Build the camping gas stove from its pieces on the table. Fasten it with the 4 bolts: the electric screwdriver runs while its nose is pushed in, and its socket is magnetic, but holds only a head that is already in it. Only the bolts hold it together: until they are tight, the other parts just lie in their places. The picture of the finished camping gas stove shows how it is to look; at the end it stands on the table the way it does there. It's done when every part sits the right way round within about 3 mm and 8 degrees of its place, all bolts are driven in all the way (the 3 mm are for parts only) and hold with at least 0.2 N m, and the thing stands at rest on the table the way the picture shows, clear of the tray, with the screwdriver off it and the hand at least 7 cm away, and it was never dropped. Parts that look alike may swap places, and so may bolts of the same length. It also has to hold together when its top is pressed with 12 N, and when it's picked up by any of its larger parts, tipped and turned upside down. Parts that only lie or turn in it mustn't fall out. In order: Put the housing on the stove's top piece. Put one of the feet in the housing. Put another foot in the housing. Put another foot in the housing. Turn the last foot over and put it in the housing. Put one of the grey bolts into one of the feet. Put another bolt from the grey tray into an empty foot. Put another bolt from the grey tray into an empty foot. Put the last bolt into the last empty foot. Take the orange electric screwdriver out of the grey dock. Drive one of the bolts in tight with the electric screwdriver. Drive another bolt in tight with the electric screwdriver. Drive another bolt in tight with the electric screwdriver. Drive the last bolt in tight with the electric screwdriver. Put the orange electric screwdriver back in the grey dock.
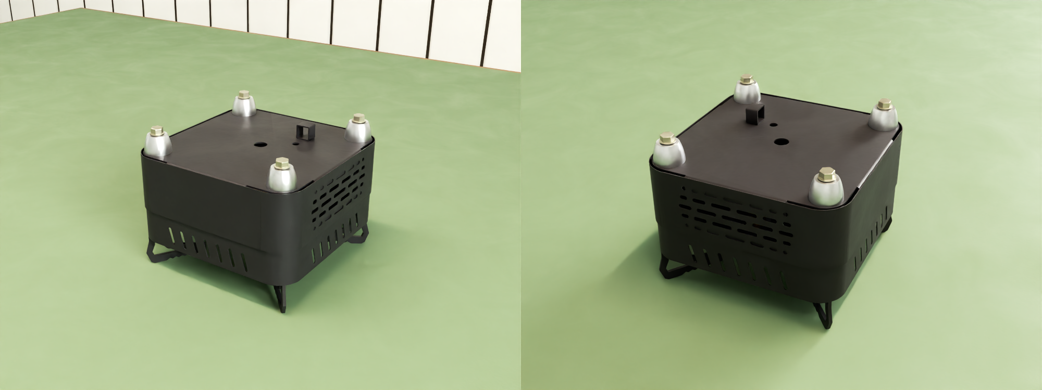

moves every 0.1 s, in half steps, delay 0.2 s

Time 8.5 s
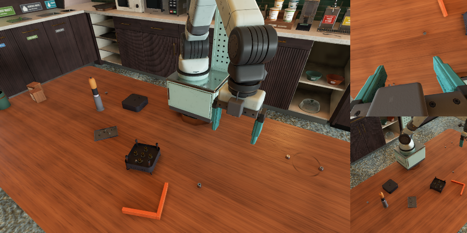C537 R535590353500600500416500554094e525501428

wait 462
R494498502
R474492506
R451486511500500500460
R427484518500498500460
R413486525500498500460
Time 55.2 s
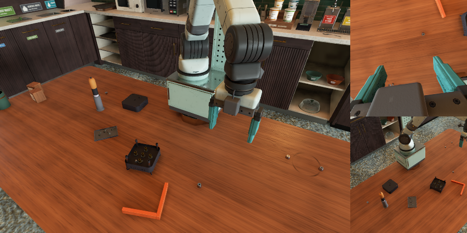C537 R530589354500600500416500554094e523500430

R404490530500498500460
R402494534500500500460
R398500540500500500473
R404502542500498500500
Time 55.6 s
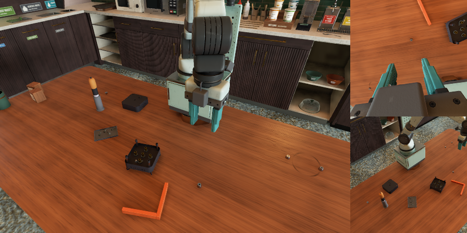C537 R510587361500600500415500553037e515496436

R403504548
R403502552
R403500556502498500500
R409498556
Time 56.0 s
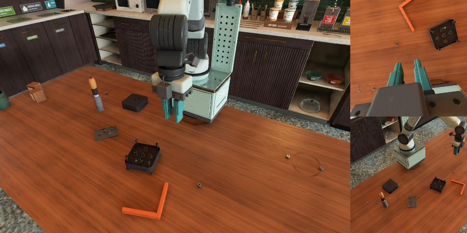C537 R489587371501600500415501552024e508493442

R409500560500498502500
R408502566
R416506567500498500500
R424506569
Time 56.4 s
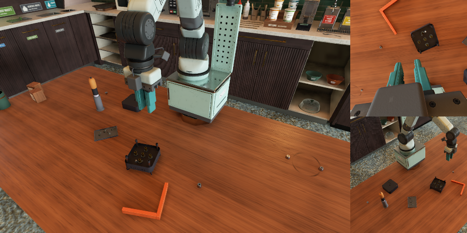C537 R470587383500600500414500551024e502490448

R426508575
R427512583
R433512584500498502500
R437514586
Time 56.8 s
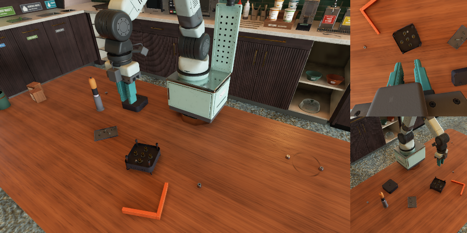C537 R454589399501600500414501550024e498489454

R443516590502498500500
R451518593502498500500
R458520599
R464522600500498500500
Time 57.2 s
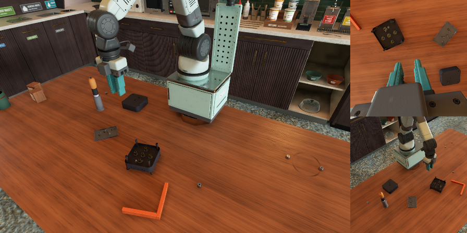C537 R442592418501600500413500549024e495488460

R470526602
R476528604
R482530603500498502500
R486530607
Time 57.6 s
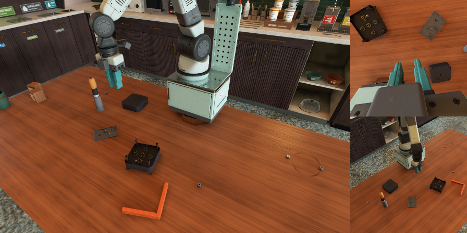C537 R436598439501600500412501548024e492487466

R490528605
R492528605502498500500
R498532598
R502538602
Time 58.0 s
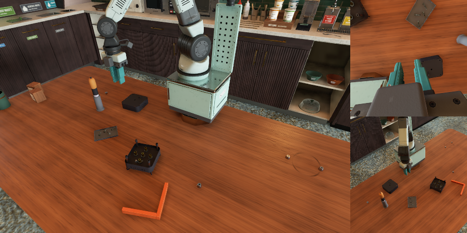C537 R433604462500600500412500547024e490487472

R506542600
R508548598500498500500
R510550594
R511552591
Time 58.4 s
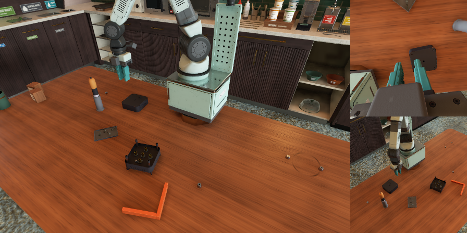C537 R434613483500600500411500546024e483489478

R515556587502498500500
R515564583
R514572573500498500500
R514580565
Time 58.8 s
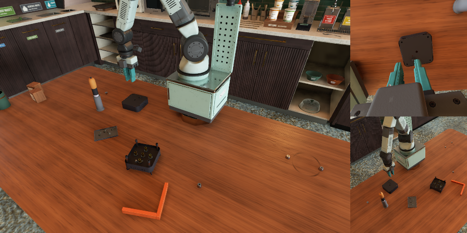C537 R437625501501600500410500545024e472494487

R511580549
R508572536
R505556522
R503542512
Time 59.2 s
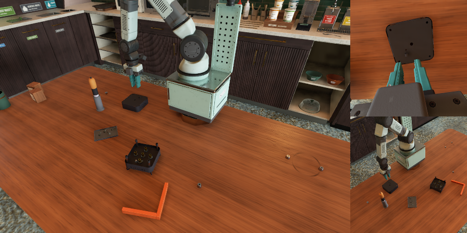C537 R440642513501600500410501544024e460505501

R500522506
R500506502
hold
R500498498500498500500
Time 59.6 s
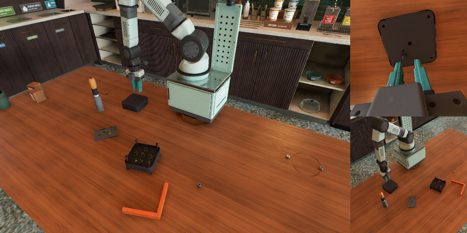C537 R440647514501600500410501544024e456509505

hold
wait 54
R502502500
R504512498
R506524494
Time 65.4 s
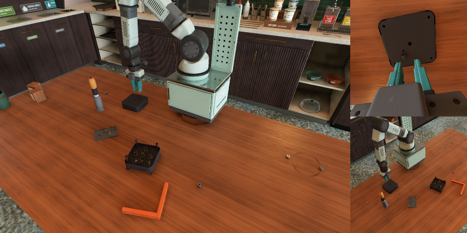C537 R440647514501600500410501543024e456509505

R508532492500502500500
R508536492
R504534494
R502528496
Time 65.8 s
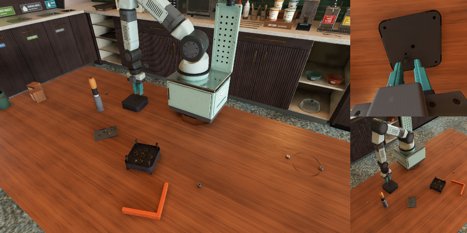C537 R441653513501600500410501544024e452514508

R502522500
R500518502
hold
R500504500
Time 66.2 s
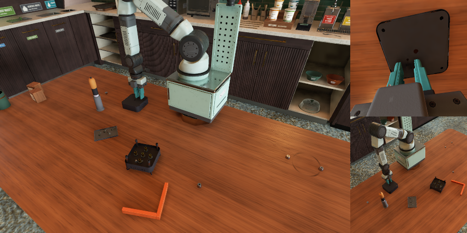C537 R442659512501600500410501544024e449519510

R500500500500500500476
hold
hold
hold
hold
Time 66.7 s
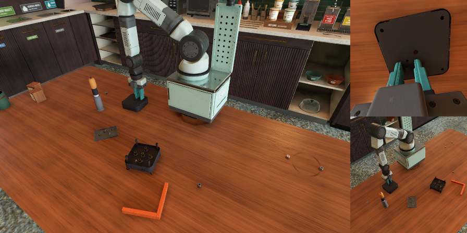C537 R442659512501600500410501544012e449519510

hold
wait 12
R500492498
R500480498
R500466494500496500500
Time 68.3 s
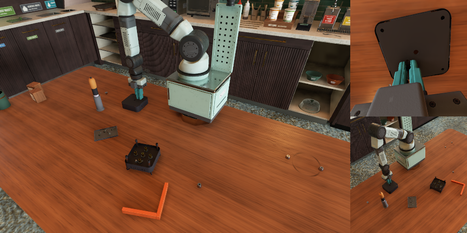C537 R442658512501600500410501544009e449518510

R499452488500490502500
R494444474500482502500
R490438461500476500500
R483440443500468500500
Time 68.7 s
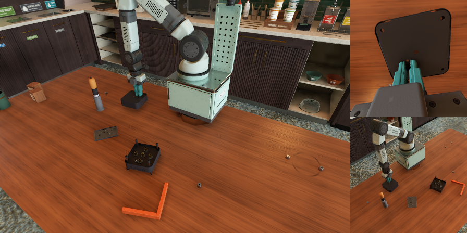C537 R441649509500600500407500538009e454510504

R480448429500460500500
R483458419500456500500e526470426
R487464413500456500500
R491472408500456500500
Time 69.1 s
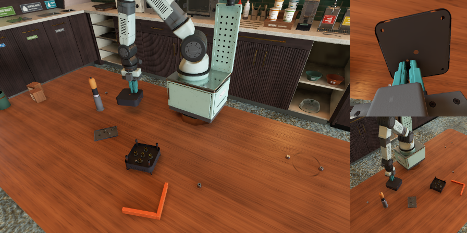C537 R437638495500600501401500511009e461502489

R490478406498456500500
R494482402498456500500
R498484400500456500500
R504488398500456500500
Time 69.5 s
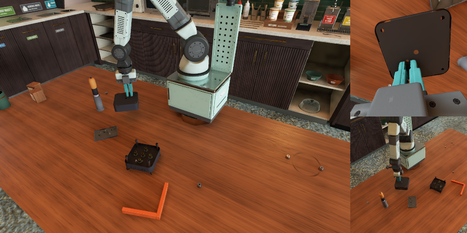C537 R436633475500600500402500478009e466499476

R508490399498456500500
R510492397498456500500
R514492399500456500500
R520494399500456500500
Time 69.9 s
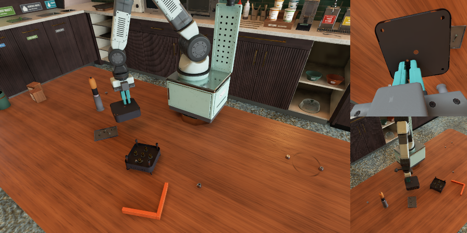C537 R437631454500600501415500448009e469498465

R526498400498456500500
R532502402498456500500e515508451
R536504404498456500500
R540506401498456500500
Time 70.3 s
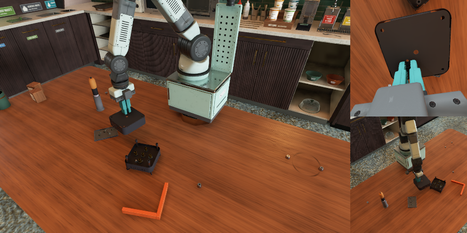C537 R442631432500600501436500423009e473500454

R540510405500458500500
R539512416500464500500
R536514426498468500500
R529514446498478498500
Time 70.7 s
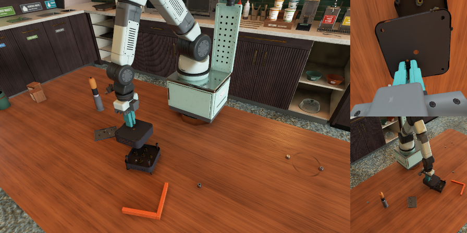C537 R451633412499600501462501407009e476503443

R522514461500486498500
R513510477
R507504490
R500500498498500500500
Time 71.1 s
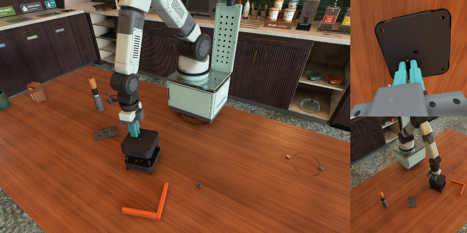C537 R455636404500600501474501404009e476506439

R500498500
hold
hold
hold
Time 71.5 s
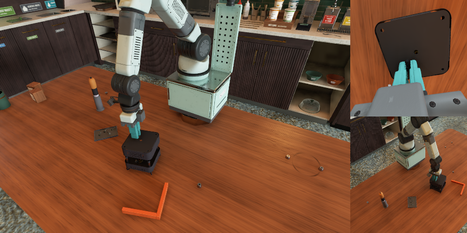C537 R456636403500600500474500404009e477506438

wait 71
R500504498
R500510496
R498516498498502498500
R496518498496502496500
R498520500496500496500
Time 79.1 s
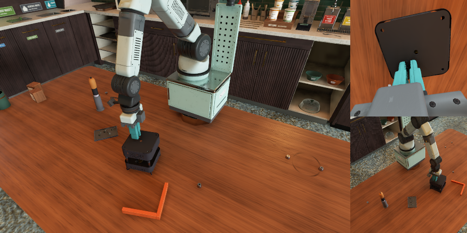C537 R456638403500600500474500404009e475508437

R498520502496500496500
R498518504494500498500
R498518504496500498500
R500510502498500498500
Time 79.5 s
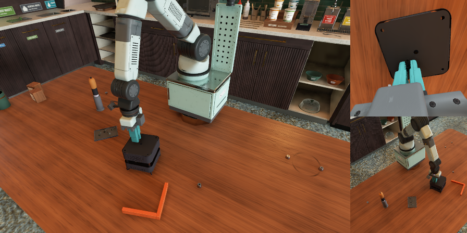C537 R455642403503600497473498404009e471510437

R500504500
hold
hold
hold
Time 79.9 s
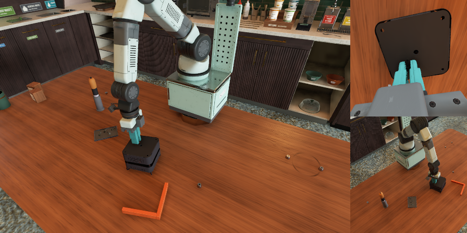C537 R455644404503600495473497404009e469512437

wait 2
R500500500
R500504500
R500506500
R500506498
R500506498
R502502498
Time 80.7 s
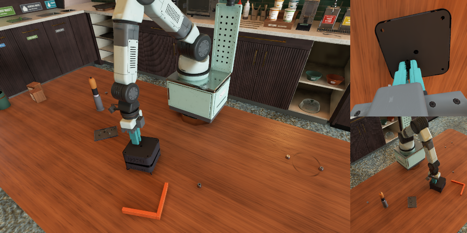C537 R455645404503600496473497404009e469512436

R502500496
R502498496
R502500496500500500500
R502500496502500502500
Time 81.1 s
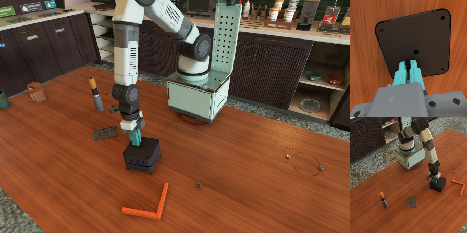C537 R455646403503600496473497404009e469513436

R502500496
R502500496502500502500
R502500498504500502500
R502500496504500502500
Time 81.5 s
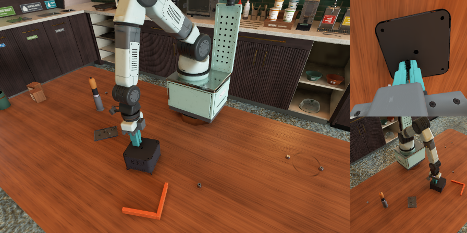C537 R455646402502600497473498404009e471513433

R502502498
R502504498500500500500
R500506498
R500506498
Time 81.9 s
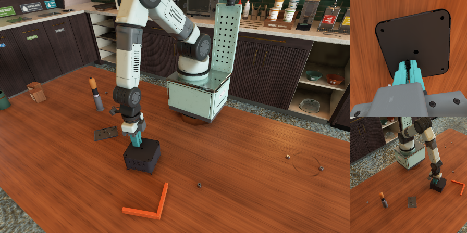C537 R456646402500600501473501404009e473514431

R500506498
R500506498
hold
R500504498
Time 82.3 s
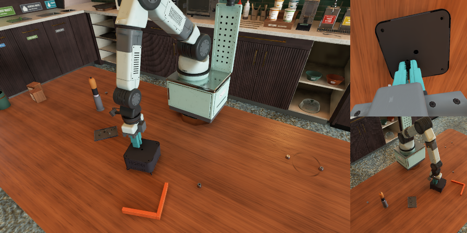C537 R456648402501600501473501404009e472515431

R500498500500500500500
hold
R500500498
hold
hold
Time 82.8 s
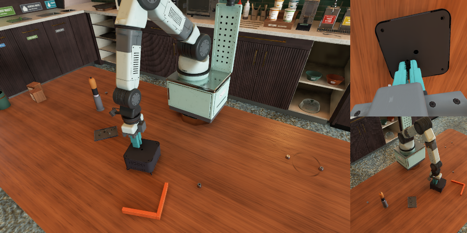C537 R456648402501600501473501404009e472515431

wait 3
R500500498498500500515
hold
R500500498500500502500
hold
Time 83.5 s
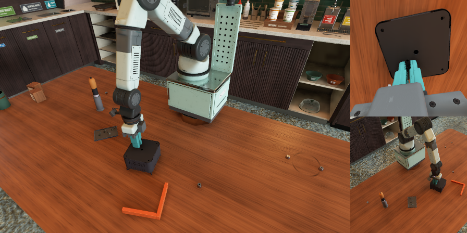C537 R455648402501600500473501404018e472515431

hold
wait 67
R500498500
R502488500
R504476500
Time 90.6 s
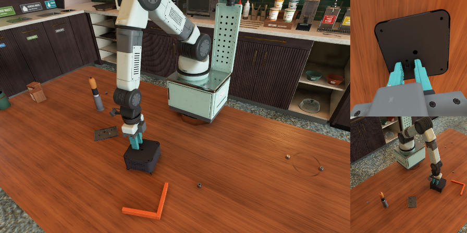C537 R455648402500600501473501404024e473515430

R510468495
R519466489
R539468478
R556472467498500500504
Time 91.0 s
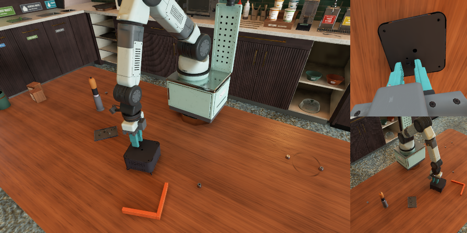C537 R457643401500600501473501404024e476510433

R574482458
R587490451
R591500446
R593506442
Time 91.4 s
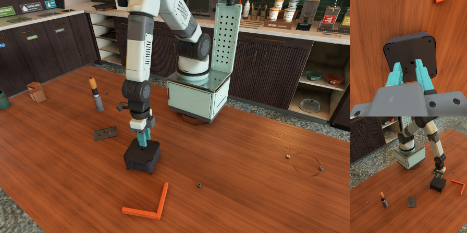C537 R470638394500600500473500404028e486507429

R593514444
R589520447
R591526446
R591534448
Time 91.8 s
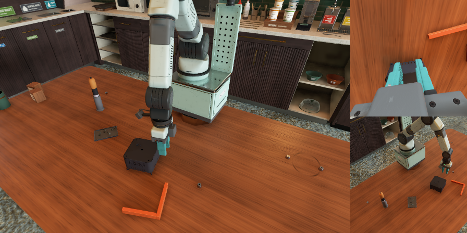C537 R489639382500600500473500404028e499510421

R581544455e559542452
R574554460
R560558464
R548556471
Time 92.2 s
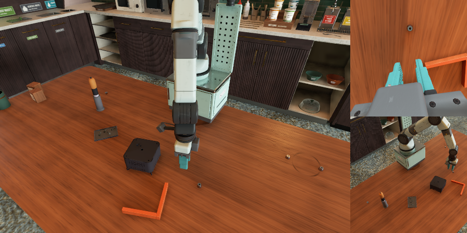C537 R507647372500600500473500404028e511519411

R529548482
R515538491500500500500
R506522496
hold
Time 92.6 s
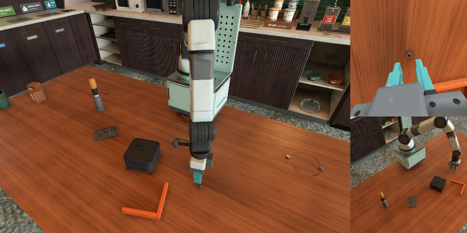C537 R516658367500600500473500404028e516528404

hold
hold
hold
hold
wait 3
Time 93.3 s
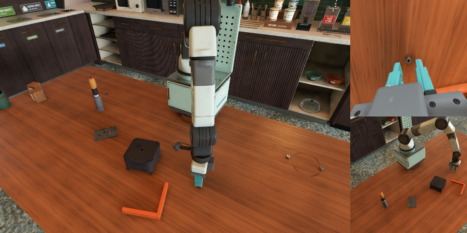C537 R516660366500600500473500404028e516529404

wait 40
R500506500
R500518498
R502528498
R502530498
R500526500
R498520500
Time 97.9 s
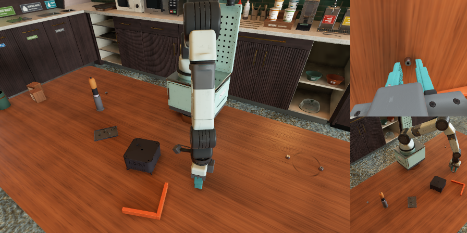C537 R517664366500600500473500404028e516533402

R500512500
hold
hold
R500500500500500500486
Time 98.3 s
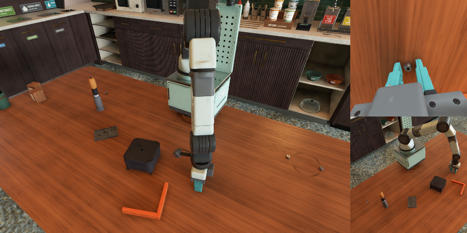C537 R517668366500600500473500404028e516535401

hold
hold
hold
hold
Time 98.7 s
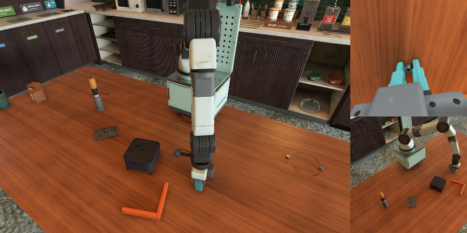C537 R517668366500600500473500404017e516535401

R500500500500500500496
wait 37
R498496500
R498486502
R498472502500502500500
R492454502
R482440505500504500500
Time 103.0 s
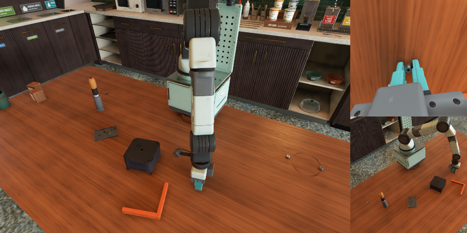C537 R516666366500600500473500404017e516533402

R466428508500506500500
R453428515502508500500
R437432520502508500500
R425442524500508500500
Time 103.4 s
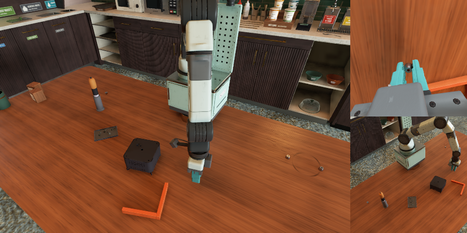C537 R511653368500600500469500405017e511522409

R413452527500508500500
R410464529500510500500
R406476532500510500500e452482529
R408488534500508500500
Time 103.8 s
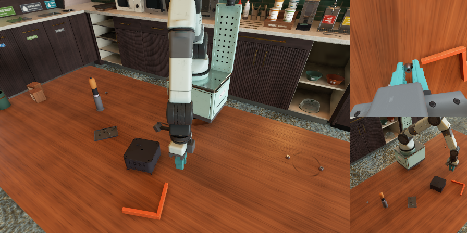C537 R495641373500600500464500407017e500513417

R412496531500506500500
R425502526502506500500
R445506517
R461506512500502502500
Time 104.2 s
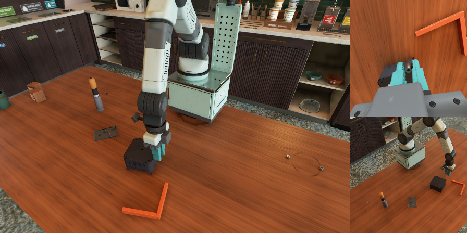C537 R476639379500600500458500409017e490512422

R482504505
hold
hold
hold
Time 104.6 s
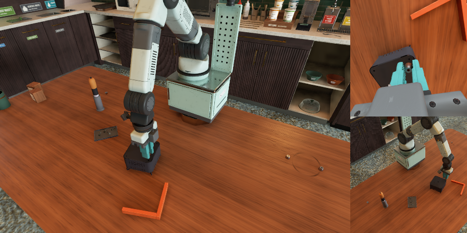C537 R469640382500600500457500410017e487513423

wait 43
R500504500
R500514498
R500524498
R500530500
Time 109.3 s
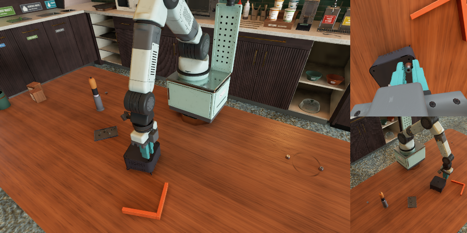C537 R469641382500600500457500410017e487514422

R500530500
R500522500
R500514500
R500508500
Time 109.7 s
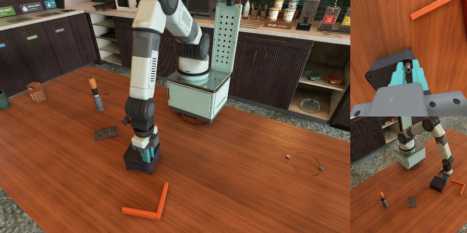C537 R469646381500600500457500410017e486517420

R500506500
hold
R500502500500500500514
R500502500500500500506
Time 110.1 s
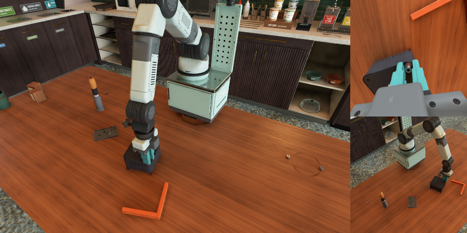C537 R469648381500600500457500410017e485518419

hold
hold
hold
hold
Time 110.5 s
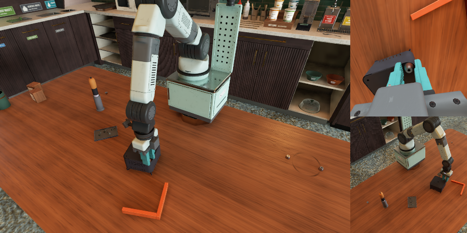C537 R469648381500600500457500410023e485518418

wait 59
R500496500
R500486500
R504474500
R514466501
R530462502
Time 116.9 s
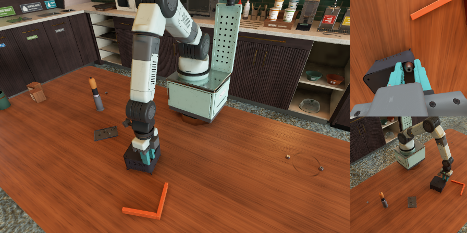C537 R470646381500600500457500410023e486516420

R551462507
R573468510500500500505
R593478512
R603486514
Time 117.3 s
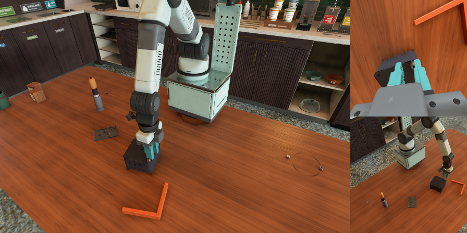C537 R478638382499600500457500410023e494509423

R607492514
R611496513500502498500
R609498512
R607496510
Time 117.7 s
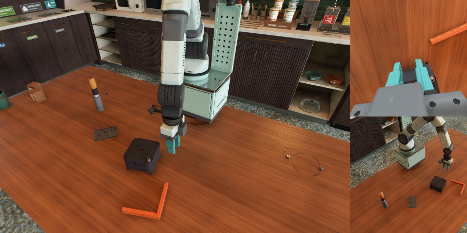C537 R500636385499600500457500410028e508505424

R611500511e578496503
R607504514
R607506516
R603506516
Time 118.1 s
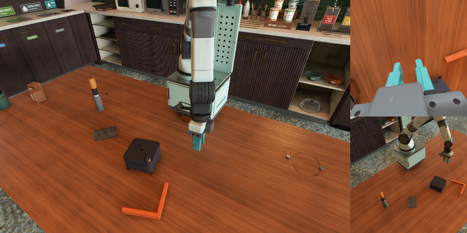C537 R523636388500600500456500410028e524504424

R609508518
R611510517
R609510518
R607512516
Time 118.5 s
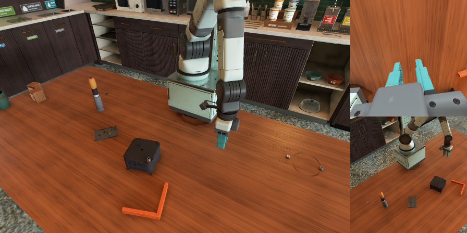C537 R545637391500600500456500410028e539505426

R607514514500502500500
R609516514
R607518512
R609522512
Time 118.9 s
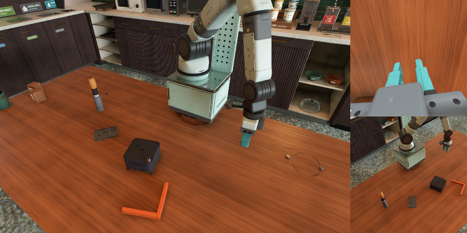C537 R568640394499600500455500410028e554509429

R603526514
R601534516
R595540512
R587548511
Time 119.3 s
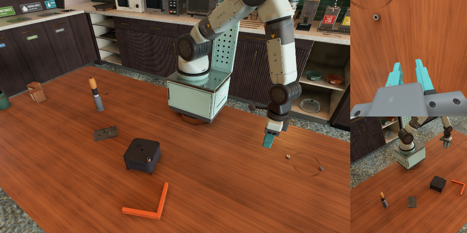C537 R591645397499600500455500410028e569517432

R573552508e554558505
R558552507
R540546504
R524534503
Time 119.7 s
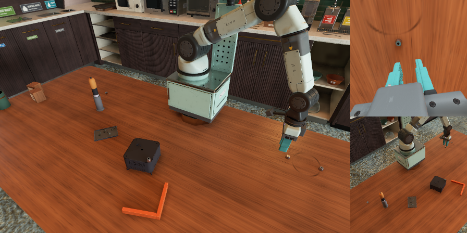C537 R608655399499600500455500410028e580529433

R510516501
hold
hold
hold
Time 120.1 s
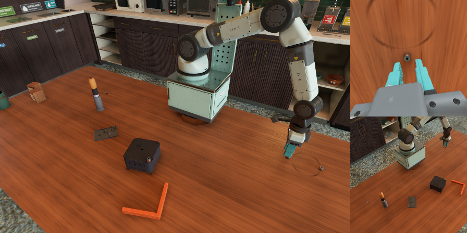C537 R613661400500600500455500410028e583534432

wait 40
R500502500
R504512498
R508522496
R508526496
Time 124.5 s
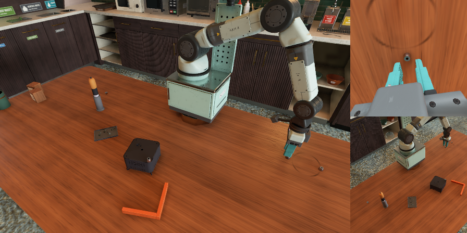C537 R613662400500600500455500410028e583534432

R506524498
R504520498
R504514498
R502508500
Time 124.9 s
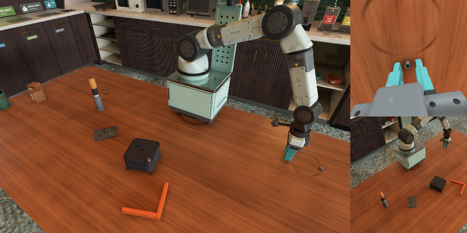C537 R614667399500600500455500410028e585539431

R500504500
hold
R500500500500500500486
hold
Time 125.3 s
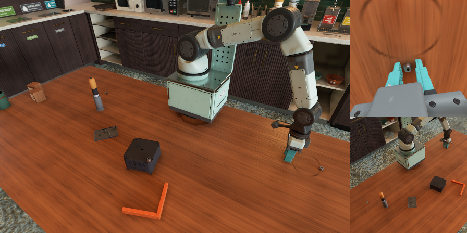C537 R614668399500600500455500410028e585540430

hold
hold
hold
R500500500500500500496
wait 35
R498494500
R498482500
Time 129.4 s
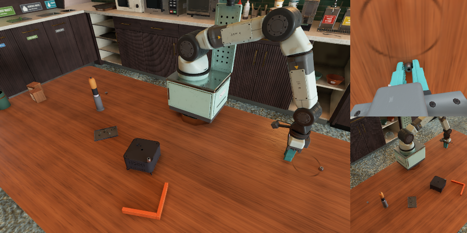C537 R614668399500600500455500410017e585540431

R494468500
R482456499500502500500
R468446496
R452438495502502500500
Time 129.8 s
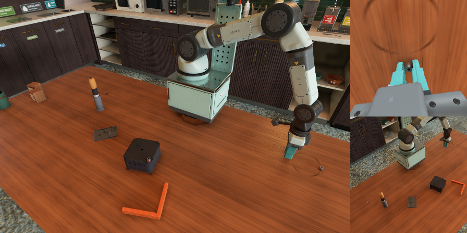C537 R613662399500600500455500411017e583535432

R436440496502502500500
R418448495500504500500
R405460494500504502500
R397466494
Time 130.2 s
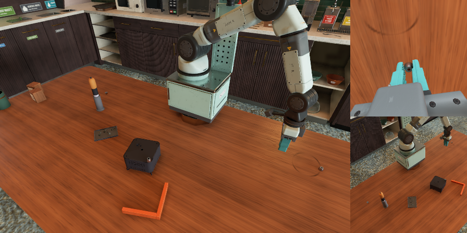C537 R600650398501600500453500412017e572522431

R395468494500502502500e440456494
R395472494500504500500
R397476494
R397478492500504500500
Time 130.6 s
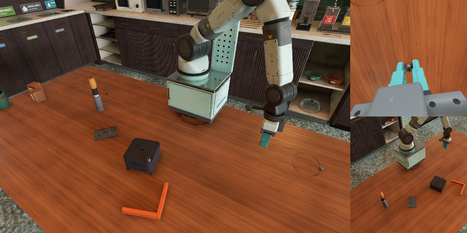C537 R578643397500600500451500413017e559512430

R401482492
R399484494502502502500
R395486494502504502500
R395488494
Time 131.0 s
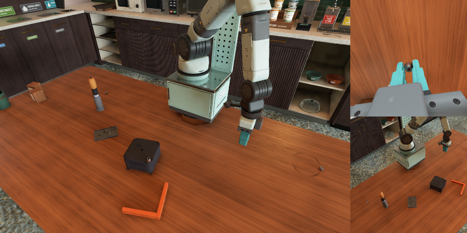C537 R556639395500600500450500414017e544506427

R393490494500504500500
R391492494
R393494492500502500500e438494498
R391494492500504502500
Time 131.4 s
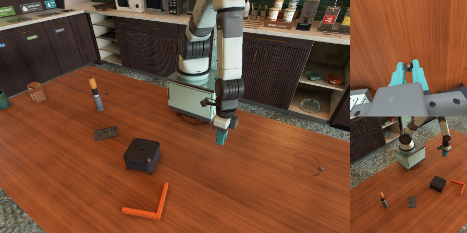C537 R534637394500600501447501415017e528503426

R393494492
R391494490500504500500
R391496490
R395500494500502500500
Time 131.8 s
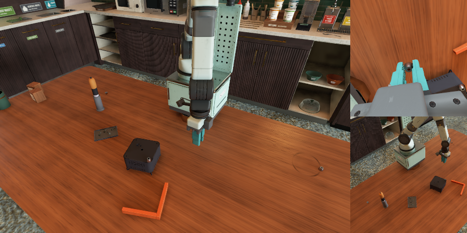C537 R511635392500600501445501416017e514503426

R395504494498504502500
R394506496
R390506497500504502500
R393504494
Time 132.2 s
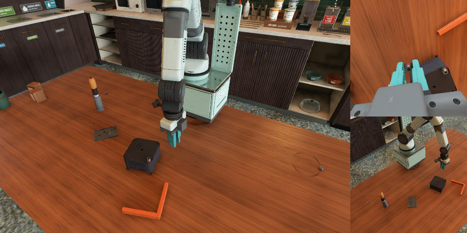C537 R488636391500600500444500417017e500505426

R395502490500502500500
R397504490500504500500
R401508490
R409514489
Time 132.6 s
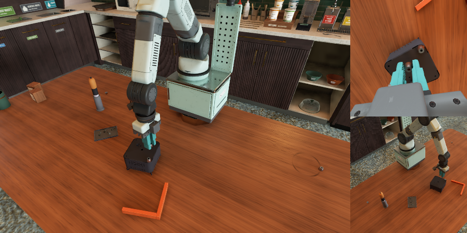C537 R466637389500600501442501419017e486509428

R421516491500502500500
R440514496
R462510498
R484506499
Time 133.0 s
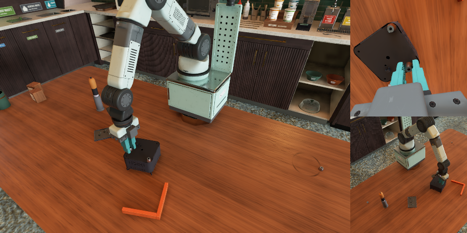C537 R449640388501600501441501420017e475515428

hold
hold
hold
R500500500
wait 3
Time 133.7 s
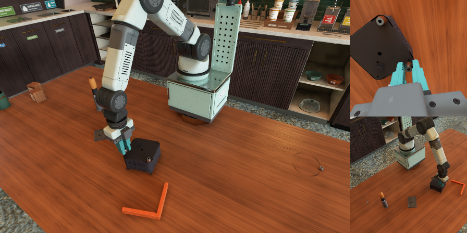C537 R447640388500600501441501420017e474516427

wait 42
R500502500
R500510500
R500518502
R498526502
R498526500
R500522500
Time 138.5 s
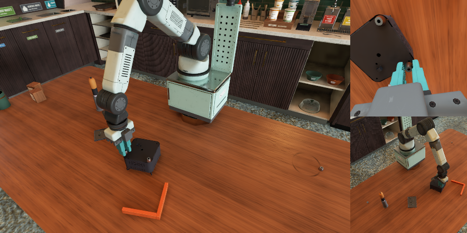C537 R447644388500600501441501420017e473518426

R500516498
R500510498
R500506498
R500504500
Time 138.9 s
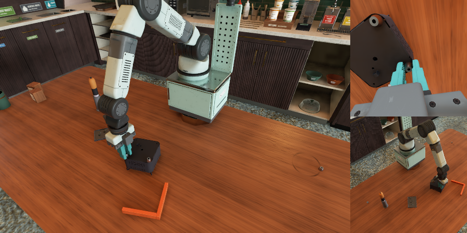C537 R447648388500600501441501420017e472521425

R500502500500500500514
R500502500500500500506
hold
hold
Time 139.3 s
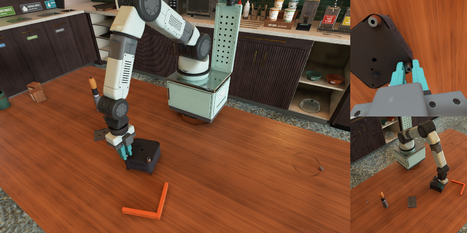C537 R447648388500600501441501420031e472521425

hold
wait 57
R500492500
R502480500
R510470499
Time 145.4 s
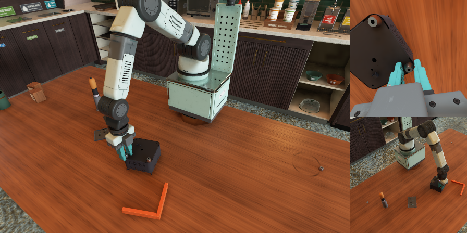C537 R447648388500600501441501420023e472521425

R522464499
R542464499
R562466500500500500505
R582474499
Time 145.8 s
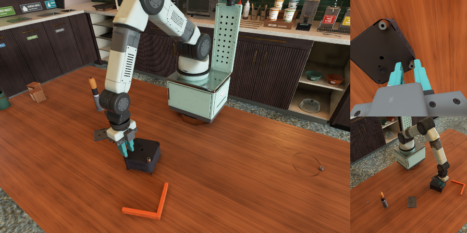C537 R451641388500600500441500420023e477515427

R596482496500502500500e566470492
R606490496
R610494497
R612496497
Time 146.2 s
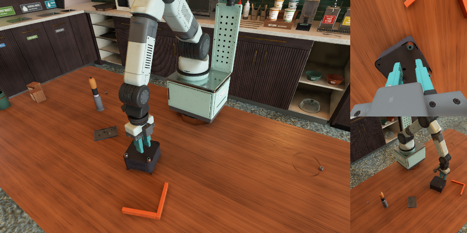C537 R471636387500600500440500420028e490508426

R610498497
R608498498
R608498498500502500500
R608498498
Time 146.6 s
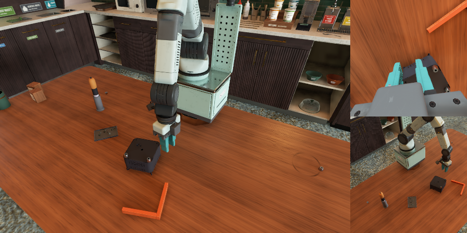C537 R494636386500600500440500420028e504505424

R612496497
R610498499
R612498501
R612502501500502498500
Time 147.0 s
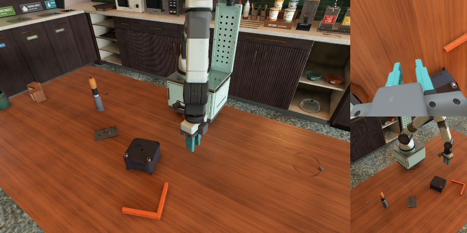C537 R517635386499600500439500421028e519504424

R610504497e574508504
R608508498
R610510499
R608508498
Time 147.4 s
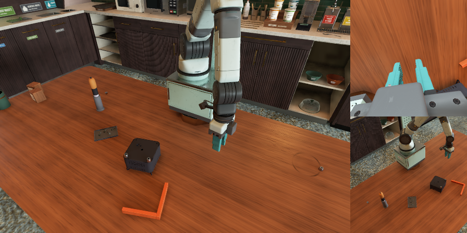C537 R541636386500600500438500421028e535506425

R608506496
R610508495500502500500
R612510497
R612510499
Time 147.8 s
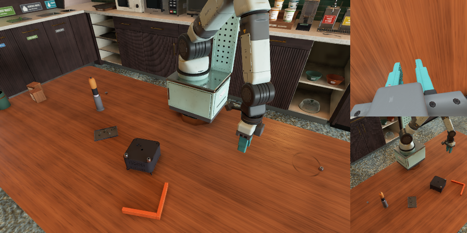C537 R564638385500600500438500422028e550510426

R604510500
R608514500
R606516496
R610518495
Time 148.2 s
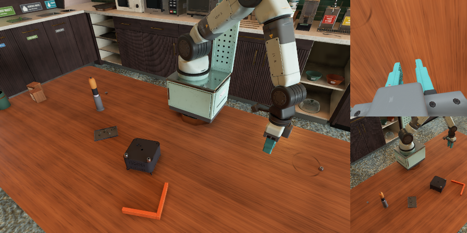C537 R585640385499600500438500422028e560515428

R610522495500502498500
R610526495
R606530496e561568508
R604534498500500500500
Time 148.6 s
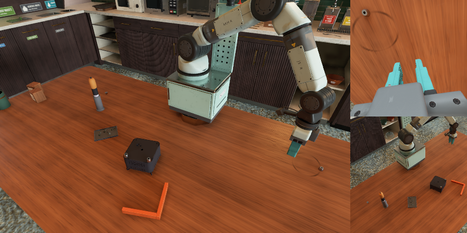C537 R611645384500600501437500423028e576528429

R602538498
R590544499
R570546498
R552544497
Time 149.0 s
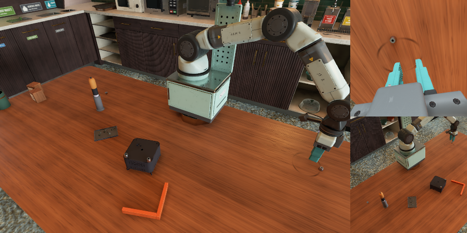C537 R632653384499600501437500423028e587545430

R534538498
R518524501
hold
hold
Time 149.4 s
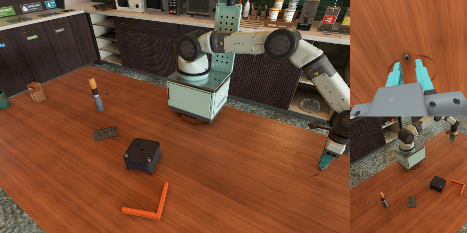C537 R640661384499600501437500423028e591557430

R500500498500502500500
hold
hold
hold
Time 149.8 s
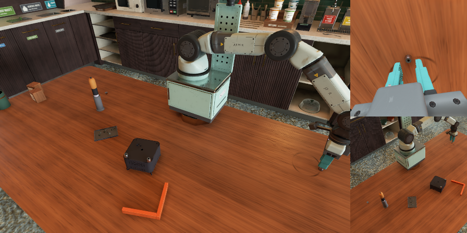C537 R640661383500600501436500423028e591557430

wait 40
R500506500
R500518500
R502528500
R502528500
R502524500
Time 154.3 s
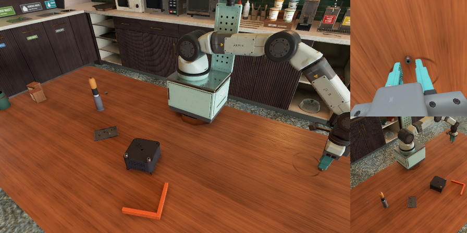C537 R640663383500600501436500423028e591560430

R500518498
R500510498
hold
hold
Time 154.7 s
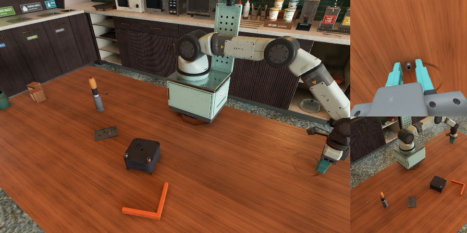C537 R641667383500600501436500423028e591564429

R500500500500500500486
hold
hold
hold
hold
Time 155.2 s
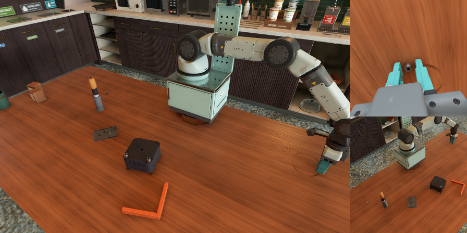C537 R641668383500600501436500423018e591564429

hold
R500500500500500500497
R500500500500500500497
R500500500500500500497
R500500500500500500497
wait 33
R500490500
R498476500
R486458501
R472446504
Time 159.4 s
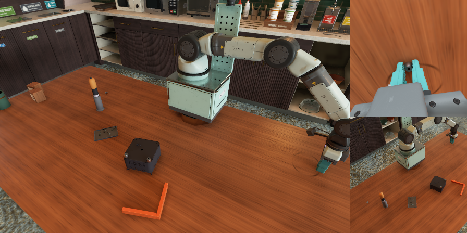C537 R640666383500600501436500423017e591562429

R452438505
R434434508
R419438511500502500500
R409448511
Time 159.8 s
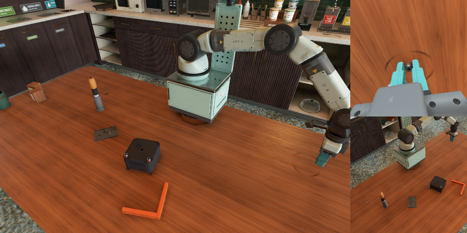C537 R633655384500600500436500423017e586544430

R401458512
R395464514e450426507
R393472514
R393478512500502502500
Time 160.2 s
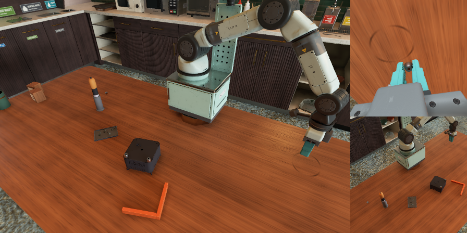C537 R613644387500600500435500424017e576525431

R386482511
R389482515
R389484515500502500500
R391486515
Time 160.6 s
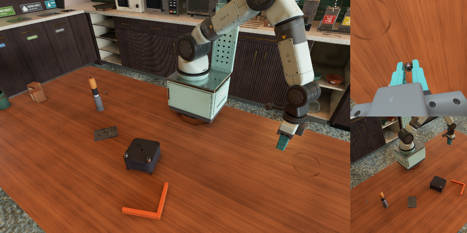C537 R590640389500600500435500424017e563514431

R391488515
R387488515
R391490515
R395490514502502502500
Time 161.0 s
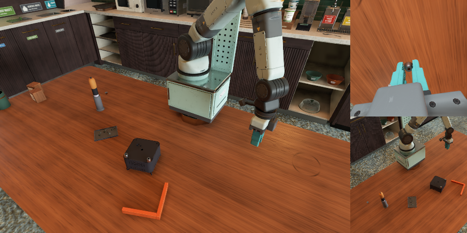C537 R569637392500600500434500425017e552508430

R389490515
R389492513500502500500
R389496513
R393500512
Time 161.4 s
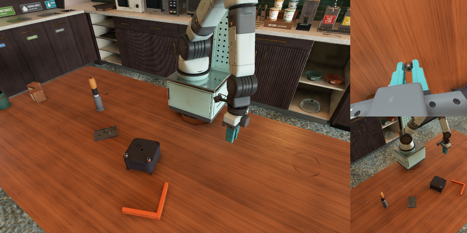C537 R543635396500600500434500425017e533501429

R391502515
R389502517
R393502514500502502500
R391504515e436502504
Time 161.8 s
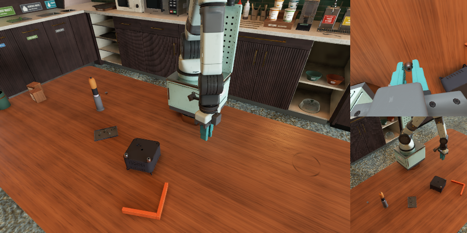C537 R519635399501600500433500426017e517500429

R389506515
R391506515
R397510514500502500500
R411516511
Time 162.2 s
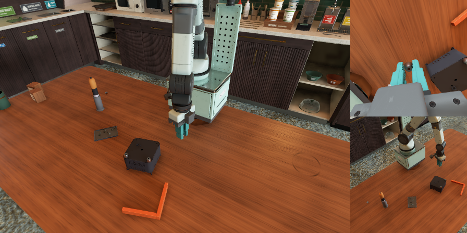C537 R496635402500600500433500426017e502501431

R428518506
R444518505
R468510502
R488504503
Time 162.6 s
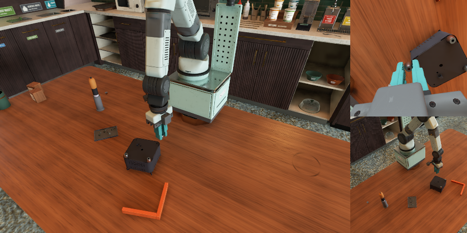C537 R478639404500600500432500427017e489504431

hold
hold
hold
hold
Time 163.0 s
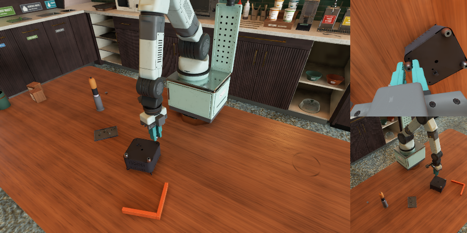C537 R476640404500600500432500427017e488505431

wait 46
R500502500
R498510500
R498520500
R498528500
R500530500
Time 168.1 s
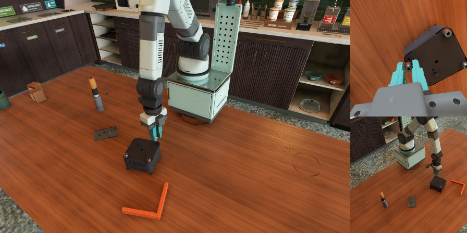C537 R475641404500600500432500427017e488506430

R500524500
R500516500
R498510500
R498506500
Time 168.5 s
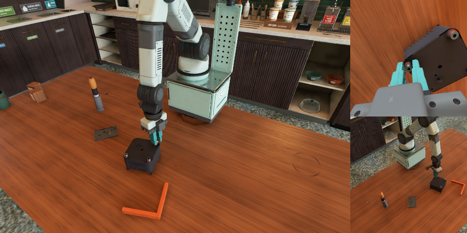C537 R475646404500600500432500427017e486510426

hold
R500500500500500500515
R500500500500500500506
hold
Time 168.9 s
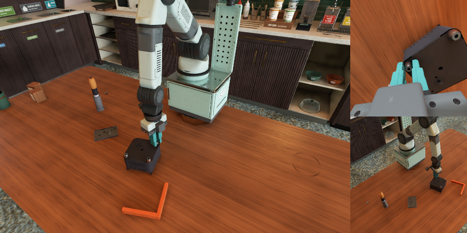C537 R475647404500600500432500427017e485511426

hold
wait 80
R500498500
R500488500
R500476502
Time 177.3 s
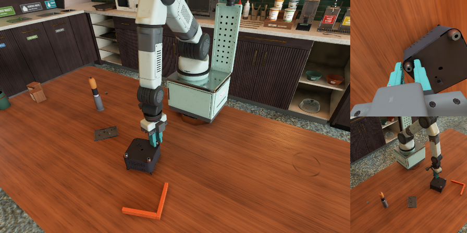C537 R475647404500600500432500427023e486511426

R496464508500502500500
R487456519500506498500
R476454537498510496500
R465456554496514494505
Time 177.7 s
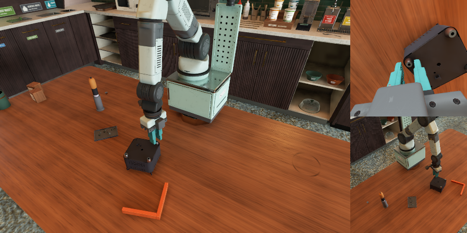C537 R474642406500600500431500427023e486505432

R452462573496518492500
R445468587494520492500e457472593
R443476592492522492500
R443484588492522492500
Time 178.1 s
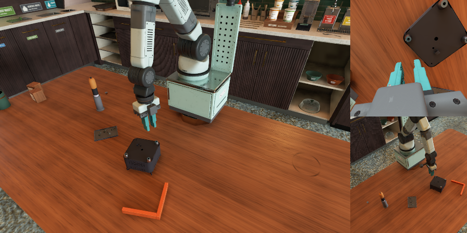C537 R466633419504600497423501436028e479498450

R439490588492522492500
R433492590490522495500
R429496592490524497500
R433498590490522499500
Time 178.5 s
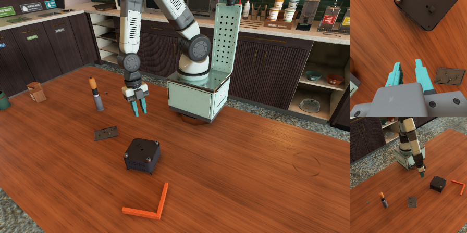C537 R453629438508599489414501449028e470496471

R431502594488524499500
R431504594488524499500
R434504596490524499500e485518583
R437504594490522501500
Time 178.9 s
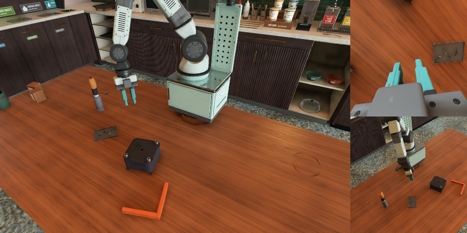C537 R439629457507597479407499464028e465499492

R438506596488522501500
R439508594488522503500
R438510596490524503500
R437512592490524501500
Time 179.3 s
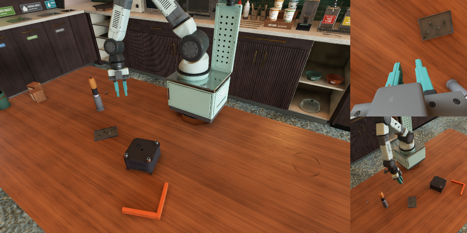C537 R425630477503595469402497480028e463504509

R435512594488524501500
R437514592488522503500
R439520592490522503500
R441524586490522501500e485550549
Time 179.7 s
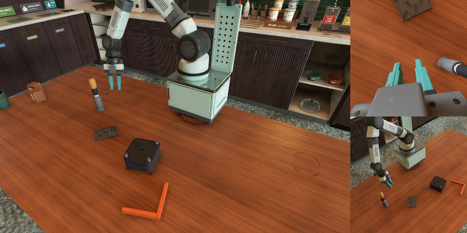C537 R412632497496592462400495498028e461513524

R439526592490524501500
R437526592488522501500
R439532590488522501500
R441540580488522501500
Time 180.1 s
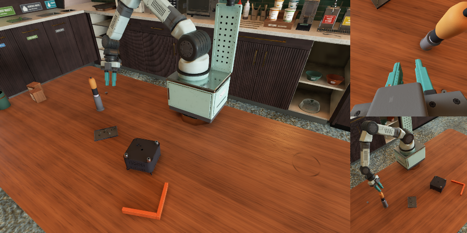C537 R399637516489589456401495515028e458526535

R443548578488522501500
R446554571490520501500
R456562565490518499500
R467566550492516498500
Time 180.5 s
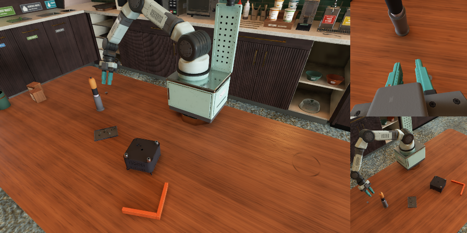C537 R387646533482585450405497530028e454544543

R480558531494510500500
R487542517496506500500
R492522508
hold
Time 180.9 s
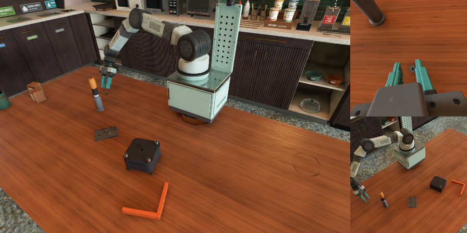C537 R381659543478582447408500539028e451561546

R500500500
hold
hold
R500500500
hold
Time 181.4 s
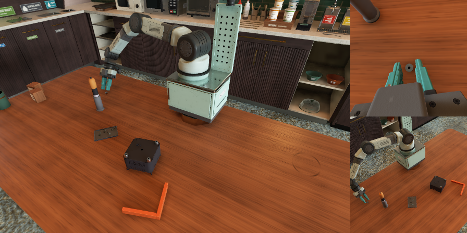C537 R380661543478582447408500540028e451562546

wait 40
R500504500
R500512500
R502518500
R502522500
R502522500
R500516500
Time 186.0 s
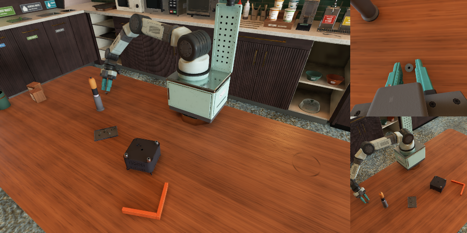C537 R380663543478582447408500540028e451565546

R498510500
hold
R500502500
R500500502500500500489
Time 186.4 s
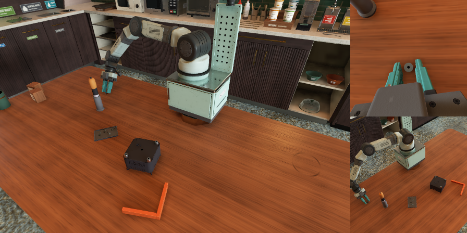C537 R380666543478582447408500540028e451567546

hold
hold
R500500500500500500497
hold
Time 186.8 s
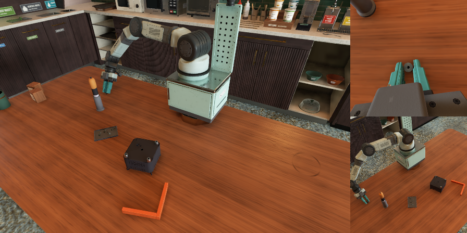C537 R380666543478582447408500539017e451567546

hold
R500500500500500500496
R500500500500500500509
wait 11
R500500498508500498500
R500500498521500491500
R500500496533500486500
R500500496539500482500
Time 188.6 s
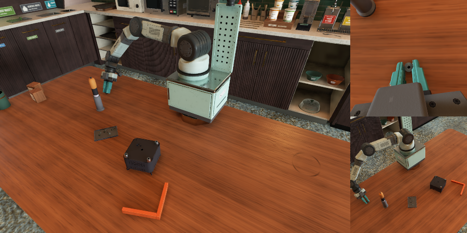C537 R380666543479584450408500540018e449564544

R500498496543500481500
R500500498545500481500
R498498496543500481500
R496498492537500484500
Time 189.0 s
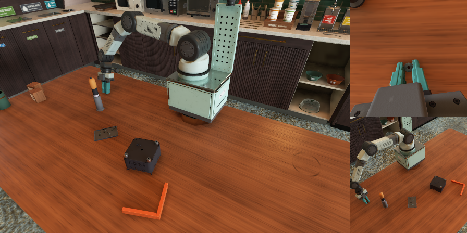C537 R380666543490597476408500540018e440554529

R495500490525500488500
R495504486512500495500
R493508480504500498500
R493508478
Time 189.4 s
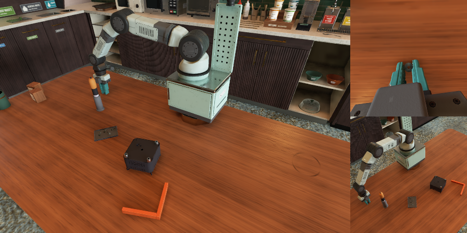C537 R379666541500600499408500540018e434553515

R493508480
R491506481
R491506481
R493504484
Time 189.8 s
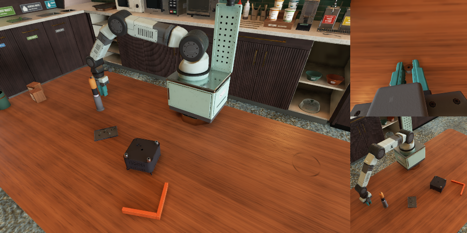C537 R378668537500600500408500540018e433554513

R495504490
hold
R500500498500500500514
R500500500500500500505
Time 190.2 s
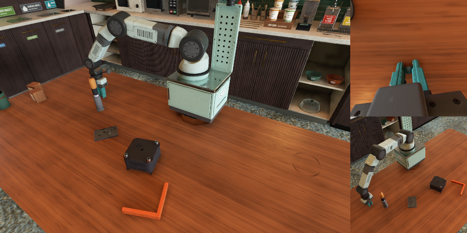C537 R377668534500600500408501540018e432555511

R500500500
hold
hold
hold
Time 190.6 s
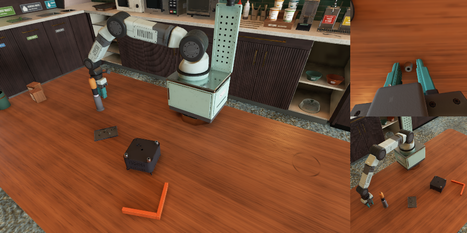C537 R377668534500600500408500540023e432555511

hold
R498498498
R498498496500500500491
hold
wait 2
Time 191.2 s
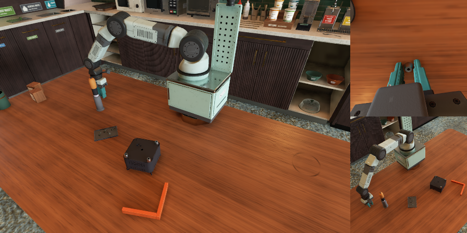C537 R376668534500600500408500540023e432555511

hold
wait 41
R500494500
R500482500
R502466500
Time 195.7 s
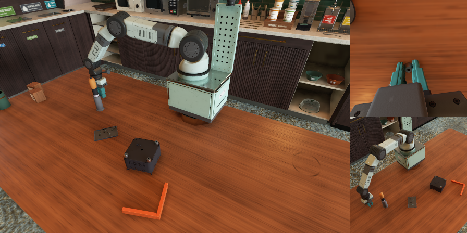C537 R376668534500600500408500540017e432554511

R506448498
R510434491
R513418485
R523408479e526416472
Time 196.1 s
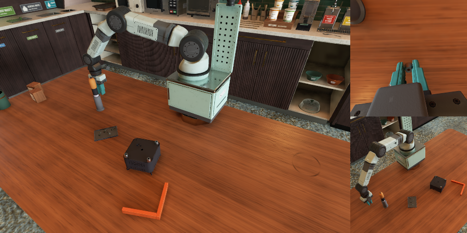C537 R377660534500600500408500540017e434549510

R532406470
R542412463500502498500
R548416457
R553422453
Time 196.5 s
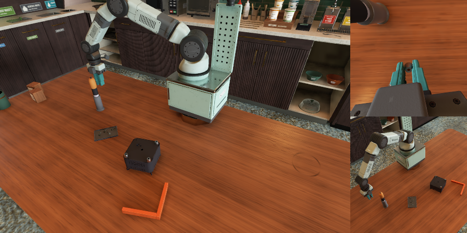C537 R384638527500600500409500540017e441527504

R559430446
R563436442500502500500
R564446438
R566450432
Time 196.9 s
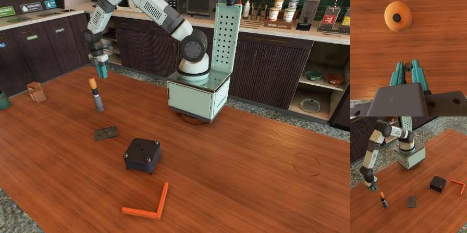C537 R396623516500600500409500541017e453510496

R564458428
R561464422
R563468418
R563474416500502498500
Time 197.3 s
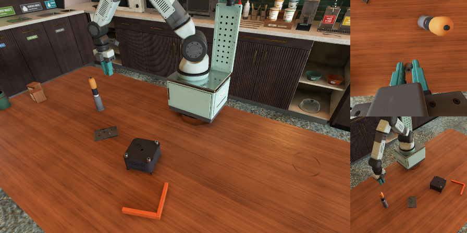C537 R409614501500600500409500542017e466498487

R563480416
R561486416
R559490412
R555494409
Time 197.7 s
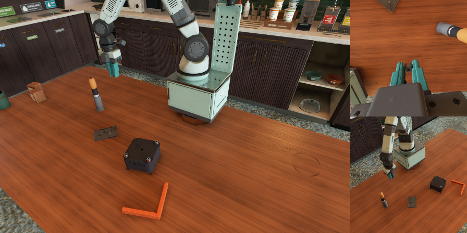C537 R423609483500600501409500542017e479491480

R552498405
R548502405498502500500
R546504403
R542508403
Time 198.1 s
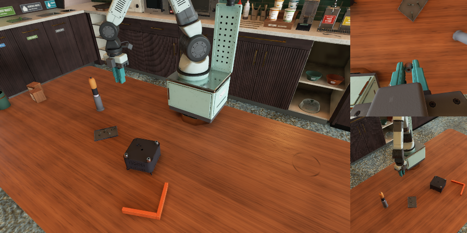C537 R434609463500600500410500543017e486488474

R536514406
R536522406
R536526404500502500500
R534532404
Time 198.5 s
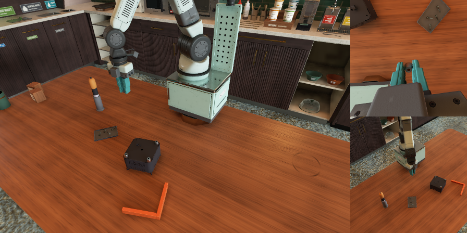C537 R443611443500600500410500543017e488489466

R533540408
R531552412
R525564420
R522572433
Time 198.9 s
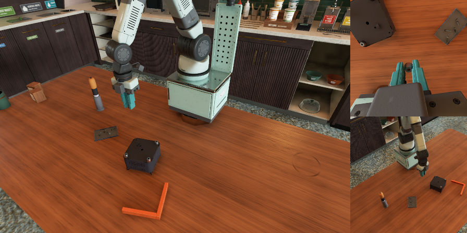C537 R450620423500600501410500544017e485494453

R517574447498502500500
R510564463
R505554478
R501536490
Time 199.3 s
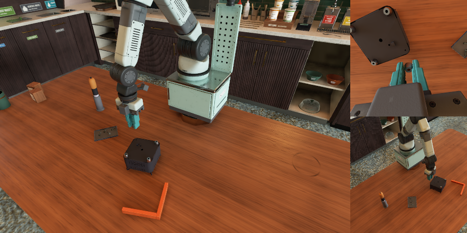C537 R453635412500600500411500545017e479504439

hold
hold
R500498500
hold
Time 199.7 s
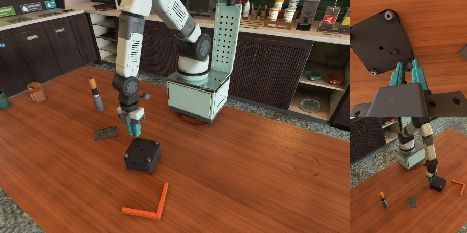C537 R453640410500600500411500545017e477507436

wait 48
R500504500
R500512500
R500522500
R500530500
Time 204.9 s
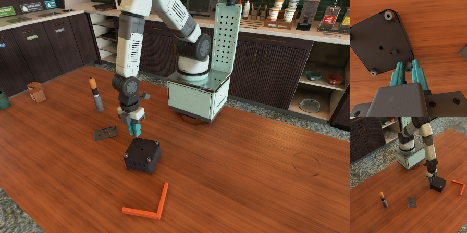C537 R453641410500600500411500545017e477508435

R498530500
R498524500
R498516500
R500512500
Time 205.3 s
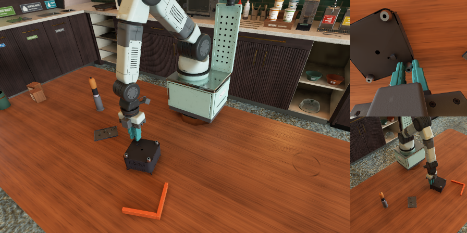C537 R453646410500600500411500545017e474512432

R500508500
hold
R500502500500500500514
R500502500500500500506
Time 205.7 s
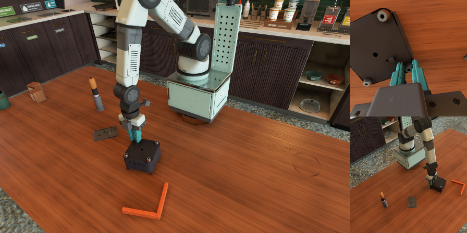C537 R453648410500600500411500545017e473513432

hold
hold
hold
hold
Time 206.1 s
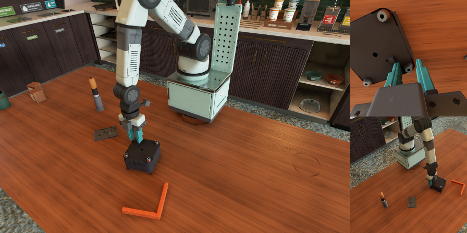C537 R453648410500600500411500545024e473513432

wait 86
R500494500
R500484502
R494472504500504502500
R485466509502510504500
R473466516502522506500
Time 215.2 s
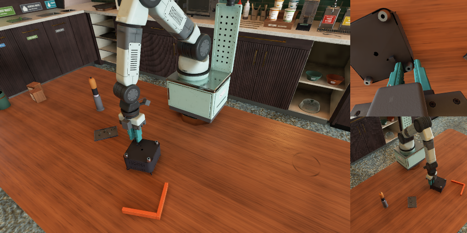C537 R453646411500600500411500545023e475511433

R460472526503536512489
R448482537503552516500
R440494544503564522500
R435502548504570526500
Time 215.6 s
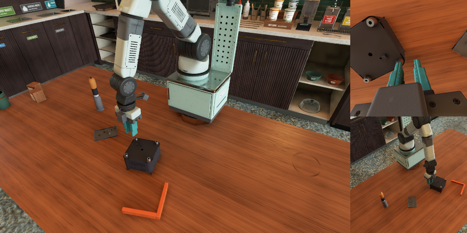C537 R446639415494600502422494562023e479507434

R433506552504574528500
R433510552502574528500
R435514550500572528500
R437520552498572532500
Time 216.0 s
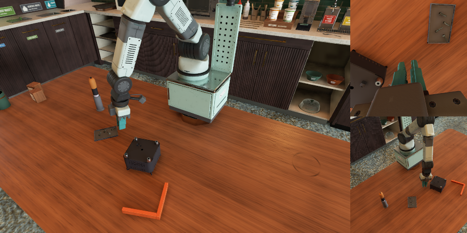C537 R433640425479597511465482592012e484512425

R439526550498570534500
R445534545496570534500
R450540541494568534500
R458548537494562534500
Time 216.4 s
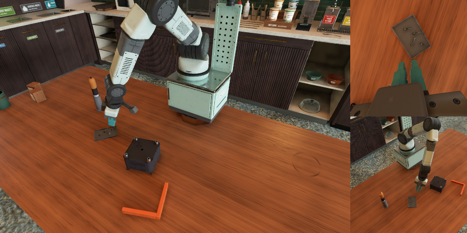C537 R419645436467591524521482596012e485526413

R468552528494550530500
R479552519495538524500
R489542511497524516500
R494528506498512508500
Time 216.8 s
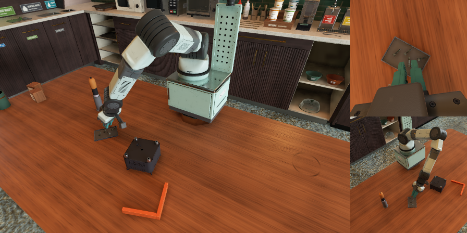C537 R411655443460584536561496579012e485546403

hold
hold
hold
hold
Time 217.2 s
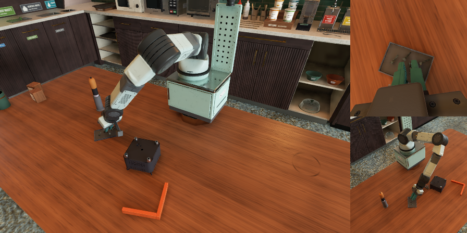C537 R410660444458582539568500574012e485551402

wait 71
R500502500
R500506498
R500510498
R502512500
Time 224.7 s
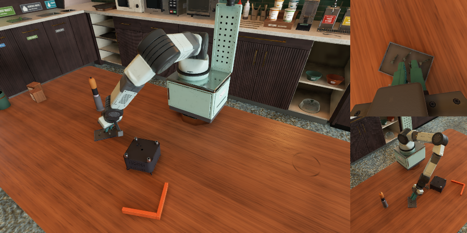C537 R410660444458582539568500574012e485551401

R502510502
R502510500
R502510498
R502512500
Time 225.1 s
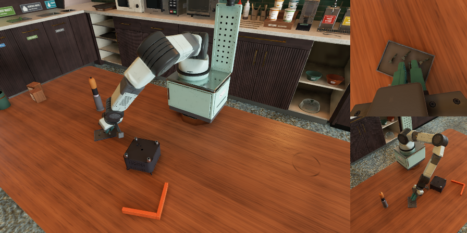C537 R410662444458582539568500574012e485553401

R502510500
R502510500
R500510500
R498510500
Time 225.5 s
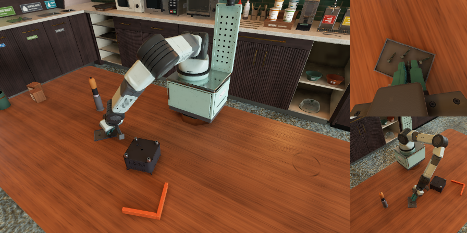C537 R411665444458582539568500574012e485554401

R498508500
R500506500
R500500500
hold
hold
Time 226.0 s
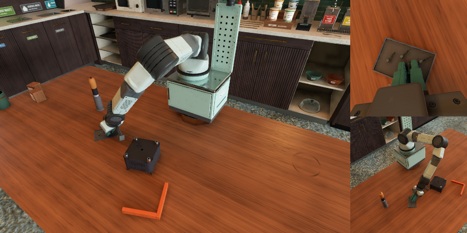C537 R410666444458582539568500574012e484555401

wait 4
R500500500500500500495
hold
hold
hold
R500500500500502502497
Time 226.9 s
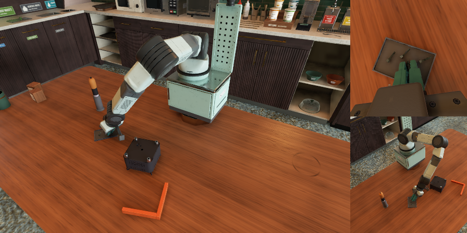C537 R410666444458582539568500574009e484555401

hold
R500500500500500500500
hold
hold
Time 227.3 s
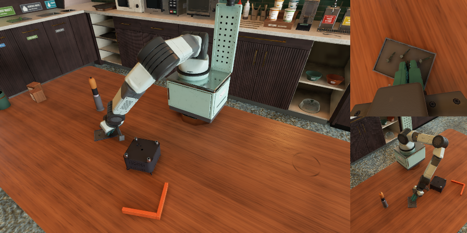C537 R410666444458582539568500573008e485556401

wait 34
R500498500
R500488500
R500474498498500498500
R504456494494498496500
R511442489488496493500
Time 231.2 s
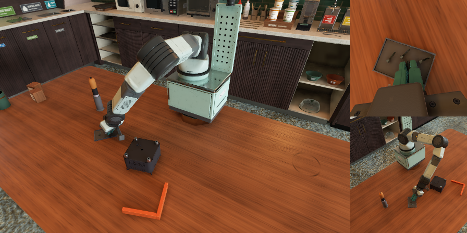C537 R410664444458582539568500573008e485553401

R523432477479492485500
R532428464471490480500
R545434453464488474500
R555440443460486470500
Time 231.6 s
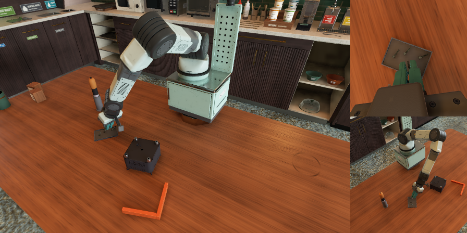C537 R414651440463589527565504576008e480529414

R564450432458484466500
R568462426460486462500
R568472424462486460500
R567476422463484456500
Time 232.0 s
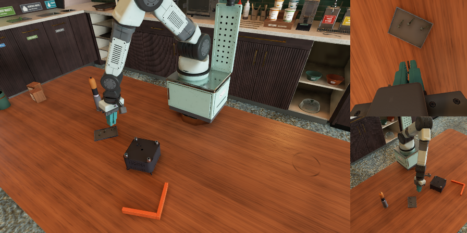C537 R426640427482598497559513580008e472508439

R569480418467484452500
R569486418471484452500
R573492415475484447500
R571498420479484447500
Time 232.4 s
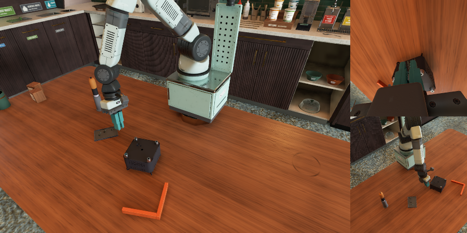C537 R438635413510596476555515582008e466507448

R569506420485484449500
R564514424489486453500
R556522435494488460500
R545526449496490470500
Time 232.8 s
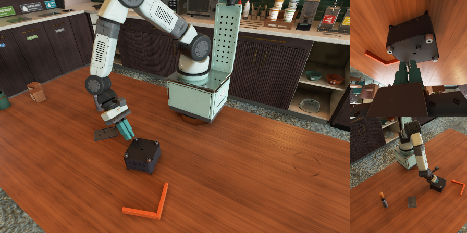C537 R455634394551579466548507587008e455521443

R526524468499494482500
R515520481
R506512494500500498500
hold
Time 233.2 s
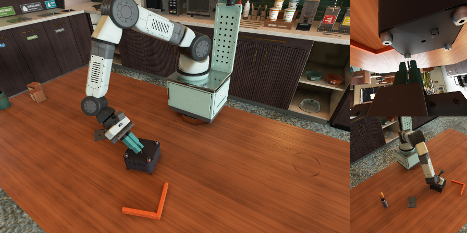C537 R463639385567567468543500590008e452531437

hold
hold
hold
hold
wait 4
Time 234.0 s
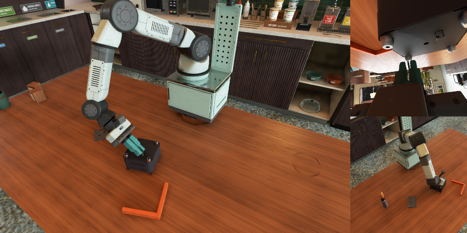C537 R463640384567567468543500590008e451532437

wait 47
R502500498
R506498498
R508498498
R510500495
R510502495
R512500495
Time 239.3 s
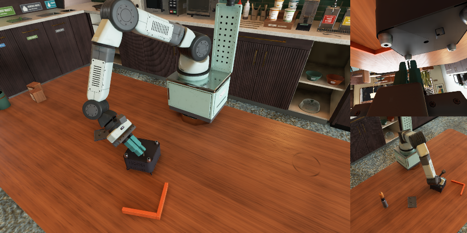C537 R465640384567567468543500590008e452531436

R512500495
R512500495
R510500495
R510498495
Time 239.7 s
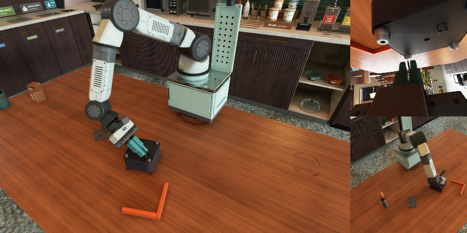C537 R467640383567567468543500590008e453531436

R508500496
R506502498
R504504500
R502504500
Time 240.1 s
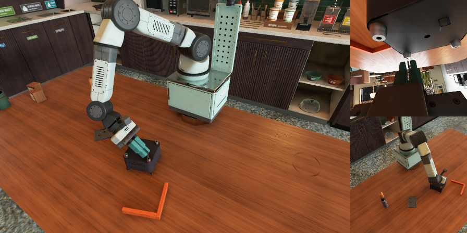C537 R469640382567567468543500590008e453531435

R500506500
R500508500
R500508500
R498508500
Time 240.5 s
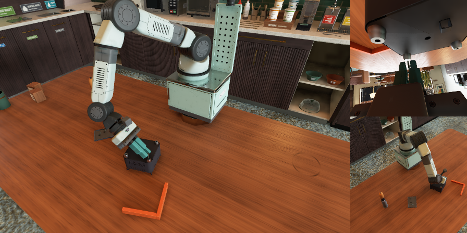C537 R469642382567567468543500590008e453532435

R498508500
R498510500
R498508500
R498508500
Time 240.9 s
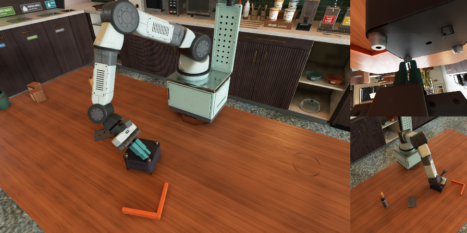C537 R469643382567567468543500590008e452533435

hold
hold
hold
hold
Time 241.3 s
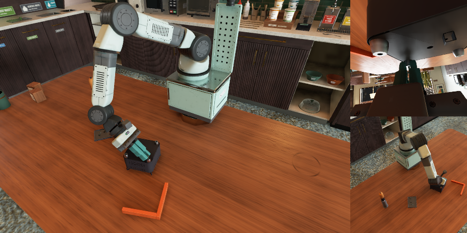C537 R468644382567567468543500590008e452534434

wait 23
R500500500500500500507
hold
hold
hold
hold
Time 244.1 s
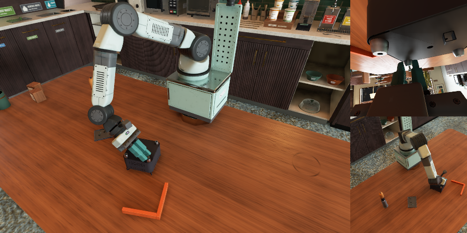C537 R468644382567567468543500590015e452534434

hold
hold
hold
hold
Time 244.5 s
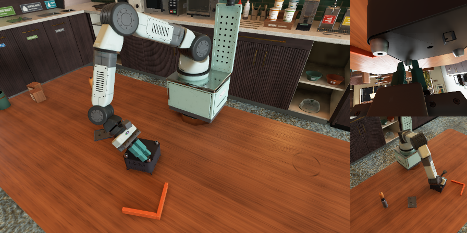C537 R468644382567567468543500590015e452534434

hold
hold
hold
hold
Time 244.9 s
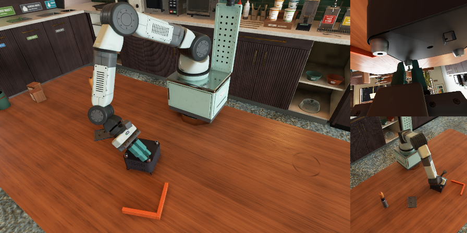C537 R468644382567567468543500590015e452534434

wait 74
R500498502
R494490504
R486480507
R479470513502502502500
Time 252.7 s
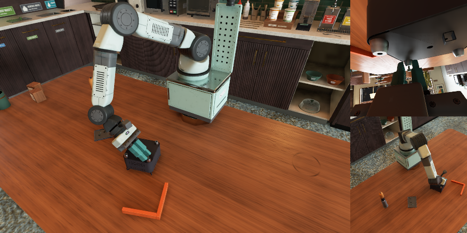C537 R468644382567567468543500590015e452534435

R469466522506506508500
R456466537513512513500
R445474549517518519497
R431482560524522527507
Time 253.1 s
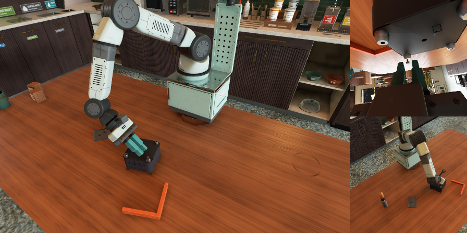C537 R463638386563571468546499589015e455526438

R426488565530526530500
R422494569536530530500
R420502571536530530500
R422508571538530530500
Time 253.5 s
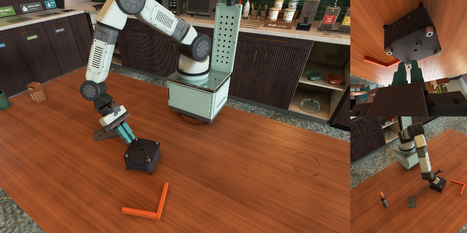C537 R448634399543586473562494578012e462515441

R422510571540530528500
R424512569540530526500
R424514567540530526500
R428518564541530524500
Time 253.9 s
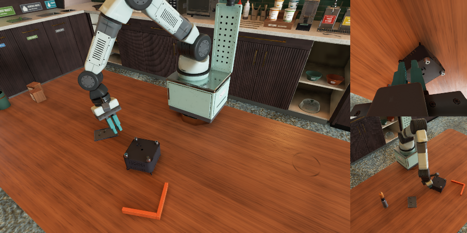C537 R431636414520598492579489560012e468515435

R430522562543530523500
R430532562543530523500
R431542560545530521500
R437554556543530521500
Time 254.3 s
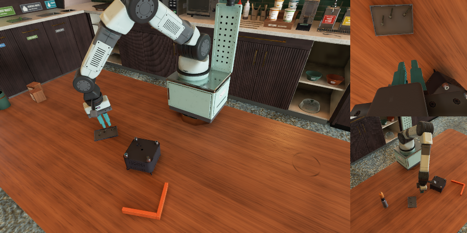C537 R416639427504598518592489537012e470526422

R447560547541528520500
R458560537535522518500
R469556526527518514500
R481546517519512509500
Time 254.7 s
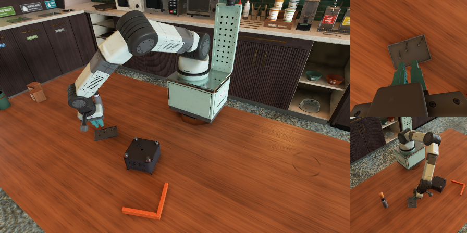C537 R404650439498588547599495514012e468550411

R489534511510506505500
R494520504
hold
hold
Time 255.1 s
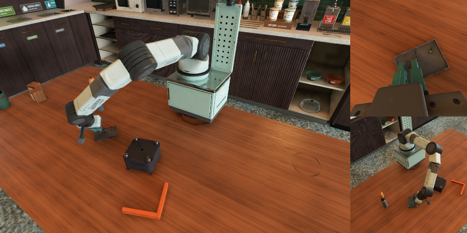C537 R400659442497582557600499506012e467561409

hold
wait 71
R500502500
R500506502
R500508502500502500500
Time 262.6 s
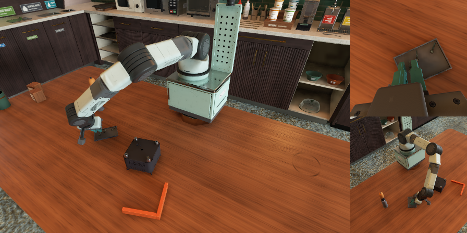C537 R400660442497582557600500506012e467562409

R500510502
R500512502
R500514500500502500500
R500512498
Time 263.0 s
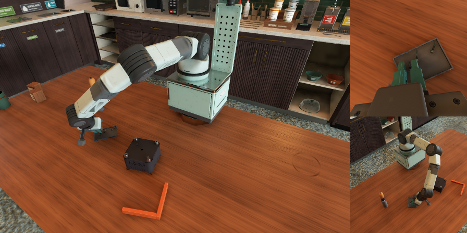C537 R400662442497582557600500505012e466564409

R500512498
R500510500
R500508500
R498508500
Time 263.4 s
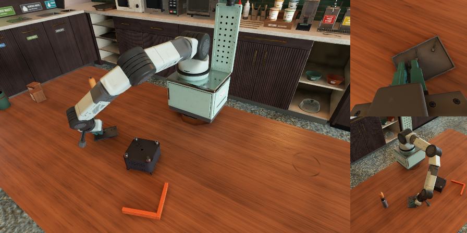C537 R400664442498582557600500504012e466566409

R500508500
R500508500
R500508500
hold
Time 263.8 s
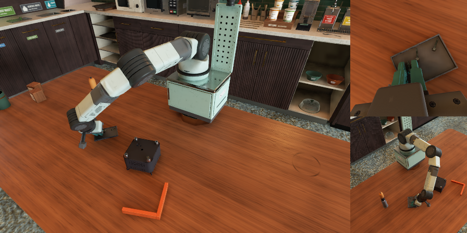C537 R400666442498582557600500504012e465567410

R500500500
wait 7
R500500500500500500495
hold
hold
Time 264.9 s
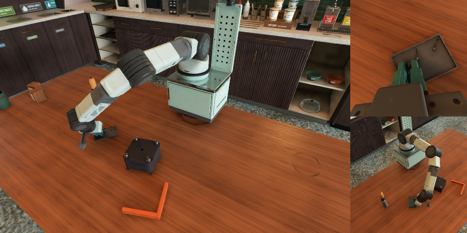C537 R400666442498582557600500504009e465567410

hold
R500500500500500500497
hold
hold
hold
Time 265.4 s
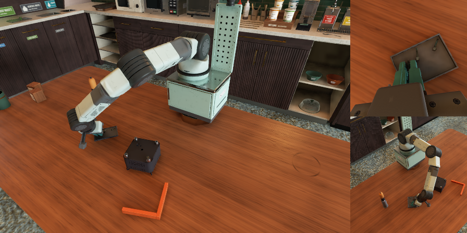C537 R400666442498582557600500504008e465567410

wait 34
R502492502
R502480502
R504462498496498498500
R510448493490494495500
R523438489479488489500
R539430484469480484500
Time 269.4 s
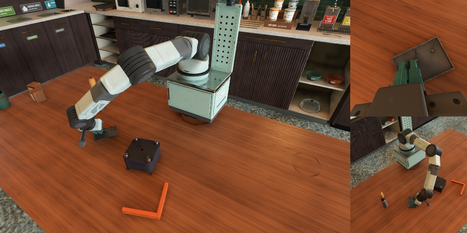C537 R400660442498583555600499505008e466559410

R555432475461474480500
R570438466455470479500
R582448459451466477500
R590456457450466475500
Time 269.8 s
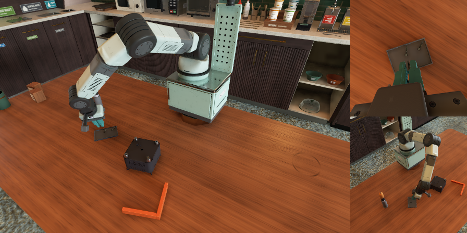C537 R410646438501594534597491522008e468531420

R592466456450466475500
R591474454450466475500
R591480454452466475500
R595484452452464471500
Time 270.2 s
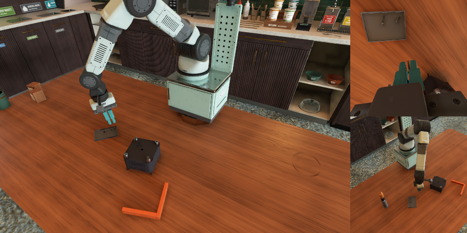C537 R428638428513599500586489550008e467512439

R595490450452464469500
R595494448454466467500
R593502450458468466500
R589512453464470466500
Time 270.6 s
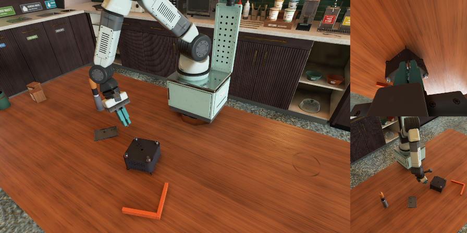C537 R449635418536590474567494574008e460510452

R580518457472474470500
R558520466482482475500
R537522480489490483500
R521520489496494492500
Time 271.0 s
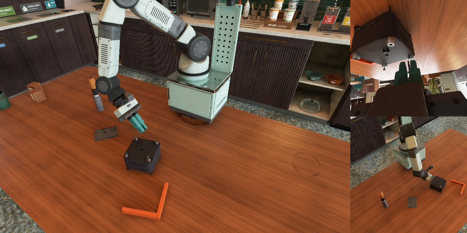C537 R466637409560572465550500586008e451520452

R510514495
R504506498500500498500
hold
hold
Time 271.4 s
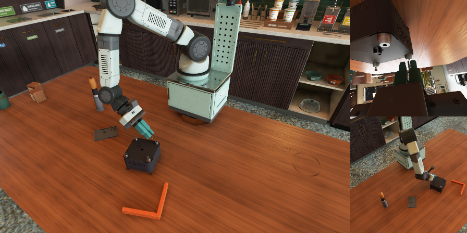C537 R470640407565567465547500588008e448524451

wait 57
R502500500
R506500498
R510500495
R510500495
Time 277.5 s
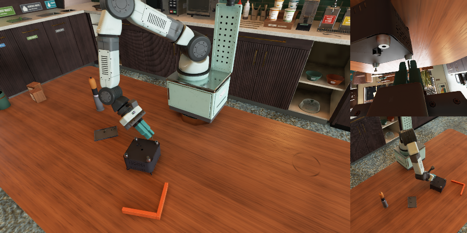C537 R471640407566567465547500588008e448524451

R510500495
R508502496
R508502496
R510500495
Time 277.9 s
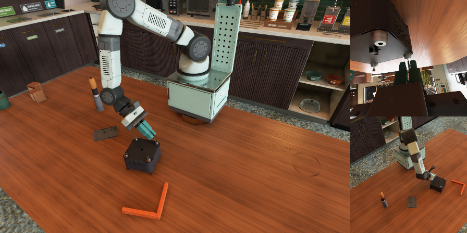C537 R472640406566567465547500588008e448524450

R508500496
R506502498
R504504498
R502504498
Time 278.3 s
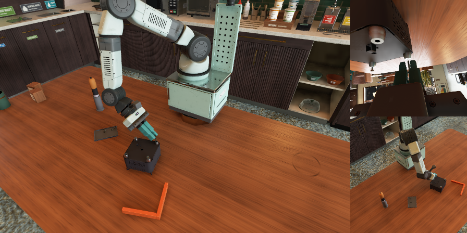C537 R474641405566567465547500588008e449524449

R500506500
R500508502
R500508502
R500508500
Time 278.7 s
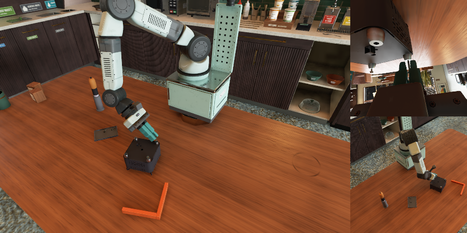C537 R474642405566567465547500588008e448526449

R502508500
R502508500
R500508500
R500506500
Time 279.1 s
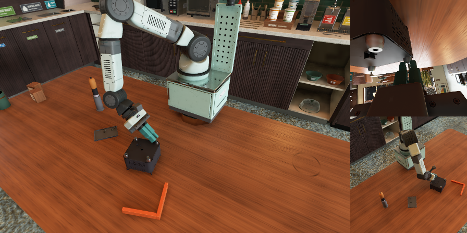C537 R475644405566567465547500588008e447527449

hold
hold
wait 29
R500500498500500500507
hold
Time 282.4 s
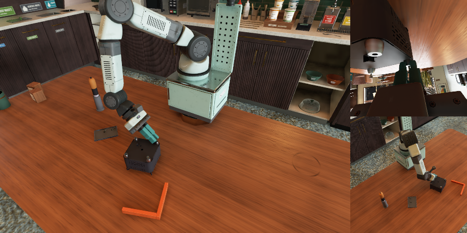C537 R475644405566567465547500588008e447528449

hold
hold
hold
hold
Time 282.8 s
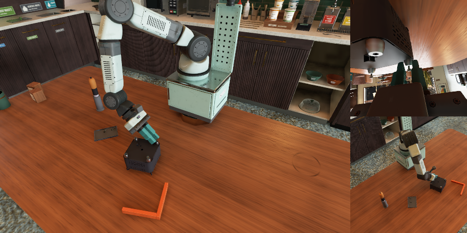C537 R475644404566567465547500588015e447528449

hold
hold
hold
hold
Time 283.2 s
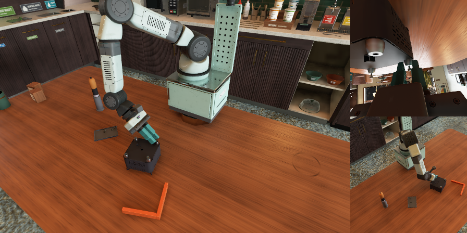C537 R475644404566567465547500588015e447528449

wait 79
R498498500
R494492504
R488484507
R481474511502502504500
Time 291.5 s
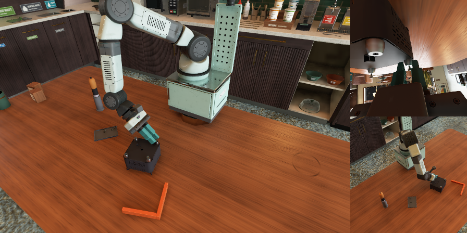C537 R474644405566567465547500588015e447527449

R471468516504506506500
R458468527511512511500
R442472536519518517497
R427480544527524522507
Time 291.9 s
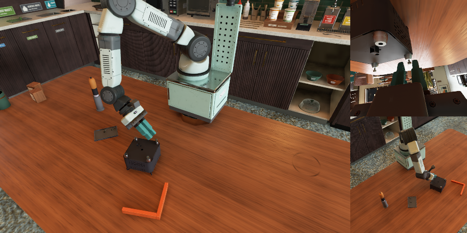C537 R470638407562570465550499587015e451520452

R419488549536530526500
R411494555542534530500
R407498558544536529500
R409504558546536527500
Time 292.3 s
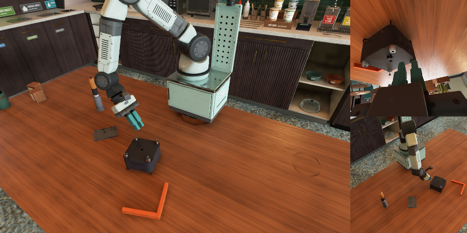C537 R454635417543586472566492574012e461510451

R411508557548536525500
R409514558550538525500
R413520555549536523500
R417530553551536521500
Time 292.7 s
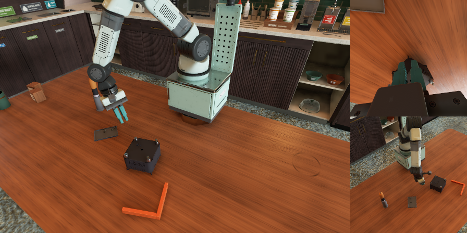C537 R434635430520598494586485550012e467511440

R421538551551536521500
R425548549551536521500
R429558544551536521500
R442564536545532519500
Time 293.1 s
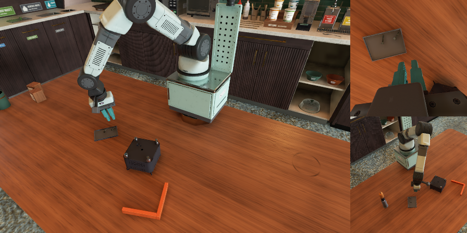C537 R417642441508596526597486519012e468529422

R457564525537524518500
R471558516527516512500
R485550511519510509500
R492528506
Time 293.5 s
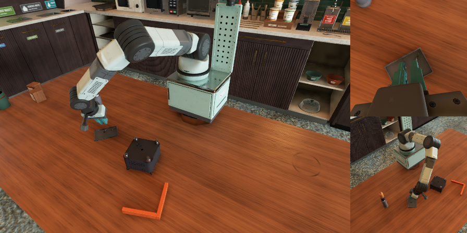C537 R406655447505585552600497495012e465555411

R498514502
hold
R500500500500500500500
hold
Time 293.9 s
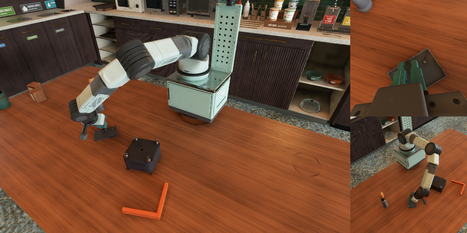C537 R404660449505582557600500492012e465560411

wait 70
R500502498
R500506498
R500510500
R500510500
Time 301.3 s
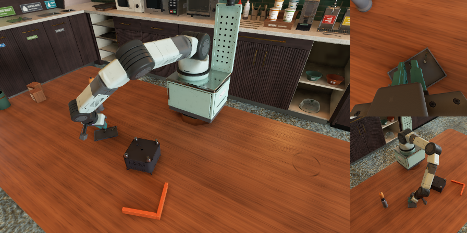C537 R404660448505582557600500492012e465560411

R500510500
R502512500
R502512500
R502510498
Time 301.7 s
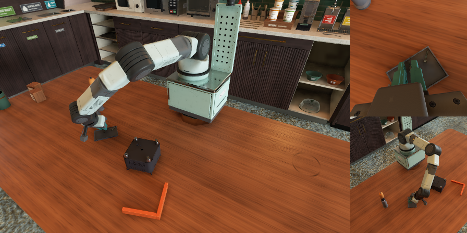C537 R404662448505582557600500492012e465562411

R500508498
R500508500
R500508502
R500510500
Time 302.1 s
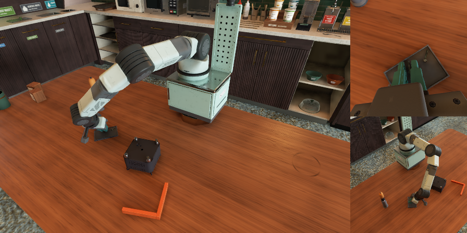C537 R405664448505582557600500492012e464564411

R500510500
R500508500
R500500500
hold
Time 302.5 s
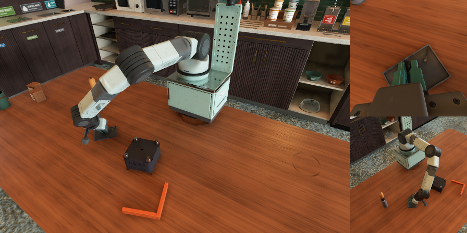C537 R405666448505582557600500492012e464565411

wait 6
R500500500500500500495
hold
hold
hold
hold
R500500500500500500497
hold
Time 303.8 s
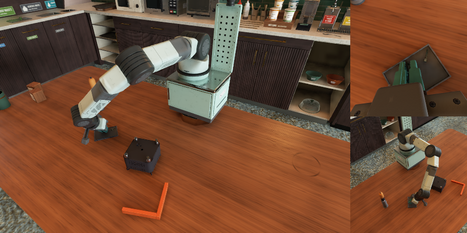C537 R405666448505582557600500492009e464565411

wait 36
R500492500
R500480500
R502464496498496496500
R506450492493490488500
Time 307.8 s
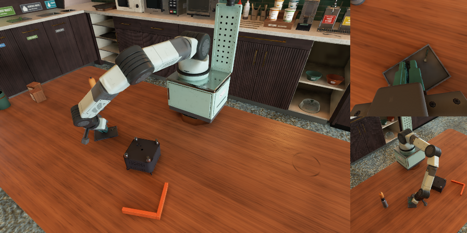C537 R405665448505582557600500492008e464563411

R511436483485480479500
R516430473476470471500
R525432456470460462500
R535438442465454456500
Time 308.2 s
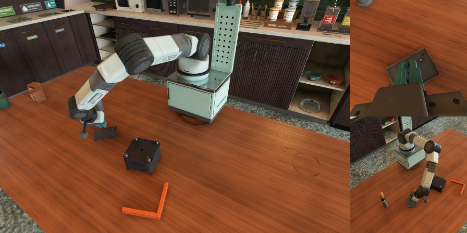C537 R406653446508586551599489503008e464548414

R540450431461450454500
R544458427459448454500
R544466423459446454500
R543474421459446456500
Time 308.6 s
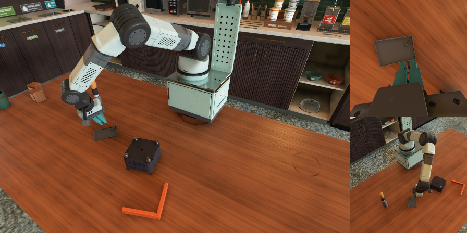C537 R414641433521592532584466542008e462532424

R547480419457446456500
R547484419457448456500
R547488419457450456500
R549494415455450455500
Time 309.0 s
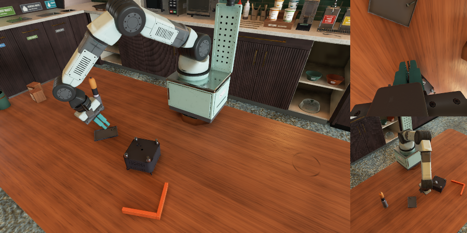C537 R423636416541590517548463580008e457531430

R545500417457452456500
R543506419459456458500
R540514430468464466500
R534522440476472473500
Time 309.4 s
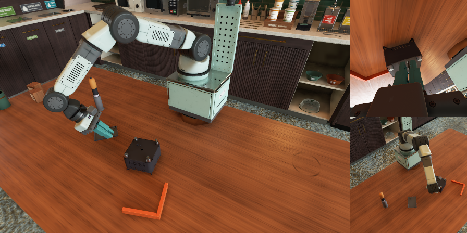C537 R433634399563577510505483598008e450544430

R525524456485484483500
R515524475494492492500
R507516488
hold
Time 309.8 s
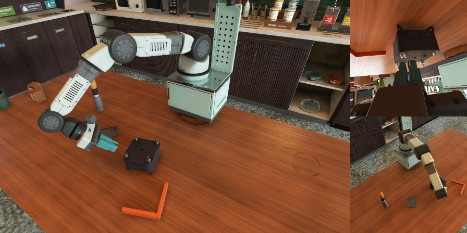C537 R439638388573567510486500599008e449557427

R500502498
hold
hold
hold
hold
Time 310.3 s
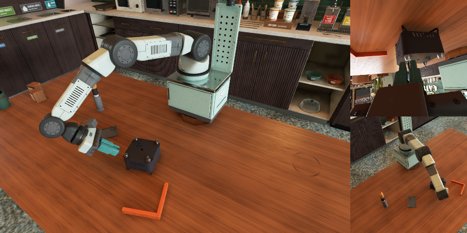C537 R440640386574567511485500599008e449558426

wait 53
R504500502
R508502502
R510502501
R510500501
R510500501
R512502501
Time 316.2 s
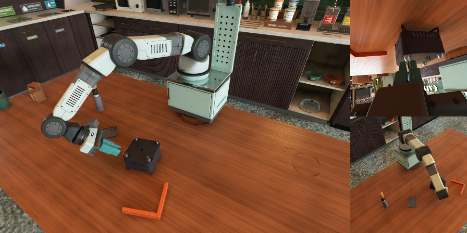C537 R442640387574567511485500599008e449556426

R512502501
R512500501
R510500501
R508500502
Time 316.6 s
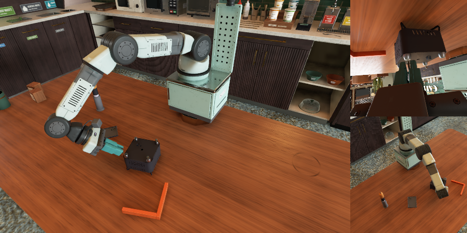C537 R444641387574567511485500599008e450554426

R506502502
R504504500
R502506500
R500508500
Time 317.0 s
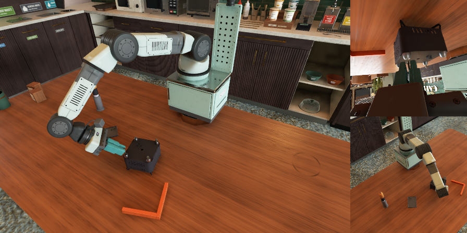C537 R446641387574567511485500599008e450553426

R500510500
R498510502
R498508502
R498508502
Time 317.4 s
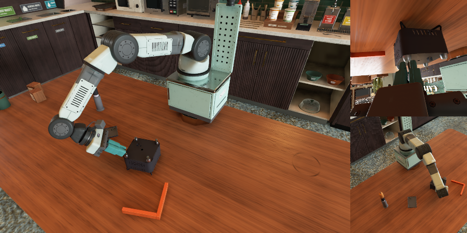C537 R446643387574567511485500599008e450554426

R500510500
R500508500
R500506500
R500502500
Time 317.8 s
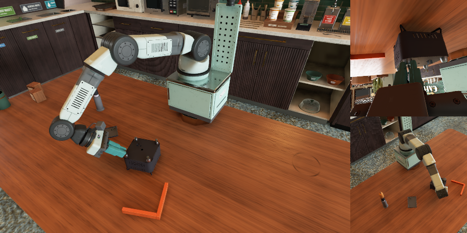C537 R446644388574567511485500599008e450556426

hold
hold
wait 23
R500500500500500500507
hold
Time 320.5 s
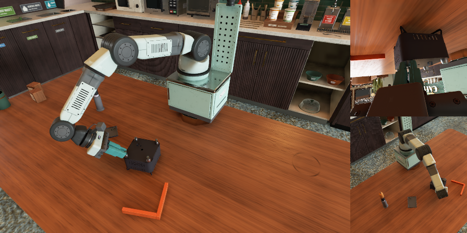C537 R446645388574567511485500599008e450556426

hold
hold
hold
hold
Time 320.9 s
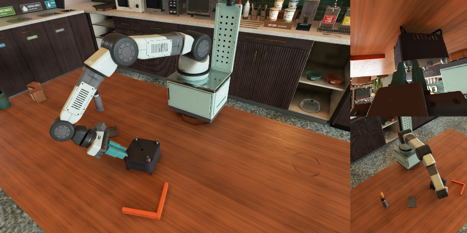C537 R446645388574567511485500599015e450556426

hold
hold
hold
hold
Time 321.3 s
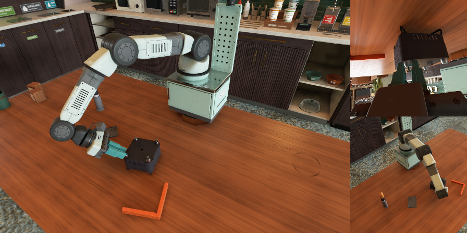C537 R446645388574567511485500599015e450556426

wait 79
R496492500
R490482501
R482474505502504502500
R479470513506508504500
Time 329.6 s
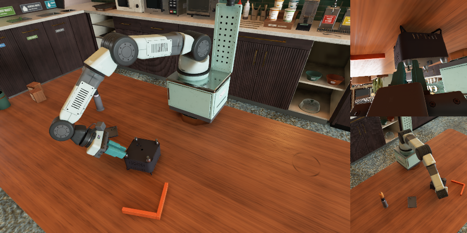C537 R445643388573567511485500599015e450555426

R474468530517516509500
R469472544527524516497
R466480560535534524507
R464484574542542530500
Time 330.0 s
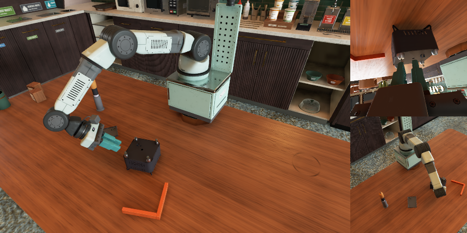C537 R439637393570571511497488599012e450548428

R463490580546548531500
R465498580548550531500
R465504580548554531500
R465508578548554531500
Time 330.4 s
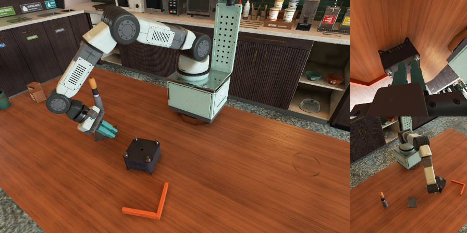C537 R432635410557581514535461585012e454536430

R465510578546554531500
R466512576546554531500
R466518576546556533500
R470524570544554533500
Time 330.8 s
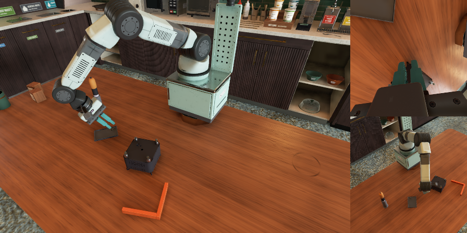C537 R424637426545587521573450547012e457533429

R474528570544554533500
R476532566544554533500
R479542559544552533500
R481550553542552536500
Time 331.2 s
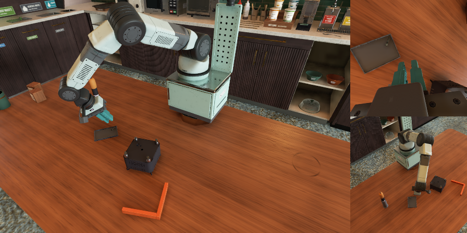C537 R418643441535587534593463498012e459538423

R485556543538546534500
R486556531532536528500
R489550519523526521500
R495542512515518513500
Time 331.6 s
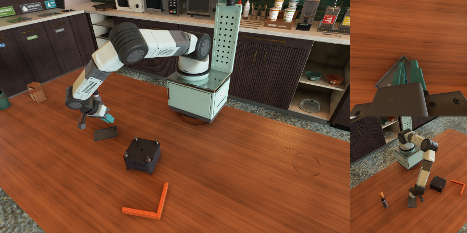C537 R415654450529584547591491460012e460553416

R496524506506508508500
R498510502
hold
R502500500500500500500
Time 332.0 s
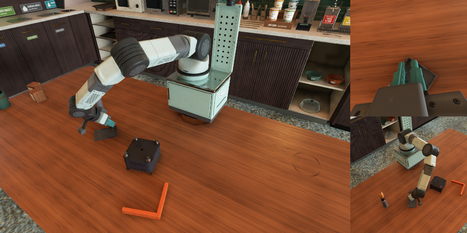C537 R414660452527582550588500452012e460560414

hold
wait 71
R500502500
R500506500
R502510500
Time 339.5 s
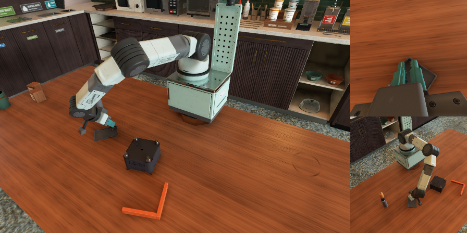C537 R414660452527582550588500452012e460560414

R502510500
R500510498
R500510498
R500510500500502500500
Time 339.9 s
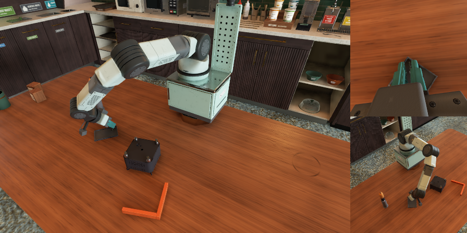C537 R414662452527582550588500452012e460561414

R500510502
R500510502
R502510500
R502508500
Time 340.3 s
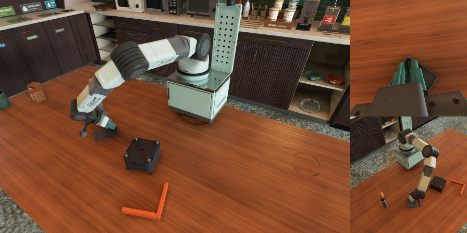C537 R414664452528582550587500451012e459563414

R500508500
R500508500
R500506498
R500500500
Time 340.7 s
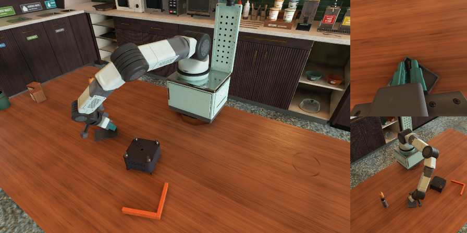C537 R414666452528582550587500451012e459564415

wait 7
R500500500500500500495
hold
hold
hold
hold
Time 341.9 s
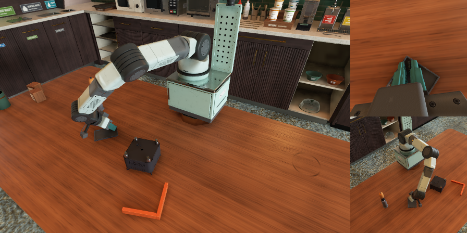C537 R414666452528582550587500451009e459564415

R500500498500500500497
hold
R500500500
hold
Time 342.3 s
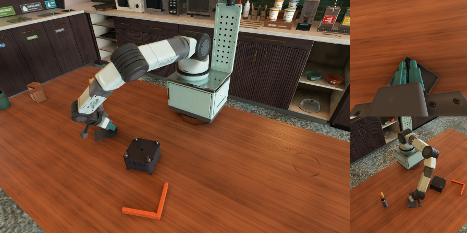C537 R414666452528582550587500451008e459564414

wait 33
R500496500
R500486498
R500470498496498500500
R504456496490494499500
R510446493480488497500
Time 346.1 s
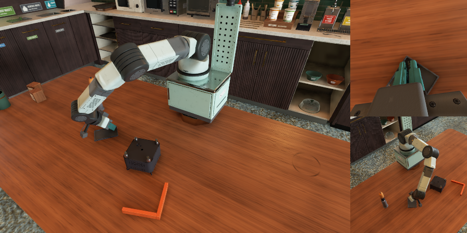C537 R414664452528582550587500452008e460561414

R517438487466482498500
R525434478454474497500
R532436468444468497500
R540446460438464498500
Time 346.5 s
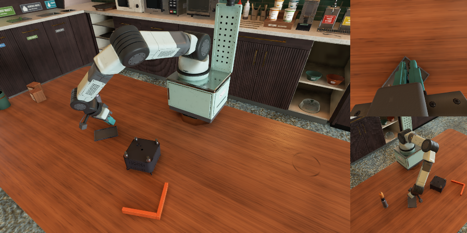C537 R417652450524590536592491462008e462540420

R545452453436460500500
R551462449436460500500
R555468445434460500500
R555476443432460500500
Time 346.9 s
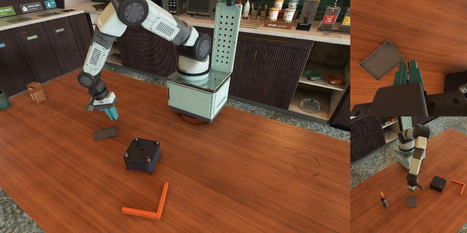C537 R426641441520598500598480495008e462516440

R555484443434460500500
R553492443436462498500
R552498439438464496500
R549506443446470493500
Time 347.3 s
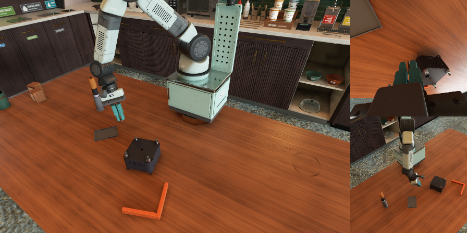C537 R438636429525589461594487532008e455511462

R543514453460478494500
R532518466474484494500
R519518479486490495500
R509516489
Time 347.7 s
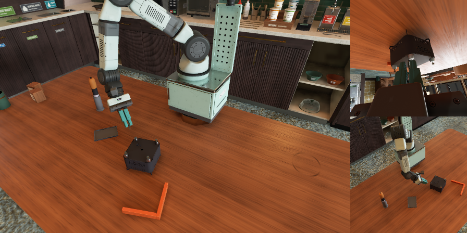C537 R447638418538570440585499553008e445520469

R506510496498500498500
hold
hold
hold
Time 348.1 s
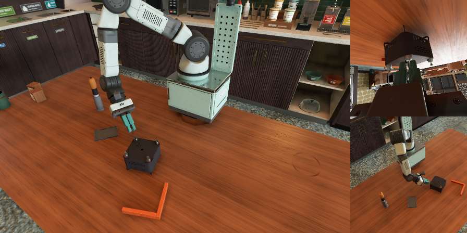C537 R449640416541567438583500555008e443523469

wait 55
R502498496
R504498492
R506500492
R508500492
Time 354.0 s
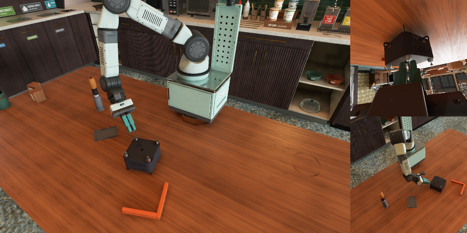C537 R450640415541567438584500555008e443523468

R507500490
R505500490
R506500492
R508500492
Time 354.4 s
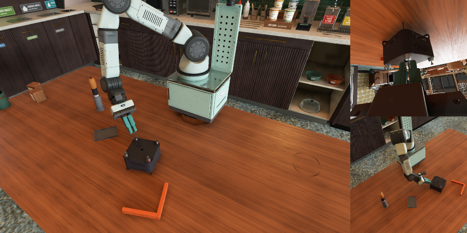C537 R451640413541567438584500555008e443523467

R506502492
R504502494
R502502496
R500504498
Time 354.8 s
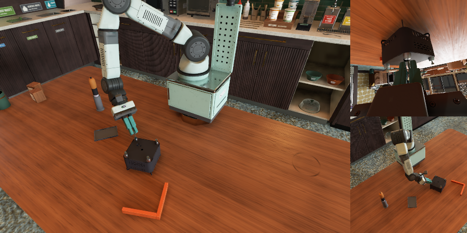C537 R452641411541567438584500555008e443523467

R500508500
R500510500
R500508500
R500500500
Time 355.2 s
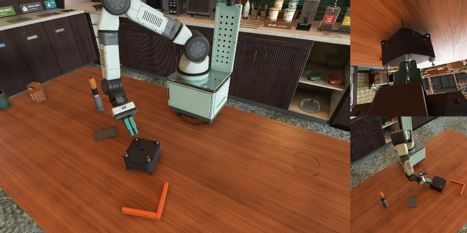C537 R452642411541567438584500555008e442525466

hold
hold
hold
hold
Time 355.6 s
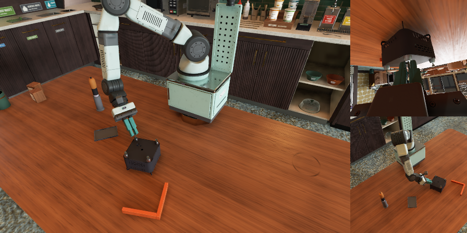C537 R452642411541567438584500555008e443525466

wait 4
R500496500
R500490500
R496488506
R491494515
R487498521
R487500521
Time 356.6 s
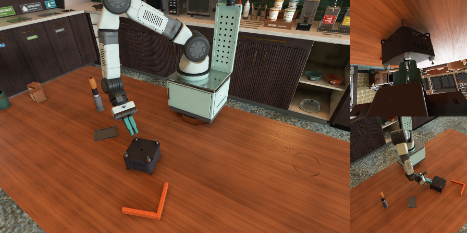C537 R452640412541567438584500555008e443523467

R489500517
hold
hold
hold
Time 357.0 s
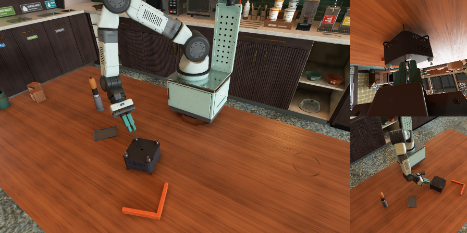C537 R449640416541567438584500555008e443523469

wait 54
R500500498
R502502496
R506502494
R508502492
R506500492
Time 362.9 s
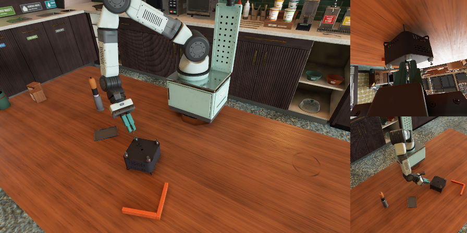C537 R450640415541567438584500555008e443523468

R506500492
R505500490
R505502490
R506502492
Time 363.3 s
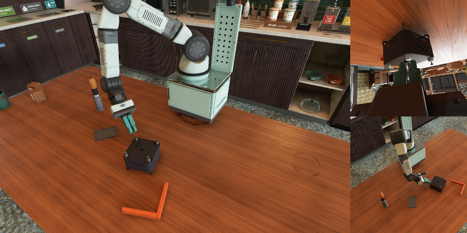C537 R451640413541567438584500555008e443523467

R506500492
R504500494
R502504496
R500506498
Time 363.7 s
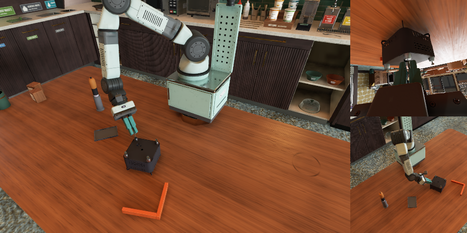C537 R452641411541567438584500555008e443523466

R500506500
R500506500
R500508500
R500508500
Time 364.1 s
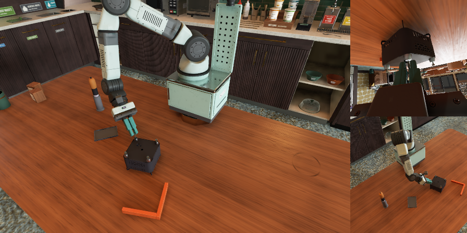C537 R452642411541567438584500555008e443525466

R500510500
R500510500
R500508500
hold
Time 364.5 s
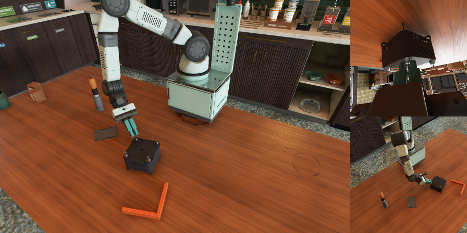C537 R452644411541567438584500555008e441526466

hold
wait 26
R500500500500500500507
hold
hold
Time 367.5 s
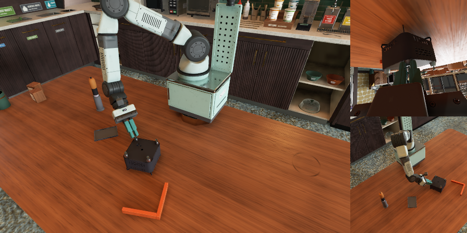C537 R452644411541567438584500555008e441527466

hold
hold
hold
hold
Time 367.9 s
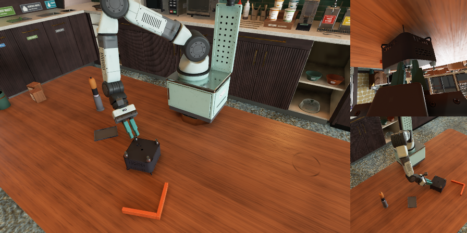C537 R452644411541567438584500555015e441527466

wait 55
R496492504
R495482510
R491468515500500502500
R489456517502500504500
R481440525504500508500
R474432532509502512540
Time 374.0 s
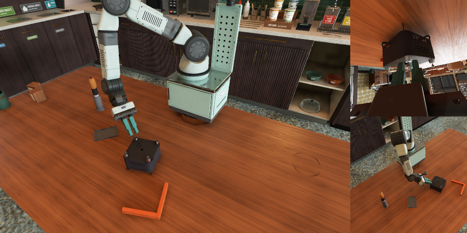C537 R451639413540567438584501555015e445521468

R464426542511502517540
R457430549511502521540
R447438559513502523534
R440446572514502525500
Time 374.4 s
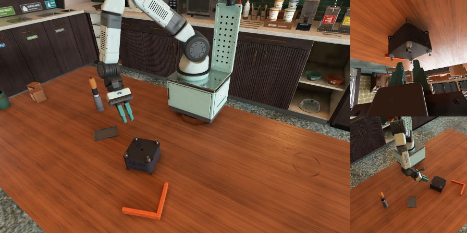C537 R444625421532575442584506554034e458505471

R435456578516502525500
R431464582517502523500
R429472584519502521500
R427476586519502519500
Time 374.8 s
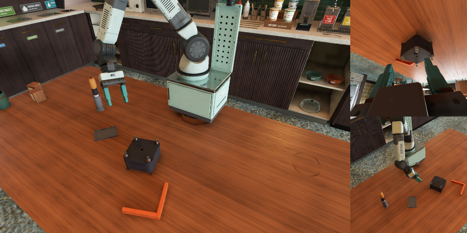C537 R432614436517585450583515554060e468497475

R429480588521500517500
R433484588523500515500
R431488588523500513500
R427492590525498509500
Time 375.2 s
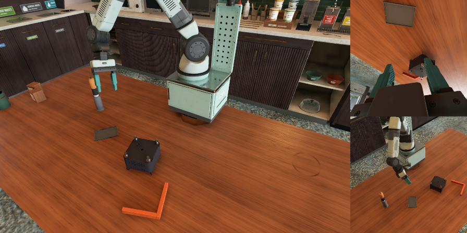C537 R417609455505593463581518556060e470496477

R429494592524498507500
R433496592524498505500
R433500590524498503500
R433506588524498501500
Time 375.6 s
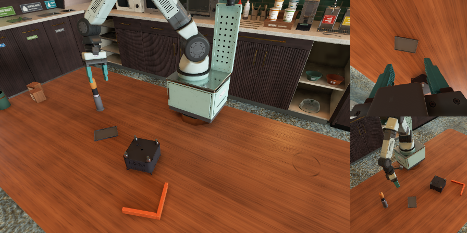C537 R402607474499598479579513559060e464499477

R439510580520498499500
R448514569516498499500
R457516555512498499500
R468516540508500500500
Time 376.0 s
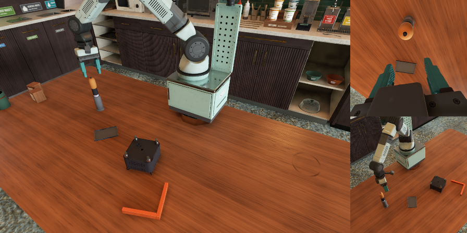C537 R388609492500600495578504562060e454508478

R483510521
R494504508
hold
hold
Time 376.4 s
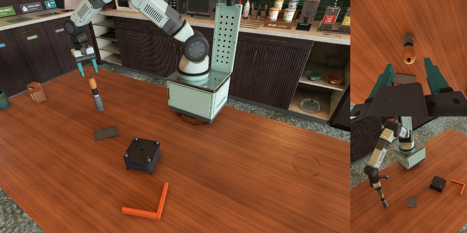C537 R383611499500600499578500562060e450512479

R500500498
hold
hold
hold
hold
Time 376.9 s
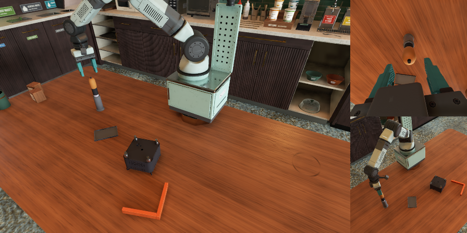C537 R383611499500600499578500562060e450512479

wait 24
R500504500
R502518500
R502534500
R502546502
R502552502
R502554502
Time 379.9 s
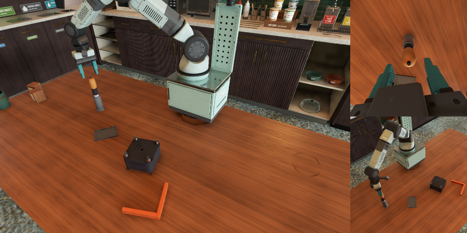C537 R383616499500600499578500562060e448514479

R502554500
R502556500
R500552500
R498538500
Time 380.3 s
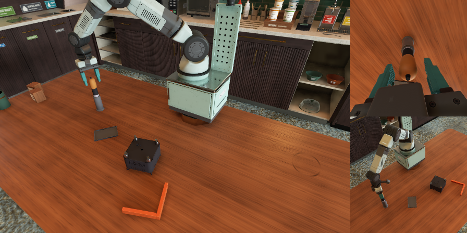C537 R384628499500600499578500562060e444520479

R498526500
R498514500
hold
hold
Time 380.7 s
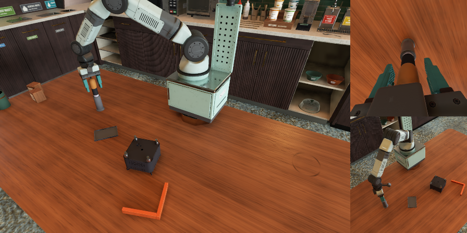C537 R383635499500600499578500562060e441523480

R500500500500500500460
R500500500500500500460
R500500500500500500460
R500500500500500500460
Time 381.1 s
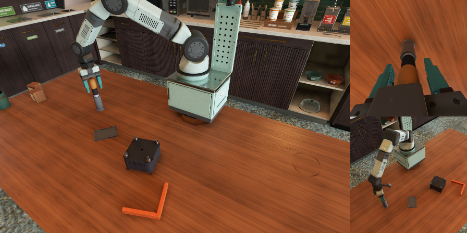C537 R383636499500600499578500562046e441523480

R502500500500500500490
R502500502500500500490
R502500502500500500490
hold
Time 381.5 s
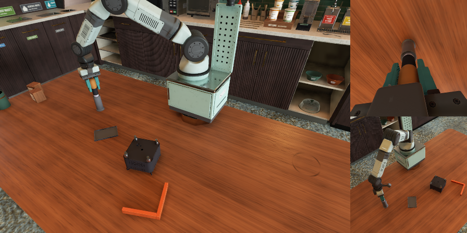C537 R383636499499600499578501562035e442523480

R502500500502500498500
hold
hold
R502500502
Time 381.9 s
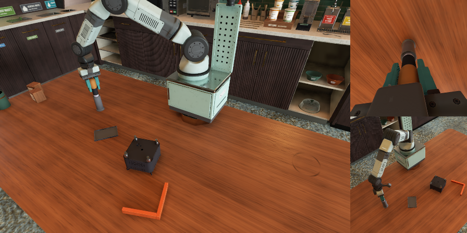C537 R383636499500600500578501562035e442523480

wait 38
R502494502
R502478502
R502458500
R500438498
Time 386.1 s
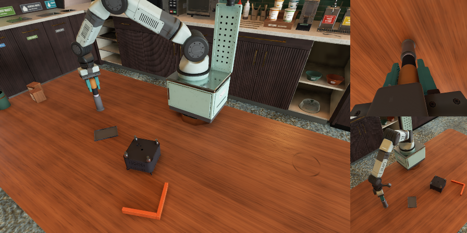C537 R383634499500600500578500562034e442522480

R498428498
R498422500
R502422498
R506424492
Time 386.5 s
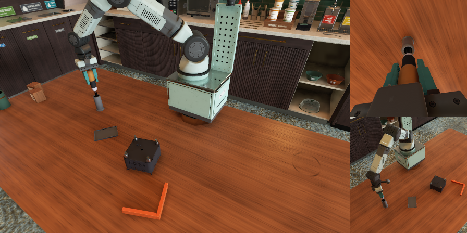C537 R383620499500600500578500562034e447515479

R513430481500498500500
R524440465500496500500
R537450450500496500500
R550466435500494500500
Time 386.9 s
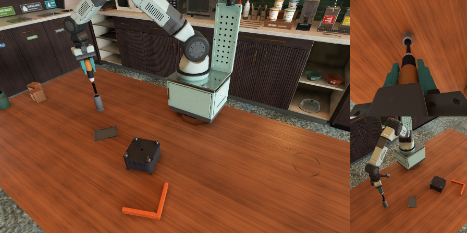C537 R386605495500600500577500563034e455507476

R559474422500494500500
R565484418500492498500
R565488418500492498500
R565492416500492500500
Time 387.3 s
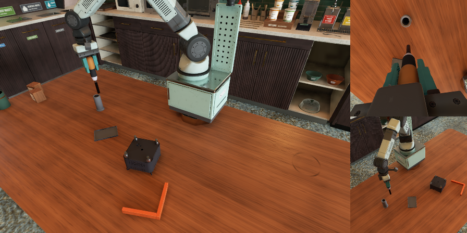C537 R398600480500600500574500567034e467498470

R565494416500494500500
R563496416498494500500
R563498416498492500500
R563500418500492498500
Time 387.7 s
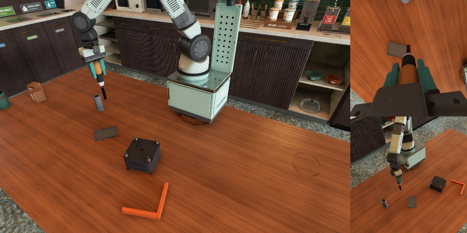C537 R412599462500600500571500570034e478493465

R563500420500492498500
R565500422500492500500
R569502420500492500500
R567504420500494500500
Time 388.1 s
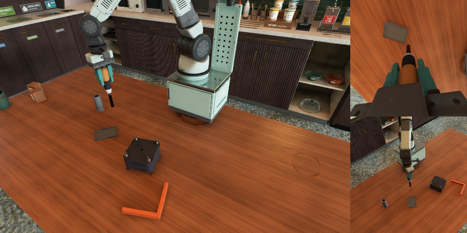C537 R426599445500600500567500575034e487490462

R563506418500494500500
R561508416500492500500
R563512416500492498500
R558516426500494498500e509504477
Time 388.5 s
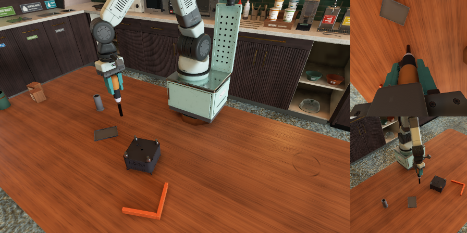C537 R439601427500600500563500578034e493489458

R550518437498496500500
R535516454498496500500
R526514468
R509506485
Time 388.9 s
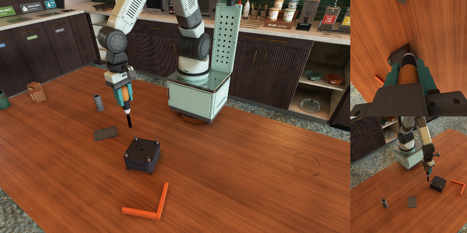C537 R450605414500600500560500580034e495490453

hold
hold
hold
hold
hold
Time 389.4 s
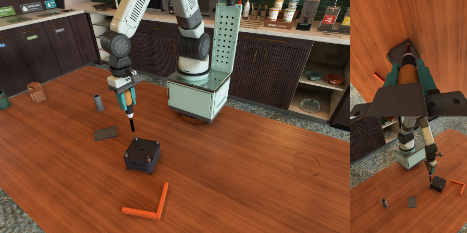C537 R451606412500600500559500580034e495491452

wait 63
R500500500
R498506500498500496500
R494512498496500492500
R492514498495500488500
R492516500493500488500
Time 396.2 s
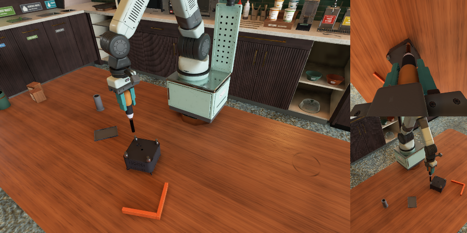C537 R451607412503600498559500580034e493491451

R494512500496500492500
R498508502498500494500
R498504500500500498500
hold
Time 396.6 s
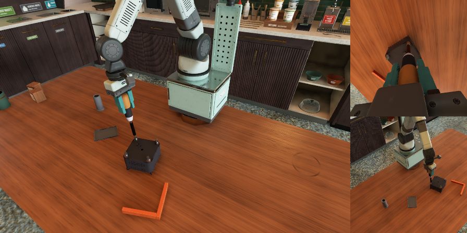C537 R450610412510599495559498581034e489493450

hold
hold
R502500500
hold
hold
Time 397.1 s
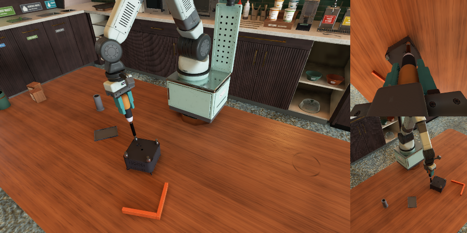C537 R449611412509599495559498580034e488494450

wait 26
R498498500
R498500498
hold
R500502500
hold
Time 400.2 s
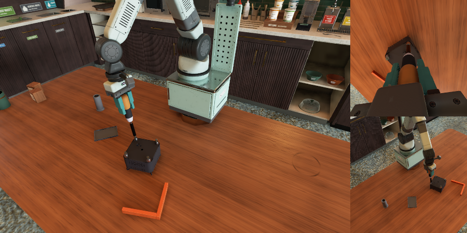C537 R449611412510599495559498580034e488494450

R500502500
R500502500
R500498500
hold
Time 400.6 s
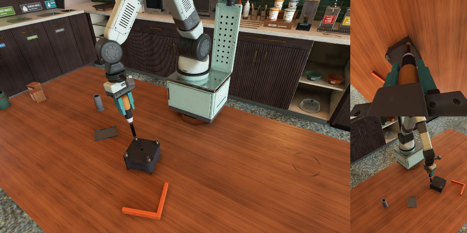C537 R449611412510599495559498580034e488494450

hold
hold
hold
hold
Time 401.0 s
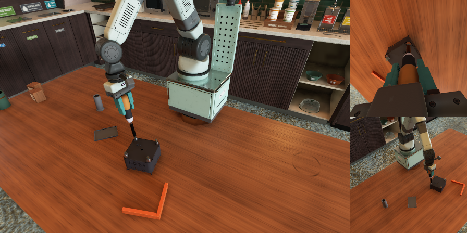C537 R449611412510599495559498580034e488494450

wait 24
R500500500
R500502500
R500502500502516500500
R500502500504540498500
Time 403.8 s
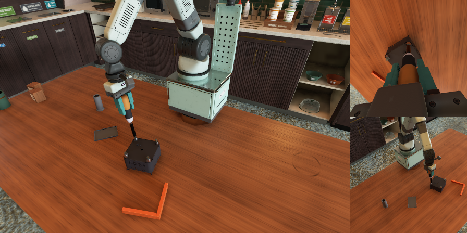C537 R449611412510599495559498580034e488494450

R500502500506556498500
R500500500506564498500
R500500498506564500500
R500500500506564498500
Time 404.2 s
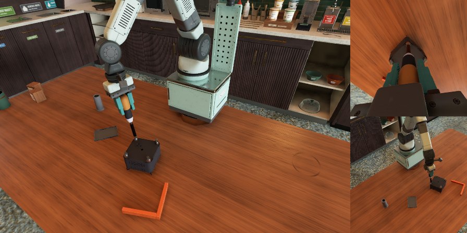C537 R449611412510599495584494554034e489494448

R502502500504546498500
R500502500502520500500
hold
hold
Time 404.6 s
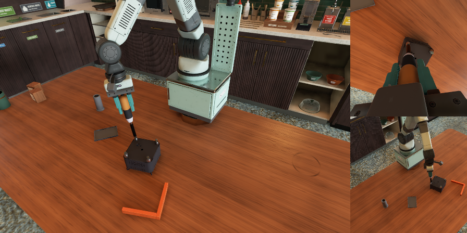C537 R449611412510599495597492523034e491494446

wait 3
R500498500
R500494502
R498488504
R496482508500500500500
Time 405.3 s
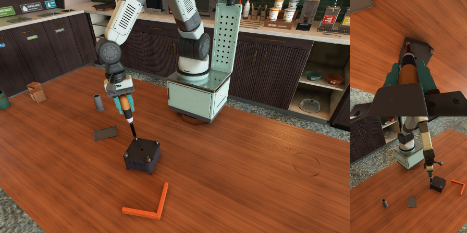C537 R449611412510599496597492523034e492494446

R497480510
R497482512
R498488508
R498492504
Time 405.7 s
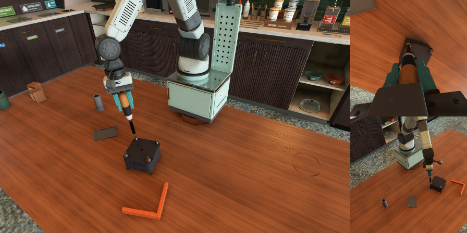C537 R449608414509599496597492523034e493493449

hold
hold
R500500500
hold
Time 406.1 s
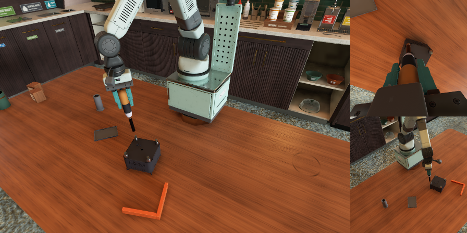C537 R448607415509599496597492523034e493492449

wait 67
R502498500
R508502500498500504500
R516506497495500510500
R520510497495500512500
R520510497495500512500
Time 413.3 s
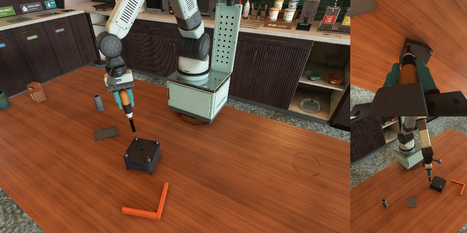C537 R450608414506600494597496524034e495492450

R516508497496500508500
R508506498
hold
R500502500
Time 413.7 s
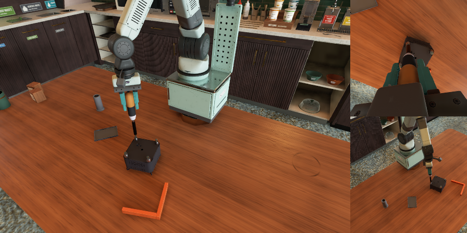C537 R453610414500600491597502523034e497490451

hold
R502500500
hold
hold
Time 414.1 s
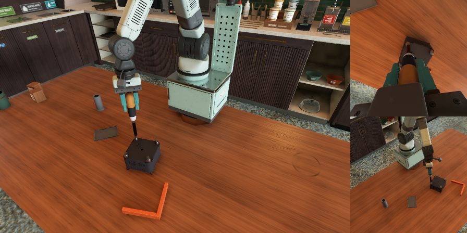C537 R453610414500600491597502524034e497491450

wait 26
R498498498
R496498498
R496500500
R498502500
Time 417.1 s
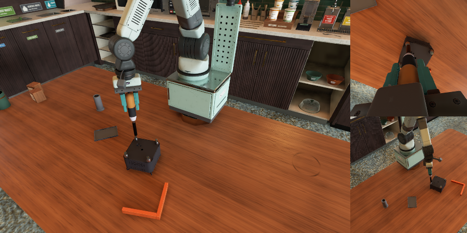C537 R453610413500600491597502524034e497491450

R500502500
R500502500
hold
R502502500
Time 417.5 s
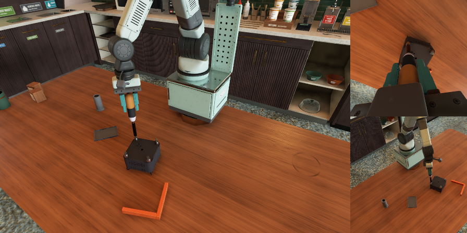C537 R453611413500600491597502524034e496491450

hold
R502502500
R500502500
R500502500
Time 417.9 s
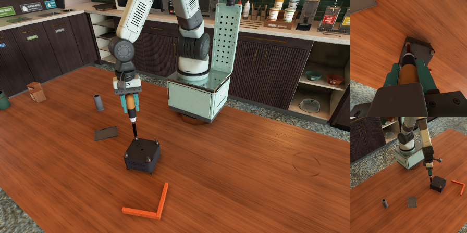C537 R453612413500600491597502524034e496491450

R500502500
R500498500
hold
hold
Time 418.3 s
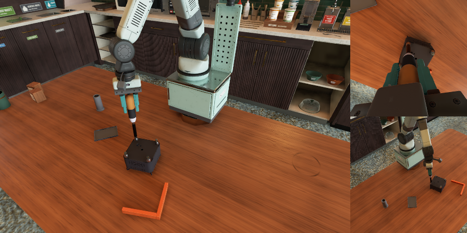C537 R453612413500600491597502523034e496491449

hold
hold
hold
hold
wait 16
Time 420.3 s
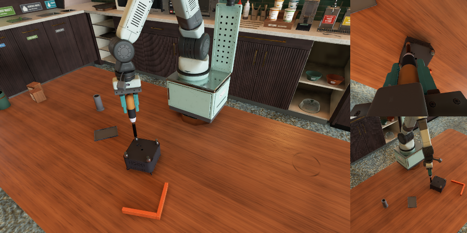C537 R453612413500600491597502524034e496491449

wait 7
R500502496504500498500
R501506490510500499500
R503508486512500499500
R503508486510500499500
R502508492506500500500
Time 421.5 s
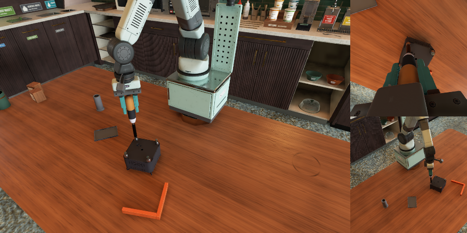C537 R453612411500600496597501523034e497493446

hold
R502508500
R502508500
hold
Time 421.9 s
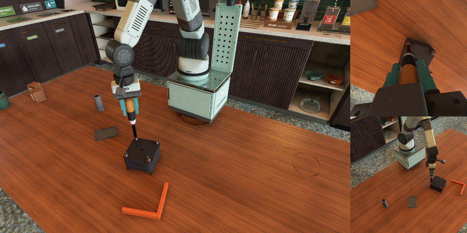C537 R453613410500600499597501523034e497494444

R500508500500500498500
hold
R502508500
hold
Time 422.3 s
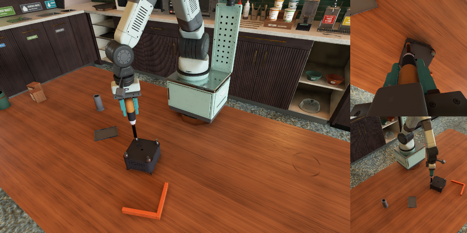C537 R453613410500600500597500523034e497494443

hold
hold
hold
Re505504490
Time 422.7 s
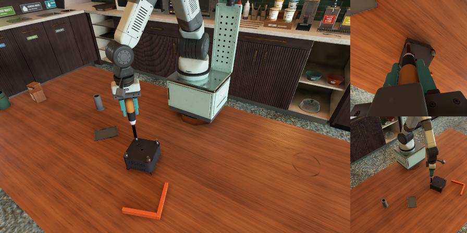C537 R453613410500600500597500523034e497494443

hold
hold
R502510502
R504516502
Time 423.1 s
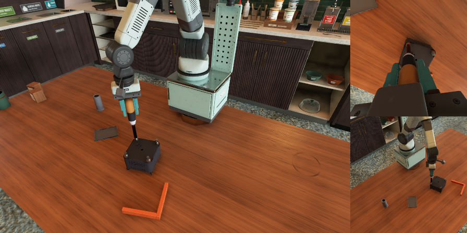C537 R453613410500600500597500523034e498494442

hold
R504514502
hold
R502516500
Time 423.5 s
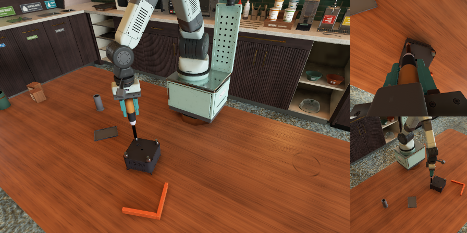C537 R453614410500600499597501523034e498494442

hold
hold
hold
R504514502
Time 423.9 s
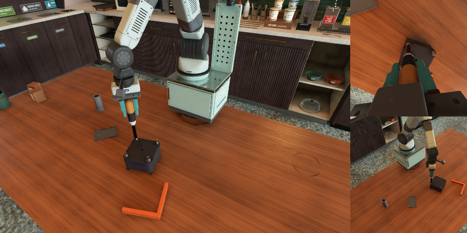C537 R453614410500600500597500523034e498495442

R504516502
hold
hold
hold
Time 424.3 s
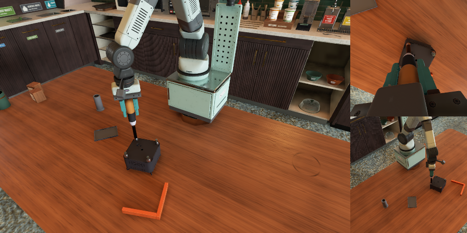C537 R453614410500600499597500523034e498495442

hold
R504516502
hold
hold
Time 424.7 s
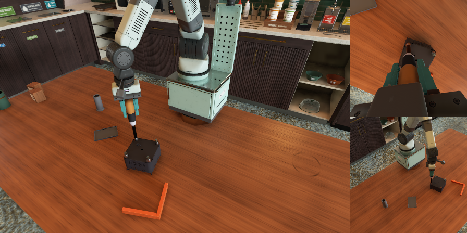C537 R453614410500600499597500523034e498495442

hold
R502516500
hold
R504516502
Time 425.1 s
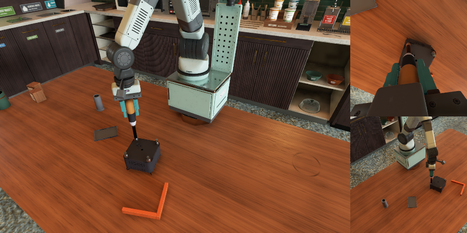C537 R453615410500600500597500523034e498495441

R504516502
hold
hold
hold
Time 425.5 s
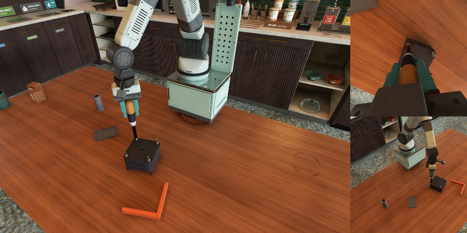C537 R453615410500600499597500524034e498495441

hold
hold
hold
hold
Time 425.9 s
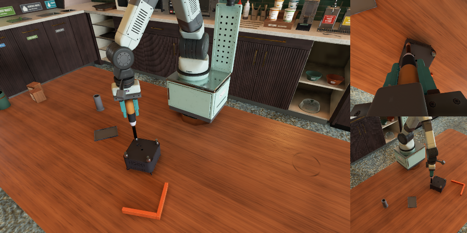C537 R453615410500600499597500524034e498495441

hold
hold
Re511510477
hold
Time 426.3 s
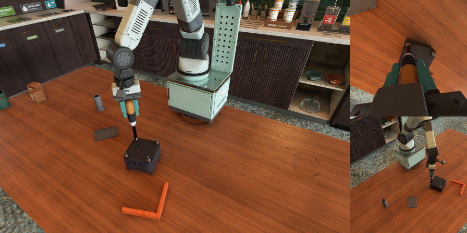C537 R453615410500600499597500523034e498495441

hold
R502512502500496500500
R498506500500490500500
R498480500500490498500
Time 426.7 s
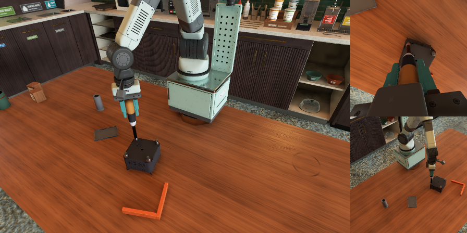C537 R453615410500600499597501524034e500495439

R500446500
R500446500
R500470500
R500494502
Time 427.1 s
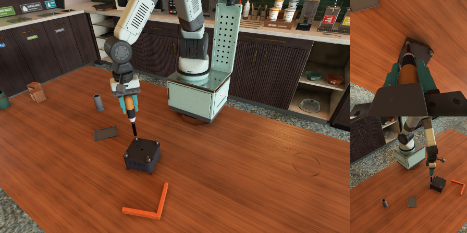C537 R453607410500600499596500529034e502492444

hold
hold
hold
hold
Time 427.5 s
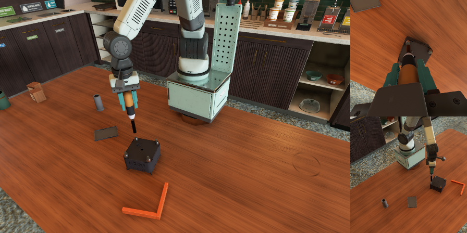C537 R453606410500600499596500529034e502492445

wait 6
R500498500500500502500
hold
hold
hold
hold
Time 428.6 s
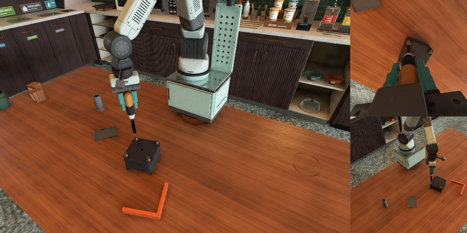C537 R453606410500600499596501529034e503492445

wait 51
R502498494500496500500
R507494482500482500500
R514490467500466500500
R517490457500452500500
R523492451500440500500
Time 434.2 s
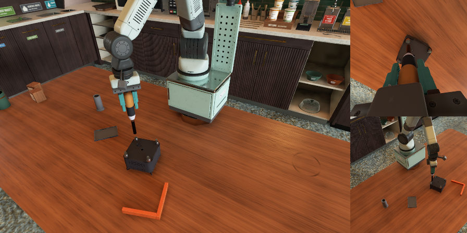C537 R454605407500600499591500541034e503492444

R525494448500432500500
R529496446500426500500
R527498444500426498500
R525500442500430498500
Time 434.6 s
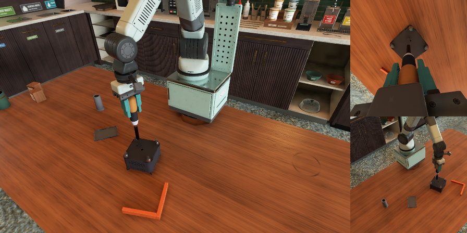C537 R460604396500600500562500578034e503493442

R523504447500440500500
R521506453498452500500
R520508461498468500500
R512504471500482500500
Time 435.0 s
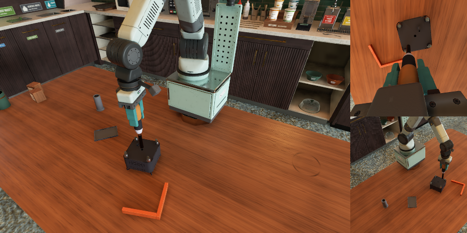C537 R465605385501600500521500598034e502496437

R507502486500492500500
hold
hold
R500498500500500500500
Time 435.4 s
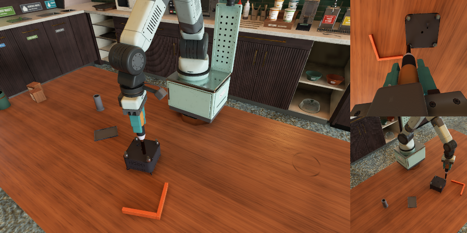C537 R467606381501600500513500599034e502498435

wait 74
R502504500500500498500
R504510500502500496500
R506514500502500496500
R506514500502500496500
R504512500
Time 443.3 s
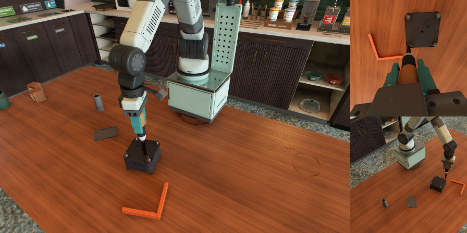C537 R467608381502600500513499599034e501498434

R502506500
R500502500
R500502500
hold
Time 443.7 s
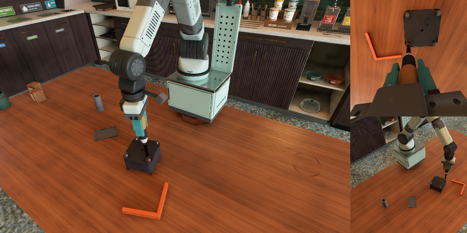C537 R468610381504600501513499599034e500499433

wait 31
R502500500
R502502500
R500502500
hold
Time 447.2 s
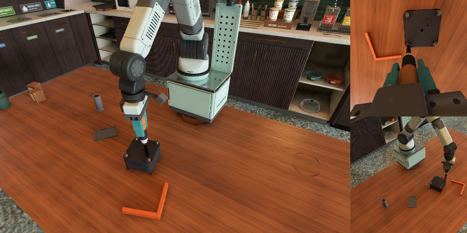C537 R468611381504600501513499599034e500500433

R500500500
R500502500
hold
R500502500
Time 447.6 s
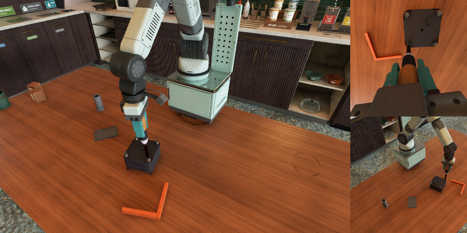C537 R468611381504600501513499599034e500500432

R500502500
R500502502
R500498500
hold
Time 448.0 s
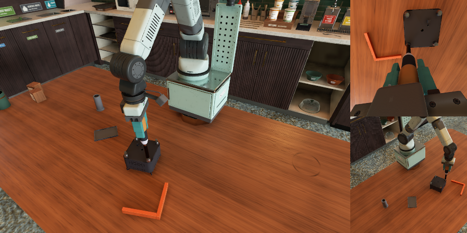C537 R468612381504600501513499599034e500500432

hold
hold
hold
hold
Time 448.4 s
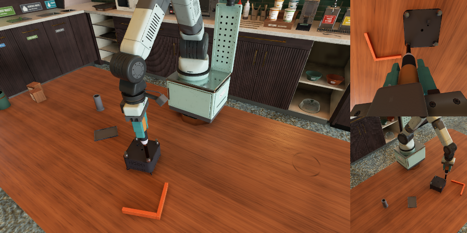C537 R468612381504600501513499599034e500500432

hold
hold
hold
hold
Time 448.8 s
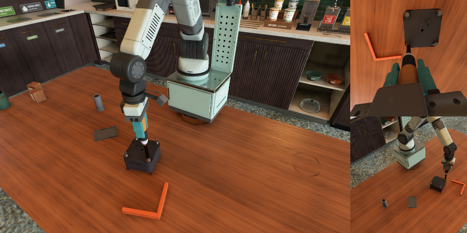C537 R468612381504600501513499599034e500500432

hold
hold
hold
hold
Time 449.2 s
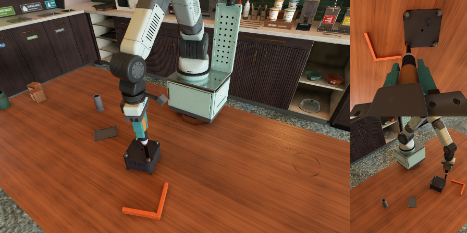C537 R468612381504600501513499599034e500500432

hold
hold
hold
hold
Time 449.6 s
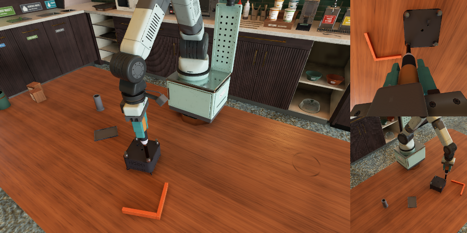C537 R468612381504600501513499599034e500500432

hold
hold
hold
hold
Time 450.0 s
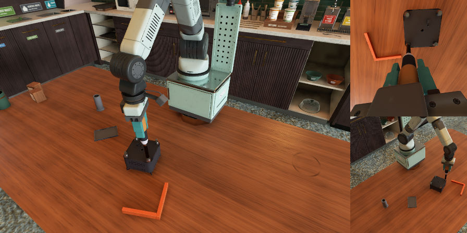C537 R468612381504600501513499599034e500500432

hold
hold
hold
hold
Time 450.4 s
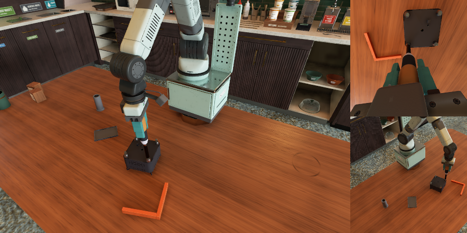C537 R468612381504600501513499599034e500500432

hold
hold
hold
hold
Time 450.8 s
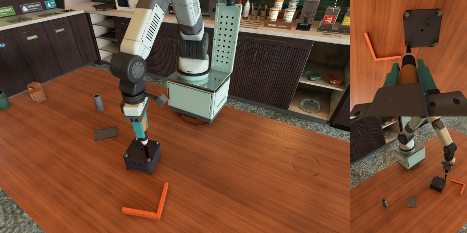C537 R468612381504600501513499599034e500500432

hold
hold
hold
hold
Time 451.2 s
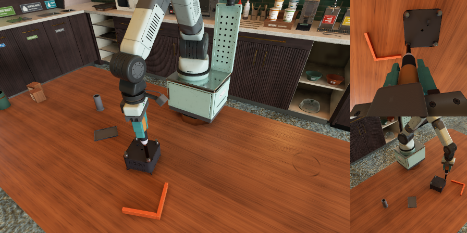C537 R468612381504600501513499599034e500500432

hold
hold
hold
hold
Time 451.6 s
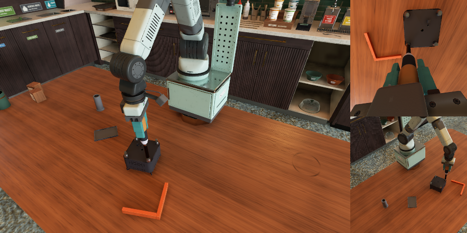C537 R468612381504600501513499599034e500500432

hold
hold
hold
hold
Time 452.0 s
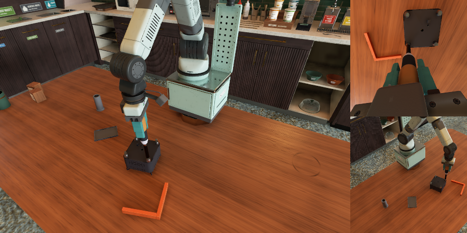C537 R468612381504600501513499599034e500500432

hold
hold
hold
hold
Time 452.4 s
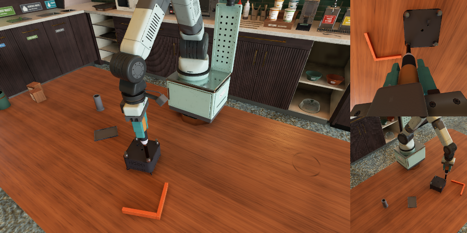C537 R468612381504600501513499599034e500500432

hold
hold
hold
hold
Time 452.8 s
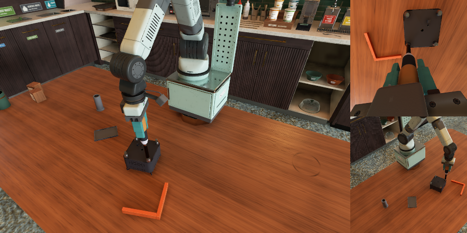C537 R468612381504600501513499599034e500500432

hold
hold
hold
hold
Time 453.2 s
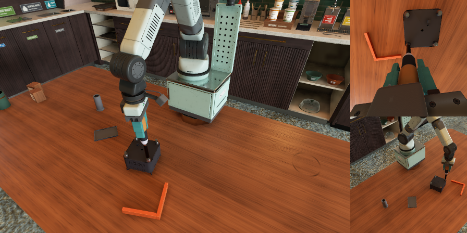C537 R468612381504600501513499599034e500500432

hold
hold
hold
hold
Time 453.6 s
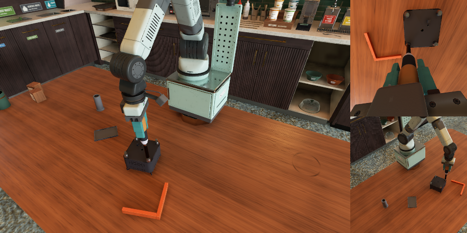C537 R468612381504600501513499599034e500500432

hold
hold
hold
hold
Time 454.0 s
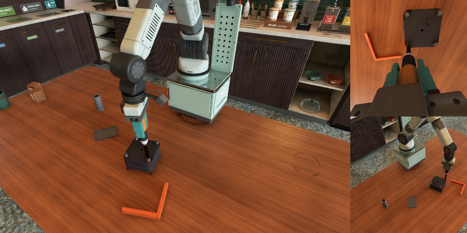C537 R468612381504600501513499599034e500500432

hold
hold
hold
hold
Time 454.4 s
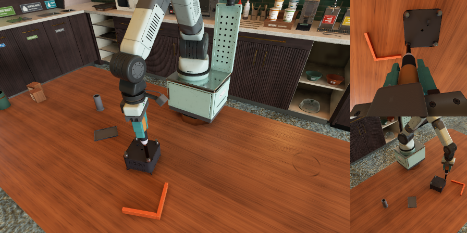C537 R468612381504600501513499599034e500500432

hold
hold
hold
hold
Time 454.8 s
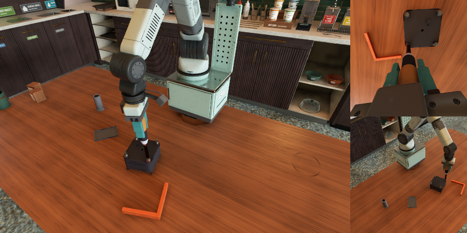C537 R468612381504600501513499599034e500500432

hold
hold
hold
hold
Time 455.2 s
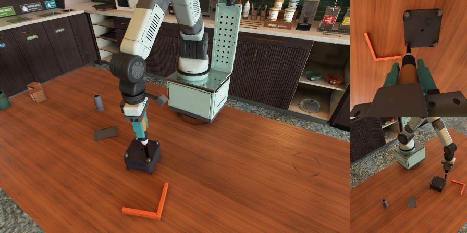C537 R468612381504600501513499599034e500500432

hold
hold
hold
hold
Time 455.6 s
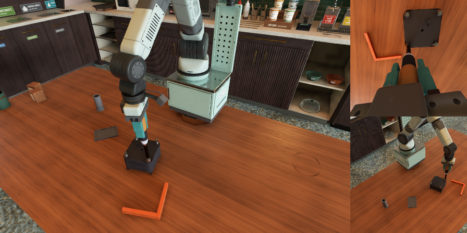C537 R468612381504600501513499599034e500500432

hold
hold
hold
hold
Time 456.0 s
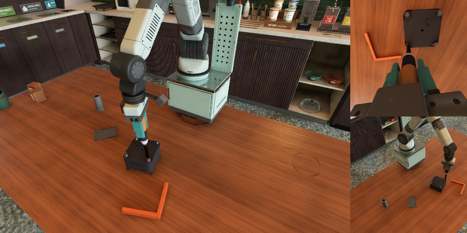C537 R468612381504600501513499599034e500500432

hold
hold
R502500502
R504506504500500502500
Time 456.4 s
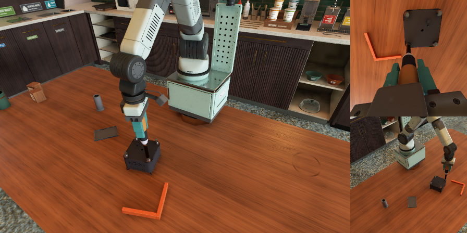C537 R468612381504600501513499599034e500500432

R506510504498500504500
R508510504498500504500
R506508502498500504500
R504508502
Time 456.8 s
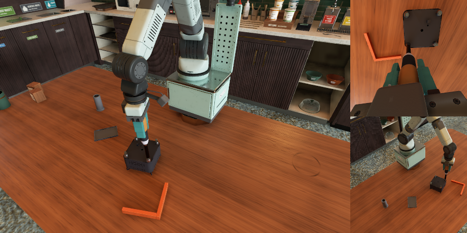C537 R469612381502600500513500599034e501499433

hold
hold
R502508500
hold
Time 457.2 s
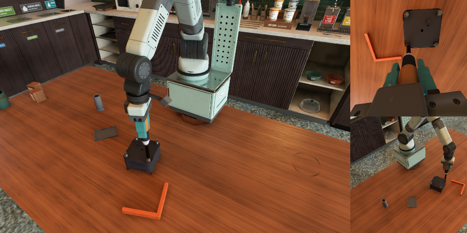C537 R470613381500600499513501599034e502499433

hold
R500508502
hold
hold
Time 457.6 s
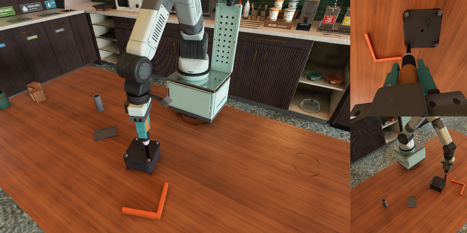C537 R470613381500600500513500599034e502499433

hold
hold
hold
hold
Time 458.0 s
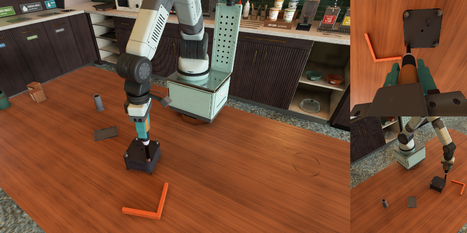C537 R470613382500600499513501599034e502499433

hold
hold
R500508502
R500514504
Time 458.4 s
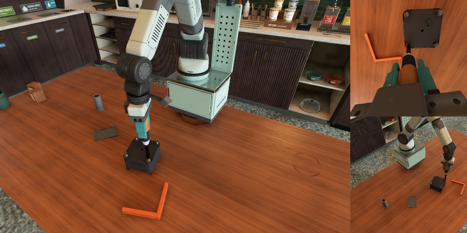C537 R470613382500600499513501599034e502499433

R500516506
R500516504
hold
hold
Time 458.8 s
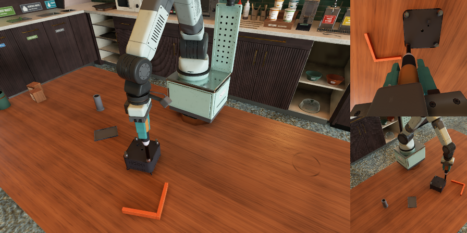C537 R470614382500600498513501599034e501499433

hold
R502516504
R500518504
hold
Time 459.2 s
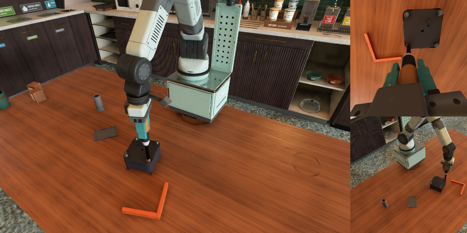C537 R469614382500600499513501599034e501499433

hold
R502516504
hold
R502518504
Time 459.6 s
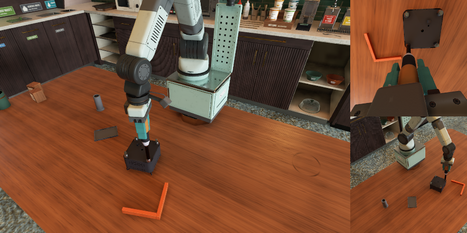C537 R469614382501600499513501599034e501499432

hold
hold
hold
hold
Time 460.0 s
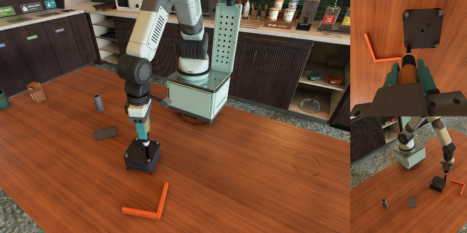C537 R470614382500600499513501599034e501499432

hold
R500518504
hold
hold
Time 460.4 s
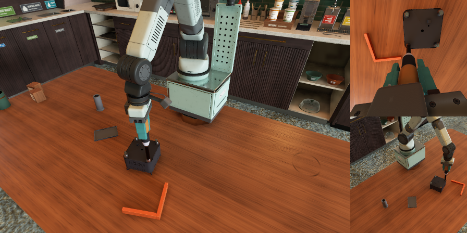C537 R470615382500600499513501599034e501500432

hold
hold
hold
hold
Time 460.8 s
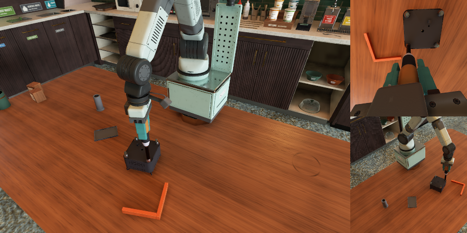C537 R469615382500600499513501599034e501500432

hold
Re505508486
hold
R502516504
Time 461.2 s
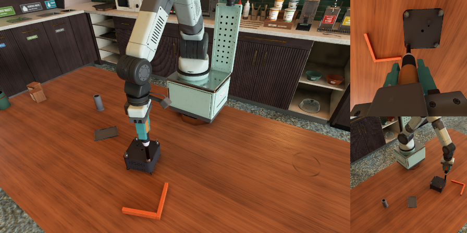C537 R469615382500600499513501599034e502500432

R502510500502494500500
R502500498502490500500
R502468498502492500500
R502444498
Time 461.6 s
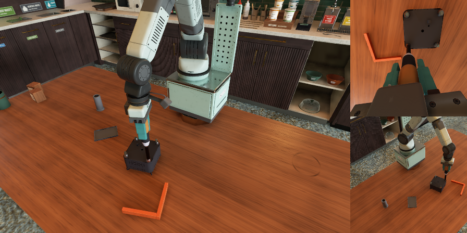C537 R469614382500600499510501599034e502500432

R498454496
hold
hold
hold
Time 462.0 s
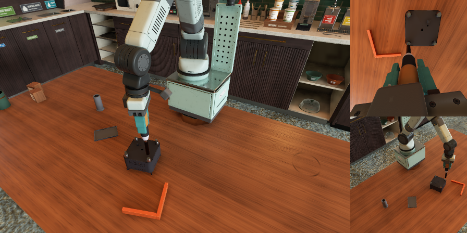C537 R470606381500600500508500600034e504497435

hold
hold
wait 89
R502498504
R505496520
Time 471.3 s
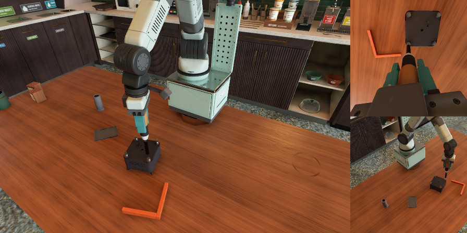C537 R470607381500600500508500600034e504497435

R508492538500502500500
R509490558
R510492568500504500500
R510496570
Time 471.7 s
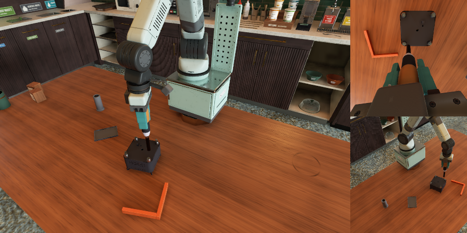C537 R471606388500600500509500600034e505494440

R510500564
R509502554502502498500
R506504538
R503502520500502500500
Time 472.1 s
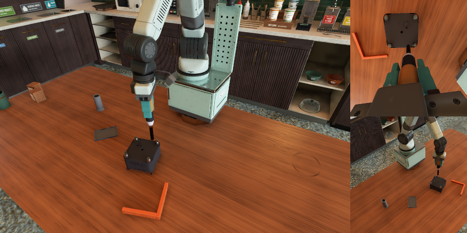C537 R473606402501600500511500599034e506489449

hold
hold
hold
hold
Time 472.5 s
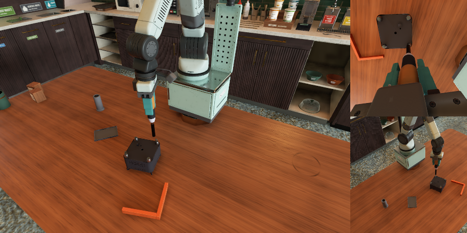C537 R473606404501600500511500599034e507489450

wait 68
R500500500
R498504504498500496500
R496510508494500492500
R497514510491500488500
R496516508493500488500
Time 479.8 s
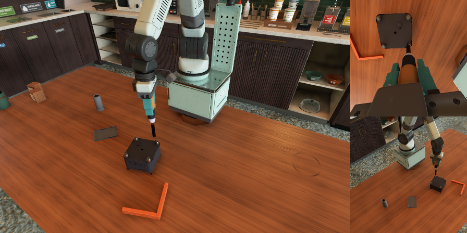C537 R473607405503600498511502599034e505489451

R498510506
R500506504498500498500
R500504500
hold
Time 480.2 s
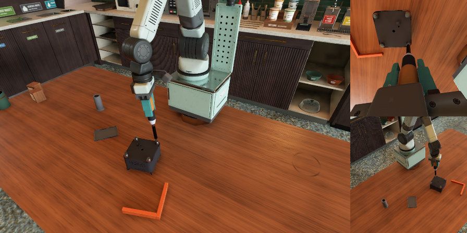C537 R473610406509599494512505599034e502490450

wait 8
R500500500
hold
hold
hold
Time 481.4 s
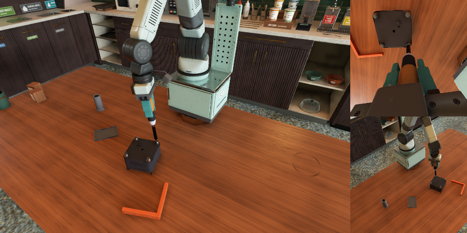C537 R473611406509599494512505599034e502490450

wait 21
R500500502
hold
R500500500
R500502500
hold
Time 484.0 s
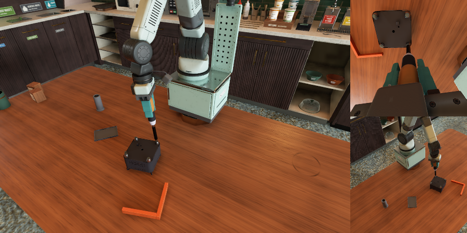C537 R473611406509599494512505599034e502490450

R500502500
R500502500
R500504500
R498504500
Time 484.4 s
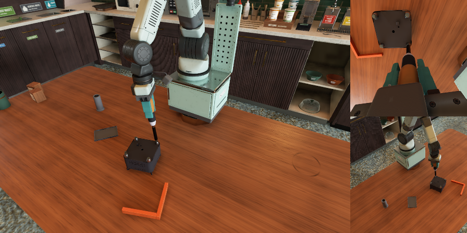C537 R473612406509599494512505599034e501490449

hold
R500498500
hold
hold
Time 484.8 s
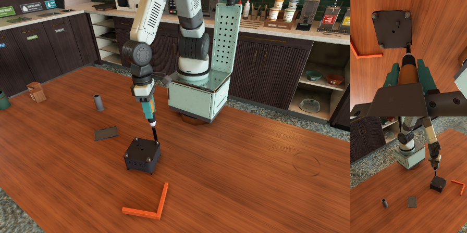C537 R473612406509599494512505599034e501490449

hold
hold
hold
hold
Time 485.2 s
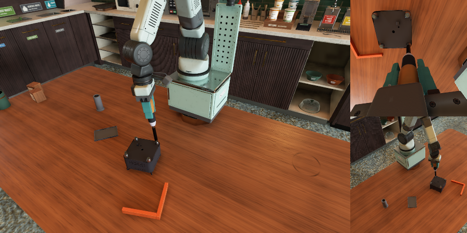C537 R473612406509599494512505599034e501490449

hold
hold
hold
hold
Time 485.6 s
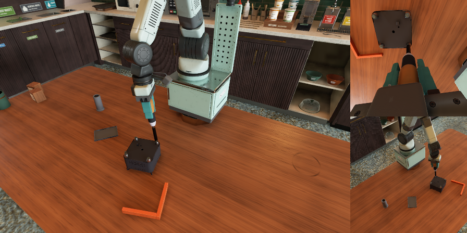C537 R473612406509599494512505599034e501490449

hold
hold
hold
hold
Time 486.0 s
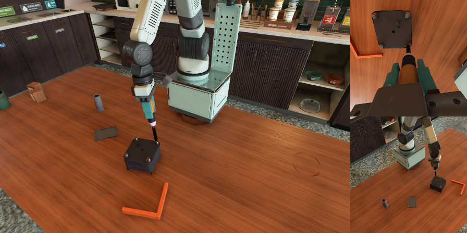C537 R473612406509599494512505599034e501490449

hold
hold
hold
hold
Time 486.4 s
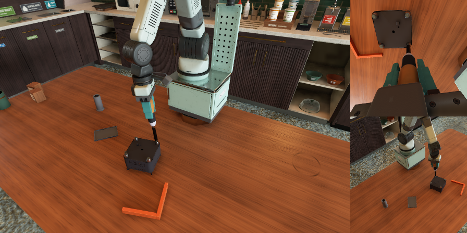C537 R473612406509599494512505599034e501490449

hold
hold
hold
hold
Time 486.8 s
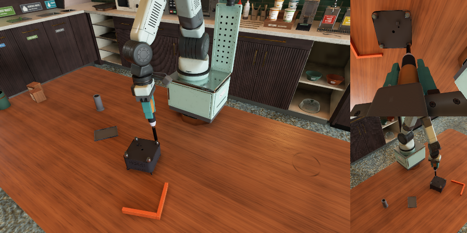C537 R473612406509599494512505599034e501490449

hold
hold
hold
hold
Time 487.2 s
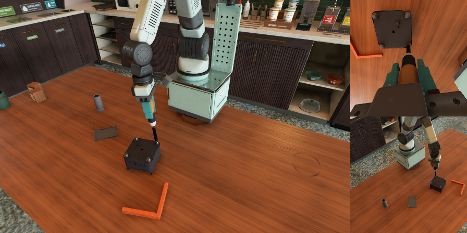C537 R473612406509599494512505599034e501490449

hold
hold
R502500500502500502500
R508502496504500506500
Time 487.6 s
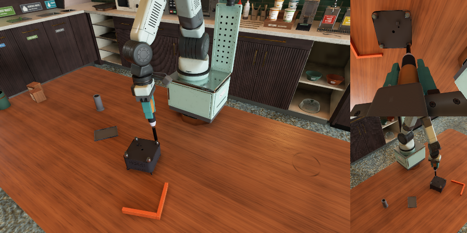C537 R473612406509599494512505599034e501490449

R514506493507500510500
R515508491509500512500
R516508493509500510500
R508506496504500506500
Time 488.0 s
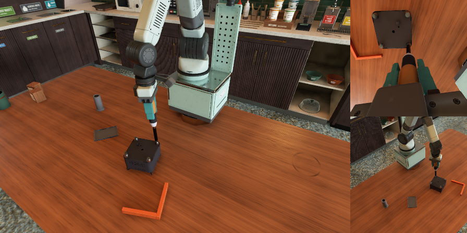C537 R475612405503600498512502599034e505490447

R504508500
hold
hold
R502508502
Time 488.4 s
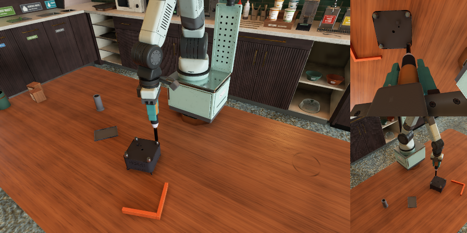C537 R476613404500600499512501599034e506491446

hold
R500508502
hold
hold
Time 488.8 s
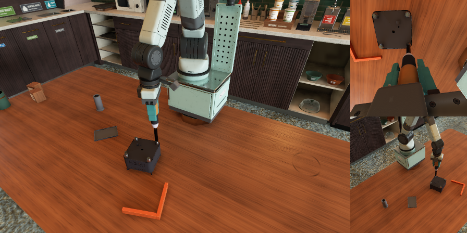C537 R476613404500600499512501599034e506491446

hold
hold
hold
hold
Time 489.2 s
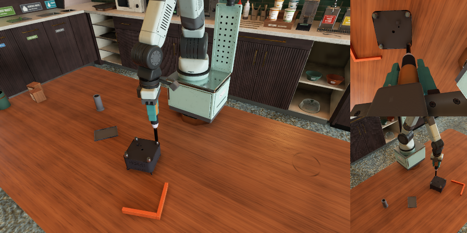C537 R476613404500600499512501599034e506491446

hold
R502508502
R500514502
R500516502
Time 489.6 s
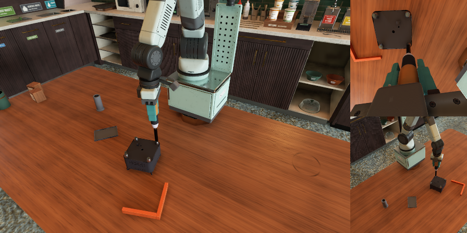C537 R476613404500600499512501599034e506491446

hold
R500514502
hold
R500516502
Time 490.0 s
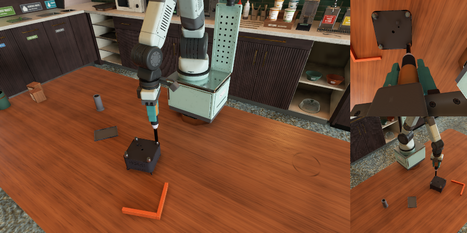C537 R476614404500600499512501599034e506491445

hold
hold
hold
hold
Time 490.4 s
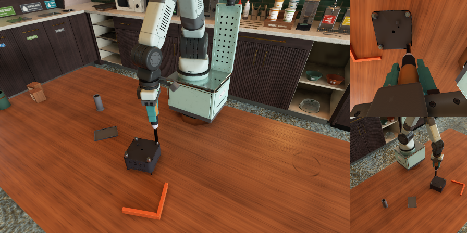C537 R476614404501600500512500599034e506491445

R500516504
hold
hold
hold
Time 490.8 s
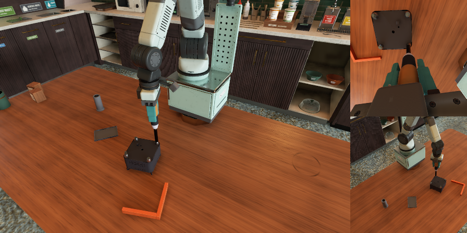C537 R476614404501600499512501599034e506491445

R502516502
hold
R500516502
hold
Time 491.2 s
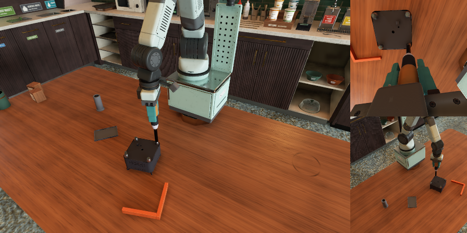C537 R476614404500600499512501599034e506491445

hold
hold
hold
R500516502
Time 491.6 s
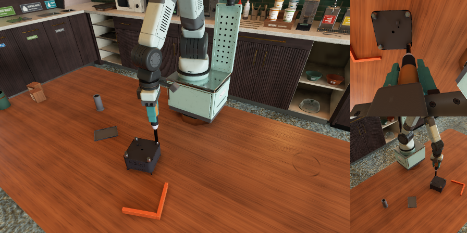C537 R476615404501600499512501599034e505491445

hold
hold
hold
hold
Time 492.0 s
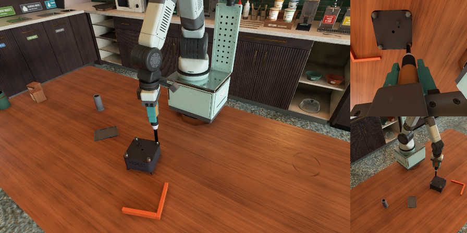C537 R476615404501600499511500599034e505492445

hold
hold
hold
hold
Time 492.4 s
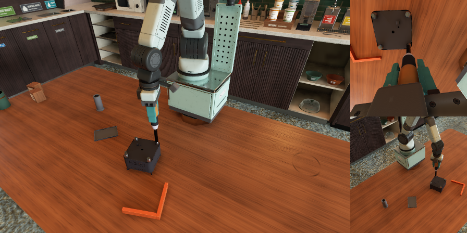C537 R476615404501600499512500599034e505492445

hold
hold
hold
R500510502500494500500
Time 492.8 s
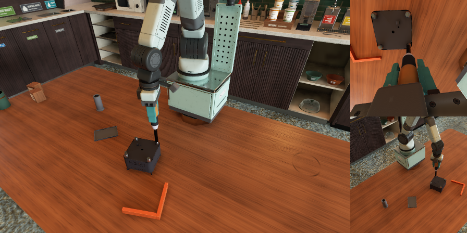C537 R476615404501600499512500599034e505492445

R500498500500490500500
R502466500502492502500
R502442500
R500452500
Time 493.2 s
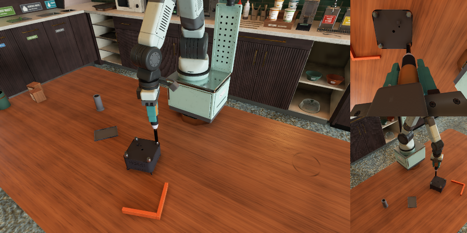C537 R476612404501600500507500600034e506491447

R500480500
hold
hold
hold
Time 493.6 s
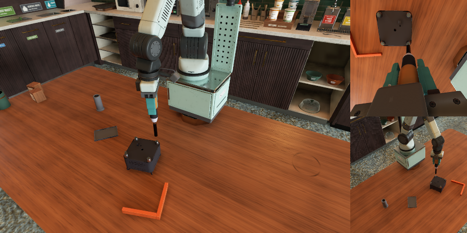C537 R476606404500600500507500600034e508488451

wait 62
R494498496498502500500
R477494487498506498500
R459492478500512498500
R442492469500518500500
R432494464500522502500
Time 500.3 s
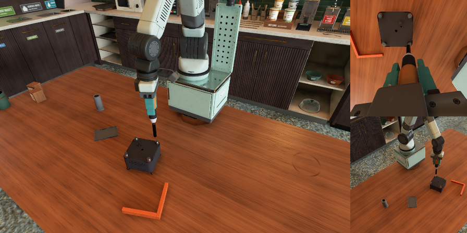C537 R473605403501600500510500600034e506490449

R420496463500524502500
R418498463500524500500
R426502466500522500500
R440504472500518500500
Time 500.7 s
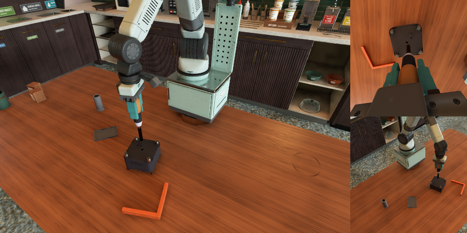C537 R457605395500600500526500597034e499495440

R455506479498512500500
R467504486
R486502493500502502500
hold
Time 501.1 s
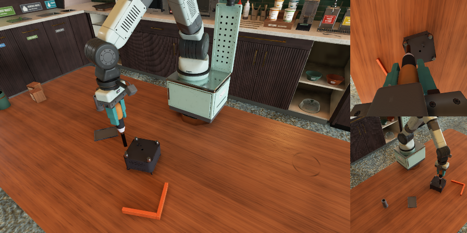C537 R445606390501600499537500593034e494500434

R500498500500500500500
hold
hold
hold
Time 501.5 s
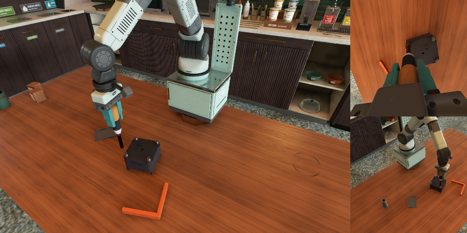C537 R444606389500600500537500593034e494501434

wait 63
R502500500
R504506502498502498500
R506512502496502496500
R504514504494502496500
R504512504494502498500
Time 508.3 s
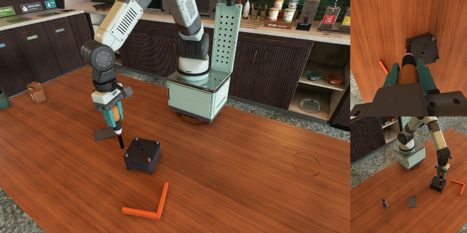C537 R445607389501600499538501593034e493501434

R504508502
R504508500498500498500
R502506498500500498500
hold
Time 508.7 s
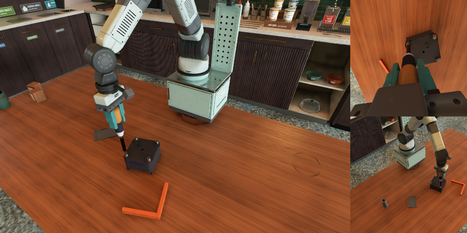C537 R446610390503600495538503592034e492501435

R500500500
hold
hold
hold
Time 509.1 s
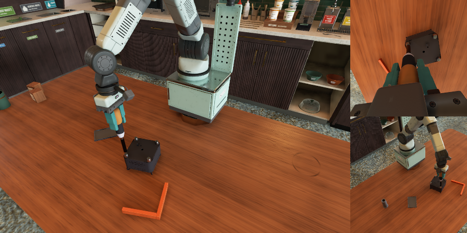C537 R446611389503600495539503592034e492501434

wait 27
R500500500
hold
R500502500
R498502500
R498504500
R500504500
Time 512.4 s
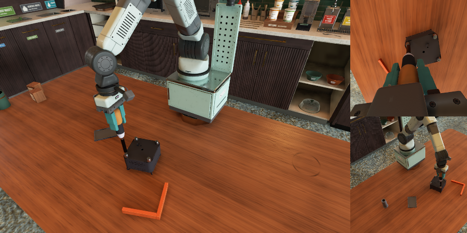C537 R446611390503600495539503592034e492501434

R500504500
R500498500
hold
hold
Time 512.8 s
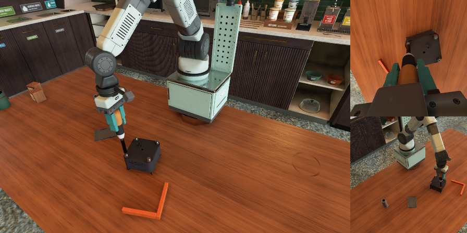C537 R446612389503600495539503592034e491501434

hold
hold
hold
hold
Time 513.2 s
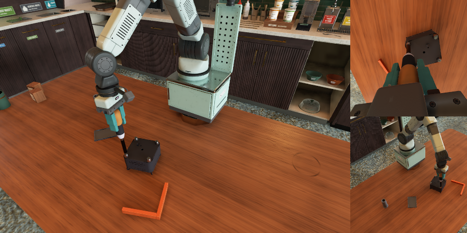C537 R446612389503600495539503592034e491501434

hold
hold
hold
hold
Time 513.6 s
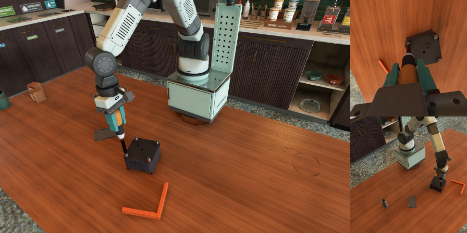C537 R446612389503600495539503592034e491501434

hold
hold
hold
hold
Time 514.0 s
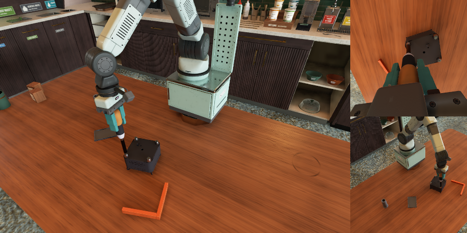C537 R446612389503600495539503592034e491501434

hold
hold
hold
hold
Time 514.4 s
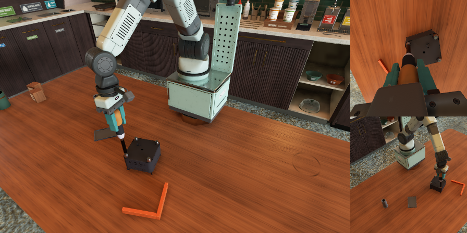C537 R446612389503600495539503592034e491501434

hold
hold
hold
hold
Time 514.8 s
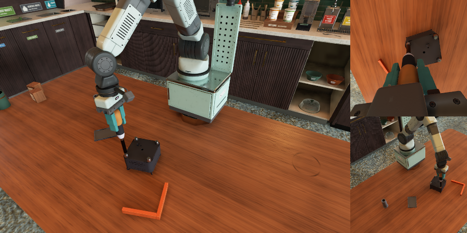C537 R446612389503600495539503592034e491501434

hold
hold
hold
hold
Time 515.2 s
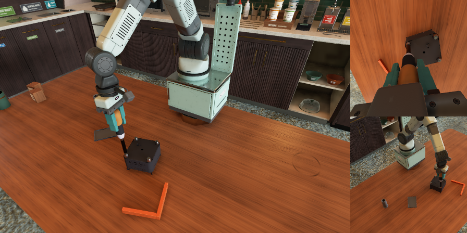C537 R446612389503600495539503592034e491501434

hold
hold
hold
R502502498504500502500
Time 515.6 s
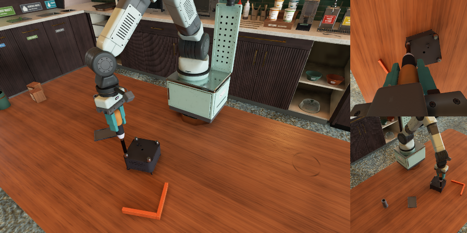C537 R446612389503600495539503592034e491501434

R506506496506500504500
R506510494506500504500
R506510494506500504500
R504508498
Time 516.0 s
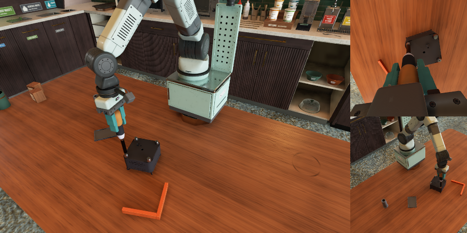C537 R446612389502600497539502592034e493502432

R502508500
hold
R502508502
R502508502
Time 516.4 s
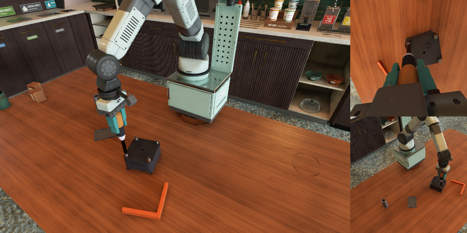C537 R447613388501600499539500592034e493503431

hold
R502510500
hold
hold
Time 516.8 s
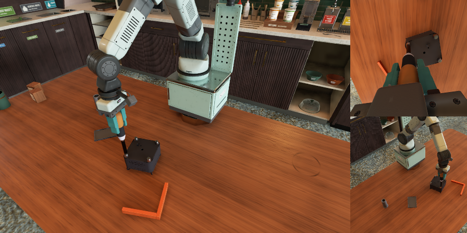C537 R447613388500600499538501592034e494503431

hold
hold
hold
hold
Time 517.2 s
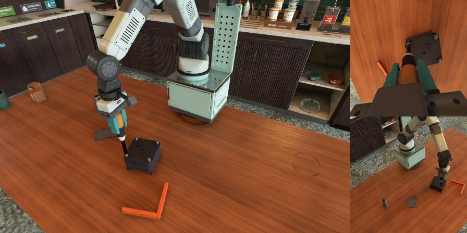C537 R447613388500600499538500592034e494503431

R500506502
hold
R504512504
R506518504
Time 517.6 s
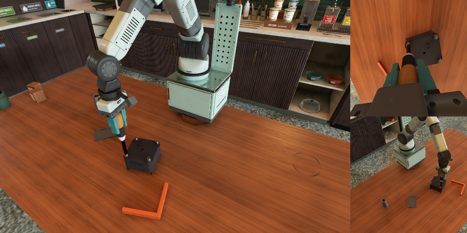C537 R447613388501600499538500592034e493503431

hold
R504516504
R504516504
R504518504
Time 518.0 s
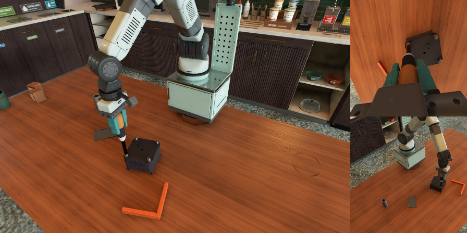C537 R447614388500600499538501592034e494503431

hold
hold
hold
R504518504
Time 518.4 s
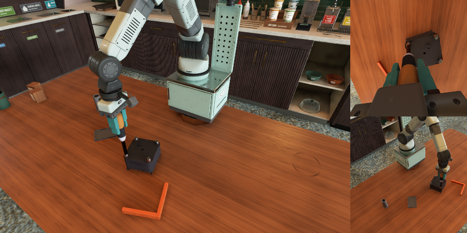C537 R447614388500600499538501592034e494503431

hold
hold
R504518504
hold
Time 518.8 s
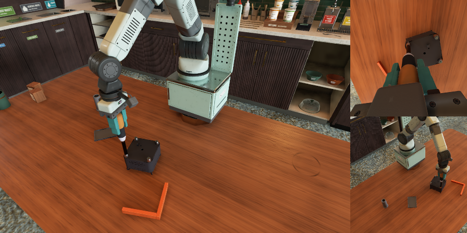C537 R447614388500600499538501592034e494503431

hold
R504518504
hold
R504518504
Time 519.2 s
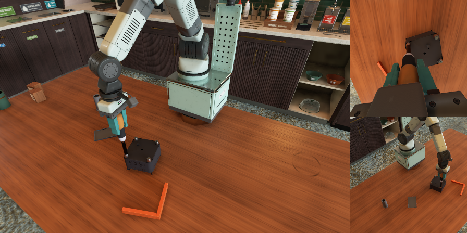C537 R447614388500600499539501592034e494503431

hold
R504518504
hold
R504518504
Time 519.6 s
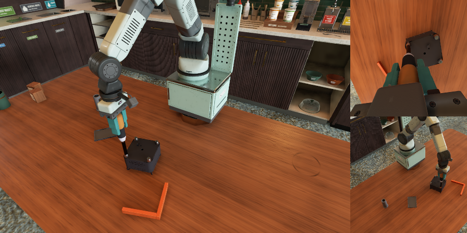C537 R447614388500600499539501592034e493503431

hold
R504518504
hold
R504520504
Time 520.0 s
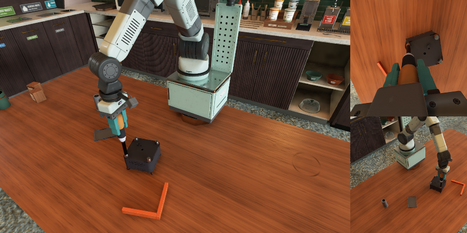C537 R447615388500600499538501593034e493503431

R504518504
hold
hold
hold
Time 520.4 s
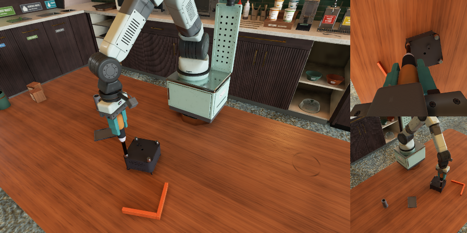C537 R447615388500600499538501592034e493503430

hold
hold
hold
hold
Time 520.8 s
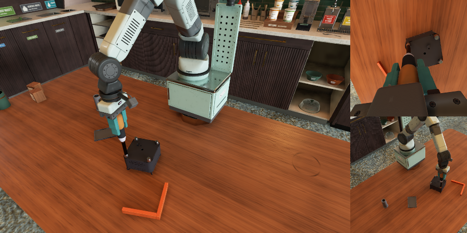C537 R447615388500600499539501592034e493503430

hold
R504514500502496498500
R502506498502490498500
R504476498
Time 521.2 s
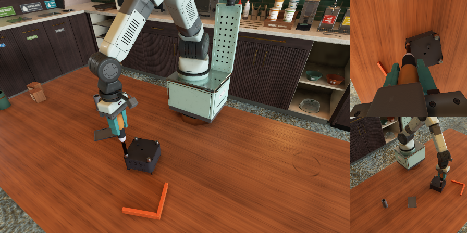C537 R447615388500600499538501592034e493503430

R504446502500496500500
R504450502500498500500
hold
hold
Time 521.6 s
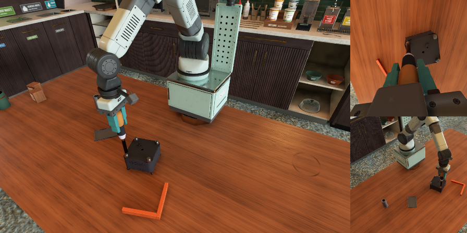C537 R448608388500600500534500594034e495500434

hold
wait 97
R498496500
R494486506
R489476519500502500500
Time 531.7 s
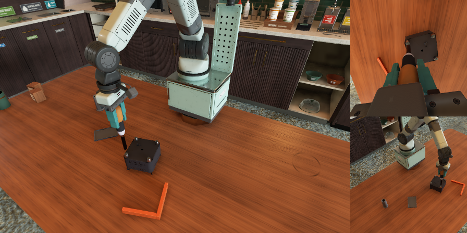C537 R448607388500600500534500594034e495500434

R478472537500506500500
R467472554500508500500
R456474571500510500500
R449478587500512500500
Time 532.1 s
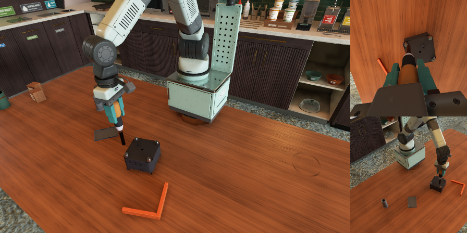C537 R444602393500600500536500593034e495497439

R444484598500514500500
R442490600500514500500
R444492598500514500500
R448494599500514500500
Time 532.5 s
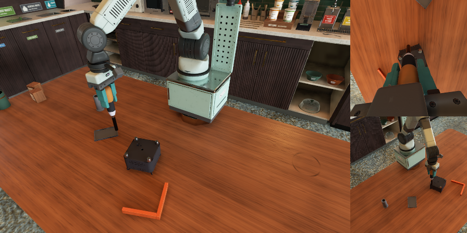C537 R433598412500600499545500590034e491494447

R446494599502516500500
R444496600502516500500
R446496595500514500500
R444498600500514500500
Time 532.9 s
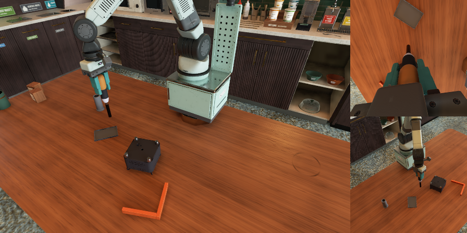C537 R422597433501600500554500584034e486493453

R446502595500514500500
R444504598500514502500
R444502596500514502500
R442502598502514500500
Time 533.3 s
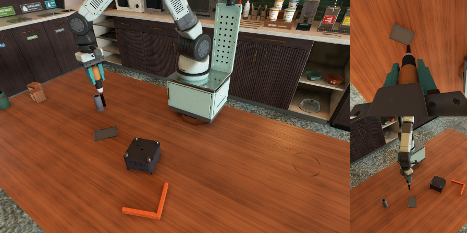C537 R410598453501600499563500578034e477495458

R445504593500514500500
R444506596500514500500
R445510591500514500500
R445516591502514500500
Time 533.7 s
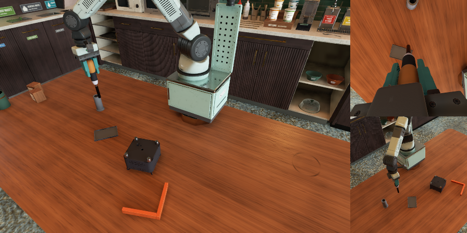C537 R398599474500600499570500571034e466500464

R451524585500512502500
R458530575500510502500
R469538556
R478542535500504500500
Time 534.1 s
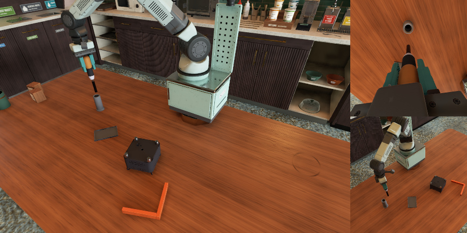C537 R387603492500600499577500564034e455508471

R487542521
R492540508
R496536502
R498534500
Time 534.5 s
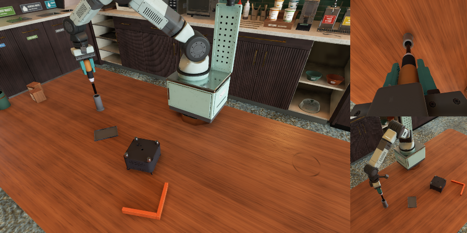C537 R383612499500600499578500562034e449514474

R500534500
R502540498
R502546500
R502552500
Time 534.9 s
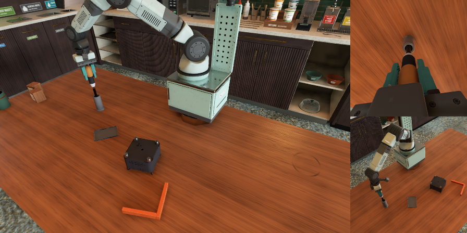C537 R383620500500600499578500562034e446518474

R500550500
R500542500
R498530500
R500522500
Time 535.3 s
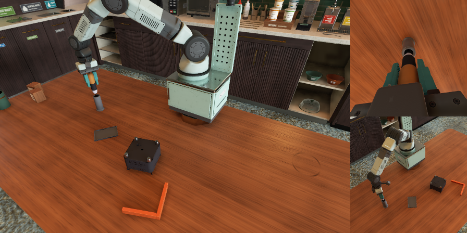C537 R383631499500600499578500562034e442523474

R500514500
R500508502
R498502502
R498502502502500502525
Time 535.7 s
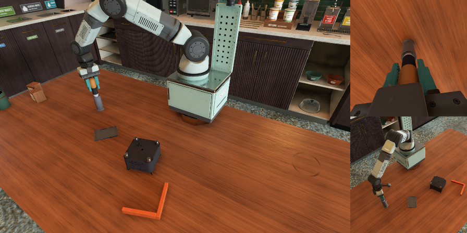C537 R383635499500600499578500562034e441525475

R498502502502500502500
hold
hold
hold
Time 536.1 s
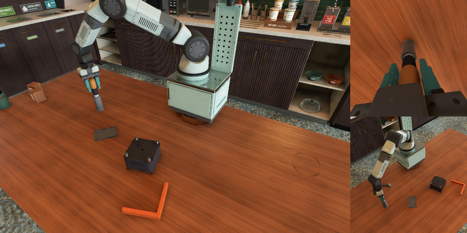C537 R383636500500600499578500562057e441525475

hold
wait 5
R500498500
R500484500
R500464500
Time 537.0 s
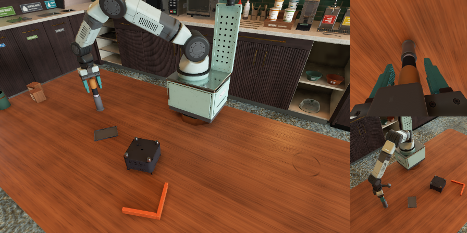C537 R383636500500600499578500562059e441525475

R500446500
R500436498
R500428500
R502426502
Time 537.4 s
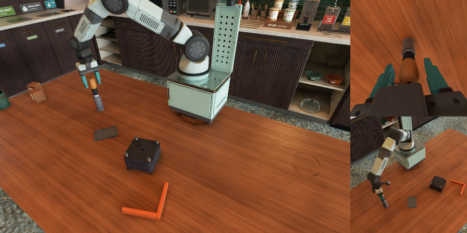C537 R383625499500600499578500562059e444520474

R502426500
R502432500
R500444500
R500460498
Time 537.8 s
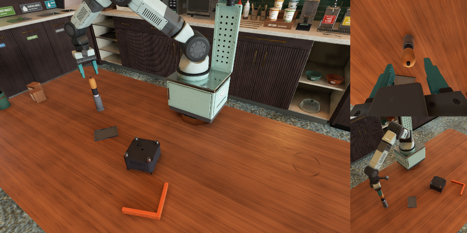C537 R383610500500600500578500562059e450512474

R500478500
R500492500
hold
R500500500
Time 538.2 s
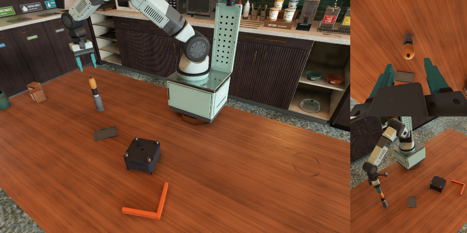C537 R383604499500600500578500562059e452510474

hold
hold
hold
hold
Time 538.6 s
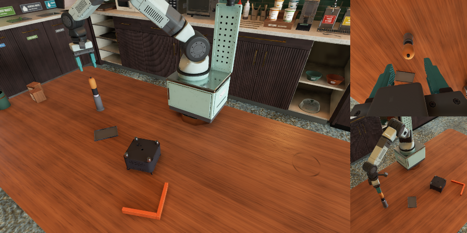C537 R383604499500600500578500562059e452510474

hold
hold
hold
hold
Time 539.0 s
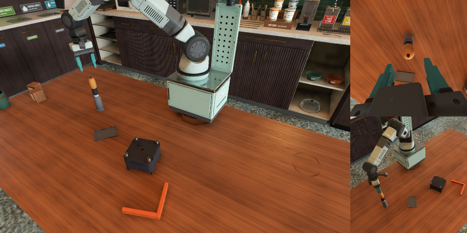C537 R383604499500600500578500562059e452510474

done
